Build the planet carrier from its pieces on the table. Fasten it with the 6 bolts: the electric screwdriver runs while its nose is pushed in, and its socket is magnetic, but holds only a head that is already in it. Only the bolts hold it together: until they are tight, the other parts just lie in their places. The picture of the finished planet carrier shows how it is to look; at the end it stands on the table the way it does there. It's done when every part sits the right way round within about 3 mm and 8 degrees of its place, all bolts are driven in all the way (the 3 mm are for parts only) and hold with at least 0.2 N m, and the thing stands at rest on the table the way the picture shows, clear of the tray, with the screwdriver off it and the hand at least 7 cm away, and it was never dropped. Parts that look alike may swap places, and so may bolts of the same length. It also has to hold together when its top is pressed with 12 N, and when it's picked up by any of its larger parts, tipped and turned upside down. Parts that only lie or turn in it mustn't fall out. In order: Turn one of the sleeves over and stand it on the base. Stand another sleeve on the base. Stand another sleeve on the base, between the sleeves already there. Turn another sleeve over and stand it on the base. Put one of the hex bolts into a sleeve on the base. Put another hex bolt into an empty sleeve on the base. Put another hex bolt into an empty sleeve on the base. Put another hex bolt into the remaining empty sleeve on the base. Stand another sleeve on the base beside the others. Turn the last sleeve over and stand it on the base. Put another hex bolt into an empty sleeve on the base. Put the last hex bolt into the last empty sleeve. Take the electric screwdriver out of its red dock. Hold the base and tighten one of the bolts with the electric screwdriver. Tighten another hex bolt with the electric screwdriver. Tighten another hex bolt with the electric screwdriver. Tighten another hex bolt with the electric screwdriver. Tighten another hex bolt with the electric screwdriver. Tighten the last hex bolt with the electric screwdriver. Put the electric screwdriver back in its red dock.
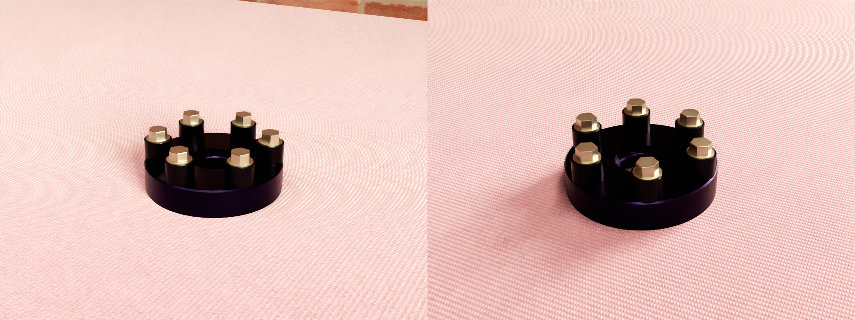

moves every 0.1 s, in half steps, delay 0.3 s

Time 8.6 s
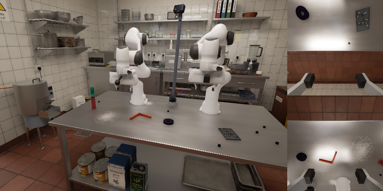C518 R466580520500600500405500530080e483492633 L593567481500600500595500470080e649491585

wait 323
R511504502 L503510498
R525508504 L510526493
R549514510503502500500 L520550486
R569520515508508497495 L528570480500500500492
R588526516515516494500 L537586479500502500500
R594530519525526490489 L541592476500504500484
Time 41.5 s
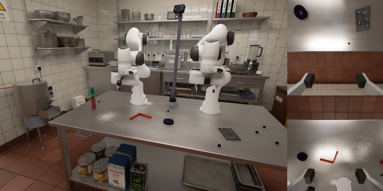C518 R471582521500600501405500531080e484492634 L595573480500600500595500470080e649491583

R599528518533534484500 L540596474500506500500
R596526518538542478494 L539598475498506501491
R589524518541548471500 L538594473498506501500
R583522517539550465494 L542594473497506500491
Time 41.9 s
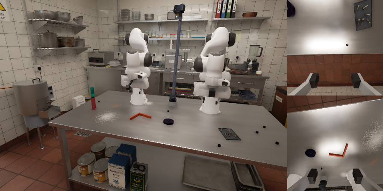C518 R491588525509598517412500548069e486493629 L603592475500600501594500467063e647494575

R578522513537550462500 L541594476497508500500
R577522512533548460494 L543596477500508500491
R580522512529548455500 L540600477500506500500
R582520513524550451495 L537602479498504501500
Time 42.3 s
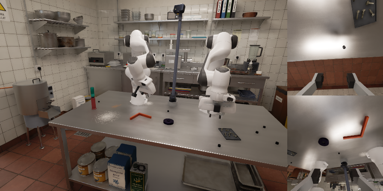C518 R510593529540585534435500576057e485497620 L612612469500600500593500462045e646499564

R580520512519552450500 L529598482498504501500
R579522511514550451494 L518590485
R577522509511548450500 L509570491
R573522507507548451495 L503548498
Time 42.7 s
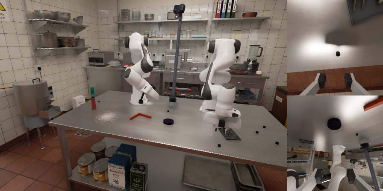C518 R528597532576559526467500594046e485498617 L619634465500600501591501458036e645508550

R571520506502546454500 L499522498497500500500
R572520508499544457495 L500508500
R577528509497540461500
R580538509495536465500
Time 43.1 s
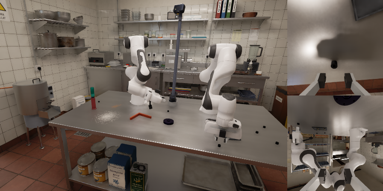C518 R544602534596528499501500600035e485500615 L621645464500600500591500458036e643514544

R570552509494528475500
R550564509497518485500
R526558506497510492500
R511542505
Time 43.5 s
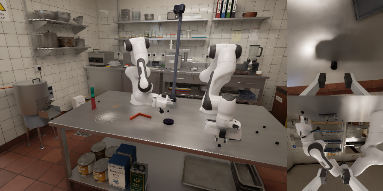C518 R559608536597504476524500597030e487503609 L621645464500600500591500458036e643514544

R500522500
hold
hold
R500500500
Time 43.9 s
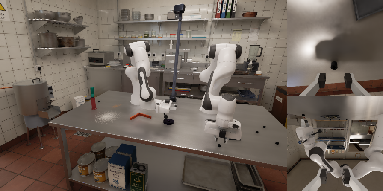C518 R565619537595499470530500595030e487512598 L621645464500600500591500458036e643514544

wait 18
L500504500500500500493
L498512501
L496522501
L496526501
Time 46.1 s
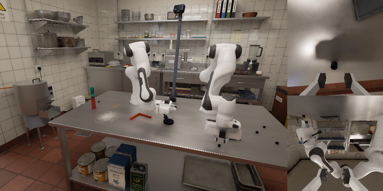C518 R565619537595499470530500595030e487512598 L621645464500600500591500458036e643514544

L497522500
L500518500
L500510500
hold
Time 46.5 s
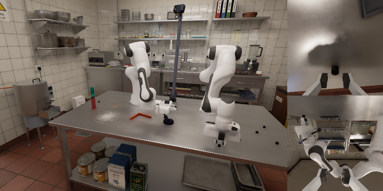C518 R565619537595499470530500595030e487512598 L620650464500600500591500458029e642517542

hold
L500500500500500500482
hold
hold
hold
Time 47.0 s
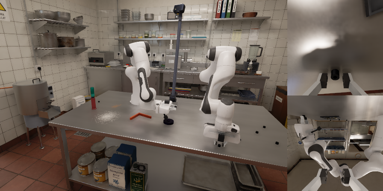C518 R565619537595499470530500595030e487512598 L620652464500600500591500458029e642518541

hold
L500500500500500500493
L500500500500500500493
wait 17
L500488500
L500472503
L490450517503496498500
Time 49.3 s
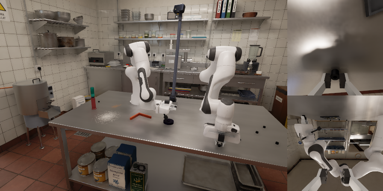C518 R565619537595499470530500595030e487512598 L620652464500600500591500458015e642518541

L479440537511488495500
L463444555523474491500
L454460574536462489500
L449474577546454489500
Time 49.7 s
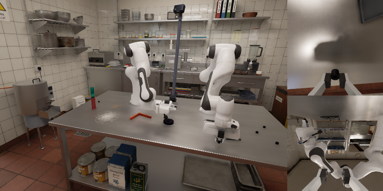C518 R565619537595499470530500595030e487512598 L618643467501600503592500462015e642512547

L454480570551448493500
L459482563553446499500
L458482562552448505500
L457480560553448509500
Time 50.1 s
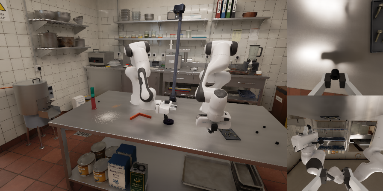C518 R565619537595499470530500595030e487512598 L608636483502594533600500495015e639509550

L458482559552446515500
L457482557551446520500
L456482556547446525500
L457480557545446529500
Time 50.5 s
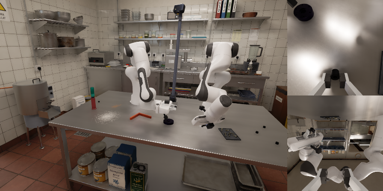C518 R565619537595499470530500595030e487512598 L600633494482579559596500529015e640511548

L459480556542444532500
L459478556538444537500
L458478554533446540500
L455474561528448544500
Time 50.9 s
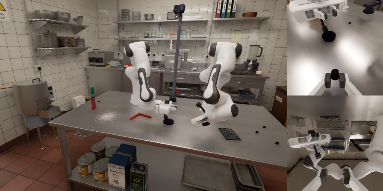C518 R565619537595499470530500595030e487512598 L590628508440546565573500568015e646511546

L450474572524450541500
L450474575519460533500
L452478571511474522500
L463484555505486511500
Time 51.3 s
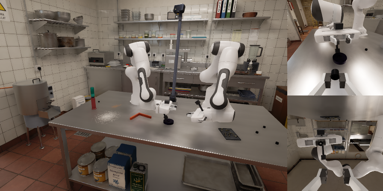C518 R565619537595499470530500595030e487512598 L581624520412516545546501589015e650510547

L474490540
L488494521
hold
hold
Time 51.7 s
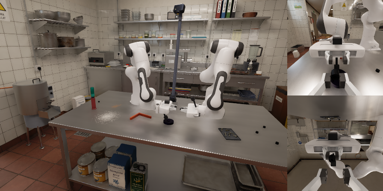C518 R565619537595499470530500595030e487512598 L572619534405500530530500595015e648507551

hold
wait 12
R502500499500500500496
R508500497
R517500496
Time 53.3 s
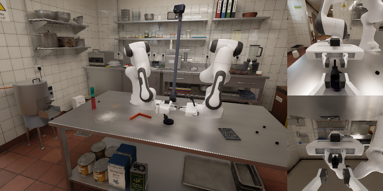C518 R565619537595499470530500595030e487512598 L571619535405500530530500595015e648507551

R521500495
R520500493
R517500496
R512500499
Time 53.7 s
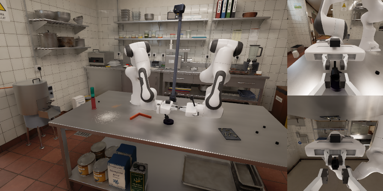C518 R568619536595499470530500595026e488513597 L571619535405500530530500595015e648507551

hold
R502500499
R499500498500500500485
R500500500
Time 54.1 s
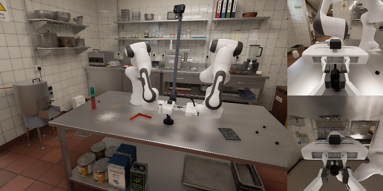C518 R570619535595499470530500595026e489514597 L571619535405500530530500595015e648507551

hold
hold
R500500500500500500493
hold
hold
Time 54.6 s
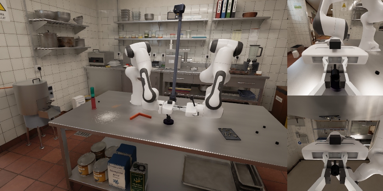C518 R570619535595499470530500595016e489514597 L571619535405500530530500595015e648507551

hold
hold
hold
hold
L500500500500500500514
L500500500500500500510
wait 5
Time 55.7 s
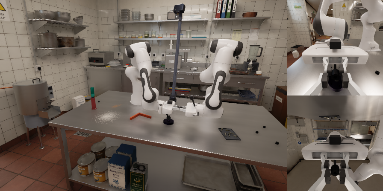C518 R570619535595499470530500595016e489514597 L571619535405500530530500595025e648507551

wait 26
R494500502501498502500 L508500497
R483502507501496502500 L520500491
R476508512502484513500 L541500481
R480520517505466528500 L563502468499502498500
R489524515506452540500 L576504456497504495500
R494524512504446547500 L583508444496508491500
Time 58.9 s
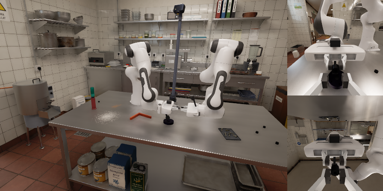C518 R568620536596501472528500596016e489513597 L574619534405500530530500595025e649507551

R495520511497446548500 L582510439495514486500
R494520509490446549500 L581512435493518480500
R494520509487446548500 L581514438490522475500
R496518508484446546500 L586514442486526473500
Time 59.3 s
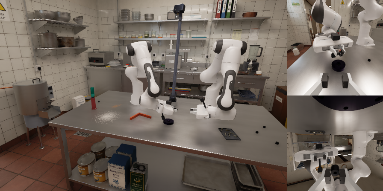C518 R565625540593534512488500599016e492511599 L593621522407508535536500593025e656507550

R496518508480444544500 L590514446482530468506
R493518507474444543500 L594512453479534466500
R493518507469446539500 L598510458473536465500
R495518506467446536500 L602510464471536466500
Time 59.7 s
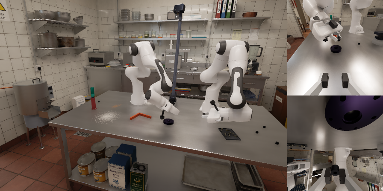C518 R563628541571560536454500589016e497511600 L609623511416526548550500587025e658508549

R495518503464444533500 L603510469470536468500
R496518501461444528500 L603512469468536469500
R497518500457446523500 L603510469465538471500
R498520501455446520500 L603512469463538472500
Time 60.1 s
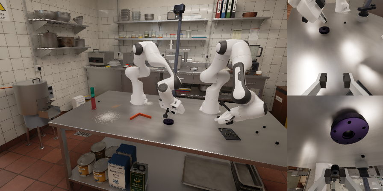C518 R561633542534584542422500563016e505511602 L631625502440554559570501571031e659507550

R500524500453446516500 L603512469463536475504
R500530497454448511500 L604512470459536477500
R500534500466460507500 L607512471457536481500
R500534503481478504500 L607510468457536484500
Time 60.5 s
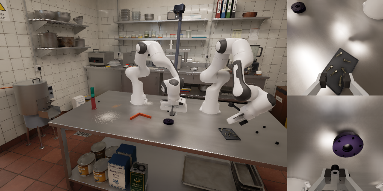C518 R560637542505598517402501522016e512509608 L656628495471580552588501547031e660504554

R500526503491492501500 L603510466458534486500
R501512502 L599510464460532489500
L595510462464528491500
L599510460468524493500
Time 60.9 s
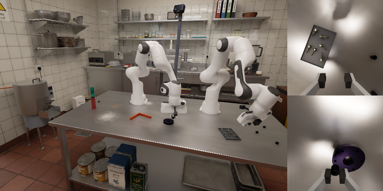C518 R560644542500600501400500503016e516510609 L679630488492595530597501523035e662501558

L596512459473520497500
L596518459479516498500
L585532462484512499500
L568548469490506500500
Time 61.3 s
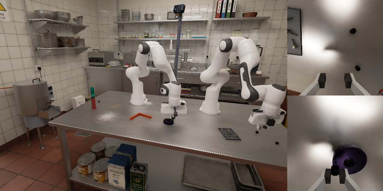C518 R560644542500600500400500503016e516510609 L700632479499600509600501504035e668503556

L547554479494502499500
L524546488
L505530494
L499514498
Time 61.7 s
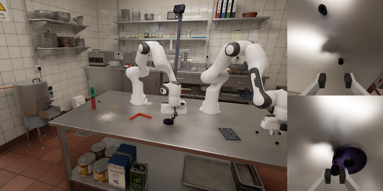C518 R560644542500600500400500503016e516510609 L715641473499600502600501498035e675511548

hold
L500500500
hold
hold
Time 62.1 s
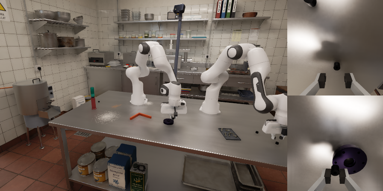C518 R560644542500600500400500503016e516510608 L716645472500600501600500498035e676514546

hold
hold
hold
hold
L500500500
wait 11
R500504500
R500510503
R498516504
R498514501
R498512501
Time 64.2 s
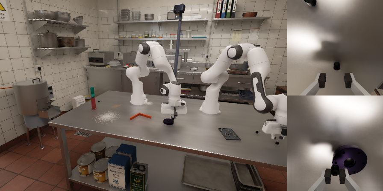C518 R560645542500600500400500503016e516510608 L716645472500600501600500498035e676514545

R500506500
R500504500
R500500500500500500515
R500500500500500500508
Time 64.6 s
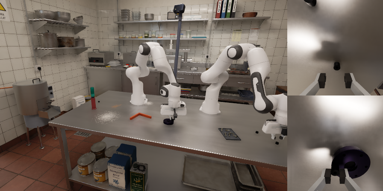C518 R560648543500600500400500503016e517512607 L716645472500600501600500498035e676514545

hold
hold
hold
hold
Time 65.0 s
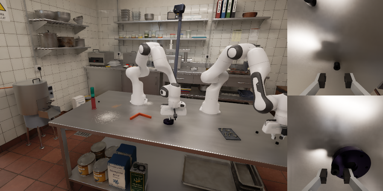C518 R560648542500600500400500503028e517512607 L716645472500600501600500498035e676514545

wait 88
L500502500500500500493
L503510498
L507520495
L507528495
L504530495
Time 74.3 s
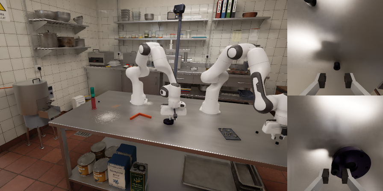C518 R560648542500600500400500503024e517512607 L716645472500600501600500498031e676514545

L502526499
L501518502
hold
hold
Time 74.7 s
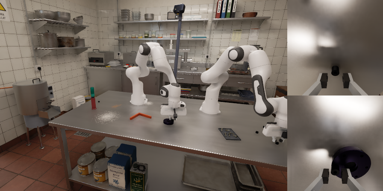C518 R560648543500600500400500503024e517512607 L717650471500600501600500498028e678517542

L499500498497502500482
hold
L500500500500500500500
hold
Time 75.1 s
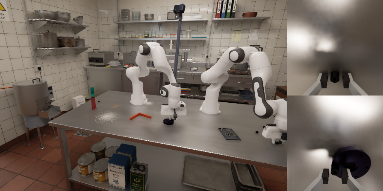C518 R560648542500600500400500503024e517512607 L717653472500600501600500498028e679519541

L500500500500500500493
hold
hold
hold
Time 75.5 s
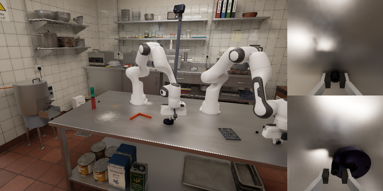C518 R560648543500600500400500503024e517512607 L717653471500600500600500498015e679519541

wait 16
R500492500 L498490501
R498476501 L494476502
R487454502 L479462508
R469438505 L457454518
R442438504 L434454527500502500500
R417452507502502499500 L415464536503504500500
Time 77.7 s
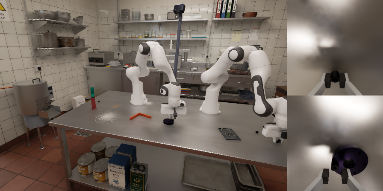C518 R560644543500600500400500503024e516511608 L716650472500600500600500498015e678517543

R400464507 L406480540503504500500
R396470510501504502500 L403488539502506499500
R396472510501506502500 L403492539501508502500
R395474511 L400492539501510502500
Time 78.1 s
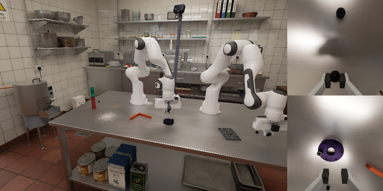C518 R543632544501600500400501503024e505500618 L698641479500600500600500496015e669506552

R398474511500504500500 L399494537501510502500
R398474511501506502500 L394496533500512500500
R396474510501506502500 L397496531500514500500
R393472507501506502500 L399496530501514502500
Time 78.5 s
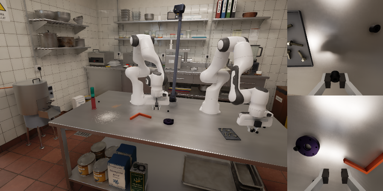C518 R523627546500600500400500506024e498496624 L679639487500600500600500490015e663502558

R393472507501506502500 L399496527501514502500
R395474511 L397496524500514500500
R400478512500504500500 L397494524500514500500
R404482509500504500500 L396494527501514502500
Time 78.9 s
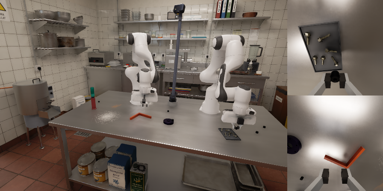C518 R501621548500600500400500510024e490492633 L657638493500600500598500481015e657498563

R417500507 L398498533501516502500
R435526505501502502500 L402500538500516500500
R461540503 L404498541500516500500
R484538502 L405494543501514502500
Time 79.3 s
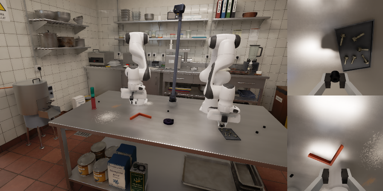C518 R478617550500600500401500512024e484490640 L632637500500600500595500469015e649497567

R499524498 L406494547501514502500
R502512499 L408496550500514500500
L409496552500514500500
R500500500 L409494552501514502500
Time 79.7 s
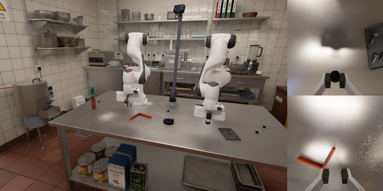C518 R472624551500600501401500513024e484492634 L614637508500600500592500461015e645496570

L408494550501516502500
L409494547501514502500
L409494547500512500500
L406496547500512500500
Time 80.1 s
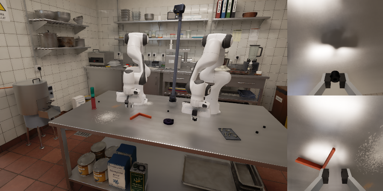C518 R472624551500600500401500513024e484492632 L591635520500600500586500450015e638496574

L403498547501510502500
L404498544501508502500
L405500545500506500500
L403506547498506501500
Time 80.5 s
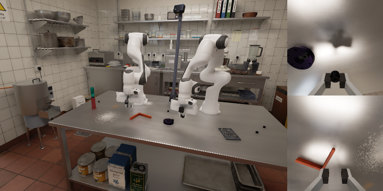C518 R472624551500600500401500513024e484492632 L571634530501600500582500443015e632498575

L412522542
L425540533501502502500
L452546522
L478540511
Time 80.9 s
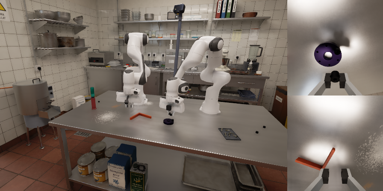C518 R472624551500600500401500513024e484492632 L551636540501600500580499440015e622502574

L494524502
R500500500 L500510500
hold
hold
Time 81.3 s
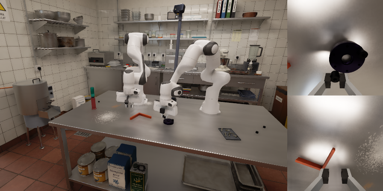C518 R472624551500600500401500513024e484492633 L544645543501600501580500439015e615508571

hold
hold
L500500500
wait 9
L499502498
L499508498
L499512498
L499514498
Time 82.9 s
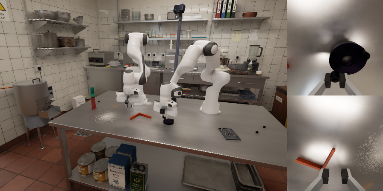C518 R472624551500600500401500513024e484492632 L544645543500600500580500439015e615509570

L499514498
L500512500
hold
L500502500
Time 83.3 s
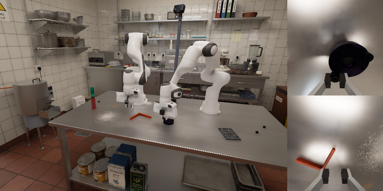C518 R472624551500600500401500513024e484492632 L544647543500600501580500439015e613510569

L500500500498500501515
L500500500500500500508
hold
L500500500500500500500
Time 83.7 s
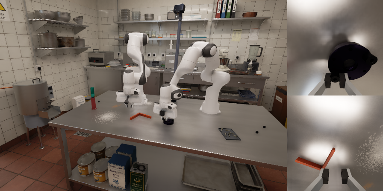C518 R472624551500600500401500513024e484492632 L544648543500600500580500439015e613511569

hold
hold
hold
hold
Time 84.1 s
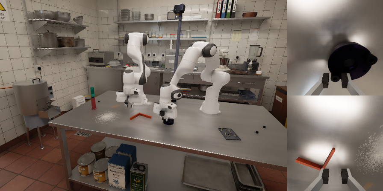C518 R472624551500600500401500513024e484492632 L544649543500600500580500439023e613511569

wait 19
R504500499 L502498499
R518500502 L504484499
R536502506 L510470497
R563504509500498500500 L527456490
R587508512500494500500 L552452480
R599512516500488500500 L575462471500498500500
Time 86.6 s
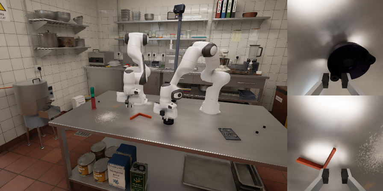C518 R475624551500600500401500513024e485492633 L544646543500600500579500439023e615509570

R599514518500484500505 L592478467502496499500
R601514524502478499500 L598492462502492499500
R602512530502474499500 L596496459500492500500
R603512538499472498500 L597500453500490500500
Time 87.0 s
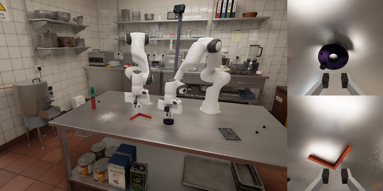C518 R494626554499600500400499507024e489492633 L557638538500600500580500440023e626501573

R600510544499470498504 L595500447500488497505
R597510551500468500500 L591500445500486497500
R595508555500468500500 L588496445500486500500
R593510559500470497500 L590496444500486500500
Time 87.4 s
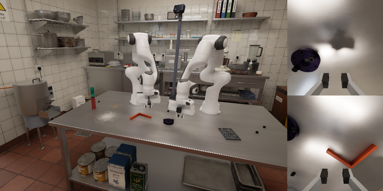C518 R516629561499600500401499488033e494492634 L578637529499600500584501445023e634497573

R588512562500470497503 L592496443499484498500
R581512570502470499500 L590498444499482498500
R578510575500472500500 L588500448500484500503
R575512579500478500500 L590500454502484499500
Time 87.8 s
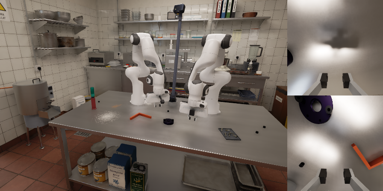C518 R536631573500600500406500465036e499492635 L597636517499600500589501454028e641496572

R567520577502482499500 L594498460500484497500
R555540564502488499500e542516480 L599498464499484498500
R540554546502494499500 L603500469499484498500
R520552525 L605498475500484500500
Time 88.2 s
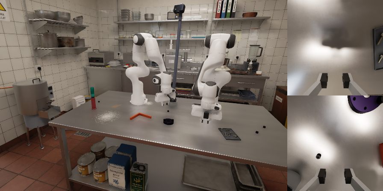C518 R553634590499600500414499448036e504493637 L617636506500600501594501465031e646496570

R507538510 L604496480500484500504
R500522500 L604496485499484498500
L605498489499484498500
R499500498 L605498492500484500500
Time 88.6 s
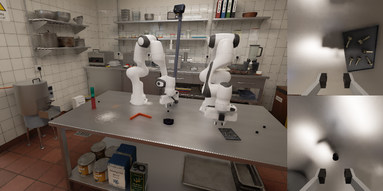C518 R560644598499600501417499445036e513498630 L639636500499600500597501476035e653496569

L604500495500484500500
L602500499500486497500
L601500504500488497500
L600498510500490500500
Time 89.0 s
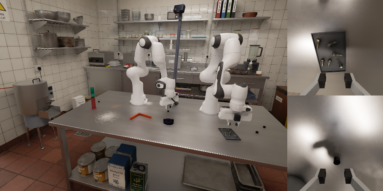C518 R560645598500600501417500445036e514498629 L662635498499600500599501488035e658496569

L602500519500490500500
L602504523499492498500
L598514524499494498500
L583532520
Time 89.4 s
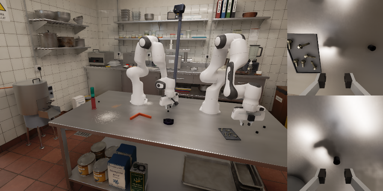C518 R560645598500600501417500445036e514498629 L684635499499600500600501496035e664496568

L563546517
L536546509
L512534504
L500518500
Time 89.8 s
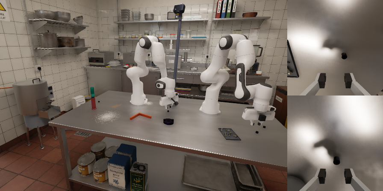C518 R560645598500600501416500445036e514498629 L703640504499600500600501500035e671499563

hold
hold
hold
hold
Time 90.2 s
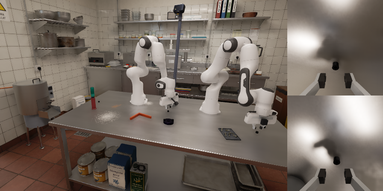C518 R560645598500600501417500445036e514498629 L706646505500600500600500500035e673502559

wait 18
R499506498500498500493
R496516498
R494526499500500500500
R496532498
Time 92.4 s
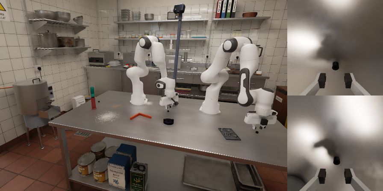C518 R560646598500600501417500445036e514499628 L706646505500600500600500500035e673502559

R499530498
R499520498
R500510500
hold
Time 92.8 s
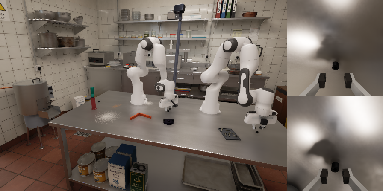C518 R559652598499600501417500445029e519503624 L706646505500600500600500500035e673502559

hold
R500500500
R500500500500500500482
hold
hold
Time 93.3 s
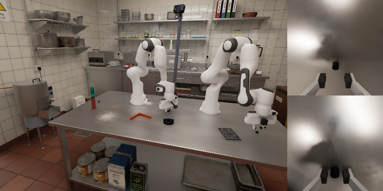C518 R559653598500600501417500444029e520503623 L706646505500600500600500500035e673502559

hold
hold
hold
R500500500500500500493
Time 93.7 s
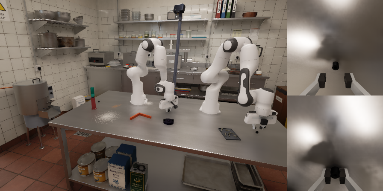C518 R559653598500600501417500444016e520503623 L706646505500600500600500500035e673502559

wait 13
R502492499
R500478497
R502460489
R507446475500502500500
R511444453500504500500
R512458428500508500500
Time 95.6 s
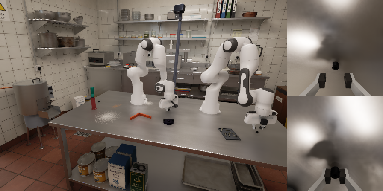C518 R559649597500600500417500445016e516501626 L706646505500600500600500500035e673502559

R506474412501512502500
R491482411501512502500
R481482411499512498500
R481480403499514498500
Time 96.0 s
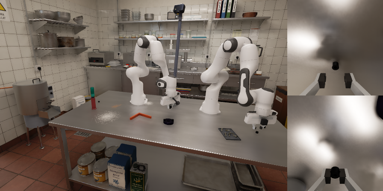C518 R561640583499600501414500449016e510498627 L706646505500600500600500500035e673502559

R488482403500514500500
R494488411498510501500
R496504429498508501500
R496532449
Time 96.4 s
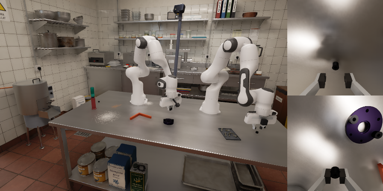C518 R558636562500600501409500458016e508500621 L706646505500600500600500500035e673502559

R495548469
R496546488
R500530497
hold
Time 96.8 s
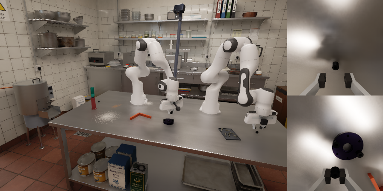C518 R557641550499600501408500461016e511505613 L706646505500600500600500500035e673502559

hold
R500500500499502498500
hold
R500500500500500500500
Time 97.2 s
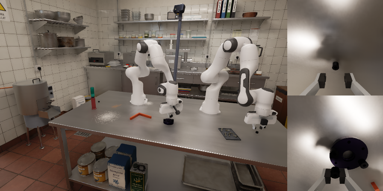C518 R557645550499600500408500461016e512507610 L706646505500600500600500500035e673502559

hold
hold
hold
hold
hold
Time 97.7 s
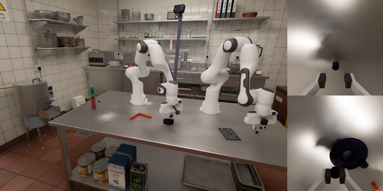C518 R557645550500600500408500461016e512507610 L706646505500600500600500500035e673502559

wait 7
R497506500
R497514500
R497518500
R497516500
R498512501
R500508500
hold
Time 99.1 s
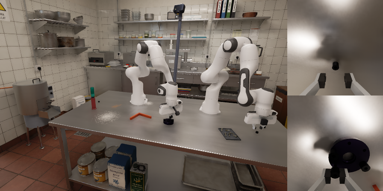C518 R556648550500600500408500461016e513509608 L706646505500600500600500500035e673502559

R500500500500500500514
R500500500500500500508
hold
hold
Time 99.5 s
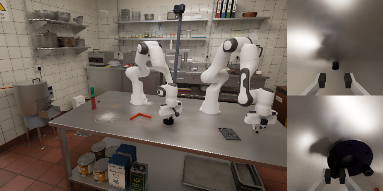C518 R556649550500600500408500461016e513510608 L706646505500600500600500500035e673502559

hold
hold
hold
hold
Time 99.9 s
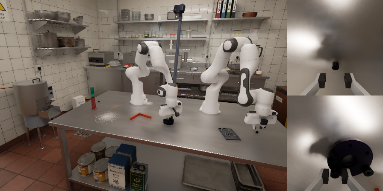C518 R556649550500600500408500461024e513510608 L706646505500600500600500500035e673502559

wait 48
L500502500500500500493
L502508499
L503514498
L500522497
L499526498
L500522500
L501514502
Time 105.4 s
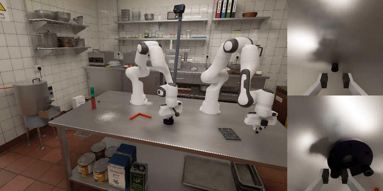C518 R556649550500600500408500461024e513510608 L707648505500600500600500500028e673503557

hold
hold
hold
L499500498500500500482
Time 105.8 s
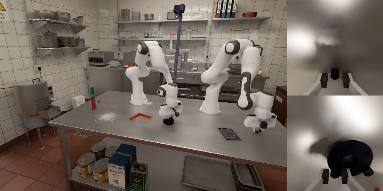C518 R556649550500600500408500461024e513510608 L706652505500600500600500500028e675506554

hold
L500500500
hold
hold
hold
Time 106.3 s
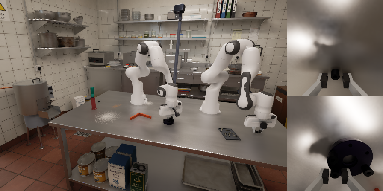C518 R556649550500600500408500461024e513510608 L706652505500600500600500500018e675506554

L500500500500500500493
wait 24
R500496500 L500496500
R500484500 L497484500
R500470497503504500500 L492470499
R500460497515524504500 L475454496503498500500
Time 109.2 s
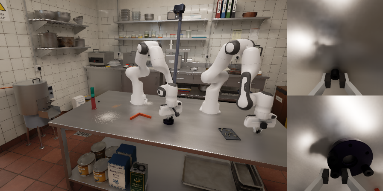C518 R556649550500600500408500461024e513510608 L706652505500600500600500500015e675506554

R500460500529544509500 L455444492506494501500
R503464500537554508500 L430450484512492499500
R501472502542558504500 L411466482517488500500
R503478500546560499500 L400478480523484501500
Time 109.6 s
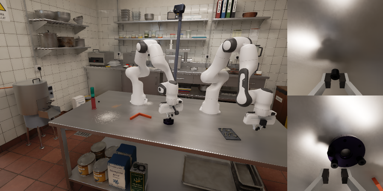C518 R556642550498599511403500478024e511507611 L701643504500600501600500502015e669500561

R507482500545560495500 L398480481528480505500
R509484496544560489500 L396484485535474507500
R510484493542562483506 L395486491539470509500
R509484491539562479500 L389486495542466514500
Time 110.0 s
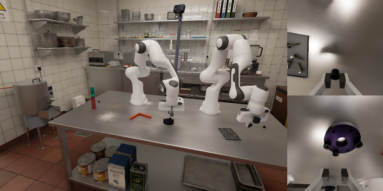C518 R557636550509591540402500522024e508509606 L681637500498599517599500514015e661498564

R510486493539560475500 L387484499544464518500
R510484490535560470500 L386486505545464522500
R508484487531562468500 L388488508545464525500
R510484486526562464500 L392486513541462527500
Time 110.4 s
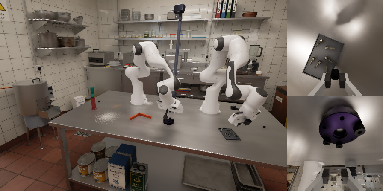C518 R559633549538577552419500558024e504511602 L661634498486591539593500535015e657500560

R510486486521562461500e469500495 L393484519539462531500
R507484485517562458500 L395484525536462533500
R507482485514562458500 L396484530534462535500
R506482484510562456500 L396484537534460537500
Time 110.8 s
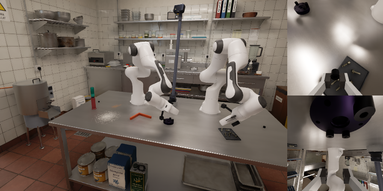C518 R561629546579549536458501591030e495512599 L634630502455568558579500562015e655506552

R506482484505560455500 L400484539531460540500
R504480478499560457500 L404484541528462539500
R506474474495554462500 L409482545522464538500
R505472477494536475500 L413484550517468534500
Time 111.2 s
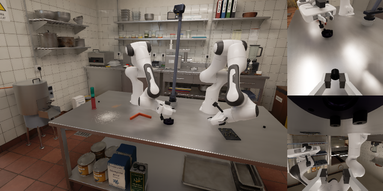C518 R563625542598519498502500600030e489512598 L612627509425539554559500581015e655508549

R506476481496516488500 L412486552514474530500
R504486488 L413484554510480525500
R502496496502500499500 L416482557508482519500
L422482555506488513500
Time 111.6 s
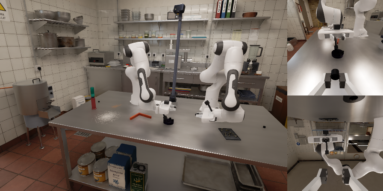C518 R564619537596500471529501596030e486513598 L593624520409512539539500592015e653509548

L430484550503492508500
L448488537
L467492526
L485498513
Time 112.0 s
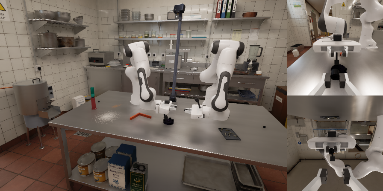C518 R565619536596499471529500596030e486513598 L576620531405500531531500595015e648507550

hold
hold
hold
hold
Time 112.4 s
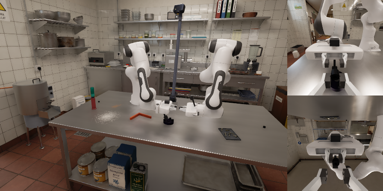C518 R565619536596499471529500596030e486513598 L571619535405500530530500595015e647506552

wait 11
R504498499500500500496
R513498498
R520498498
R524498495
R520498493
R515500497
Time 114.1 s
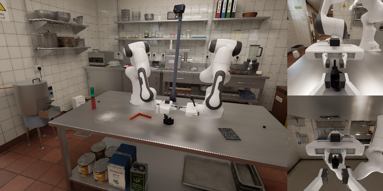C518 R566619536596499471529500596026e487513597 L571619535405500530530500595015e647506552

R509502499
hold
hold
R499498498500502500486
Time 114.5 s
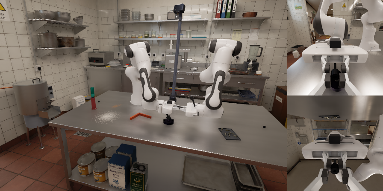C518 R570619535596499471529500596026e488514597 L571619535405500530530500595015e647506552

hold
R500500500
hold
R501500502500498500493
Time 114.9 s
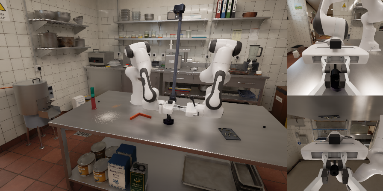C518 R571618535595499470530500595026e488514597 L571619535405500530530500595015e647506552

hold
R501500502500500500500
hold
L499498498
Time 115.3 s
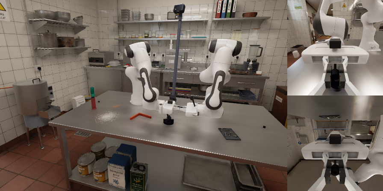C518 R570618535595499470530500595016e488514597 L571619535405500530530500595015e647506552

hold
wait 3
L499500498500500500515
L499500498500500500510
hold
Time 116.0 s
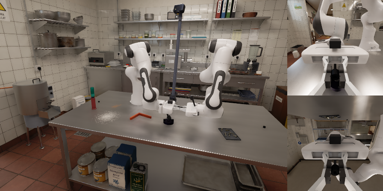C518 R571618535595499470530500595016e488514597 L571619535405500530530500595015e647506552

hold
R499500498
hold
hold
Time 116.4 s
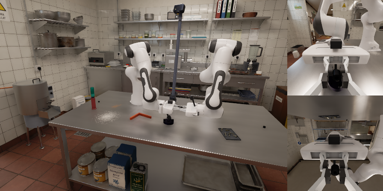C518 R571619535595499470530500595016e488514597 L571619535405500530530500595025e647506552

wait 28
R492500503 L509500496
R480502507 L525500490500500500497
R469506515504492512500 L543502474499498498507
R463514524508480529500 L559504456497498492500
R464518525510472545500 L564506435495494482500
R471522525509466555500 L558510420491490470500
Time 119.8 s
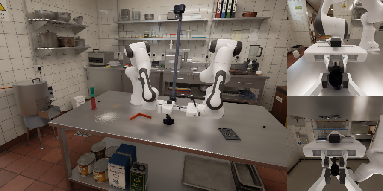C518 R569619536595499470530500595016e488513597 L574619534405500530530500595025e648506552

R477522523506464560500 L555516415490486455500
R479522522501464560500 L560520416488482442500
R477520519497464561500 L570520426487480433500
R477520519492464562500 L580520436489478429496
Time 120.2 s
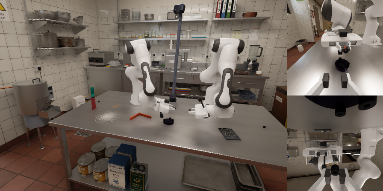C518 R561622541595528489512500599016e490507604 L586620521404514525525500597022e652504554

R478518518489464561500 L589520449491476428500
R478518518486466559500 L594518460494478426500
R478516518482466557500 L595514472498478428500
R480516517479466554500 L593512483499480432500
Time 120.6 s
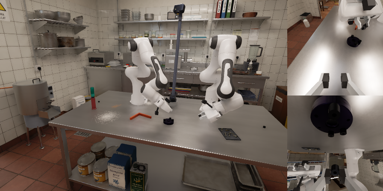C518 R556627546574566511485500599016e495503611 L602625505418556510511499599022e651498565

R485520513477468551500 L583510495500482441500
R487526509476470546500 L568508503501486450500
R489536505476472542500 L561508511502488457500
R491546501475474535500 L559506517502490462500
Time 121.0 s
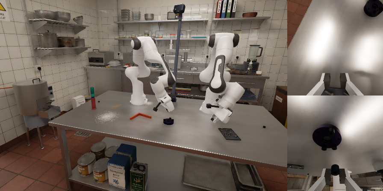C518 R550631550533593516458500591016e502500617 L624628498460591499493498600018e651494573

R497546502481480525500 L561508528503490466500
R500540503 L567514536505490469500
R501526502 L564530535504492475500
L555550530503496480500
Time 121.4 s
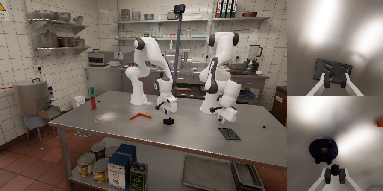C518 R548638550506600505442500582016e508502616 L636629500486599498484499599018e652493576

L537556521502498489500
L517548510
L504528502
L500512500
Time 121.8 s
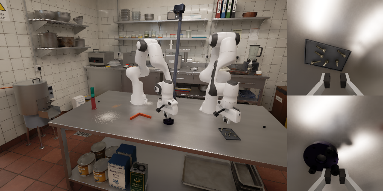C518 R548644551501600501439500579016e512505614 L651637508506600501478500598018e654495571

hold
L500500500
hold
hold
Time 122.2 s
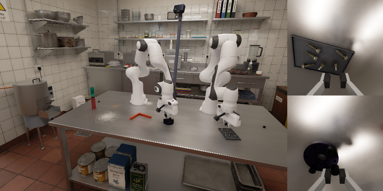C518 R548644551501600501439500579016e512505614 L652642509506600501478500598018e652497567

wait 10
R500502500
R500508500
R500516500
R500520500
R500516500
R502510499
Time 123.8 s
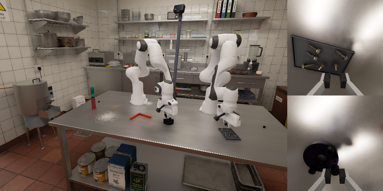C518 R548645551501600501439500579016e512506613 L652642509506600501478500598018e652497567

R502506499
R500504500
R500500500498500501514
R500500500500500500508
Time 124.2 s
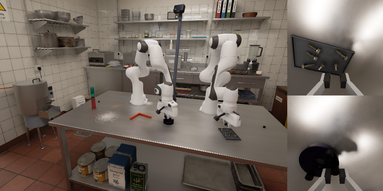C518 R548648551501600501439500579016e513507611 L652642509506600501478500598018e652497567

R500500500
R500500500500500500500
R500500500
hold
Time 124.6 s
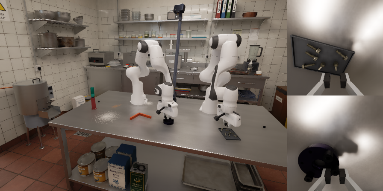C518 R548648551501600501439500579017e513508611 L652642509506600501478500598018e652497567

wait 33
L500502500500498500500
L503510500500496500500
L506522501500494500500
L505532504500494500500e480518468
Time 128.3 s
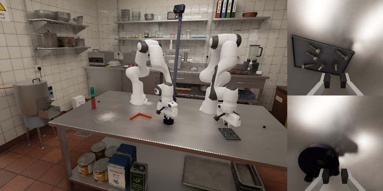C518 R548648550501600501439500579024e513508611 L652642509506600501478500598018e652497567

L503534505500494500500
L501528502
L500520500e485514479
L500514500
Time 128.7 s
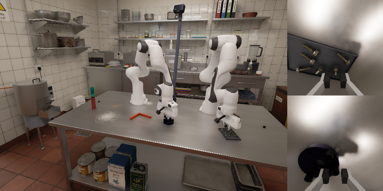C518 R548648551501600501439500579024e513508611 L652647509506600502474500597018e650499562

L500508500
L502504499
hold
hold
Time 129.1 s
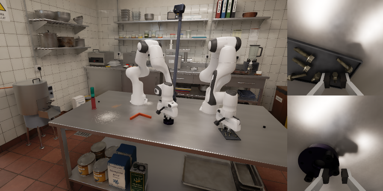C518 R548648550501600501439500579024e513508611 L653652509506600502473500596018e648503557

hold
hold
L498500501500500500481
hold
L500500500
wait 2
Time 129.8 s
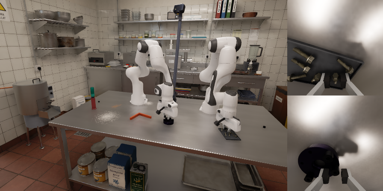C518 R548648551501600501439500579024e513508611 L653652509506600502473500596017e648503557

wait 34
R498490501 L500490500e491494511
R497476502 L497476500
R484456502 L482458496500502500500e487474548
R463440507500498500500 L465442493500506503500
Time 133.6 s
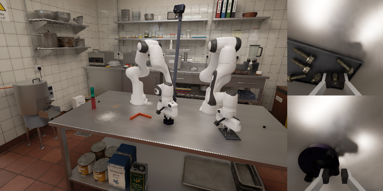C518 R548648550501600501439500579024e513508611 L653652509506600502473500596013e648503557

R436442506500496500500 L442438487499514506500
R414456510500494500500 L424444483498522511500
R398470508503494500500 L411456485498534518500
R396474505503490500500 L408464487498544526500
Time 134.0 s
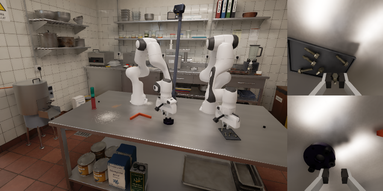C518 R544639551501600500439500579024e509502617 L649644508505600501475500597013e646498566

R396480498501488502500 L408472494502550530500
R397482492500486500500 L412476501503554532500
R395480491500486500500 L419478511506556533500
R395474491501486502500 L423478520511558534500
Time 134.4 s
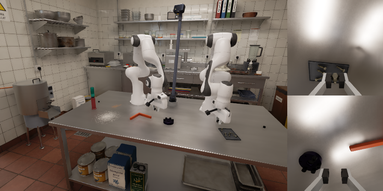C518 R521631553501600500433500574024e496495627 L629633505490600501504500600013e648494575

R395474491501486502500 L426480528516560533500
R395476493501486502500 L428484534519560531500
R394478499501486502500 L432486539522560528500
R396478502498486501500 L437486542526560526500
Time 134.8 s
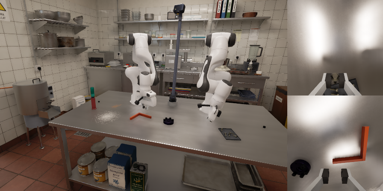C518 R499626551501600500425500566024e489492631 L612628508470594515546500589013e647494575

R395480508500486500500 L439488546528560522500
R396480512501486502500 L441490549533560519500e464526459
R399478520501488502500 L444492552535560515500
R402478525498490501500 L448492554535560512500
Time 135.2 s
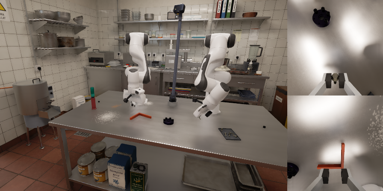C518 R479622550501600500419500558024e485491635 L598625515465584541577501563013e644496571

R404480531498492501500 L449494556536560506500
R406488537501494502500 L449496556536560502500
R419506535501496502500 L446496555536560499500
R439532528 L445498554535562495500
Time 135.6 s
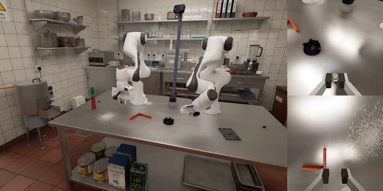C518 R454617555500600500413500549024e480490642 L585623528486565575598502517013e634504560

R463544517 L435504551535560490500
R483540507 L424510549532556487500
R496526501 L418518543527548486500
L413528537521538488500
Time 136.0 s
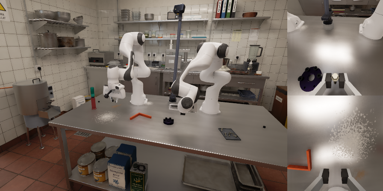C518 R439620562500600500411500546024e477491638 L572622539524544586596502473013e619518552

L428544529513526491500
L447562525507516493500
L470560516504508495500
L489548508
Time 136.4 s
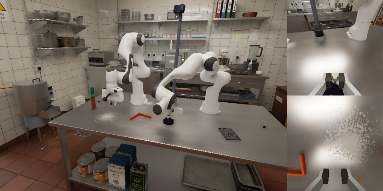C518 R437624562500600501411500546024e477492635 L554626547554527580583502444013e603541549

L497528500
hold
hold
hold
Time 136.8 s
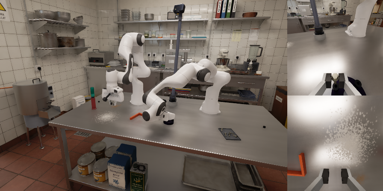C518 R437624562500600500411499547024e477492635 L548636550559523578579502439013e598553549

hold
hold
hold
hold
hold
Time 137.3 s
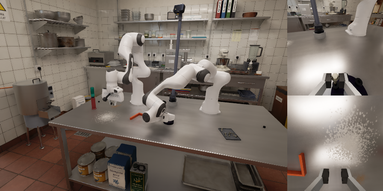C518 R437624562500600500411499547024e477492635 L548637550559523577579502439013e598553549

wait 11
L501504502
L501510502499500498500
L501512502
L500510500
L500508500
L500506500
L500506500
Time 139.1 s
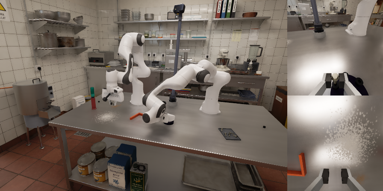C518 R437624562500600500411499546024e477492635 L549639551559523577579501439013e598554549

L500504500
hold
hold
hold
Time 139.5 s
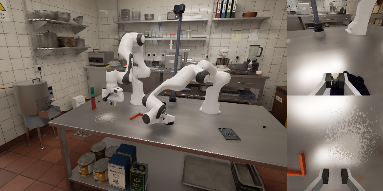C518 R437624562500600500411499546024e477492635 L549640550559523577579501439013e597555549

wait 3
L500502500
L502504499
L502506499
L500508500
L500508500
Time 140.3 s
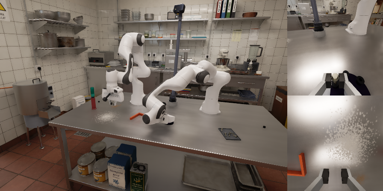C518 R437624562500600500411499546024e477492635 L549641550559523577579501439013e597555549

L500508500
L500506500
L501506502
L500506500
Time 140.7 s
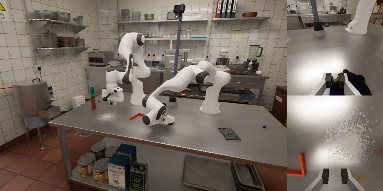C518 R437624562500600500411499546024e477492635 L549642550559523577579501439013e597556549

L500506500
L500506500
hold
hold
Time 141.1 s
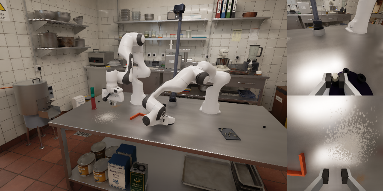C518 R437624562500600500411499546024e477492635 L549643550559523577579501439013e597557549

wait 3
L500500500500500500515
L500500500500500500509
hold
hold
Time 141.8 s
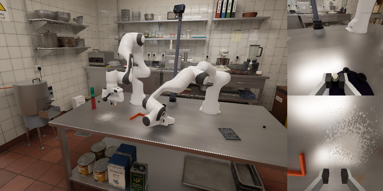C518 R437624562500600500411499546024e477492635 L549644550559523577579501439013e597558549

hold
hold
hold
hold
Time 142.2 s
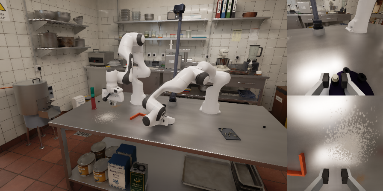C518 R437624562500600500411499546024e477492635 L549644550559523577579501439022e597558549

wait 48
L498492497
L493482490
L498468477498500501500
L513460464
L539460458495498503500
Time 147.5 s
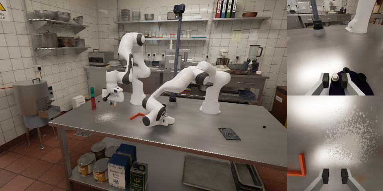C518 R437624562500600500411499546024e477492635 L548643550559523577579501439022e597558549

L567474463492496506500
L585484464485496510500
L594494463479494515500
L592494457471492521496
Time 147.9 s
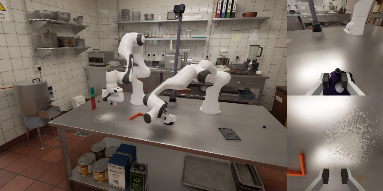C518 R437624562500600500411500546024e477492635 L552636544558526577580501440022e600552547

L589494452464492525500
L584494445459490529500
L582498439458490530500
L584498436455490530500
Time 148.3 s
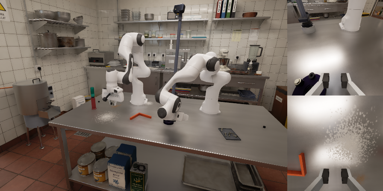C518 R437624562500600500411500546024e477492635 L573634534550546574583501444022e615524549

L585496437455490530500
L587494439455490530500
L588494445455490530500
L593492454455490530500
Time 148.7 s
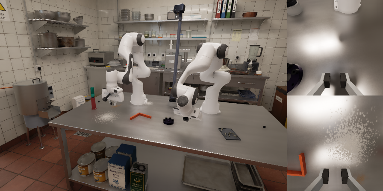C518 R437624562500600500411500546024e477492635 L592633521531575558586503450018e631507558

L599492467456490528500
L601492483457490526500
L598492497460492523500
L596498508467494519500
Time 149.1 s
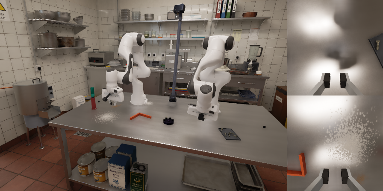C518 R437624562500600500411500546024e477492635 L609632511512593536589506454018e641499567

L599506516475494513500
L589522518483496510500
L568540513489498505500
L544550510496498501500
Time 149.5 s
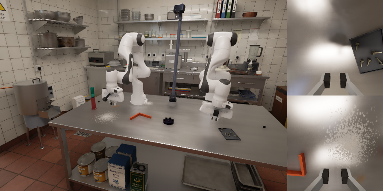C518 R437624562500600500411500546024e477492635 L633631510492599506590510457018e653492580

L521544509
L506530505
hold
hold
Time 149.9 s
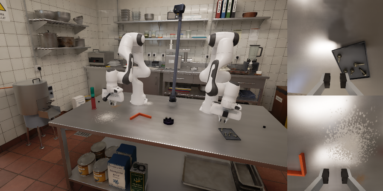C518 R437624562500600500411499546024e477492635 L647638514487599498590511458018e652494573

hold
hold
hold
hold
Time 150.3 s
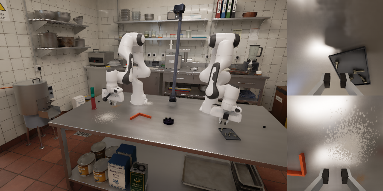C518 R437624562500600500411499546024e477492635 L647641514488599499590510458018e651495571

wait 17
L502506499
L503520500
L504532502
L503536500498498501500
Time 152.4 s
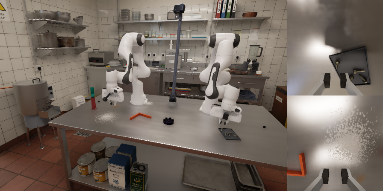C518 R437624562500600500411499547024e477492635 L647641514488599499590510458018e651495571

L502534499
L498526501
L498518501
L500512500
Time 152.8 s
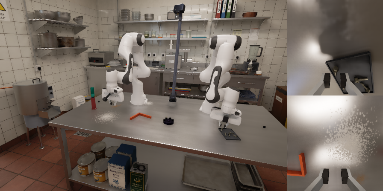C518 R437624562500600500411499546024e477492635 L647649514487599498591511459018e651500561

L500510500
hold
hold
hold
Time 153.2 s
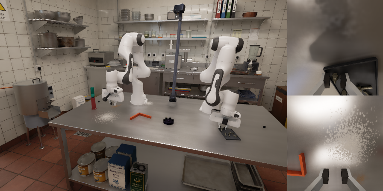C518 R437624562500600500411499546024e477492635 L647651514487599498591511459018e652502557

hold
hold
L500500500500500500482
hold
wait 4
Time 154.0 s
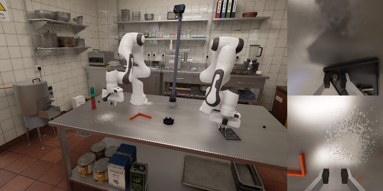C518 R437624562500600500411499546024e477492635 L647652514487599498591511459017e652502557

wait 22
L500494500
L500480500
L492462499502500499500
L474446498503498498500
L454444498505496497500
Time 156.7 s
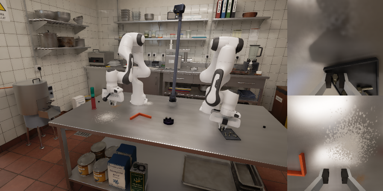C518 R437624562500600500411499546024e477492635 L647650514487599498591511459013e651501559

L434456497511492495500
L418470499520486491500
L407478504529478489500
L402482513538472488500
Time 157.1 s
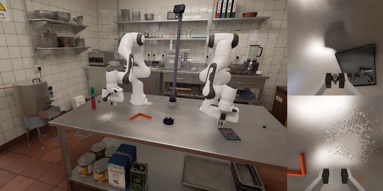C518 R437624562500600500411500547024e477492635 L638640514490599502592510463013e649495572

L397484521547466486500
L395486525555462488500
L394486531559462493500e450530457
L395484538560462499500
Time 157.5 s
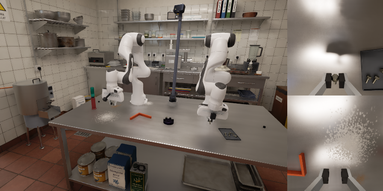C518 R437624562500600501411499546024e477492635 L618636516498596527599506486013e643496572

L395480545559460504500
L399480547559460510500
L401480550558460516500
L403480554557460518500
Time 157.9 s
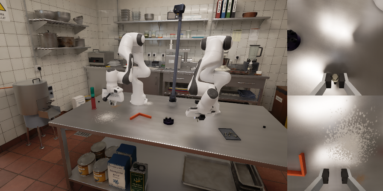C518 R437624562500600500411499546024e477492635 L598633523491580559599502513013e636500566

L406480557552464522500
L408484557543468523500
L411490561534472520500
L420502559524478517500
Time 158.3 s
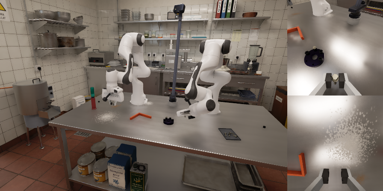C518 R437624562500600500411499547024e477492635 L575628536462546580590500543013e631508557

L435526551515486511500
L455542534507492507500
L476542517
L490532503
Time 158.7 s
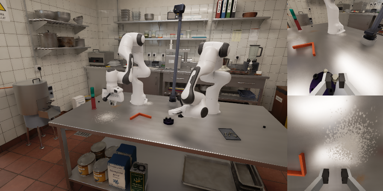C518 R437624562500600500411499546024e477492635 L559629548447526581583500555013e626513553

L497518500
hold
hold
hold
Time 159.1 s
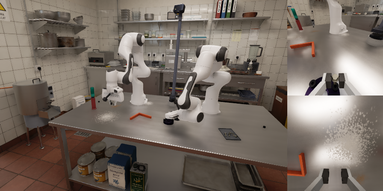C518 R437624562500600500411499546024e477492635 L556636551445524580583500556013e623518550

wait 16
L500502500
L500508500502500499500
L502512499
L503512500
L502510499
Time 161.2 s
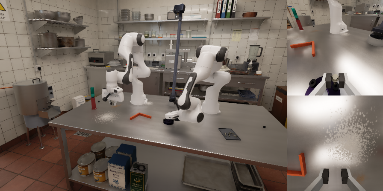C518 R437624562500600500411499547024e477492635 L556636551445524580582500557013e623518550

L500508500
L500508500
hold
L501504502
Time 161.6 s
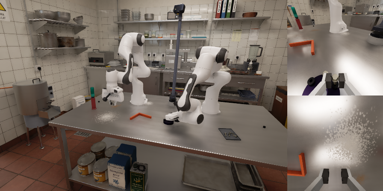C518 R437624562500600500411499546024e477492635 L556638550445524580582500557013e622519549

hold
L500500500
hold
hold
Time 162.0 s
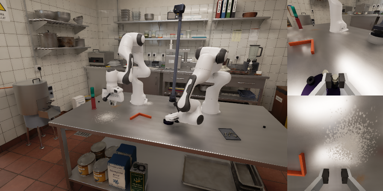C518 R437624562500600500411499546024e477492635 L556640550445524580582500557013e622520548

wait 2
L500502500
L500504500
L500508500
L500508500
L502508499
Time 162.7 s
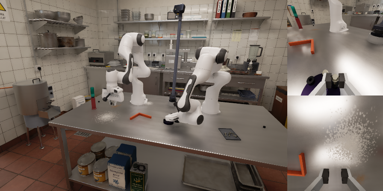C518 R437624562500600500411499546024e477492635 L556640550445524580582500557013e622520548

L502506499
L500506500
L500506500
L500506500
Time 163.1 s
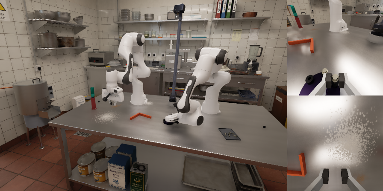C518 R437624562500600500411499546024e477492635 L556641550445524580582500557013e621521547

L500506500
L498506501
L498506501
hold
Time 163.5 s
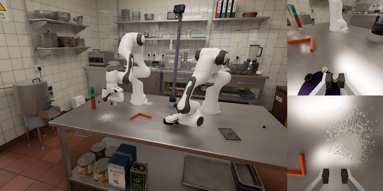C518 R437624562500600500411499546024e477492635 L557643550445524580582500557013e621522547

L500502500
hold
hold
hold
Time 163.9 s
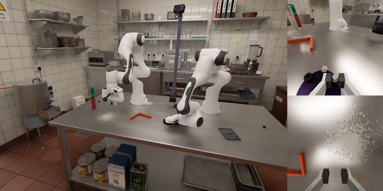C518 R437624562500600500411499546024e477492635 L556644551445524580582500557013e621523546

hold
L500500500500500500515
L500500500500500500509
hold
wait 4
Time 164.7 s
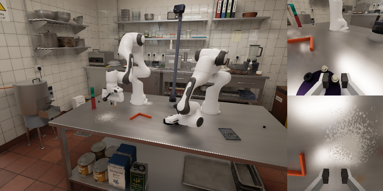C518 R437624562500600500411499546024e477492635 L556644550445524580582500557022e620523546

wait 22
L502498499
L506490491
L515478480e507484510
L532466462499504498500
L550460450496510498500
L568466437491524494500
L577478436484540492500
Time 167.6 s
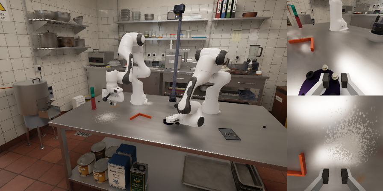C518 R437624562500600500411500546024e477492635 L559641548445524580583500557022e622520548

L579490439480556492500
L577496446475564493500
L570500453472568495500
L559500456470570499496
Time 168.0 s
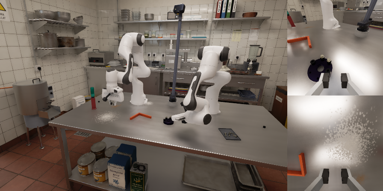C518 R437624562500600500411500547024e477492635 L573634535464534587593500538022e626518547

L554500459472570502500
L553500460472570505500
L556500461473570510500
L556498461473570514500
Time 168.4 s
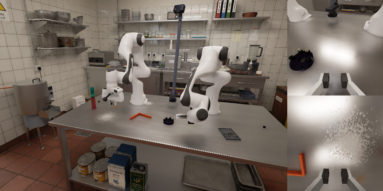C518 R437624562500600501411499546024e477492635 L588634524508552585599501489018e623518549

L554498462476570517500
L552498463477568519500
L551498464479568522500
L552498466483570524500
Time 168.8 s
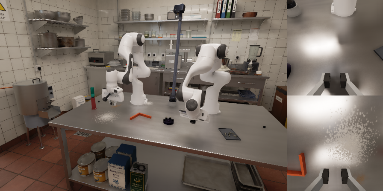C518 R437624562500600500411500546024e477492635 L598634517538567564585503447018e624513554

L554500469487570526500
L557500470491568529500
L556500472496568530500
L553498475499568530500
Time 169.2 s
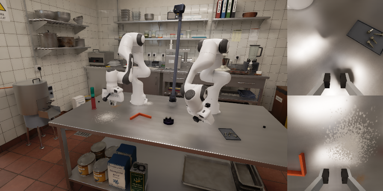C518 R437624562500600500411500546024e477492635 L609633509550581531548504412018e630504562

L551498476504566529500
L550496477505566528500
L548498481508562526500
L546498482512558524500
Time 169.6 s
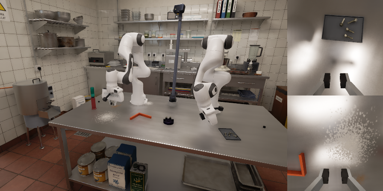C518 R437624562500600500411500546024e477492635 L622633502538593503491507401018e642497569

L546498482514554520500
L549498480514552517500
L555498481515550514500
L562496481516548513500
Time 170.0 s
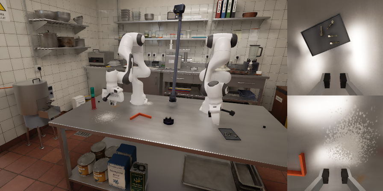C518 R437624562500600500411500546024e477492635 L633632498520598497446508416018e649495571

L574498472517548510500
L582506467517544507500
L574526470513532505500
L555544478507518503500
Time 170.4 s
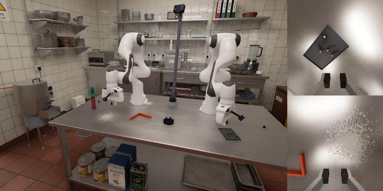C518 R437624562500600500411500546024e477492635 L645632494509600504418510444018e654496568

L532548490503508500500
L512538496
L502520499
hold
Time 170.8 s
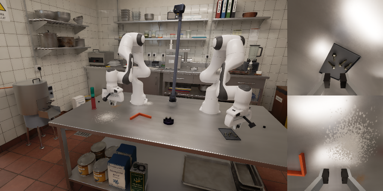C518 R437624562500600500411499547024e477492635 L659638488507599510407510463018e658501558

hold
hold
L500500500
hold
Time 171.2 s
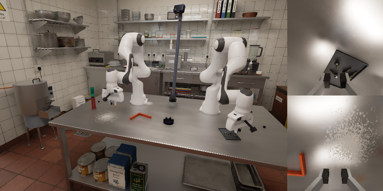C518 R437624562500600500411499546024e477492635 L660642488507599510407510464018e658502556

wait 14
L499508498
L498520497
L499530498e490518475
L500534500500502500500
L500530500
L502522499
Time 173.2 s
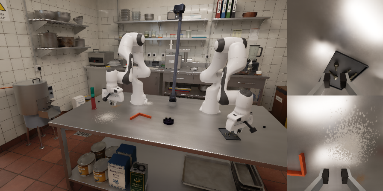C518 R437624562500600501411499547024e477492635 L660645487507599510407510464018e657504553

L500514497
L500510500
L501508502
hold
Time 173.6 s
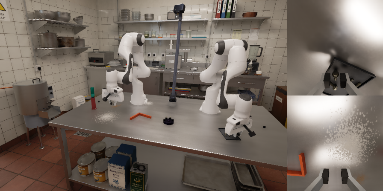C518 R437624562500600501411499546024e477492635 L660650487507599510407510464018e656507550

L500500500
hold
hold
hold
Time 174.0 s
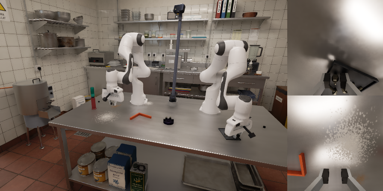C518 R437624562500600500411499546024e477492635 L660652487507599510407510464018e656508549

L500500500500500500482
hold
hold
hold
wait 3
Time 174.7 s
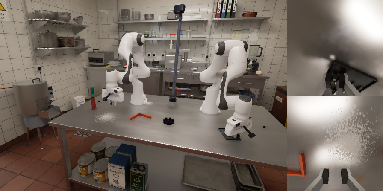C518 R437624562500600500411499546024e477492635 L660652487507599510407510464013e656508549

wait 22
L500498500
L498488501
L494474502
L479456505499496498500
L459446512499492498500
L436452521493484497500
L422470528489472495500
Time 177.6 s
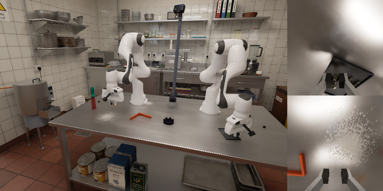C518 R437624562500600500411499547024e477492635 L659648488507599510407510464013e656506551

L415482533485464493500
L420486532483458490500
L429490528482456488500
L441496524484456487500
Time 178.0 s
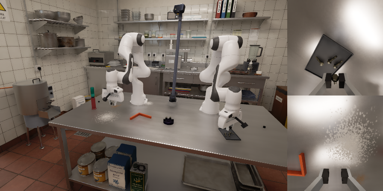C518 R437624562500600500411500547024e477492635 L645639492509599505415510448013e652500561

L447494523485454486500
L447492523486452483500
L445492522486446480500
L443494523488440476500
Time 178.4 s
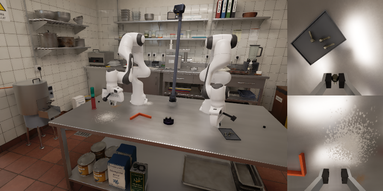C518 R437624562500600501411499547024e477492635 L629637499520598496442508419013e644497568

L439494528490438473500
L437492532494438470500
L435490533498438470500
L435490533501436470500
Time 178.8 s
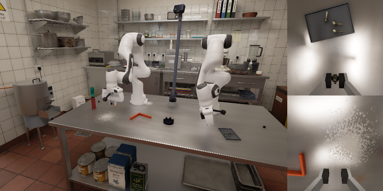C518 R437624562500600500411499546024e477492635 L617635504538593499484506401013e636498570

L438490534505436469500
L439488536510436469500e442540480
L438490537514436471500
L436492538516436474500
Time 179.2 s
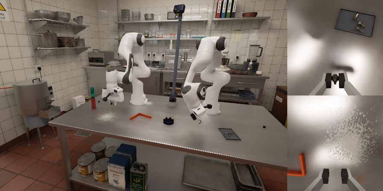C518 R437624562500600500411499547024e477492635 L605633510551584517527504404013e628502569

L439492538521436478500
L438490537525436480500
L438492537527434483500
L437494539528434485500
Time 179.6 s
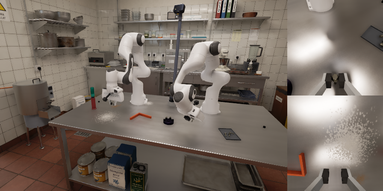C518 R437624562500600500411499546024e477492635 L592631518552570550569501427013e617511564

L434492539532434490500
L428490536533434494500
L419488538530434498500
L408488540528436502500
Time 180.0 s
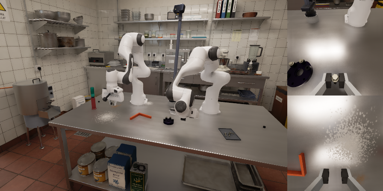C518 R437624562500600500411499546024e477492635 L578629527528552581594499467013e613519557

L406492540525444504500
L406498540521456505500e492502506
L419516535513470505500
L438538527507480503500
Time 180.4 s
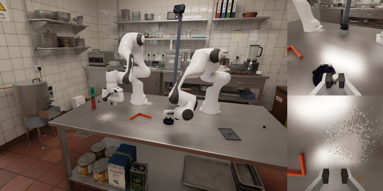C518 R437624562500600500411499546024e477492635 L560627536489533594599499512013e614523552

L465546513
L485538506500494503500
L494522499
L499510498
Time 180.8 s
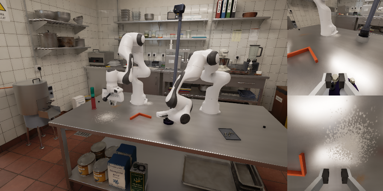C518 R437624562500600501411499546024e477492635 L544633544471523593595498531013e609528552

hold
hold
hold
hold
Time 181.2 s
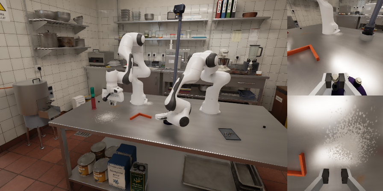C518 R437624562500600500411499547024e477492635 L543636544469524592595500532013e608530551

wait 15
L502504499
L502508496
L502512496
L502510499
L501510502
L500508500
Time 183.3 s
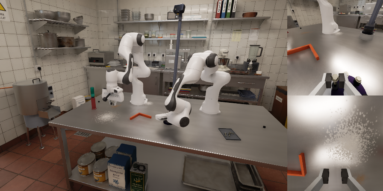C518 R437624562500600500411499547024e477492635 L544637543469524592595500532013e608531550

L500506500
L500504500
hold
hold
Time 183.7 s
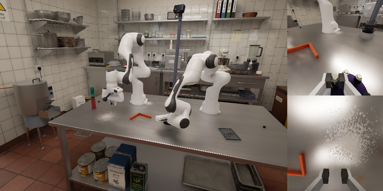C518 R437624562500600500411499546024e477492635 L544639543469524592595500532013e608532550

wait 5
L500502500
L500506500
L500508503
L500508503
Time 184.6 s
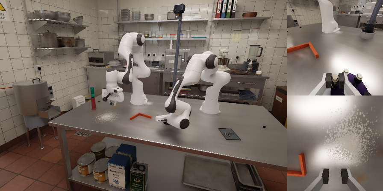C518 R437624562500600500411499546024e477492635 L544639543469524592595500532013e608532550

L501506502
L501506502
L500506500
L500506500
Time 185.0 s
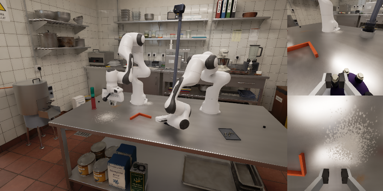C518 R437624562500600500411499546024e477492635 L544641544469524592595500532013e607533549

L500506497
L500506497
L500508500
L500508500
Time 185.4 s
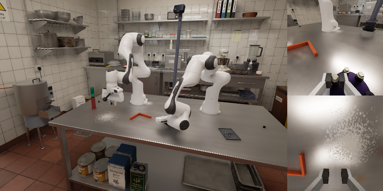C518 R437624562500600500411499546024e477492635 L544642544469524592595500532013e607534549

L500504500
hold
hold
hold
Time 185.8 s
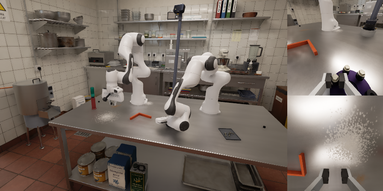C518 R437624562500600500411499546024e477492635 L544643543469524592595500532013e607535549

hold
L500500500500500500514
L500500500500500500509
hold
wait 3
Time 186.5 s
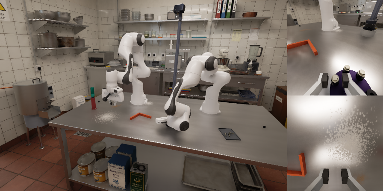C518 R437624562500600500411499546024e477492635 L544643543469524592595500532023e607535549

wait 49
L503496498
L506486488
L517474476
L537464462498498501500
L559462456494496499500
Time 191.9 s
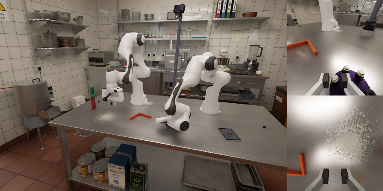C518 R437624562500600500411499546024e477492635 L544642543469524592595500532022e607534548

L579470459489494495500e531452510
L591482463483490493500
L597492463475484488500
L595496462467480484496
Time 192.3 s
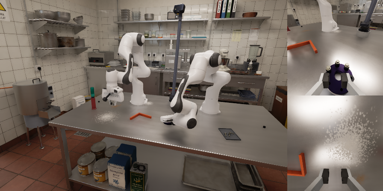C518 R437624562500600500411500547024e477492635 L556635534466528590594500535022e614526549

L595496462462476481500
L595496457458474476500
L596496452458472471500
L596496449458472468500
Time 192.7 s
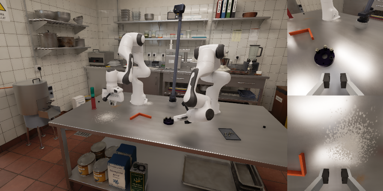C518 R437624562500600500411500547024e477492635 L577634526458551575587500549018e623512556

L598498448459472466500
L596498449462472463500
L595498447463470462500
L595498447464470459500
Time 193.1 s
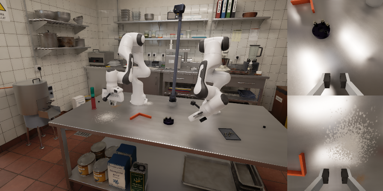C518 R437624562500600500411500546024e477492635 L598633515459578546575500567018e634501567

L601498456467472457500
L603496466470474458500
L606496474475476461500
L605498482479478466500
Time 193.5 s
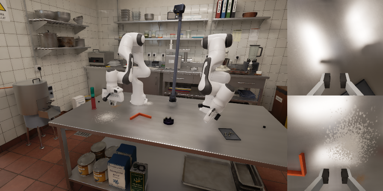C518 R437624562500600500411500546024e477492635 L619632505477596517558499582018e641496573

L606504494483484473500e513496505
L595514499488488479500
L578534499492492486500
L555546498496496491500
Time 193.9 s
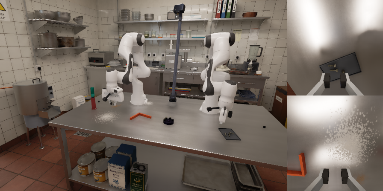C518 R437624562500600500411500547024e477492635 L642632502499600500544500590018e646494575

L528544502
L508532501
hold
L500504500
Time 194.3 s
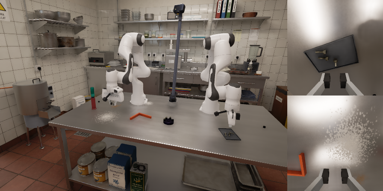C518 R437624562500600500411499546024e477492635 L654639502506600497540500592018e641498568

hold
hold
hold
hold
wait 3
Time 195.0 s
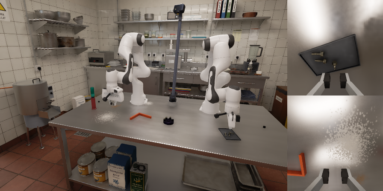C518 R437624562500600500411499547024e477492635 L654641502506600497540500592018e640499566

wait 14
L500502500
L500512497
L500522497
L500532500
L501536502500502500500
L503530500
L501520502
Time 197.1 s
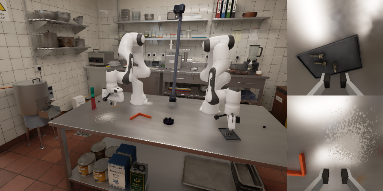C518 R437624562500600500411499546024e477492635 L654645502506600497540500592018e639501563

L500514500
L500510500
L500506500
hold
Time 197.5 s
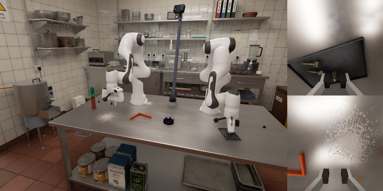C518 R437624562500600500411499546024e477492635 L655651502506600497541500591018e638505556

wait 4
L500500500500500500482
hold
hold
hold
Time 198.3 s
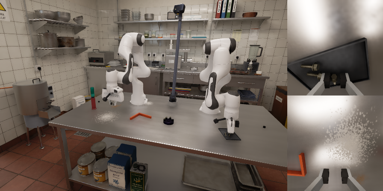C518 R437624562500600500411499546024e477492635 L655652502506600497541500591018e638506556

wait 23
L500496500
L497486500
L492470499
L474452498501502502500
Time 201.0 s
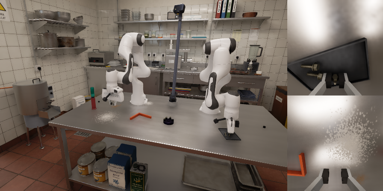C518 R437624562500600500411499546024e477492635 L655651502506600497541500591013e638506556

L451440500503504505500
L423452503506508513500
L402470503509512520500
L391480509518520529500
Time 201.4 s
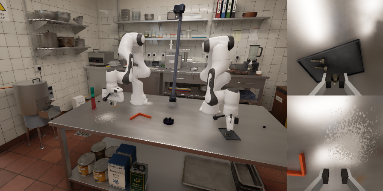C518 R437624562500600500411500547024e477492635 L649642502504600498542500591013e638500566

L393480515523524535500
L392480520527528542500
L392482527532530546500
L393482532538532547500
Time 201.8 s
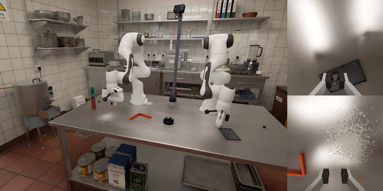C518 R437624562500600501411499546024e477492635 L627637504486599510554499584013e641497570

L396484537541532544500
L398484543543530540500
L401484548544530538500
L405482553547532535500e460544450
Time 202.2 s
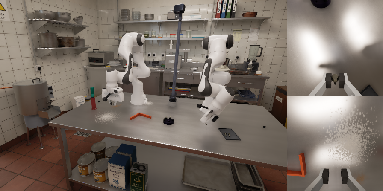C518 R437624562500600501411499547024e477492635 L604633511463584540573499569013e638500566

L411482558549532534500
L415484563547528528500
L418484568543524523500
L417488573537520518500
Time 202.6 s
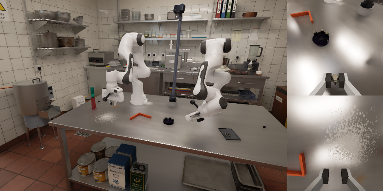C518 R437624562500600501411499547024e477492635 L586630520459559569586499552013e633506559

L422494573529516514500
L436516562520510508500
L454538542511504505500
L475546523
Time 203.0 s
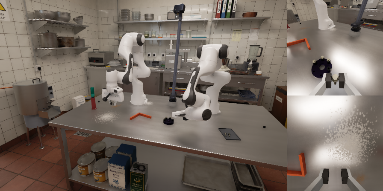C518 R437624562500600501411499546024e477492635 L569627535467531589594500535013e625515551

L490538510
L497522502
L500508500
hold
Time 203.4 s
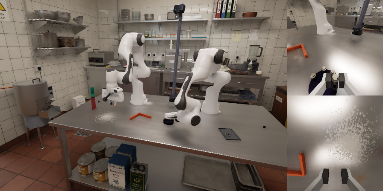C518 R437624562500600500411499546024e477492635 L561635543469524592595500532013e618524548

hold
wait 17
L500504500
L500508500
L500512500
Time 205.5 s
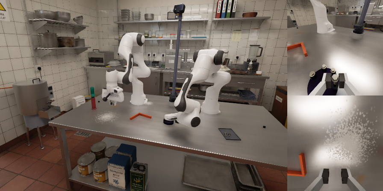C518 R437624562500600500411499547024e477492635 L561636543469524592595500532013e618524547

L500512500
L500510500
L500506500
L500504500
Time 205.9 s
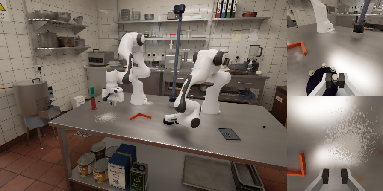C518 R437624562500600500411499546024e477492635 L561638543469524592595500532013e617526547

L500504500
hold
L501502502
hold
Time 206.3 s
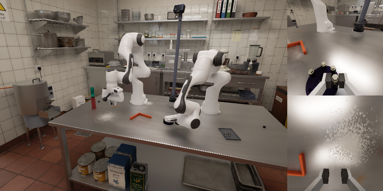C518 R437624562500600500411499546024e477492635 L561639543469524592595500532013e617526546

L500500500
hold
hold
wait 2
L498500501
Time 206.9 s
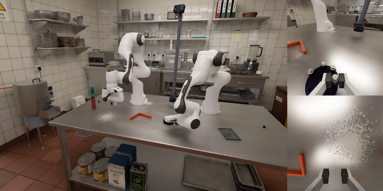C518 R437624562500600500411499546024e477492635 L561639543469524592595500532013e617526546

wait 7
L500504500
L500506497
L502508499
L502508499
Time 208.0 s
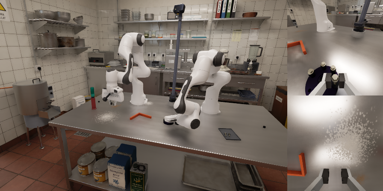C518 R437624562500600500411499546024e477492635 L560640543469524592595500532013e617527546

L500508500
L499506498
L500506500
L498506501
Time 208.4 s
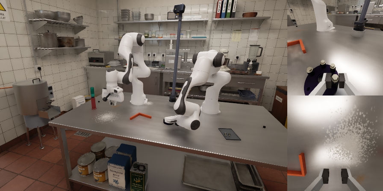C518 R437624562500600500411499546024e477492635 L561641543469524592595500532013e616528545

L498506501
L500506500
L500508500
L500506500e491506501
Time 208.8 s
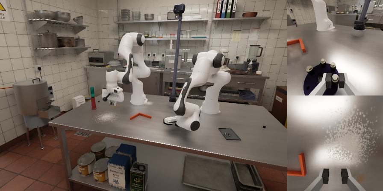C518 R437624562500600500411499546024e477492635 L560642543469524592595500532013e616529545

L500504500
hold
hold
hold
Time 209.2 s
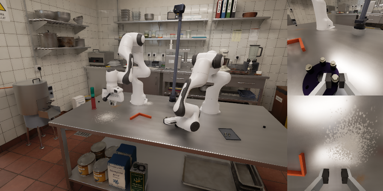C518 R437624562500600500411499546024e477492635 L560644543469524592595500532013e615530545

hold
hold
L500500500500500500514
L500500500500500500509
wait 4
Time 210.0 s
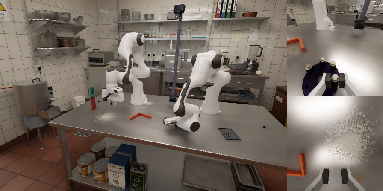C518 R437624562500600500411499546024e477492635 L560644543469524592595500532022e615530545

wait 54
R498498501 L500498497
R490490507 L505488489
R479478515 L514478478
R464458528 L533468460
R452444539 L552466449
R442434546500502500500e491492585 L572472442496500498500
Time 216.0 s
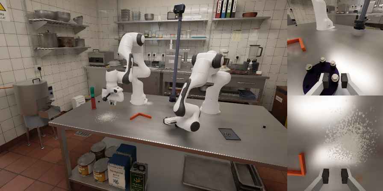C518 R436623563500600501411499546024e477492636 L561643542469524592595500532022e615529545

R441432552502504499504 L583484444493502497500
R439432556502508499500 L590492446490502497500
R438434558500508500500 L593498451488502496500
R437434559500510500500 L594498453485502496500
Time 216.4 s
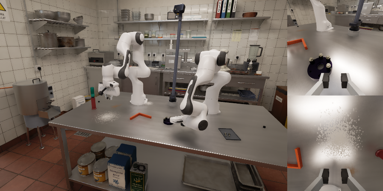C518 R427612571499600500412499547024e476490650 L571636532469525592595500532022e621526544

R435436561502512499500 L597498453483502493500
R439442566502512499500 L596498452480502492500
R443444572500512500504 L594502453477504492506
R446446580501514502500 L594502456474504491500e518476514
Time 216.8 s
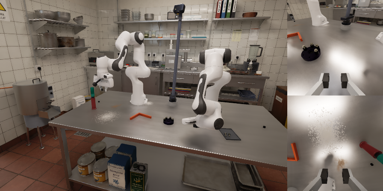C518 R413598583500600500414500552028e477490667 L591635521470534589595500531022e628522543

R447448584503514500500 L593500459471504491500
R452454588502514499500 L595500462469504490500
R456458590500514500500 L598500465469504490500
R463462593500514500500 L598500470469504490500
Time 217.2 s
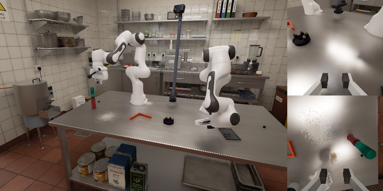C518 R401586599500600500420500560032e481492678 L612635511474550583595500530028e633517544

R468466594503512500504 L600500476470504489504
R473472597503512500500 L605502482470504489500
R476480601502514499500 L606502487469504490500
R481486604500514500500 L605502492469504490500
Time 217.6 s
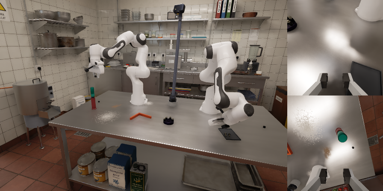C518 R392577618500600499426500567032e487495686 L633635504479568570596501528028e639511549

R486492605501512502500e530516525 L603502496469504490500
R491500602503510500500 L604502502470504492500
R495516594502508499500 L606502508468504493504
R496546574502506499500 L608502514467504491500
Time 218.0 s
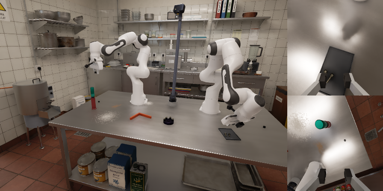C518 R386572643500600500434500575036e495499693 L658635501486585552597500525032e647504555

R494576551500506500500 L605500517469504490500
R492596527 L604500519471502491500
R490604514501502502500e456484480 L605500524473502492500
R490608503 L602500530475502493500
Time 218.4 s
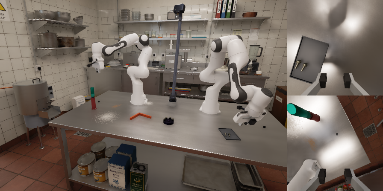C518 R385578661500600500438500578036e497499694 L681635503492595531598501522036e655499562

R489608495 L600496534477502495500
R493604490 L595496541480500497500
R493594490 L592498547485500496500
R494572492e433490440 L591502553488500496500
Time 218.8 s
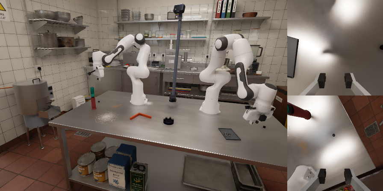C518 R383600664501600500439500579036e485495687 L703635508497599513598500520036e663497566

R494550495501500502500 L588512555490500497500
R495536496 L577532546493500497500
R495528496 L556548534496500498500
R495528496 L531548520e524530454
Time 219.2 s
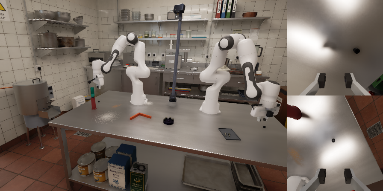C518 R381618662501600500439500579036e470493674 L723635519499600503598501519036e670497567

R495532493 L513534508
R495546493 L501518502
R494558492
R495572489
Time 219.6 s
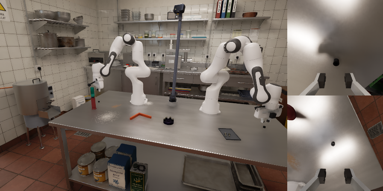C518 R380625662501600500439500579036e463494673 L733644525499600500598500519036e675503558

R495576489
R498564494
R498540497
R497516500
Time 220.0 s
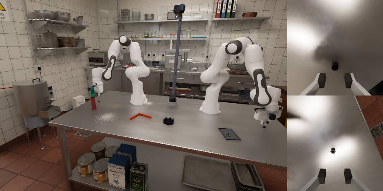C518 R379638660501600500439500579036e450503684 L734645525500600500598500519036e675504557

hold
R500500500
hold
R500500500
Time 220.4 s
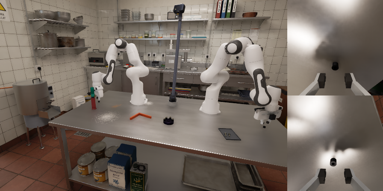C518 R379646659501600500439500579036e446507686 L734645525500600500598500519036e675504558

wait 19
R502504499500500500493
R504512499
R506522498
R506530498
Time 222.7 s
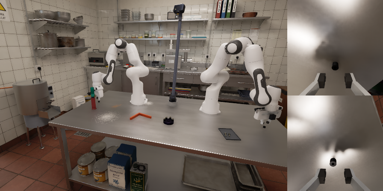C518 R379646659500600500439500579036e446507686 L734645525500600500598500519036e675504558

R505530497
R502522499
R502512499
hold
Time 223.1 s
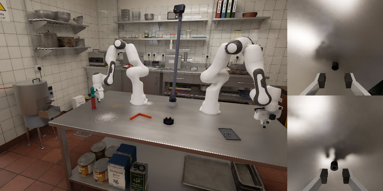C518 R380651659500600501439500579029e442510687 L734645525500600500598500519036e675504558

R500502500
R501500502500500500483
R500500500
hold
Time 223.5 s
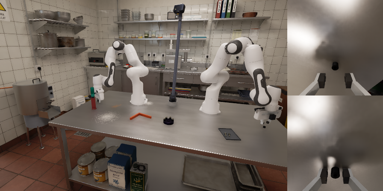C518 R380653659500600500439500579029e440511688 L734645525500600500598500519036e675504558

R500500500500500500493
hold
hold
hold
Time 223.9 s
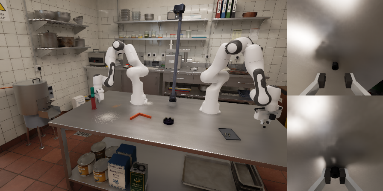C518 R380653659500600500439500579016e440511688 L734645525500600500598500519036e675504558

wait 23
R500492500
R500478497
R500452493
R501426487
R501416480
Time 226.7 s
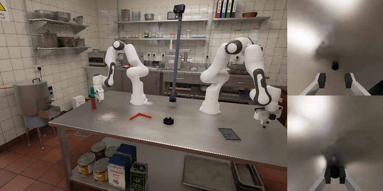C518 R380651659500600500439500579016e442510687 L734645525500600500598500519036e676504558

R505420472500498500500
R505430469500496500500
R504440470
R503454473499498498500
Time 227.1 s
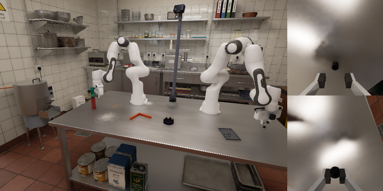C518 R381635654499600501439499579016e455499679 L733645525500600500598500519036e676504558

R503464473
R503468476500498500500
R503470473
R505462465499496498500
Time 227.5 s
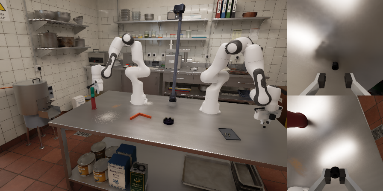C518 R382624648500600500437500578016e464493669 L734645525500600500598500519036e676504558

R509450450499494498500
R517442437500492500500
R527440424500492500500
R538446419499490498500 L500500500
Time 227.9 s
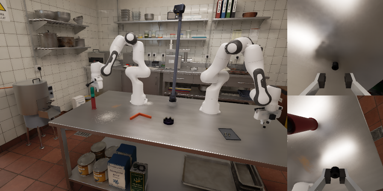C518 R383617642500600500436500577016e468492670 L734645525500600500598500519036e676504558

R548456419499488498500
R557466421499486498500
R564472421499486498500
R569478421500486497500
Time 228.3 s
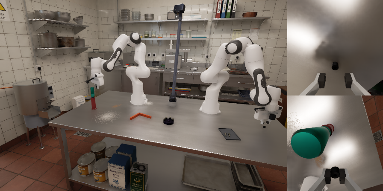C518 R391604624499600501430499572016e477494681 L734645525500600500598500519036e676504558

R573482424500484497500
R577486426499484498500e499506516
R581488428499484498500
R584492428499482498500
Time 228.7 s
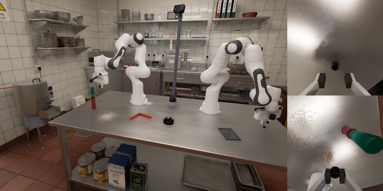C518 R403600610499600501424499565016e479494684 L734645525500600500598500519036e676504558

R584494428499482498500
R582496429499482498500
R581496428499484498500
R581494428499484498500e479494473
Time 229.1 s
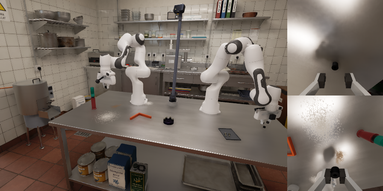C518 R422597592499600501416499554016e479495685 L734645525500600500598500519036e675504558

R581496428499482498500
R581496431499482498500
R580494433499482498500
R583490437499484498500
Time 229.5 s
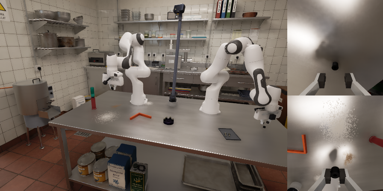C518 R440595577499600501410499544016e476493679 L734645525500600500598500519036e675504558

R589492442500484497500
R593494449499484498500
R596496456499482498500
R598498462499482498500
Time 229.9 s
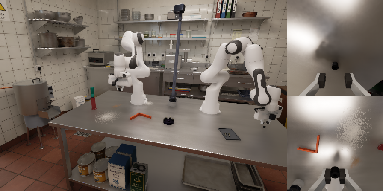C518 R457594564499600501406499533016e475491670 L734645525500600500598500519036e675504558

R603502469499484498500
R605506479499484498500
R608508490499482498500e503498476
R608510497500482497500
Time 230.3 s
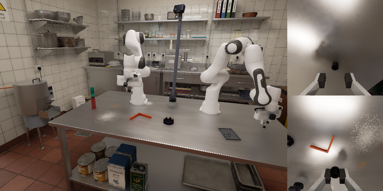C518 R476593557499600501403499522016e477490665 L734645525500600500598500519036e675504558

R607512503500484497500
R605514507500484500500
R605516507499484498500
R603520500499486498500
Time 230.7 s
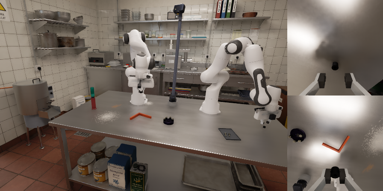C518 R499595555499600501401499510016e478489659 L734645525500600500598500519036e675504558

R601526494499488498500
R597534485502488499500
R593542476500490497500
R583552466499490498500
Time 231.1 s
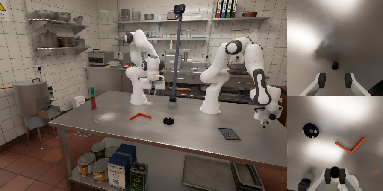C518 R521599555499600500400499500016e483489653 L734645525500600500598500519036e675504558

R575560457497492500500
R566568451499492498500
R559574448499494498500
R549584451499496498500
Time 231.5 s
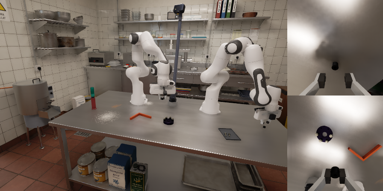C518 R540608550499600501400499492016e494491639 L734645525500600500598500519036e675504558

R542592458497496500500
R529594468
R517592478497498500500e545552446
R506576488
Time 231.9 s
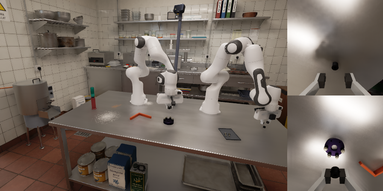C518 R553627539499600501401500488016e510502617 L734645525500600500598500519036e675504558

R501554494
R499528496
R499512498
hold
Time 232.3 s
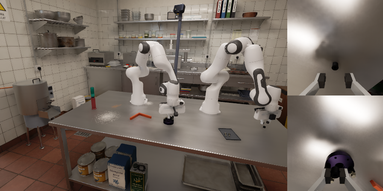C518 R556643536500600501401500487016e517511608 L734645525500600500598500519036e675504558

hold
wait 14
R500504500
R497512500
R497518500
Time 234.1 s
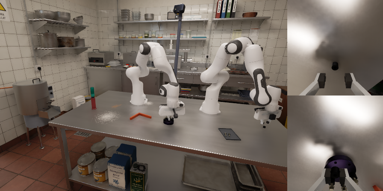C518 R556645536500600500401500487016e518512608 L734645525500600500598500519036e676504558

R499518498
R502512499
R500508500
R500504500
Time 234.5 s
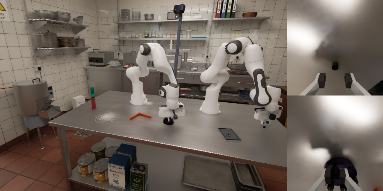C518 R556648535500600500401500487016e518514606 L734645525500600500598500519036e675504558

R500502500
R500500500500500500515
R500500500500500500508
hold
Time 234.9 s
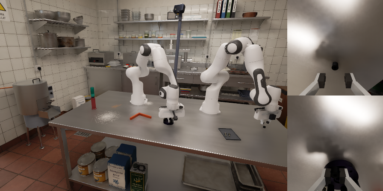C518 R556649535500600500401500487016e519515605 L734645525500600500598500519036e675504558

hold
hold
hold
hold
hold
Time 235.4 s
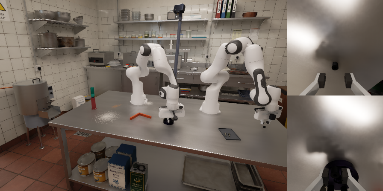C518 R556649535500600500401500487024e519515605 L734645525500600500598500519036e675504558

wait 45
L500502500500500500492
L502510499
L500518497
L500522497
L499524498
L500520500
L500514500
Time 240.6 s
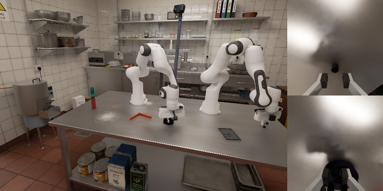C518 R556649535500600500401500487024e519515605 L734648525500600500598500519028e676505556

hold
hold
hold
L500500500500500500483
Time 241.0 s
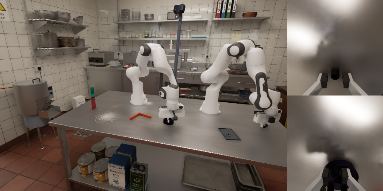C518 R556649535500600500401500487024e519515605 L734652525500600500598500519028e679508553

hold
hold
L500500500500500500493
hold
hold
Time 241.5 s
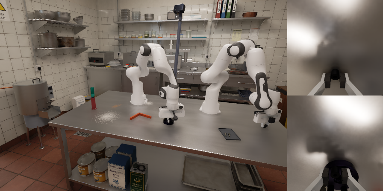C518 R556649535500600500401500487024e519515605 L734652525500600500598500519016e679508553

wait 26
R500494500 L500494500
R500480500 L498482501
R501468502507508500500 L488464494
R502464503520526501500 L472448481503500500500
R502466503532542500500 L451446469506498501500
R502472503540550498500 L433458457508494501500
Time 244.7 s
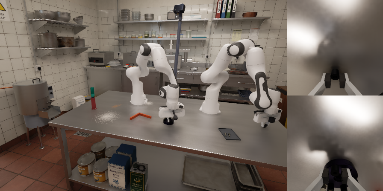C518 R556646535500600501401500487024e517513607 L733649525500600500598500519015e676505556

R501478504544554493500 L420472449512492504500
R503482505545554488500 L413480446515490504500
R507482503542554483500 L409484451519488506500
R510484503539554479500 L407488458523486508500
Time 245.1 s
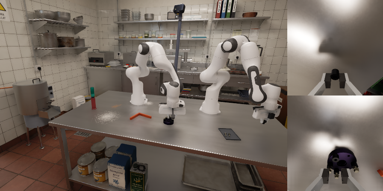C518 R556640536505597524402500519024e514513605 L722639517499600504597500523015e666499562

R508484501539554475506 L404490465527482510500
R508482501536554472500 L402490472531480512500
R507480500531556468500 L399488476532478514500
R510482500529556465500 L395488476533476519500e469518473
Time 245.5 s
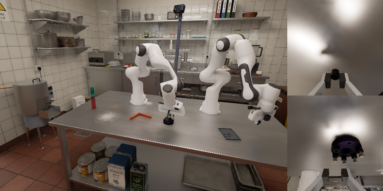C518 R557637537526587543415500552024e510515601 L705636508495598517595500531015e660499562

R509484499527556462500 L393488477532474521500
R509484499523554459500 L392488483533474523500
R508482497517554458500e470494499 L394488489532474524500
R507482495512556458500 L396488495530474525500
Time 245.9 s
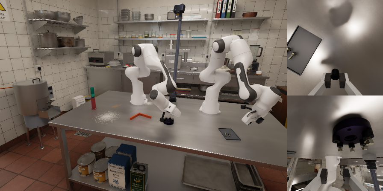C518 R560632537566563541447500585030e501515597 L680633502479590539587499549015e652503556

R507480495508556455500 L397488500530474528500
R505482497505554455500 L393490505528474529500
R508478497500554456500 L391490509526472530500
R508472497497552458500 L393488512525472531500
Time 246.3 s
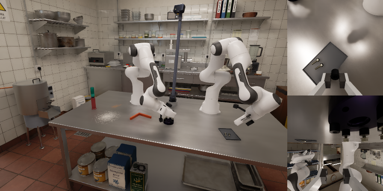C518 R562628537593535514485501599030e495514597 L657631500458574552577499564015e649507551

R507468500494542467500 L396486515523472533500
R507470503496524481500 L396486522523472533500
R507476503 L400486529521472534500
L404488534519472533500
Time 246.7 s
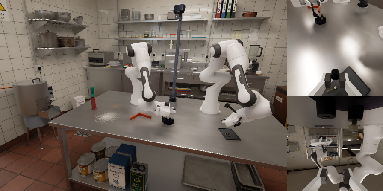C518 R564623536597505477523500597030e490513597 L634628503434552554563499578015e648509548

R500498500 L406488537516474533500e486504498
L405486543514478530500
L408486546511480526500
L409486547508482521500
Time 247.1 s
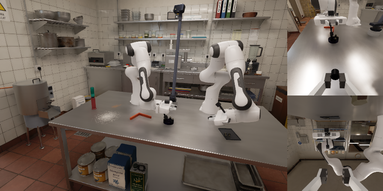C518 R565619537595500470530500595030e490512599 L613626509415527546547499588015e646510547

L411488551505484518500
R500500500 L413488554503488515500
L420488554504490512500
L425490553
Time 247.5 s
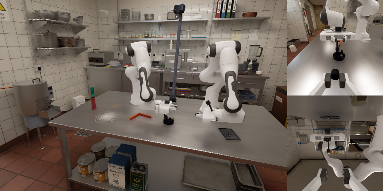C518 R565619537596500471529500596030e490512599 L595623518408510537537499593015e643510549

L439492546500496503500
L459492532
L477496516
hold
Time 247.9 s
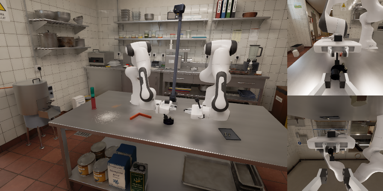C518 R565619537596500471529500596030e490512599 L576620531405500531531499595015e637507554

L498500501
hold
hold
hold
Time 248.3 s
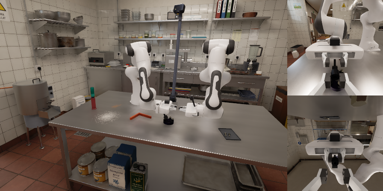C518 R565619537596500471529500596030e490512599 L571619535405500531531500595015e636506555

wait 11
R500500500499500498496
R506500498
R514502495
R520502493
R521504492
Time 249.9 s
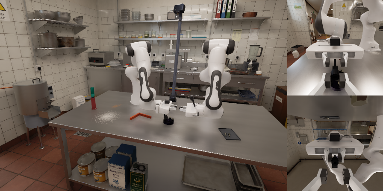C518 R565619537596499471529500596026e490512598 L571619535405500530530500595015e637506556

R520502493
R515500497
R508498497
R503500500
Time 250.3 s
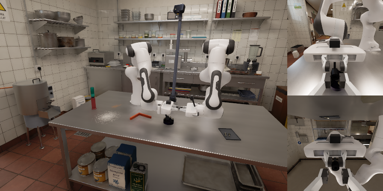C518 R569620535596499471529500596026e492514597 L571619535405500530530500595015e637506556

hold
R500500500501500502486
hold
hold
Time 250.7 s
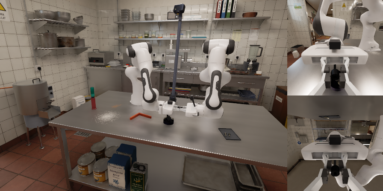C518 R570620535596499471529500596026e492514597 L571619535405500530530500595015e637506556

hold
R500500500500500500493
hold
hold
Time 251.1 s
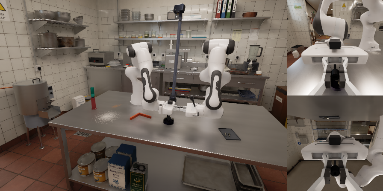C518 R570619535596499471529500596016e492514597 L571619535405500530530500595015e637506556

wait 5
L500500500500500500515
L500500500500500500510
hold
hold
hold
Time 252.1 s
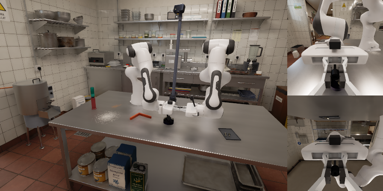C518 R570619535596499471529500596016e492514597 L571619535405500530530500595024e637506556

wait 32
R498500501 L502500499
R488502504 L514498495
R476502507500496503500 L529498489
R470506509502478513500 L553498477499504496500
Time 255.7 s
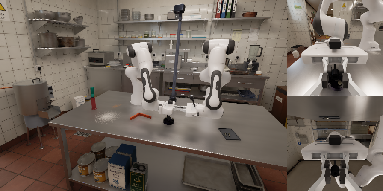C518 R570620535596499471529500596016e492514597 L571619535405500530530500595025e637506555

R468510510505458524500 L572502466497512490497
R473514507502446530500 L583506451489524478507
R479516505500440534500 L581514445483536466500
R483516504497438537500 L576516444474544457500
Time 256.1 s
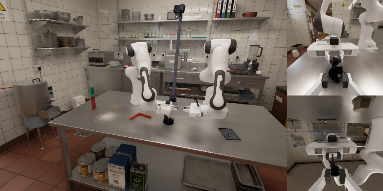C518 R565621537598506481519500598016e491513598 L580619531405503532532500595025e639506555

R482514503492440537500e527510493 L567516450468550454500
R485512503488440535500 L564514455463550458500
R485512503484438533500 L564514459458550461500
R484512502480438531500 L566514461452550467500
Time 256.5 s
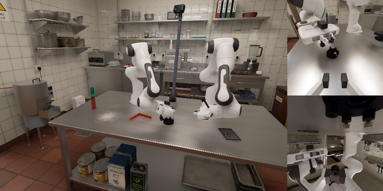C518 R560624538590533528470501595016e494514597 L599622519425536556560501580022e643504556

R484512502478438531500 L566510461449552473496
R484512502475438527500 L568512464448552478500
R486512500473438524500 L566510465447552484500
R484514499468438520500 L566512468444550490500
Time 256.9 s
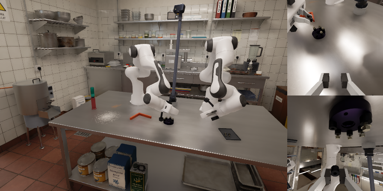C518 R556626538565554554435501576016e498516595 L611625511455566560583505556022e643502560

R484512499466438517500 L566510473443550496500
R485510496465440513500 L571510476444550500500
R485512496465440510500 L577508477446550506500
R486512498463438507500 L581514479451546510500
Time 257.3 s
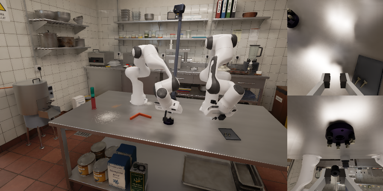C518 R552629538523577560406501535016e506517597 L628627503483591537598513513018e646496569

R487512499462438502500 L582522481458540513500
R490512497463438497500 L570542485471530511500
R492516496464440491500 L553560492482518506500
R498518497465440488500 L529558496490508503500
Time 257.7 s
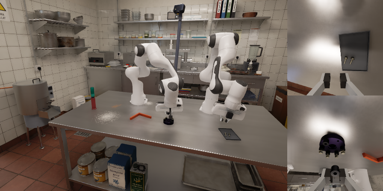C518 R549632537496591542401500490016e509513602 L644630498483598508594519473018e652494573

R498520497465440485500 L513542498496502501500
R500528497469442480500 L503522500
R499536498473448480500
R499536498482466485500
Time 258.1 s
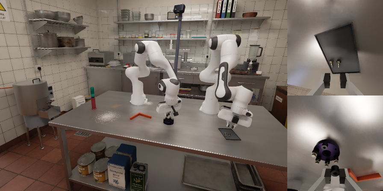C518 R547636536491599514415500447016e508508607 L652641497479598501591520463018e650499563

R500530500493484493500
R498520501 L500502500
hold
hold
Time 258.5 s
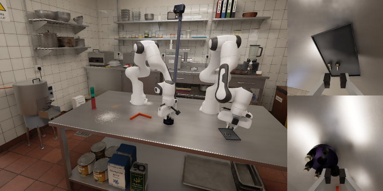C518 R547643535499600500432500427016e507509605 L652642497480598501591519463018e650499562

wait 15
R502506499
R503516498
R502520499
R500516500
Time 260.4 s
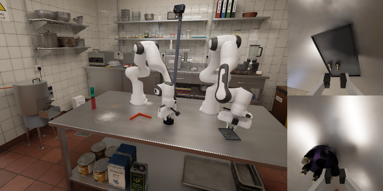C518 R547644536500600500432500426016e507510604 L652642497480598501591519463018e650500562

R500510500
R501508502
hold
R500502500500500500514
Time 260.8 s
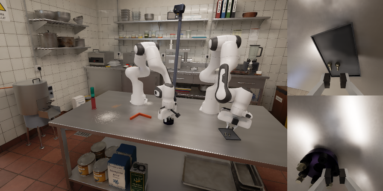C518 R547647535500600500432500426016e508512602 L652642497480598501591519463018e650500562

R500500500500500500508
hold
hold
hold
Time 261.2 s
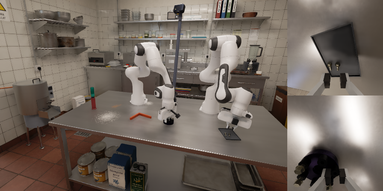C518 R547648535500600500432500426016e508512602 L652642497480598501591519463018e650500562

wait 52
L499500498500508497500
L497500500499518496492
L493502505499534491500
L494504509496548488489
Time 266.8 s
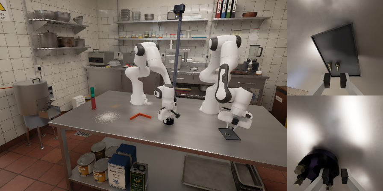C518 R547648535500600500432500426024e508512602 L652642497481598502590518461018e650500562

L494508512494554485500
L494510512493556483495
L493516510492554486500
L493520507492550489500
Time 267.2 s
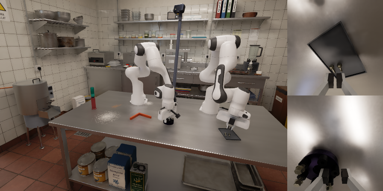C518 R547648535500600500432500426024e508512602 L651642498488599504578512438005e649500562

L496524508494534492500
L500526503498514497500
L500524500
L500518500
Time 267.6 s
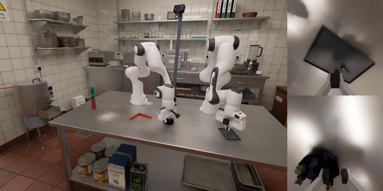C518 R547648535500600500432500426024e508512602 L649646500499600501548501413000e646501561

L500512500
L500512500
L500510500
hold
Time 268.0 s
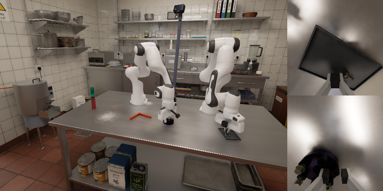C518 R547648535500600500432500426024e508512602 L649651500500600500546500411000e645504556

hold
hold
hold
hold
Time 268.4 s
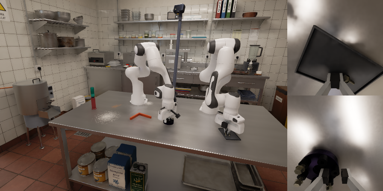C518 R547648535500600500432500426024e508512602 L649652500500600500546500411000e645505554

hold
L503500493
L507500485e495504496
L508500484
L507500485
L506500488
L506498491
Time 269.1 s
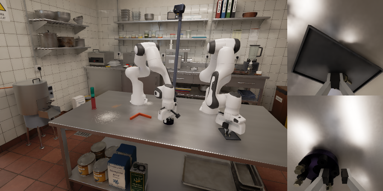C518 R547648535500600500432500426024e508512602 L651652498500600500546500411000e644506554

L504494495
L500488497
L496476501
L490464503500500500514
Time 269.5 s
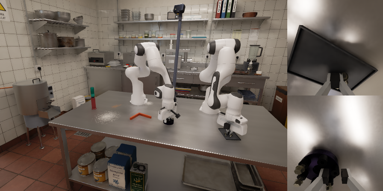C518 R547648535500600500432500426024e508512602 L652652496500600501546500411000e645506553

L477456489500500500512
L465456475500500500518
L469466473
L479476481
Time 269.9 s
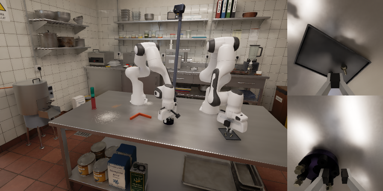C518 R547648535500600500432500426024e508512602 L649645495500600500546500411000e645502559

L489490491
L495496496
hold
hold
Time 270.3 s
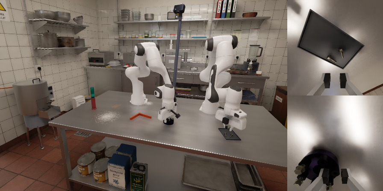C518 R547648535500600500432500426024e508512602 L644639491500600500546500411018e644500562

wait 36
L501500502
R498486501 L512496504
R492470503 L526492506500498500500
R476452507 L539490507498484504500
R456442517500502500504 L543490509496468508500
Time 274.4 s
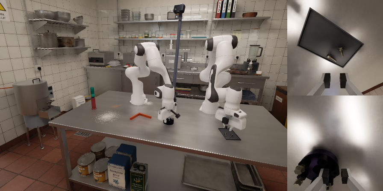C518 R547648535500600500432500426024e508512602 L644639491500600500546500411018e644500563

R434440525500504500500 L538498505495464506500
R417450532500506500500 L525510504496470505500
R407460534503510500500 L512522504498480504500
R407466534503512500500 L506526501
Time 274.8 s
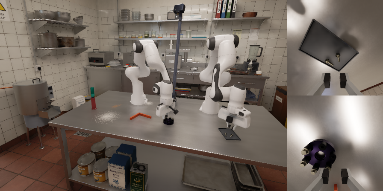C518 R541637538500600499432499427024e502503612 L653637493497600498559500420018e648498565

R409466530503514500500 L503520500
R406466527501516502504 L501508502
R403468522500518500500
R402472520500522500500
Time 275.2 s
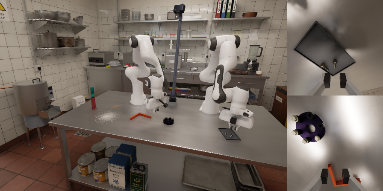C518 R521629545500600500427500432028e494495624 L655642493495600496569501427018e648500560

R401472516501524502500
R399472513503526500505
R398472511503526500500
R398474511501526502500
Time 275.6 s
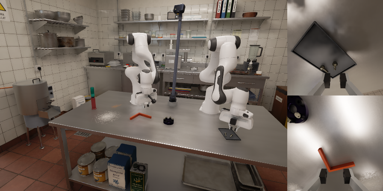C518 R503623549500600499419500441032e490492633 L655642493495600496568500427018e648500560

R398472511501526502500
R400470514500528500505
R399470517500528500500
R401472523501526502500
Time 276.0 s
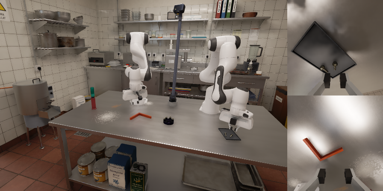C518 R482617552500600500410500457037e486490641 L655642493495600496568500427018e648500560

R403474529501526502500
R405474535501526502505
R404476541501526502500
R406476544501526502500
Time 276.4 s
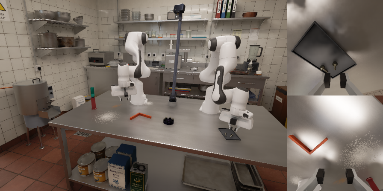C518 R457610557500600500402500479042e482489649 L655642493495600496568500427018e648500560

R410478546500528500500e489500530
R413478550500526500504
R413476554501526502500
R416472554501526502500
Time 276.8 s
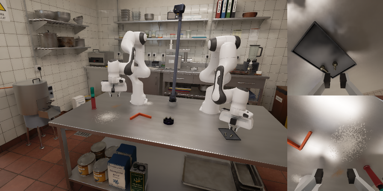C518 R439605564500600500400500496047e482489654 L655642493495600496568500427018e648500560

R417470556501524502500
R418474561501522502503
R419472562500520500500
R423468564500518500500
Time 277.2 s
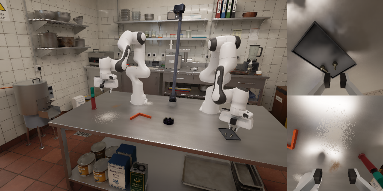C518 R421600576500600500401500516051e480489660 L655642493495600496568500427018e648500560

R428468568501516502500
R432470570501512502500
R433476572501510502500
R433484572500508500500
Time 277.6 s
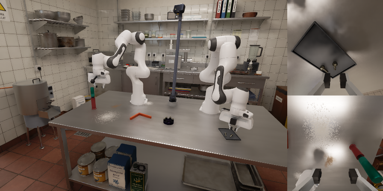C518 R401593591500600500405500532054e481490665 L655642493495600496568500427018e648500560

R439504563
R451522552501504502500
R471532532
R488530514
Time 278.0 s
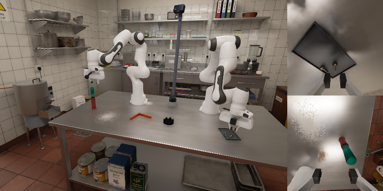C518 R389588605500600500408500538054e480490666 L655642493495600496568500427018e648500560

R497520502
hold
R500500500500500500500
hold
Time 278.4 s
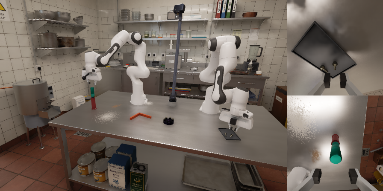C518 R381594613500600500408500540054e477490663 L655642493495600496568500427018e648500560

hold
hold
hold
hold
hold
hold
R500500500
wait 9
L500502500
L499512498
L499522498
L498532501500498500500
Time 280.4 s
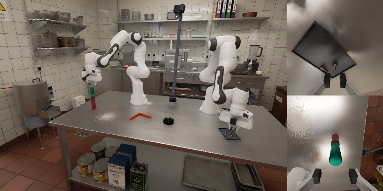C518 R381595613500600500408500540054e476490662 L655642493495600496568500427018e648501560

L498534501
L501530502
L501520502
L500514500
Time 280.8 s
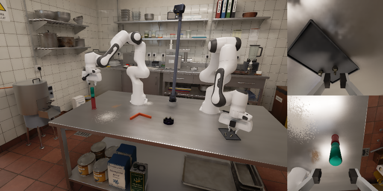C518 R381595613500600500408499540054e476490662 L655648493495600496569500428018e647504555

L500510500
L502506499
hold
hold
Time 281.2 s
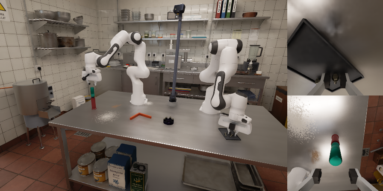C518 R381595613500600500408499540054e476490662 L655652494495600496569500428018e648507552

hold
hold
hold
L500500500500500500482
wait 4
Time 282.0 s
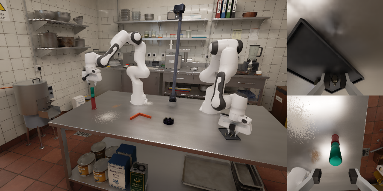C518 R381595613500600500408500540054e476490662 L655652493495600496569500428015e648507551

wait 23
L498494501e492496506
L497480500
L488464501
L467448506503498498500
L443446513505494494500
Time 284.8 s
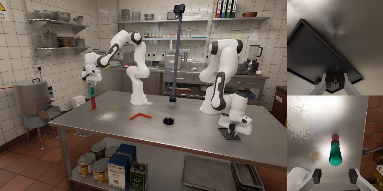C518 R381595613500600500408499540054e476490662 L655651494495600496569500428013e647506553

L422458518509490489500
L409474523517484486500
L404482527523478481500
L405484533528472478500
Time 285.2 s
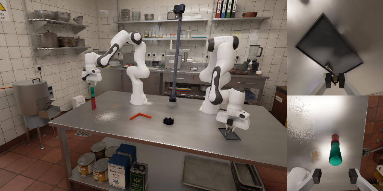C518 R381595613500600500408500540054e476490662 L647641495498600498572500430013e642499565

L403486539534466476500
L400486542541462476500
L399484544548460478500
L400482549549460483500e442538477
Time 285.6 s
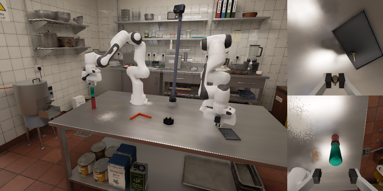C518 R381595613500600500408499540054e477490662 L629637501509599513582500442013e635499569

L401482550550460487500
L401484550552460490500
L401484548554458494500
L397486548555458498500
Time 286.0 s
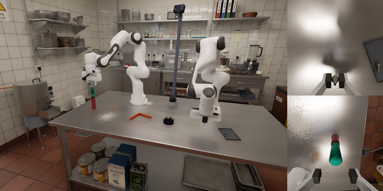C518 R381595613500600500408499540054e477490662 L605633512516585551596499472013e622506566

L396484547554458503500
L396484544551458506500
L395484542545462508500
L395486542539468509500e482534481
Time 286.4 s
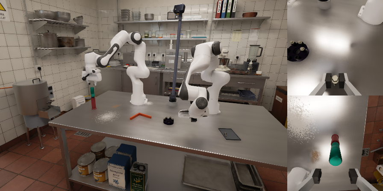C518 R381595613500600501408499540054e476490662 L584630522501559581600498501013e615516558

L397492538530474511500
L405506533521480509500
L424526524513486508500
L447542515508490504500
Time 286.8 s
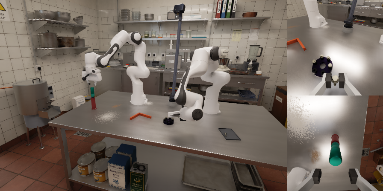C518 R381595613500600501408499540054e476490662 L562627532478533592597497524013e611523554

L471542508
L488532501
L496516498
L499504498500498503500
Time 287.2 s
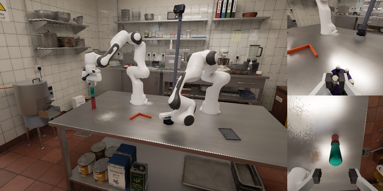C518 R381595613500600501408499540054e476490662 L548633537471524593595497531013e607531552

hold
hold
hold
hold
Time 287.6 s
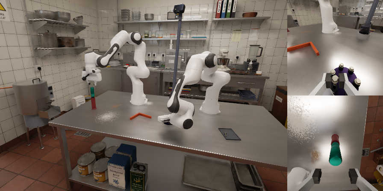C518 R381595613500600500408499540054e476490662 L548636537469523592595499532013e607532551

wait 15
L500502500
L500506497
L500510497499500498500
L500510497
L499510498
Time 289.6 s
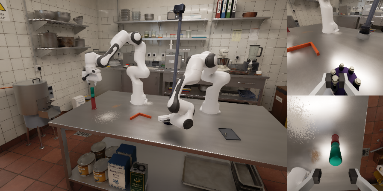C518 R381595613500600500408500540054e476490662 L547636537469523592595499532013e607532551

L500508500
L500506500
L500504500
L500504500
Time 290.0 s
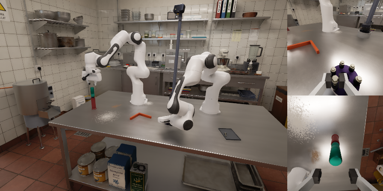C518 R381595613500600500408499540054e476490662 L547638536469524592595498532013e606534550

hold
hold
hold
hold
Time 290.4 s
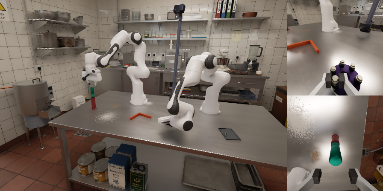C518 R381595613500600500408500540054e476490662 L547639536469524592595498532013e606534550

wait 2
L500502500
L500504500
L500506500
L498508501
L500510503
L500508503
L500506500
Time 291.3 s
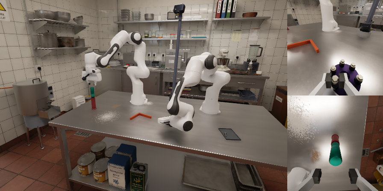C518 R381595613500600500408500540054e476490662 L547640536469524592595498532013e606535550

L500506500
L502506499
L500504497
L499504498
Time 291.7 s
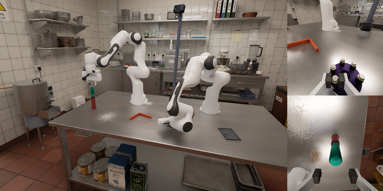C518 R381595613500600500408499540054e476490662 L547642537469524592595498532013e605536549

L498508501
hold
L500504500
hold
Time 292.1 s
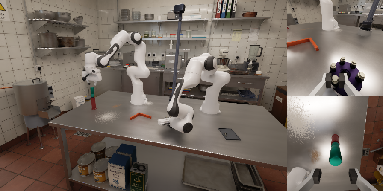C518 R381595613500600500408499540054e476490662 L547642536469524592595498532013e605537549

hold
hold
hold
L500500500500500500514
L500500500500500500509
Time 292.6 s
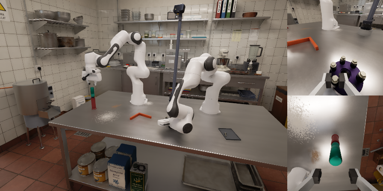C518 R381595613500600500408500540054e476490662 L547643536469524592595498532013e605537549

hold
hold
hold
hold
hold
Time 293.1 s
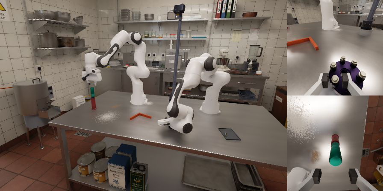C518 R381595613500600500408500540054e476490662 L547643536469524592595498532022e605537549

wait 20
L504490492
L510480483
L527468466497500500500e511482502
L549462458496502498500
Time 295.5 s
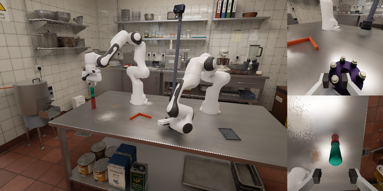C518 R381595613500600500408500540054e476490662 L547643536469524592595498532022e605537549

L572464456488506496500
L590478461481508494500
L596488466473512492500
L601498466463516492496
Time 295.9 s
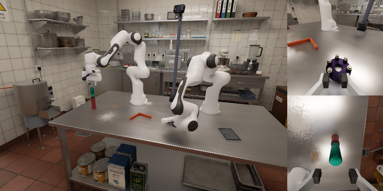C518 R381595613500600500408500540054e476490662 L555636529470527592595498532022e608533549

L600498468453520492500
L603498469447522491500e523432557
L603498466444524493500
L603498462442524497500
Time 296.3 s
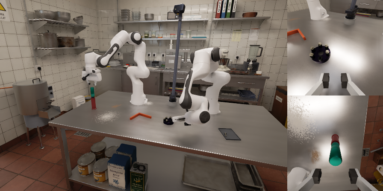C518 R381595613500600500408500540054e476490662 L576634521480549585597500523018e614523552

L599496460441524500500
L596494459441524503500
L596494456440526506500
L597492453441524507500
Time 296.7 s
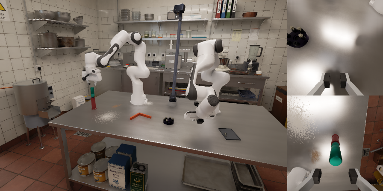C518 R381595613500600500408500540054e476490662 L601633513494582557600504505018e624506566

L598492458445522509500
L601494466451520510500
L599500474461518511500
L597508478470514509500
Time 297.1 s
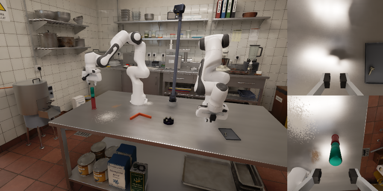C518 R381595613500600500408500540054e476490662 L619632504495597525599508487018e634498572

L581526482481508504500
L561546489488502501500
L533550494e465528454
L513540501
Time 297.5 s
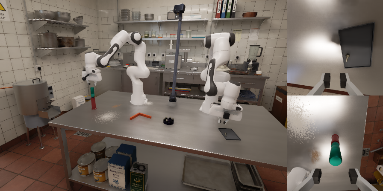C518 R381595613500600500408500540054e476490662 L640632499488599500595511472018e644495574

L500522500
L500508500500500500500
hold
L500500500
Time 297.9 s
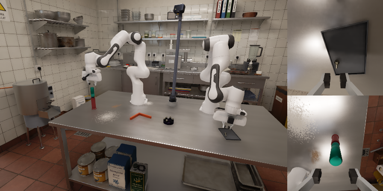C518 R381595613500600501408499540054e476490662 L646641498488599497595511471018e639500565

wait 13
L500506500
L501516502
L502526503
L501532502
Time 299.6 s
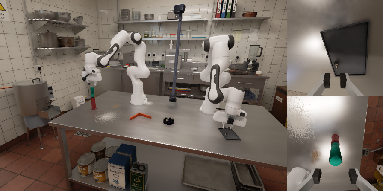C518 R381595613500600500408500540054e476490662 L646642498488599497595511471018e639500564

L500532500
L500526500
L500518500
L500512500
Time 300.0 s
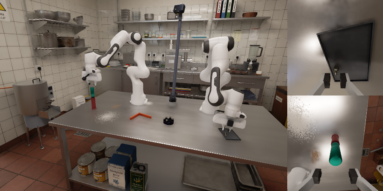C518 R381595613500600500408499540054e476490662 L646648498488599497595511471018e636505558

L500506500
hold
hold
hold
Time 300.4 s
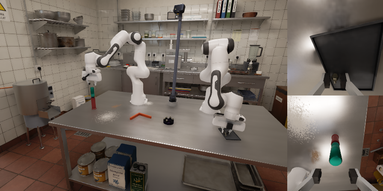C518 R381595613500600500408499540054e476490662 L646651498488599497595511471018e635507556

hold
hold
L500502500500500500482
hold
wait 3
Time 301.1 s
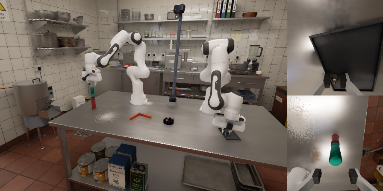C518 R381595613500600500408500540054e476490662 L646652498488599497595511471013e635507556

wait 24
L500500500
L498490501
L496476501
L483456500502500499500
L464442501503500498500
L441446507511496495500
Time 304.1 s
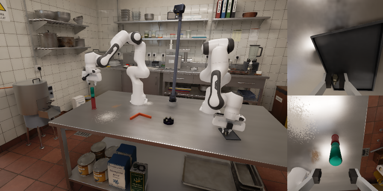C518 R381595613500600500408500540054e476490662 L646649498488599497595511471013e636505558

L420464512519492492500
L406478520527488490500
L405484525536484489500
L407484531546480489500e459514504
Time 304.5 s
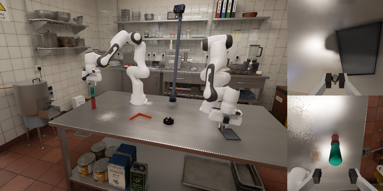C518 R381595613500600500408500540054e476490662 L636640499491600502596510475013e637500567

L407482539554478489500
L405480545556478492500
L405480553557476494500
L407480556559476497500
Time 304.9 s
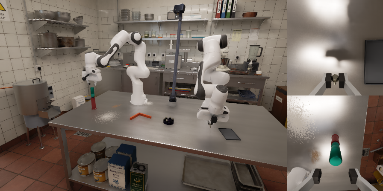C518 R381595613500600500408499540054e476490662 L614635506498594534600505493013e628501570

L409480555560476502500
L409482552559476504500
L406484547559476507500e466554455
L404484544555478512500
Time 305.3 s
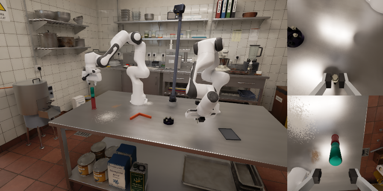C518 R381595613500600501408499540054e476490662 L594631518493573568599500511013e620508565

L405484543551480513500
L404488538541482513500
L405494535531486510500
L419512528520490508500e474538487
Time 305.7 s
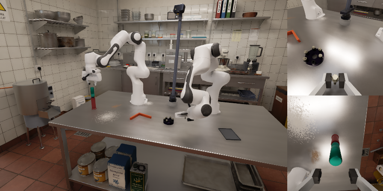C518 R381595613500600501408499540054e476490662 L574627528478541588597497525013e614518557

L441536520512492506500
L464544511506494505500
L485538503
R500500500 L496524501
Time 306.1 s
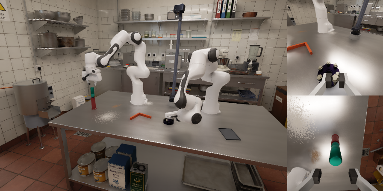C518 R381595613500600501408499540054e476490662 L558630535471525592595496530013e609526554

hold
L499502498
hold
hold
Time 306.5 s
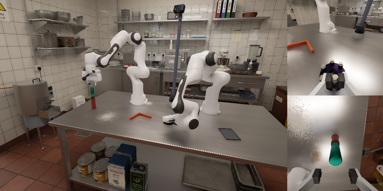C518 R381595613500600500408499540054e476490662 L556635535470524592595498532013e607530552

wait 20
L500506503
L501510504
L501512504501500502500
L500510500
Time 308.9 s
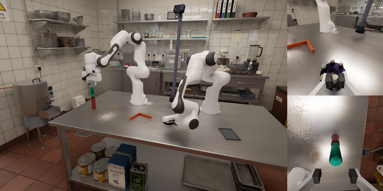C518 R381595613500600500408500540054e476490662 L556636535469524592595498532013e607530552

L500508500
L500506500
hold
L500504500
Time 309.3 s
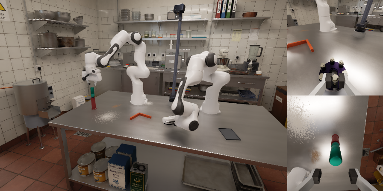C518 R381595613500600500408499540054e476490662 L556638536469523592595498532013e606532551

hold
hold
hold
hold
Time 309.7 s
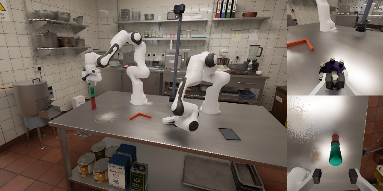C518 R381595613500600500408499540054e476490662 L556639536469523592595498532013e606533551

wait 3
L498502501
L498506501
L500508500
L502508499
L502506499
L500506500
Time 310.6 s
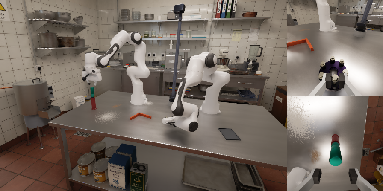C518 R381595613500600500408500540054e476490662 L556640536469523592595498532013e606533551

L500506500
L500506500
L500506500
L500506500
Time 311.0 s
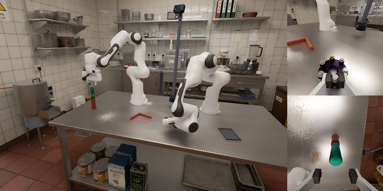C518 R381595613500600500408500540054e476490662 L556641536469523592595498532013e606534550

L500508500
L500508500
hold
hold
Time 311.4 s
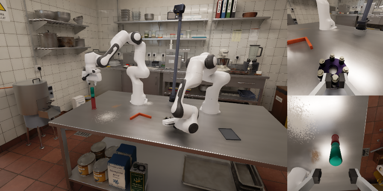C518 R381595613500600500408499540054e476490662 L556643536469523592595498532013e606535550

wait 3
L498500501500500500514
L498500501500500500509
hold
hold
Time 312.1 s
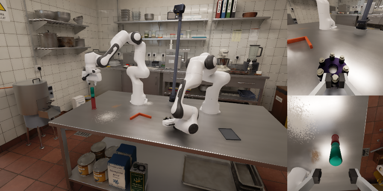C518 R381595613500600500408500540054e476490662 L556643536469524592595498532013e605536550

hold
hold
hold
hold
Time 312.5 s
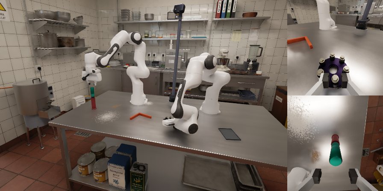C518 R381595613500600500408500540054e476490662 L556643536469523592595498532022e605536550

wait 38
R497506500
R497514500
R497526500
R499534498
R499538498500500500492
R502536499
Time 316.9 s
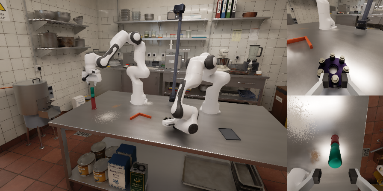C518 R381598612500600500408500540054e475490660 L556643536469524592595498532022e605536550

R502532499
R500526500
R500520500
hold
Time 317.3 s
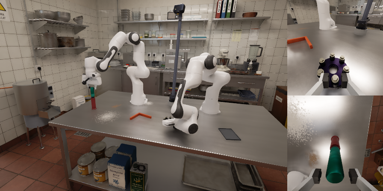C518 R381605612500600501408500540054e472490655 L556643536469524592595498532022e605536550

hold
hold
R500500500500500500460
R500500500500500500460
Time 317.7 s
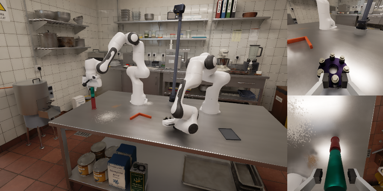C518 R381608612500600500408500540046e471491653 L556643536469524592595498532022e605536550

R500500500500500500467
hold
hold
hold
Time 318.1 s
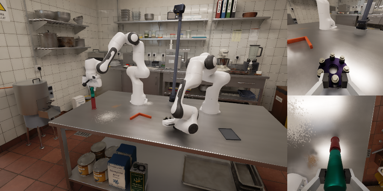C518 R381608612500600500408500540033e471491653 L556643536469523592595498532022e605536550

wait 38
R500498500 L502498499
R500484500 L506488491
R500468500 L509474481500498500500
R499448498 L510452473505488504500e518474502
R499434498 L510436476512474506500
R499414498 L508436484520456511500
R499400498 L505442497526442516500
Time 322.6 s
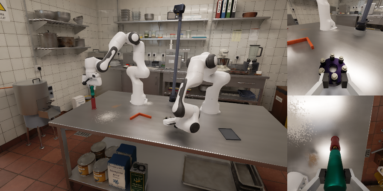C518 R381604612500600501408500540033e472490655 L557639533468523592594499534022e607534549

R507396490 L501450504527436520500
R519404479500498500500 L499450506523436523500
R539422458500496500500 L501452509521436527500e534462513
R557442438502494499500 L504454509516436530500
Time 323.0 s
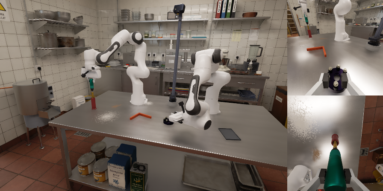C518 R381582611500600500408500540033e480490667 L558625531432503573573499568022e617522550

R567460425502490499500 L505456514514436530500
R572472422500486500500 L507456517511438529500
R576478424500484500500 L512460528507448527500
R581478428499482498500 L515470536504462519500
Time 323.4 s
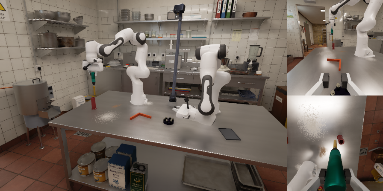C518 R392569600499600501407499536033e485491672 L559615533408479533533500594022e624514553

R582478429499478498500 L514486537503480510500
R584480431500476500500 L510500532501494504500
R585482433500474500500 L507506520
R586482434499470498500
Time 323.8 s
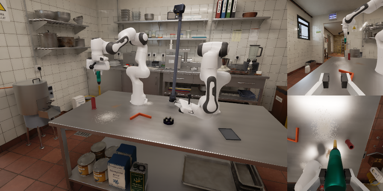C518 R409565584499600501403499523033e487491674 L561608540406465504504500600022e627511555

R587482439499470498500
R590480444499470498500
R592480447499470498500
R595480450500470500500
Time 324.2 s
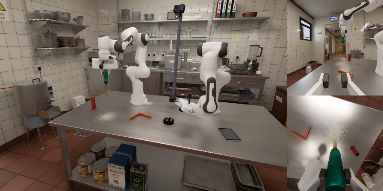C518 R428561570499600501400499502033e488491673 L562609543407464504504500600022e626511555

R597482453500468500500
R598482458500468500500
R601480466499470498500
R605478472499470498500
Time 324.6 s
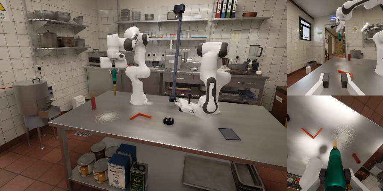C518 R446558560499600500402499482033e487491673 L562609543407464504504500600022e626511555

R605476479500470500500
R607478485500470500500
R609478491500470497500
R609478494500470497500
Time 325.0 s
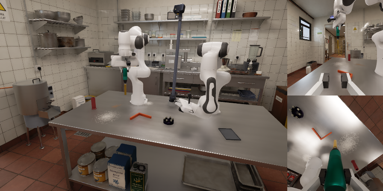C518 R471553553499600500410499457033e487491672 L562609543407464504504500600022e626511555

R606478494500470500500
R604478495500472500500
R605478492500476500500
R604478488499478498500
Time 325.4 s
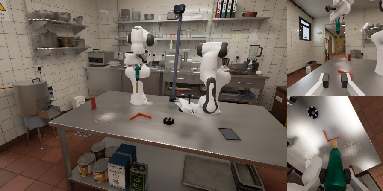C518 R494549551499600500422499438033e487490671 L562609543407464504504500600022e626511555

R604478485500480500500
R603476483500484500500
R608476483500488500500
R605474482500490497500
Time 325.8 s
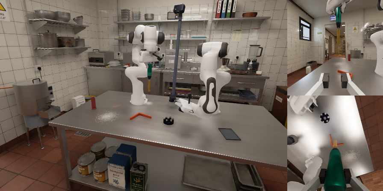C518 R514545549499600500432499426033e488490668 L562609543407464504504500600022e626511555

R598476480500492497500
R585478479
R563486485500498500500
R539492489
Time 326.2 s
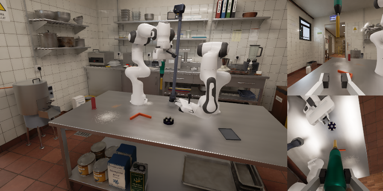C518 R537539546499600500439500421033e491489658 L562609543407464504504500600022e626511555

R518496494
R506498498
hold
hold
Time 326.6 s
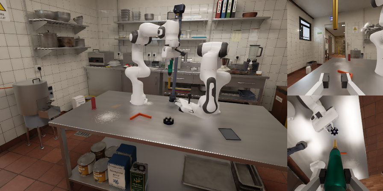C518 R549537543499600500440500420033e494489649 L562609543407464504504500600022e626511555

hold
hold
R500498500
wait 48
L506496498
L519490496
L529494492499500498500
L529508489499500496500e504498499
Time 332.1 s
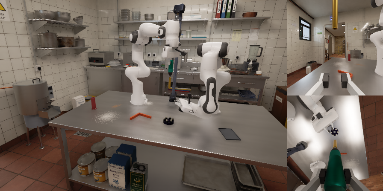C518 R550537543499600500440500420033e494489649 L562609543407464504504500600022e626511555

L527530486500500486500
L524554485498500470500
L526570489498500452500
L531576502497500441500
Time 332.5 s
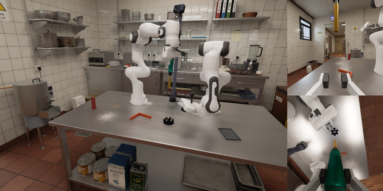C518 R549537543499600500440500420033e494489649 L568610541406467504504500600022e628510555

L524580510497500433500
L504584512498500431500
L480580509497498441500
R500498500 L461572508496498453500
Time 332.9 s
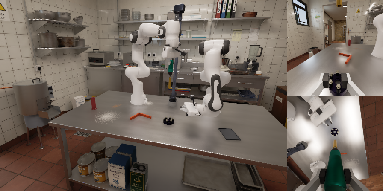C518 R550537543499600500440500420033e494489649 L574625540400502504504500600022e630505561

L459560507499500467500
L465540505
L478522503
R500498500 L490508503
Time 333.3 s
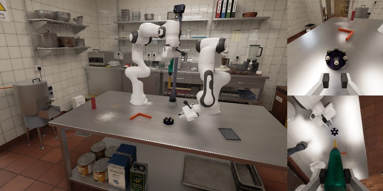C518 R550537543499600500440500420033e494490649 L569641541408540504505500600022e623506566

hold
hold
hold
hold
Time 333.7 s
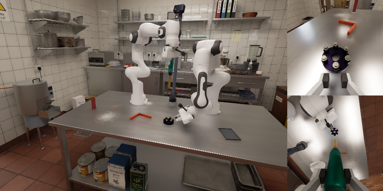C518 R549537543499600500440500420033e494489649 L566645542410543504504500600022e620508565

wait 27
R502504499 L496502501
R503520498 L487502502
R507542495 L479504505
R509566491500502500500 L476504505
R509582489 L481506504
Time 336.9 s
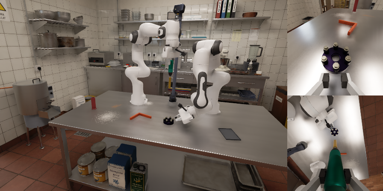C518 R550538542499600500440500420033e494490649 L565645542410543504504500600022e620508565

R510594486500502500500 L488506501
R512600486499502498500 L496506501
R512604486499502498500 L500504500
R512602486499502498500 L501504502
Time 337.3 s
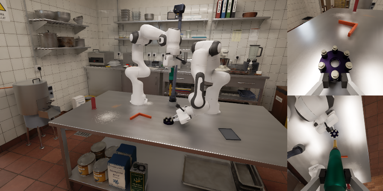C518 R552553540499600500439500420033e495490646 L561646543410543504504500600022e618509566

R514600485500502500500 L501506502e491504504
R515596487498502501500 L500506500
R511588492 L500510500
R507572495499502498500 L500514500
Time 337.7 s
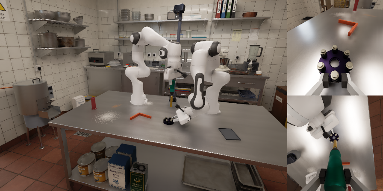C518 R555578537499600501438500422033e497492636 L560647543410543504504500600022e617510566

R502552496
R500534497
R499520498
R499510498
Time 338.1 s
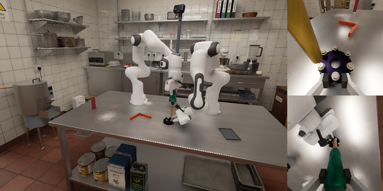C518 R556594535500600500437500422033e499494628 L560647542409542504504500600022e616510566

R499502498
hold
hold
hold
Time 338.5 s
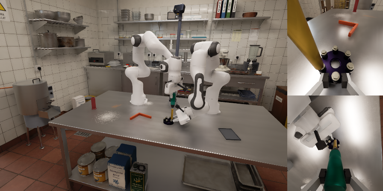C518 R556597535500600500437500422033e499495627 L560647542409542504504500600022e616510565

hold
hold
hold
hold
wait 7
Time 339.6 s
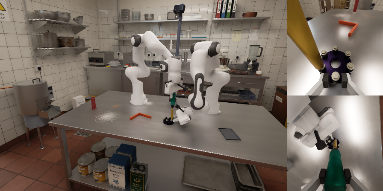C518 R556597535500600500437500422033e499495627 L560647542409542504504500600022e616510565

hold
hold
hold
hold
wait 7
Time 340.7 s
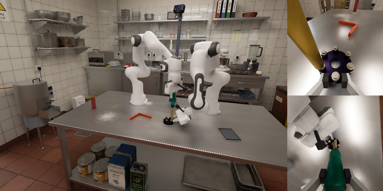C518 R556597535500600500437500422033e499495627 L560647542409542504504500600022e616510565

hold
hold
hold
hold
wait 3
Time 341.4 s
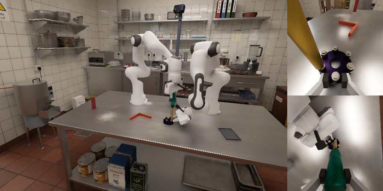C518 R556597535500600500437500422033e499495627 L560647542409542504504500600022e616510565

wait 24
R497502500
R496504501
R496504501
R498500501
hold
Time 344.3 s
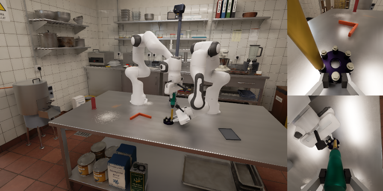C518 R556598535500600500437500422033e499495627 L560647542409542504504500600022e616510565

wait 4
R500500500
R500502500
R500504500
hold
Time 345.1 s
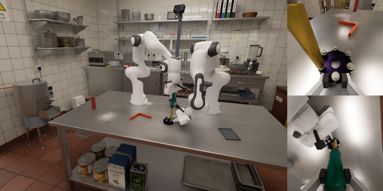C518 R555598535500600500437500422033e499495627 L560647542409542504504500600022e616510565

R500502500
R500502500
R500502500
R500502500
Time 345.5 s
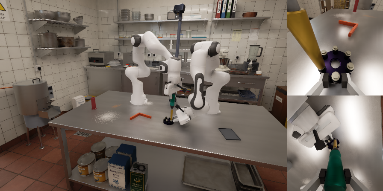C518 R555599535500600500437500422033e499495626 L560647542409542504504500600022e616510565

R500502500
R500502500
R500502500
hold
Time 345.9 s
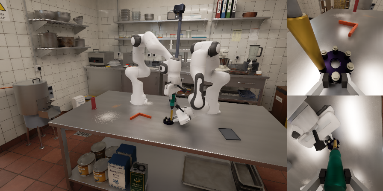C518 R555600535500600500437500422033e499495626 L560647542409542504504500600022e616510565

R500504500
hold
R500502500
hold
R500500500
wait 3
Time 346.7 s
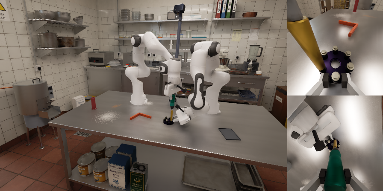C518 R556600535500600500437500422033e499495626 L560647542409542504504500600022e616510565

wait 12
R500502500
R500506500
R498512501
R498516501
hold
hold
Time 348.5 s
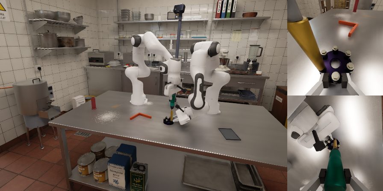C518 R556600535500600500437500422033e499496626 L560647542409542504504500600022e616510565

R498510501
R498512501
hold
R498512501
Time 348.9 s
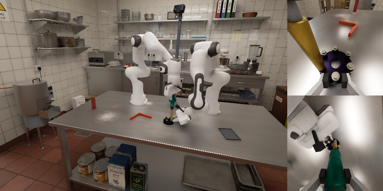C518 R556601535500600500437500422033e499496625 L560647542409542504504500600022e616510565

hold
R498512501
hold
R500512503
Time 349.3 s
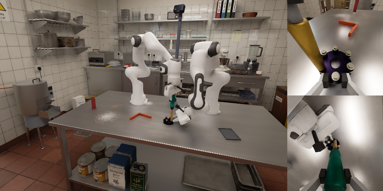C518 R556602535500600500437500422033e499496625 L560647542409542504504500600022e616510565

R500512503
R498512501
R498512501
hold
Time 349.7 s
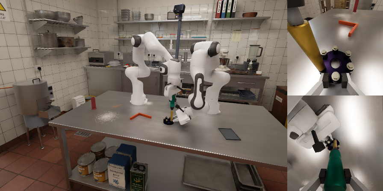C518 R556602535500600500437500422033e499496625 L560647542409542504504500600022e616510565

R498512501
R498512501
R498512501
R498512501
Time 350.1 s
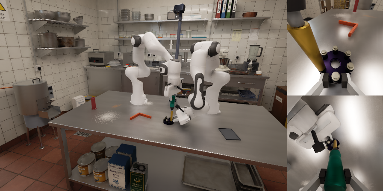C518 R556602535500600500437500422033e500496625 L560647542409542504504500600022e616510565

hold
R498512501
hold
R500512503
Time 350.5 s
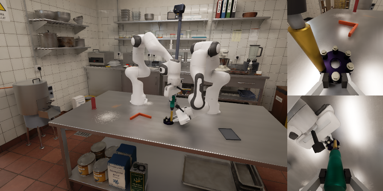C518 R556602535500600500437500422033e500496625 L560647542409542504504500600022e616510565

hold
R498512501
hold
hold
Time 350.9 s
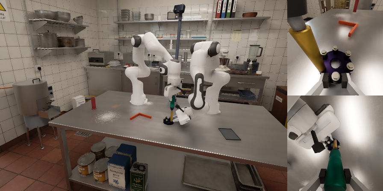C518 R556603535500600500437500422033e500496625 L560647542409542504504500600022e616510565

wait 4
R498510501
R500502500
R501494502
R501494502
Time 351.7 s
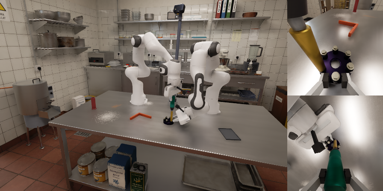C518 R556603535500600500437500422033e500496624 L560647542409542504504500600022e616510565

R501492502
R500488500
R500484500
R497484500
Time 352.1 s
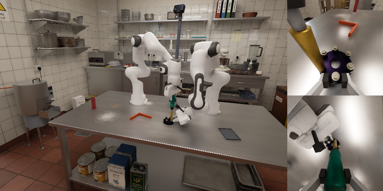C518 R556602535500600500437499422033e499496625 L560647542409542504504500600022e616510565

R493486500
R488490501
R484492502
R483496500
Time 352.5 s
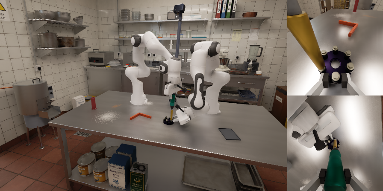C518 R555599535500600500437500422033e499495626 L560647542409542504504500600022e616510565

R487496499
R493498500
hold
hold
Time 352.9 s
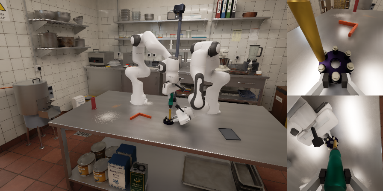C518 R552598536500600500437500422033e498494628 L560647542409542504504500600022e616510565

hold
hold
hold
hold
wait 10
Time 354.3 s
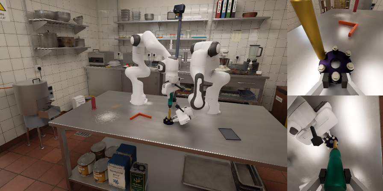C518 R551598536500600500437500422033e498494629 L560647542409542504504500600022e616510565

hold
hold
hold
hold
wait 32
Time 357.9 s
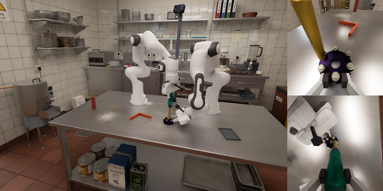C518 R551598536500600500437500422033e498494629 L560647542409542504504500600022e616510565

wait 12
R496498501500496500500
R488496501500488500500
R481496501500484500500
R478500501500484500500
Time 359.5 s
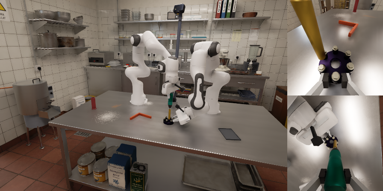C518 R551598536500600500437500422033e498494629 L560647542409542504504500600022e616510565

R483502500500488500500
hold
hold
R500498500
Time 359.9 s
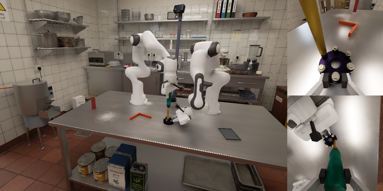C518 R548598536500600500446500416033e497494630 L560647542409542504504500600022e616510565

hold
hold
hold
hold
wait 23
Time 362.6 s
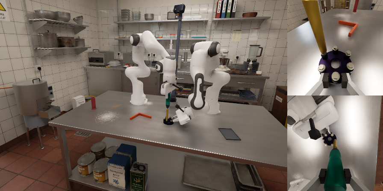C518 R547598536500600500447500415033e497494630 L560647542409542504504500600022e616510565

hold
hold
hold
hold
R500500497
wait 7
R498498501
hold
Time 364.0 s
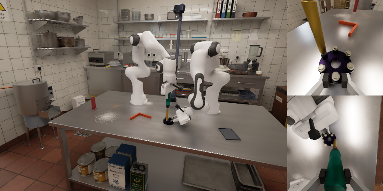C518 R547598536500600500447500415033e497494630 L560647542409542504504500600022e616510565

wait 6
R500500500
hold
R500500500
R500500500
hold
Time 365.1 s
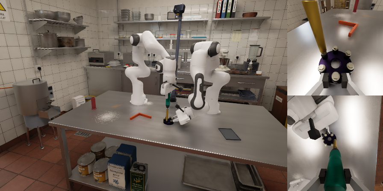C518 R547598536500600500447500415033e497494630 L560647542409542504504500600022e616510565

R500500500
R500500500
hold
R500500500
hold
R500500500
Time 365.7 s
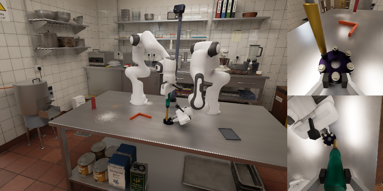C518 R547599536500600500447500415033e497494630 L560647542409542504504500600022e616510565

R500500500
hold
R500500500
R500500500
R500502500
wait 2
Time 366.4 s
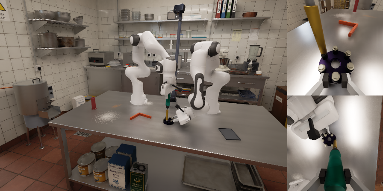C518 R547599536500600500447500415033e497494629 L560647542409542504504500600022e616510565

hold
hold
hold
hold
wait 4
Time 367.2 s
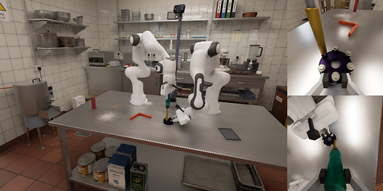C518 R547600536500600500447500415033e497494629 L560647542409542504504500600022e616510565

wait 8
R503498500
R504498499
hold
hold
hold
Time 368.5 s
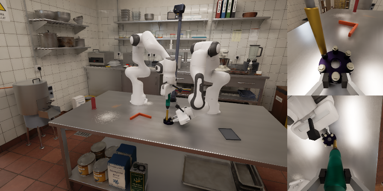C518 R547600536500600500447500415033e497494629 L560647542409542504504500600022e616510565

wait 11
R500500500
hold
R500502500
hold
R500502500
hold
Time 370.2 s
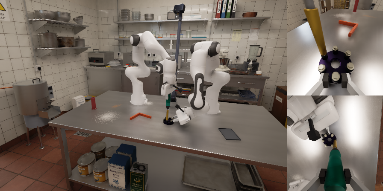C518 R547600536500600500447500415033e497494629 L560647542409542504504500600022e616510565

R500502500
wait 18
R500502500
R500506500
R500512500
R500514500
R501514502
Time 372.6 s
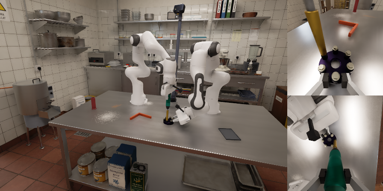C518 R547600536499600500447499415033e497494629 L560647542409542504504500600022e616510565

hold
hold
hold
hold
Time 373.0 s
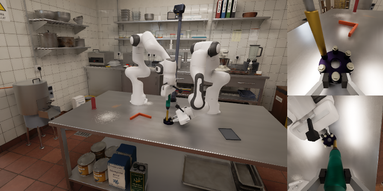C518 R548601536499600500447499415033e497494628 L560647542409542504504500600022e616510565

R498512501
hold
hold
hold
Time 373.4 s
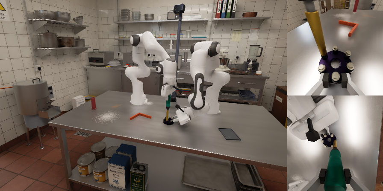C518 R548602536499600500447499415033e497494628 L560647542409542504504500600022e616510565

R500512500
hold
hold
hold
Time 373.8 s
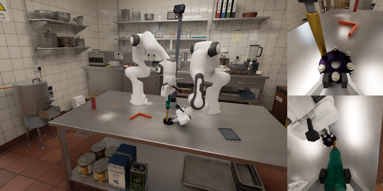C518 R547602536499600500447499415033e497494628 L560647542409542504504500600022e616510565

hold
hold
R501510502
hold
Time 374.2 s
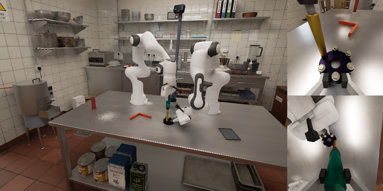C518 R547602535499600500447500415033e497495628 L560647542409542504504500600022e616510565

hold
R498510501
hold
hold
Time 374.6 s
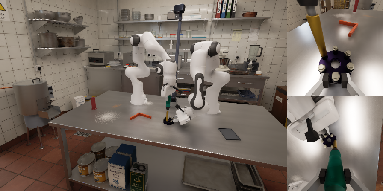C518 R548602536499600500447499415033e498495627 L560647542409542504504500600022e616510565

R500510500
hold
hold
hold
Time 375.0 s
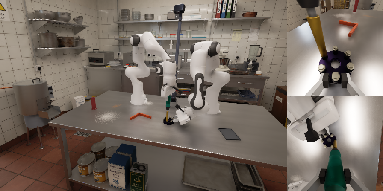C518 R547603536499600500447499415033e498495627 L560647542409542504504500600022e616510565

hold
hold
hold
hold
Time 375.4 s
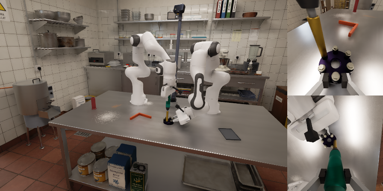C518 R547603535499600500447500415033e498495627 L560647542409542504504500600022e616510565

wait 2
R501502502
R501496502
R501492502
R500492500
R502488499
R500484500
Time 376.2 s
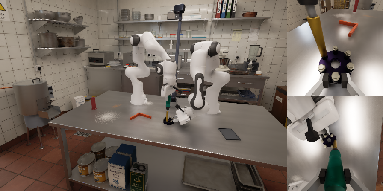C518 R547602536499600500447499415033e497494628 L560647542409542504504500600022e616510565

R500482503
R496486508
R494488512
R493490515
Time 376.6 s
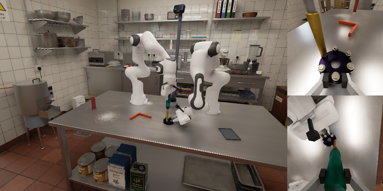C518 R548600536499600500447499415033e497494629 L560647542409542504504500600022e616510565

R495494513
R495498511
hold
hold
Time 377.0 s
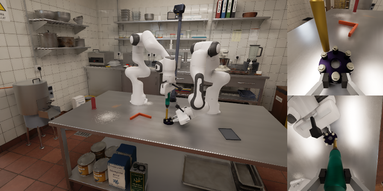C518 R546598538500600500447500415033e497493632 L560647542409542504504500600022e616510565

hold
R500498500
hold
hold
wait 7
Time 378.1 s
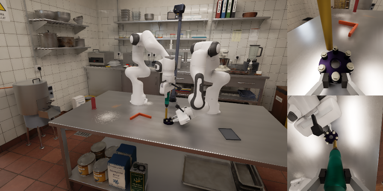C518 R546598539500600500447500415033e496492634 L560647542409542504504500600022e616510565

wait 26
R498498504500504500500
R494498512500510500500
R490498517500514500500
R488500518500512500500
R491500511500508500500
R496500505
hold
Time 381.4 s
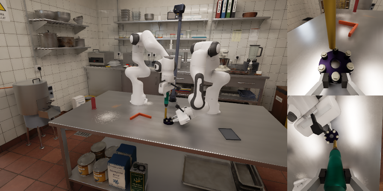C518 R544598542500600500441500419033e496492637 L560647542409542504504500600022e616510565

hold
hold
hold
hold
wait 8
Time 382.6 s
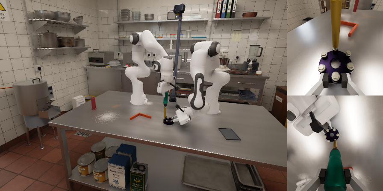C518 R543598543500600500439500421033e496491637 L560647542409542504504500600022e616510565

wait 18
R500500500
R500502500
hold
hold
hold
R500500500
hold
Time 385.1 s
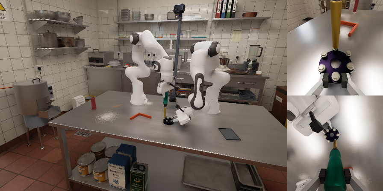C518 R543599543500600500439500421033e496492637 L560647542409542504504500600022e616510565

hold
R500500500
hold
R500502500
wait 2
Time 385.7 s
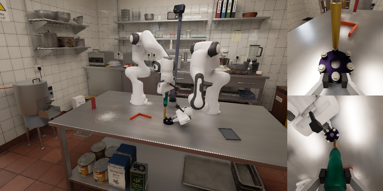C518 R543599543500600500439500421033e496492637 L560647542409542504504500600022e616510565

hold
hold
R500500500
hold
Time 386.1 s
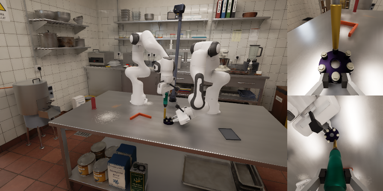C518 R543599543500600500439500421033e496492637 L560647542409542504504500600022e616510565

hold
R500500500
hold
hold
hold
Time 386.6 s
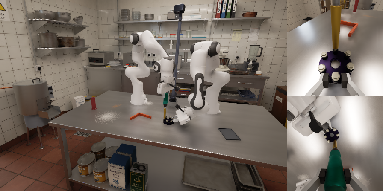C518 R543600543500600500439500421033e496492636 L560647542409542504504500600022e616510565

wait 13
R500500500
hold
R500500500
R500500500
hold
R500500500
hold
R500500500
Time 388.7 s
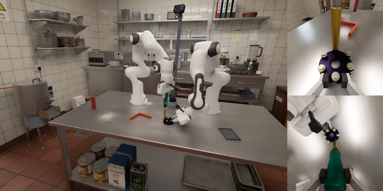C518 R543600543500600500439500421033e496492636 L560647542409542504504500600022e616510565

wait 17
R500504500
R500508500
R500514500
R500514500
hold
hold
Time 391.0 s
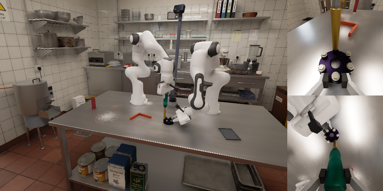C518 R543601543500600500439499421033e496492636 L560647542409542504504500600022e616510565

hold
R500510503
hold
R500510500
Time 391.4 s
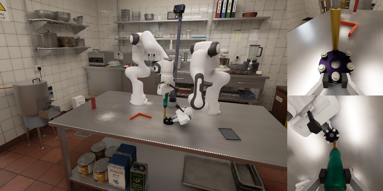C518 R544601543499600500439499421033e496492635 L560647542409542504504500600022e616510565

R500510500
hold
R498510501
hold
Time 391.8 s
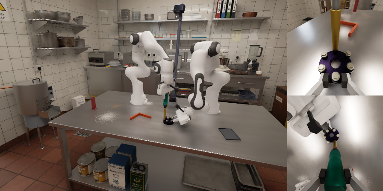C518 R544602543499600500439500421033e496492635 L560647542409542504504500600022e616510565

hold
R501510502
hold
R500510500500500500500
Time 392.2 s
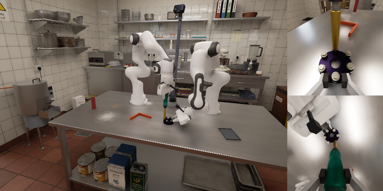C518 R543602543500600500439500421033e496492635 L560647542409542504504500600022e616510565

R498510501
hold
hold
hold
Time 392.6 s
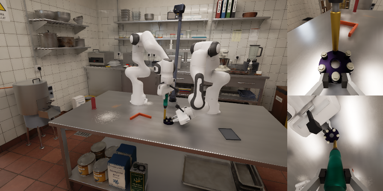C518 R544602543499600500439500421033e496492634 L560647542409542504504500600022e616510565

R498510501
hold
R498510501
hold
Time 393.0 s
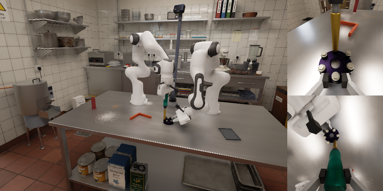C518 R544602543499600500439500421033e496492634 L560647542409542504504500600022e616510565

hold
hold
hold
hold
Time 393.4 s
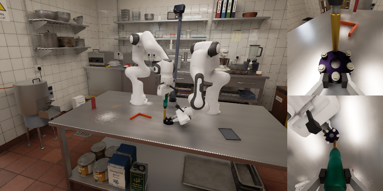C518 R543603543500600500440500420033e496492634 L560647542409542504504500600022e616510565

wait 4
R501504502
R501498502
R500494503
R500494503
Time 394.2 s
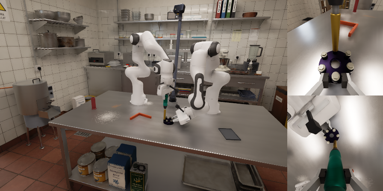C518 R543603543500600500439500421033e496492634 L560647542409542504504500600022e616510565

R500490503
R501484502
R502484503
R503486505
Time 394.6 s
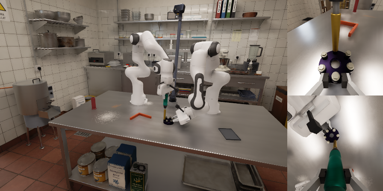C518 R543602543500600499439499421033e496492636 L560647542409542504504500600022e616510565

R506488508
R509490513
R509494513
R508496511
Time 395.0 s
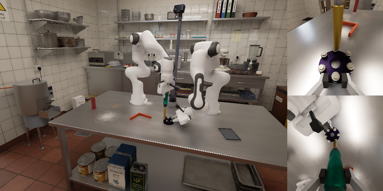C518 R544599544499600500439500421033e496491638 L560647542409542504504500600022e616510565

hold
hold
hold
R500498500
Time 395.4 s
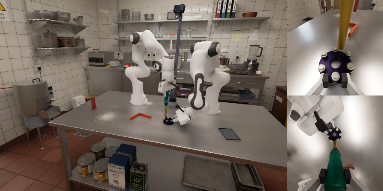C518 R546598547499600500439500421033e496491639 L560647542409542504504500600022e616510565

hold
hold
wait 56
R501498502
R506498508500494500500
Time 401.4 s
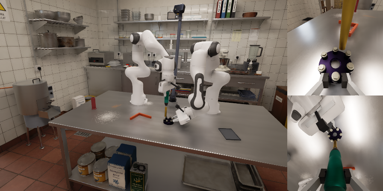C518 R546598547499600500439500421033e496491640 L560647542409542504504500600022e616510565

R512498516500488500500
R513498518500486500500
R510500517500488500500
hold
R502500503
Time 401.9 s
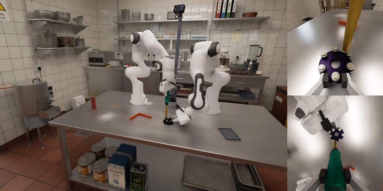C518 R548598550499600500445499417033e496491641 L560647542409542504504500600022e616510565

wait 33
R500500500
R500502500
hold
hold
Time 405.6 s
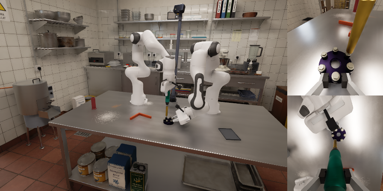C518 R548598551499600500447500415033e496491642 L560647542409542504504500600022e616510565

hold
R500500500
hold
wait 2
R500500500
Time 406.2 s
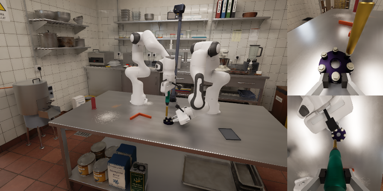C518 R548599551499600500447500415033e496491642 L560647542409542504504500600022e616510565

hold
hold
hold
R500500500
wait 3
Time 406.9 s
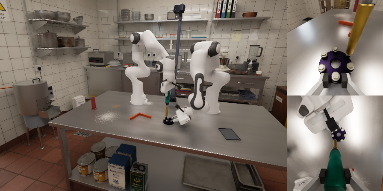C518 R548599551499600500447500415033e496491641 L560647542409542504504500600022e616510565

hold
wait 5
R500500500
hold
R500502500
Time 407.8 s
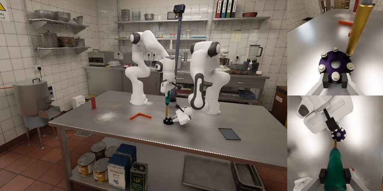C518 R548599551499600500447499415033e496491641 L560647542409542504504500600022e616510565

R500502500
R500502500
hold
hold
hold
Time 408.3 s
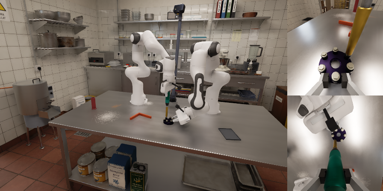C518 R548600551499600500447499415033e496491641 L560647542409542504504500600022e616510565

hold
hold
hold
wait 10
R500500497
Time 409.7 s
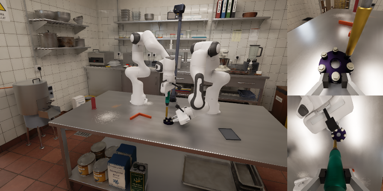C518 R548600551499600500447499415033e496491641 L560647542409542504504500600022e616510565

R498500494
R498500494
hold
hold
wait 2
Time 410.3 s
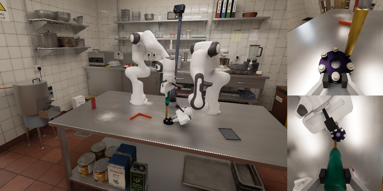C518 R548600550499600500447500415033e497491640 L560647542409542504504500600022e616510565

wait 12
R497500500
hold
hold
hold
hold
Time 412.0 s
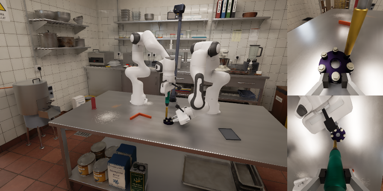C518 R548600550499600500447500415033e496491640 L560647542409542504504500600022e616510565

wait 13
R502496499
hold
hold
hold
hold
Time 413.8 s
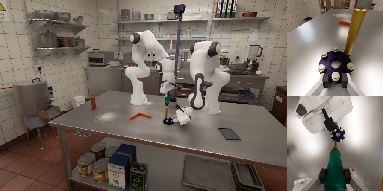C518 R548600550499600500447500415033e496491640 L560647542409542504504500600022e616510565

hold
hold
hold
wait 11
R500500500
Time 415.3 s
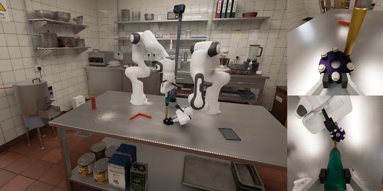C518 R548600550499600500447500415033e496491640 L560647542409542504504500600022e616510565

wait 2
R502500499
hold
R500500500
hold
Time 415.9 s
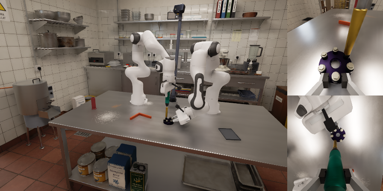C518 R548600550499600500447500415033e497491640 L560647542409542504504500600022e616510565

hold
hold
hold
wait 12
R500500500
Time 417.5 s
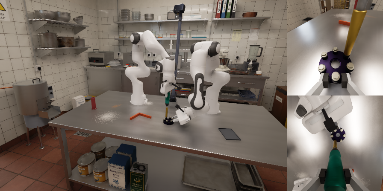C518 R548600550499600500447500415033e497491640 L560647542409542504504500600022e616510565

R500504500
R500510500
R500514500
R500516500
hold
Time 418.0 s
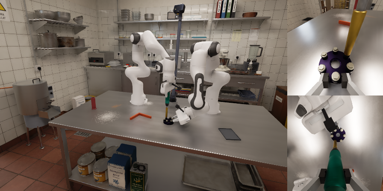C518 R548600550499600500447500415033e497491639 L560647542409542504504500600022e616510565

hold
hold
hold
hold
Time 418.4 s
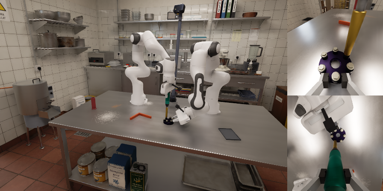C518 R548601550499600500447500415033e497491639 L560647542409542504504500600022e616510565

hold
hold
R500512503
hold
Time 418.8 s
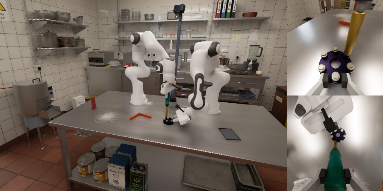C518 R548602550499600500447500415033e497491639 L560647542409542504504500600022e616510565

hold
R500510500
hold
R500510500
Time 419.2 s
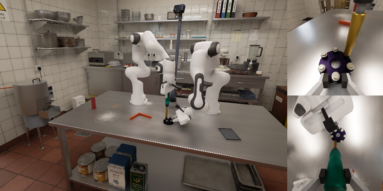C518 R548602550499600500447500415033e497491639 L560647542409542504504500600022e616510565

hold
R498512501
hold
hold
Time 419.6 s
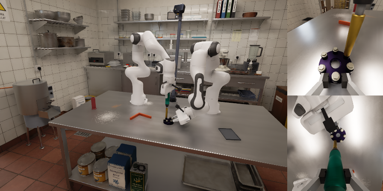C518 R548602550499600500447500415033e497491638 L560647542409542504504500600022e616510565

hold
hold
R501510502
hold
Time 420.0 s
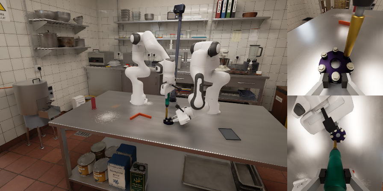C518 R548603550499600500447500415033e497491638 L560647542409542504504500600022e616510565

R500510500
R498510501
hold
hold
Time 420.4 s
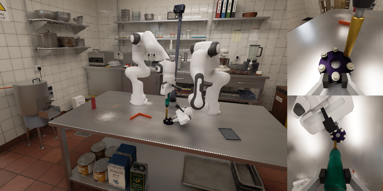C518 R548603550499600500447500415033e497491638 L560647542409542504504500600022e616510565

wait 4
R500508500
R500502500
R501496502
R501494502
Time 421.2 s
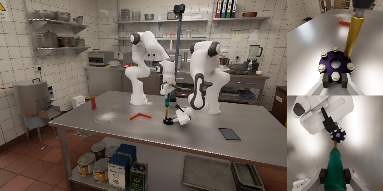C518 R548603550499600500447500415033e497491638 L560647542409542504504500600022e616510565

R501496502
R500490500
R502486499
R503482498
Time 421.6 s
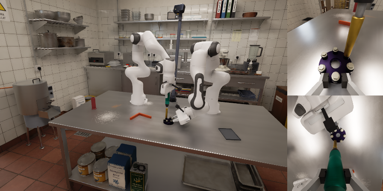C518 R548602550499600500447499415033e497491639 L560647542409542504504500600022e616510565

R508484497
R512488499
R517492500
R517494500
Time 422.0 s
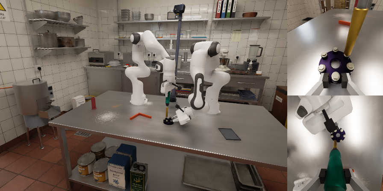C518 R549599550500600500447500415033e497491640 L560647542409542504504500600022e616510565

R513496498
R507498500
hold
hold
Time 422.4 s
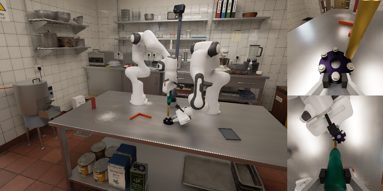C518 R552598550499600500447499415033e497491639 L560647542409542504504500600022e616510565

hold
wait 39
R506498501500492500500
R513498501500484500500
R517500500500482500500
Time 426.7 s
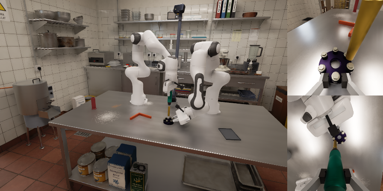C518 R553598550499600500447500415033e497491639 L560647542409542504504500600022e616510565

R516500498500486500500
R512500499500492500500
R504498499
hold
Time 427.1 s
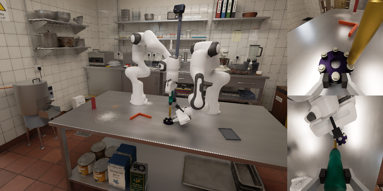C518 R555598550499600500456500410033e498491638 L560647542409542504504500600022e616510565

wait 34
R501500502
hold
R501500502
hold
hold
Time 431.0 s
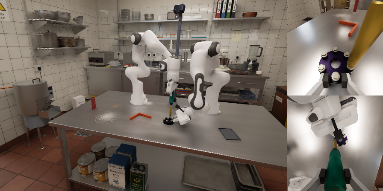C518 R556598550499600500458500409033e498492638 L560647542409542504504500600022e616510565

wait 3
R500500500
hold
R500500500
R500500500
hold
R500500500
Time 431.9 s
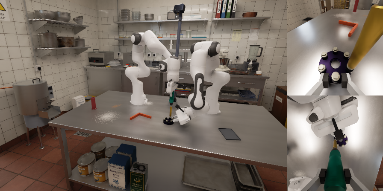C518 R556599550499600500458499409033e498492638 L560647542409542504504500600022e616510565

R500500500
R500502500
hold
hold
hold
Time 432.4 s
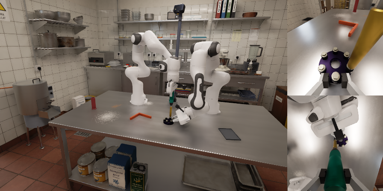C518 R556599550499600500458499409033e498492637 L560647542409542504504500600022e616510565

R500500500
hold
hold
R500500500
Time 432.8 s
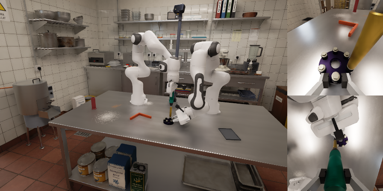C518 R556599550499600500458499409033e498492637 L560647542409542504504500600022e616510565

hold
R500500500
hold
hold
hold
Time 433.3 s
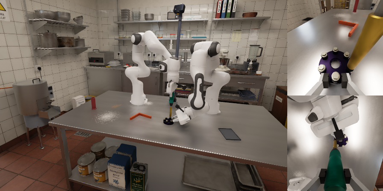C518 R556600550499600500458499409033e498492637 L560647542409542504504500600022e616510565

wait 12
R502498499
hold
R502500499
hold
hold
hold
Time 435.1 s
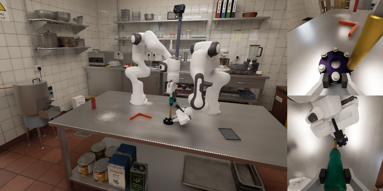C518 R557600550499600500458499409033e498492637 L560647542409542504504500600022e616510565

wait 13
R499496498
hold
hold
R502498499
hold
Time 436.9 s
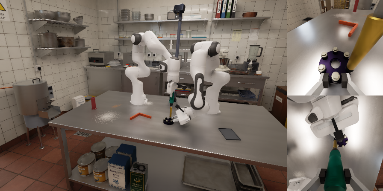C518 R557600550499600500458499409033e498492637 L560647542409542504504500600022e616510565

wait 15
R498500501
hold
hold
hold
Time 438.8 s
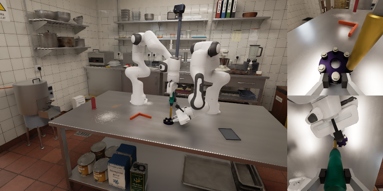C518 R557600550499600500458499409033e498492637 L560647542409542504504500600022e616510565

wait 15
R499500498
hold
R500500500
hold
R500500500
hold
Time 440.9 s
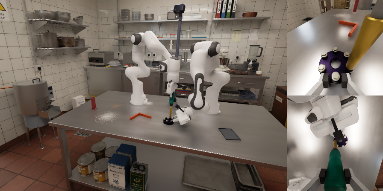C518 R556600550499600500458500409033e498492636 L560647542409542504504500600022e616510565

R500500500
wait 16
R500502500
R500506500
R500512500
R500516500
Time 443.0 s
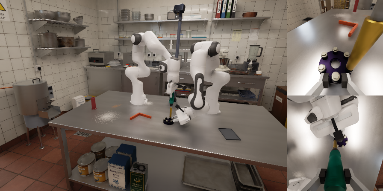C518 R557600550499600500458500409033e498492636 L560647542409542504504500600022e616510565

R500514500
hold
R498510501
hold
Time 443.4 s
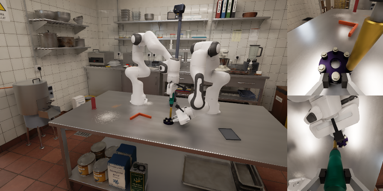C518 R557601549499600500458500409033e499492635 L560647542409542504504500600022e616510565

R498512501
hold
hold
hold
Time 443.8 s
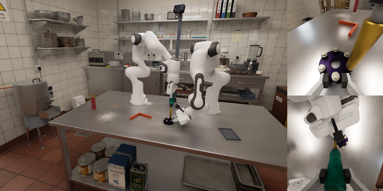C518 R557601549499600500458500409033e499492635 L560647542409542504504500600022e616510565

hold
R498510501
R498512501
hold
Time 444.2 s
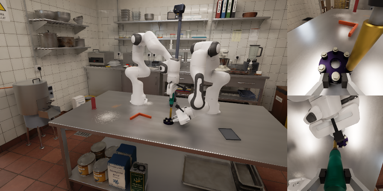C518 R557602549499600500458500409033e499492635 L560647542409542504504500600022e616510565

hold
hold
R498510501
R498512501
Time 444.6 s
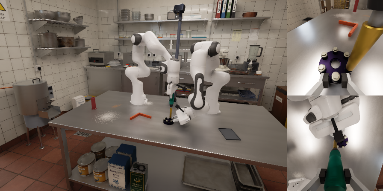C518 R557602549499600500458500409033e499492635 L560647542409542504504500600022e616510565

hold
hold
hold
R500510500
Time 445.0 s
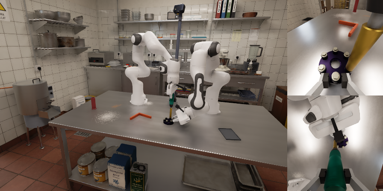C518 R557602549499600500458500409033e499492635 L560647542409542504504500600022e616510565

R500512500
hold
hold
hold
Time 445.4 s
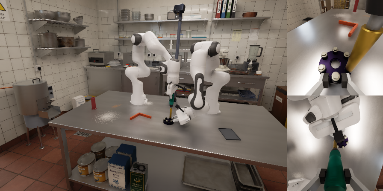C518 R557603549499600500458500409033e499493634 L560647542409542504504500600022e616510565

hold
hold
hold
hold
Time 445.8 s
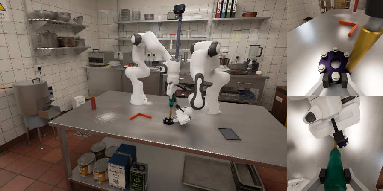C518 R557603549499600500459500409033e499493634 L560647542409542504504500600022e616510565

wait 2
R498506501
R498500501
R500496500
R500494500
R500492500
R500486500
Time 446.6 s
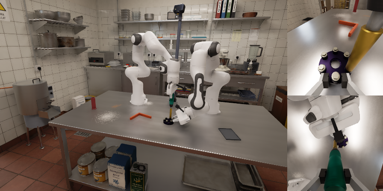C518 R557602549499600500458500409033e499492635 L560647542409542504504500600022e616510565

R502484499
R502484496
R503488493
R505490487
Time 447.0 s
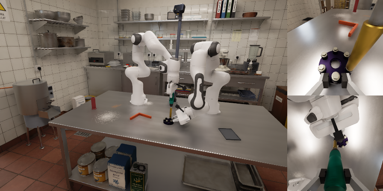C518 R557600549499600500458499409033e498492636 L560647542409542504504500600022e616510565

R507494485
R507496485
R505496489
hold
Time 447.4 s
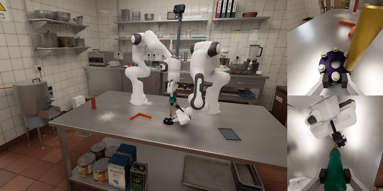C518 R558598547499600500458500409033e499492635 L560647542409542504504500600022e616510565

R502498499
hold
hold
hold
hold
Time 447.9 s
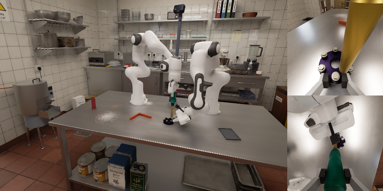C518 R558598546499600500458500409033e499493634 L560647542409542504504500600022e616510565

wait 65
L504508502
L506498501
L510488500
L516476498
L524472495
L525474494501504502500
L513480491500514503500
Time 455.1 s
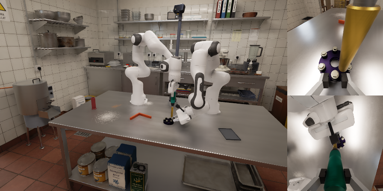C518 R558598546499600500458500409033e499493634 L561646543410543504504500600022e617509566

L492486481500528503500
L473490472501538502500
L464492467501544502500
L462494468500544503500
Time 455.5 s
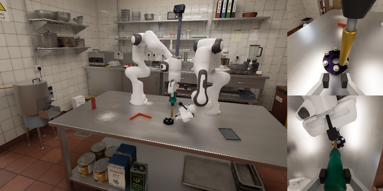C518 R558598546499600500458500409033e499493634 L565641541410542510511500599022e622506567

L466500473501538502500
L470506482500526500500
L477512492500514500500
L483514497
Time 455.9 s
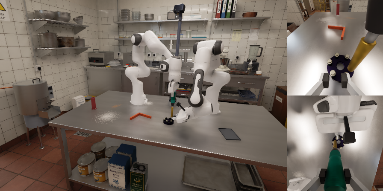C518 R559598546499600500458499409033e499493634 L558639534417541538542500591022e619511561

L492512499
L497508500
L500504500
L498504501
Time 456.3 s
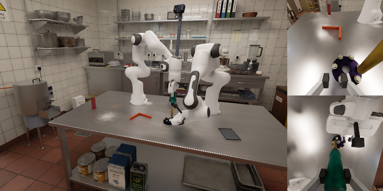C518 R558598546499600500458500409033e499493634 L554641532421541547551500586022e616515559

L498506501
L500508500
L500510500
L501512502
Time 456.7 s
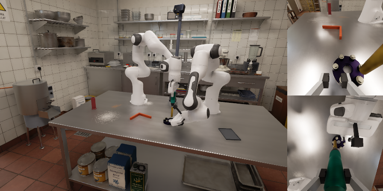C518 R558598546499600500458500409033e499493634 L553643532421541546550500586022e615516559

L501512502
hold
hold
hold
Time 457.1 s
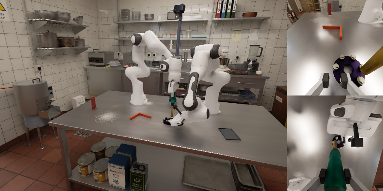C518 R558598546499600500458499409033e499493634 L553643532421540546550500586022e615516558

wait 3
R500498497500498500500
R503498490
R507498483500496500500
R509500481500496500500
R507502485500496500500
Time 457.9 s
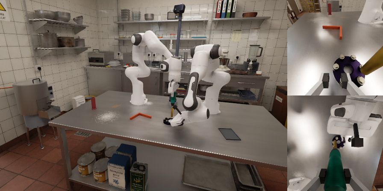C518 R559598545499600500459499409033e499493633 L553643532421540546550499586022e615516558

R504502492
hold
hold
hold
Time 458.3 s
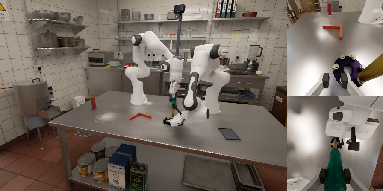C518 R560598542499600500462500408033e500494630 L553643532421540546550499586022e615516558

hold
hold
hold
hold
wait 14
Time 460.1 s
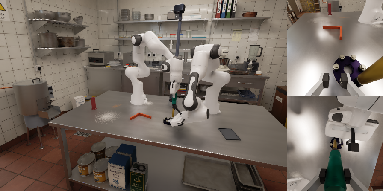C518 R560598542499600500462500408033e500494630 L553643532421540546550499586022e615516558

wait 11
R501498502
R504498502
hold
hold
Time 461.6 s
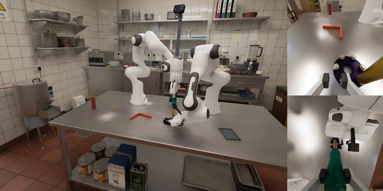C518 R560598542499600500462500408033e500494630 L553643532421540546550499586022e615516558

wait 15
R498500501
hold
R500500500
hold
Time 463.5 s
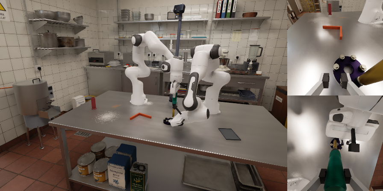C518 R561598542499600500462500408033e500494630 L553643532421540546550500586022e615516558

R500500500
R500500500
hold
hold
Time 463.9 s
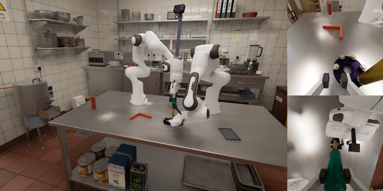C518 R561599542499600500462500408033e500494630 L553643532421540546550500586022e615516558

R500500500
hold
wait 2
R500500500
hold
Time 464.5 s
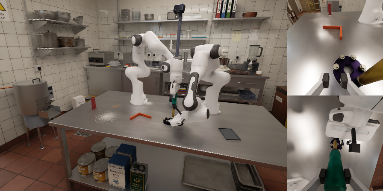C518 R561599542499600500462500408033e500494630 L553643532421540546550500586022e615516558

hold
hold
hold
hold
hold
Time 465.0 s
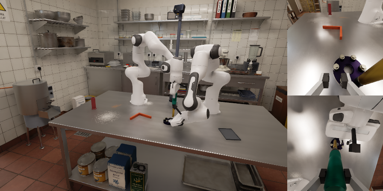C518 R561599542499600500462500408033e500494629 L553643532421540546550500586022e615516558

hold
hold
R500500500
R500504500
hold
R500504500
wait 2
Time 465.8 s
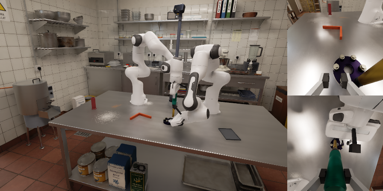C518 R561600542499600500462500408033e500494629 L553643532421540546550500586022e615516558

hold
hold
hold
hold
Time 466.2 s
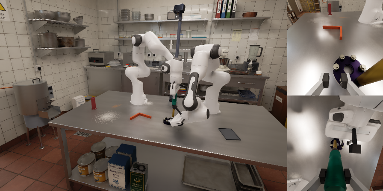C518 R561600542499600500462499408033e500494629 L553643532421540546550500586022e615516558

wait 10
R500502500
R500508500
R500514500
R500516500
hold
hold
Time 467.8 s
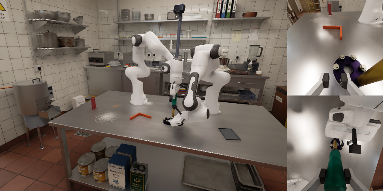C518 R561601542499600500462499408033e500495628 L553643532421540546550500586022e615516558

hold
R498512501
hold
hold
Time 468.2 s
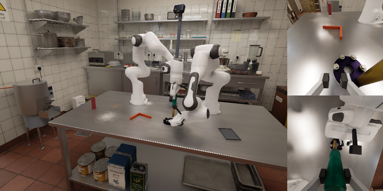C518 R561601542499600500462500408033e500495628 L553643532421540546550500586022e615516558

hold
hold
R498512501
hold
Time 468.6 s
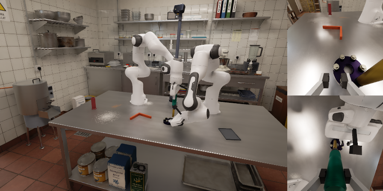C518 R561602542499600500462500408033e500495628 L553643532421540546550500586022e615516558

hold
R500510500
hold
R500512500
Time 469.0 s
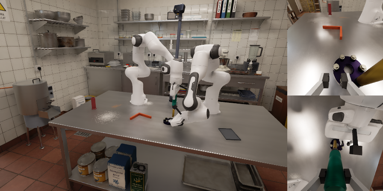C518 R561602542499600500462500408033e500495628 L553643532421540546550500586022e615516558

hold
hold
R500510503
hold
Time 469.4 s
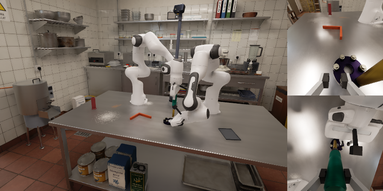C518 R561602542499600500462500408033e500495627 L553643532421540546550500586022e615516558

R498512501
hold
hold
hold
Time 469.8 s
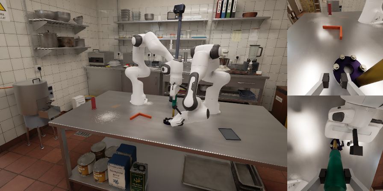C518 R561603542499600500462499408033e500495627 L553643532421540546550500586022e615516558

hold
R500510500
hold
hold
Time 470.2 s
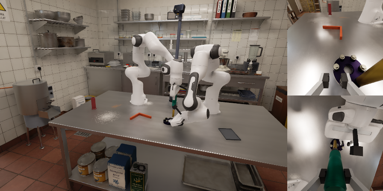C518 R561603542499600500462500407033e500495627 L553643532421540546550500586022e615516558

hold
Re493502493
hold
hold
R501504502
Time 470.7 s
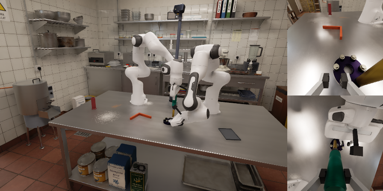C518 R561603542499600500462500408033e500495627 L553643532421540546550500586022e615516558

R500498503
R500494503
R500494500
R502490499
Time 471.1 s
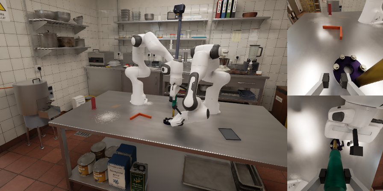C518 R561603542499600500462500408033e499495627 L553643532421540546550500586022e615516558

R502486499
R500482500
R500484500
R499488498
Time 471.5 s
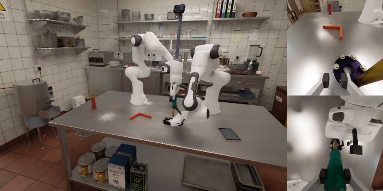C518 R561601542499600500462499408033e499495628 L553643532421540546550500586022e615516558

R500492500
R500494500
hold
hold
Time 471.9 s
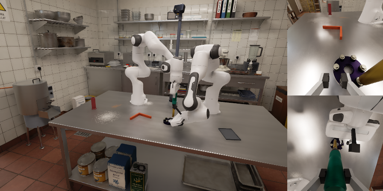C518 R561599542499600500462500408033e499494629 L553643532421540546550500586022e615516558

hold
hold
hold
hold
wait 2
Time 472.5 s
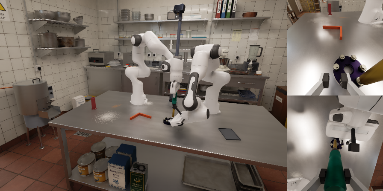C518 R561598542499600500462500408033e499494630 L553643532421540546550500586022e615516558

hold
hold
hold
hold
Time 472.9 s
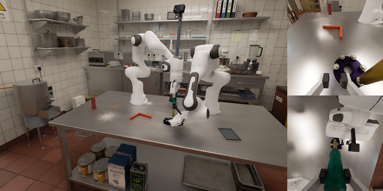C518 R561598542499600500462500408033e499494630 L553643532421540546550500586022e615516558

hold
hold
hold
hold
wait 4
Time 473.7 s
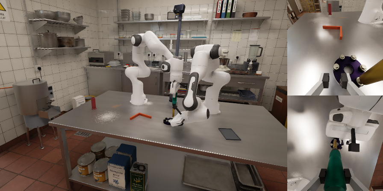C518 R561598542499600500462500408033e499494630 L553643532421540546550500586022e615516558

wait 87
R497488500 L502502503
R493474500 L504488502
R476458505 L504462499497502500500
R455448512500502500500 L507434490496504498506
R429452518500506500500 L519432475493514490500
R411466524500508500500 L534444459488526484513
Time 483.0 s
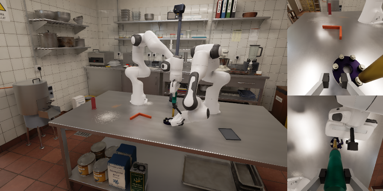C518 R560595542499600500462500408033e498493633 L553641533421541546550499586022e617513560

R402480525500510500500 L543462450482538478500
R401486523501514502500 L549474448476548473508e501494509
R401490519501518502500 L549482451470554472500
R400490514501520502500 L546484450467556474508
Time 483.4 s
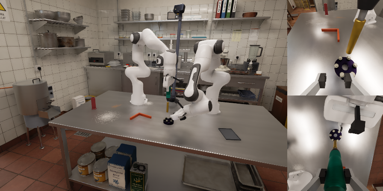C518 R543586547500600499458499409033e495490649 L559628526431550553561501579035e624506564

R399492513501522502500 L545486453464556477500
R398494511501526502500 L546486455462556481507
R398494508500530500500 L548482457460556484500
R397494504500532500500 L549482455458554488508
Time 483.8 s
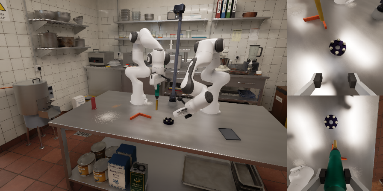C518 R522584550500600500446500416033e493489659 L569624515466573559587501549051e623506566

R395492501501532502500 L550482457457554494500
R396490498501532502500 L554482459456556497508
R394490499501534502500 L556482458457556501500
R393492505498534501500 L558482457459554504506
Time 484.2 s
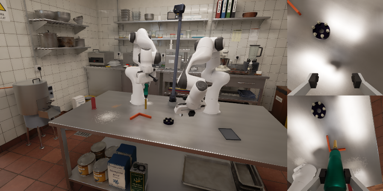C518 R500583552500600500429500430033e492490664 L579620506494590543599501510066e626502571

R394492509498534501500 L562484459464546508500
R397494514501534502500 L561488462471536508500
R399494520501534502500 L549510468480524507500
R399494527500534500500 L533536477488514504500
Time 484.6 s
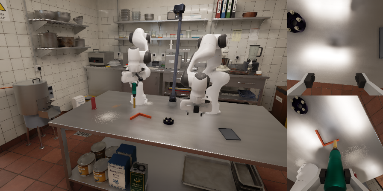C518 R477582553500600500414500450033e491490665 L591616497503599514595501470080e636496576

R401492536500532500500 L518546487494508502500
R401494543501532502500 L508538494
R402494545500534503500 L503522498
R403496547500534500500
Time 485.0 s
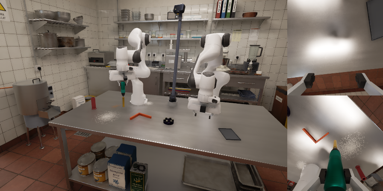C518 R455581558500600500404500473033e491490666 L600620491500600501589500454080e636497574

R407496549500534500500
R412496552501534502500 L500500500
R417494556501530502500
R417492559501528502500
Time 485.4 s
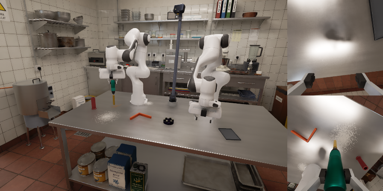C518 R436580566500600500400500495033e491490667 L601624490500600501589501454080e634498573

R418492561501526502500
R420492564500524500500
R421494565500520500500
R420494567501516502500
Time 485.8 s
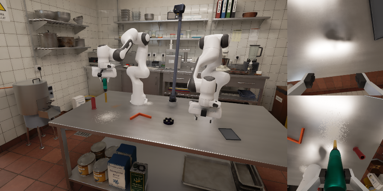C518 R415579580500600500402500521033e490490667 L601624490500600500589500454080e634498573

R422494570501514502500
R424490573500512500500
R431492569500508500500
R439492563
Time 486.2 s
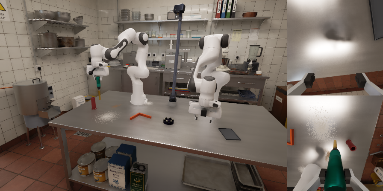C518 R398578594500600501406500534033e488490666 L601624490500600500589500454080e634498573

R453494548501502502500
R467494533
R483496514
R493500505
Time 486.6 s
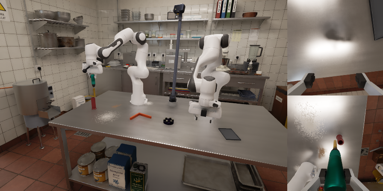C518 R384576609500600500408500539033e485489664 L601624490500600500589500454080e634498573

hold
hold
hold
hold
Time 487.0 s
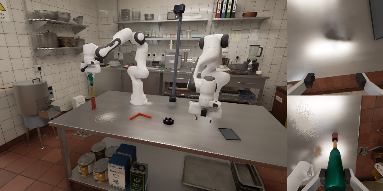C518 R381576612500600501408500540033e484489664 L601624490500600500589500454080e634498573

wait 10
R500504500
R501512502
R501522502
R500528500
R500534500
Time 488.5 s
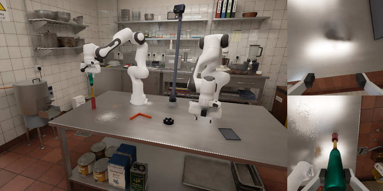C518 R381577612500600501408499539033e483489664 L601624490500600500589500454080e634498573

R501538502
R503548500
R502558499
R502564499
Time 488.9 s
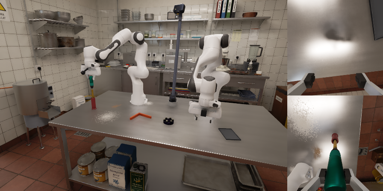C518 R381584612500600501408500540033e481489662 L601624490500600500589500454080e634498573

R500562500
R500550500
R500536500
R500526500
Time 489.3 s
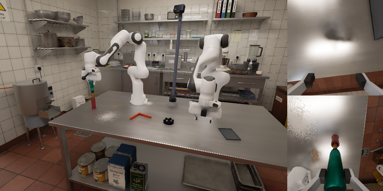C518 R381596612500600501408500539033e476490656 L601624490500600500589500454080e634498573

R501526502
R501522502
R500512500
R500504500
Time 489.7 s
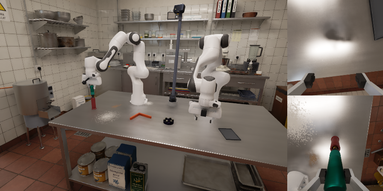C518 R381604612500600501408499539033e473490654 L601624490500600500589500454080e634498573

R500502500
R500500500
hold
hold
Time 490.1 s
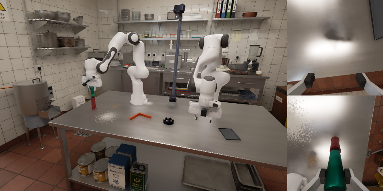C518 R381607612499600500408499539033e471490652 L601624490500600500589500454080e634498573

hold
R500500500500500500518
hold
hold
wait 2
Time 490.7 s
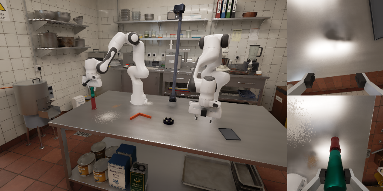C518 R381608612499600500408499539033e471490652 L601624490500600500589500454080e634498573

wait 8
R500490500
R500474500500500500516
R500454500
R500438497500500500530
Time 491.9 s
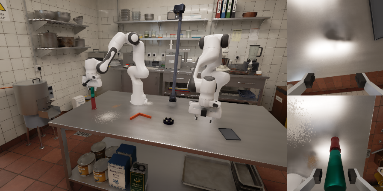C518 R381608612500600501408499539051e472490652 L601624490500600500589500454080e634498573

R499440498
R500454500
R500476500
hold
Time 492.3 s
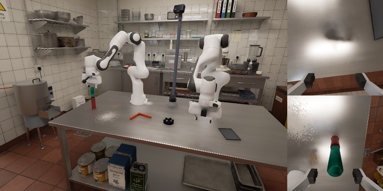C518 R381599612499600500408499539076e476490656 L601624490500600500589500454080e634498573

hold
R500500500
hold
hold
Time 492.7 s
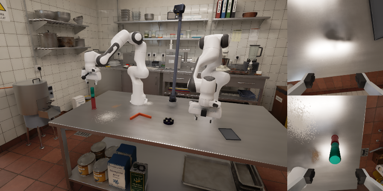C518 R381592612499600501408499540080e478489659 L601624490500600500589500454080e634498573

hold
hold
hold
hold
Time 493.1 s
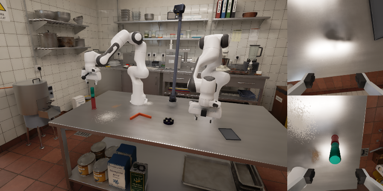C518 R381592612499600501408499539080e478489659 L601624490500600500589500454080e634498573

hold
hold
hold
hold
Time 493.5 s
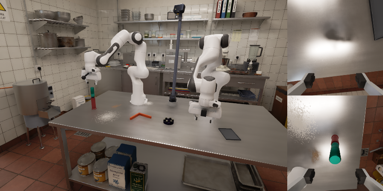C518 R381592612499600501408499539080e478489659 L601624490500600500589500454080e634498573

done
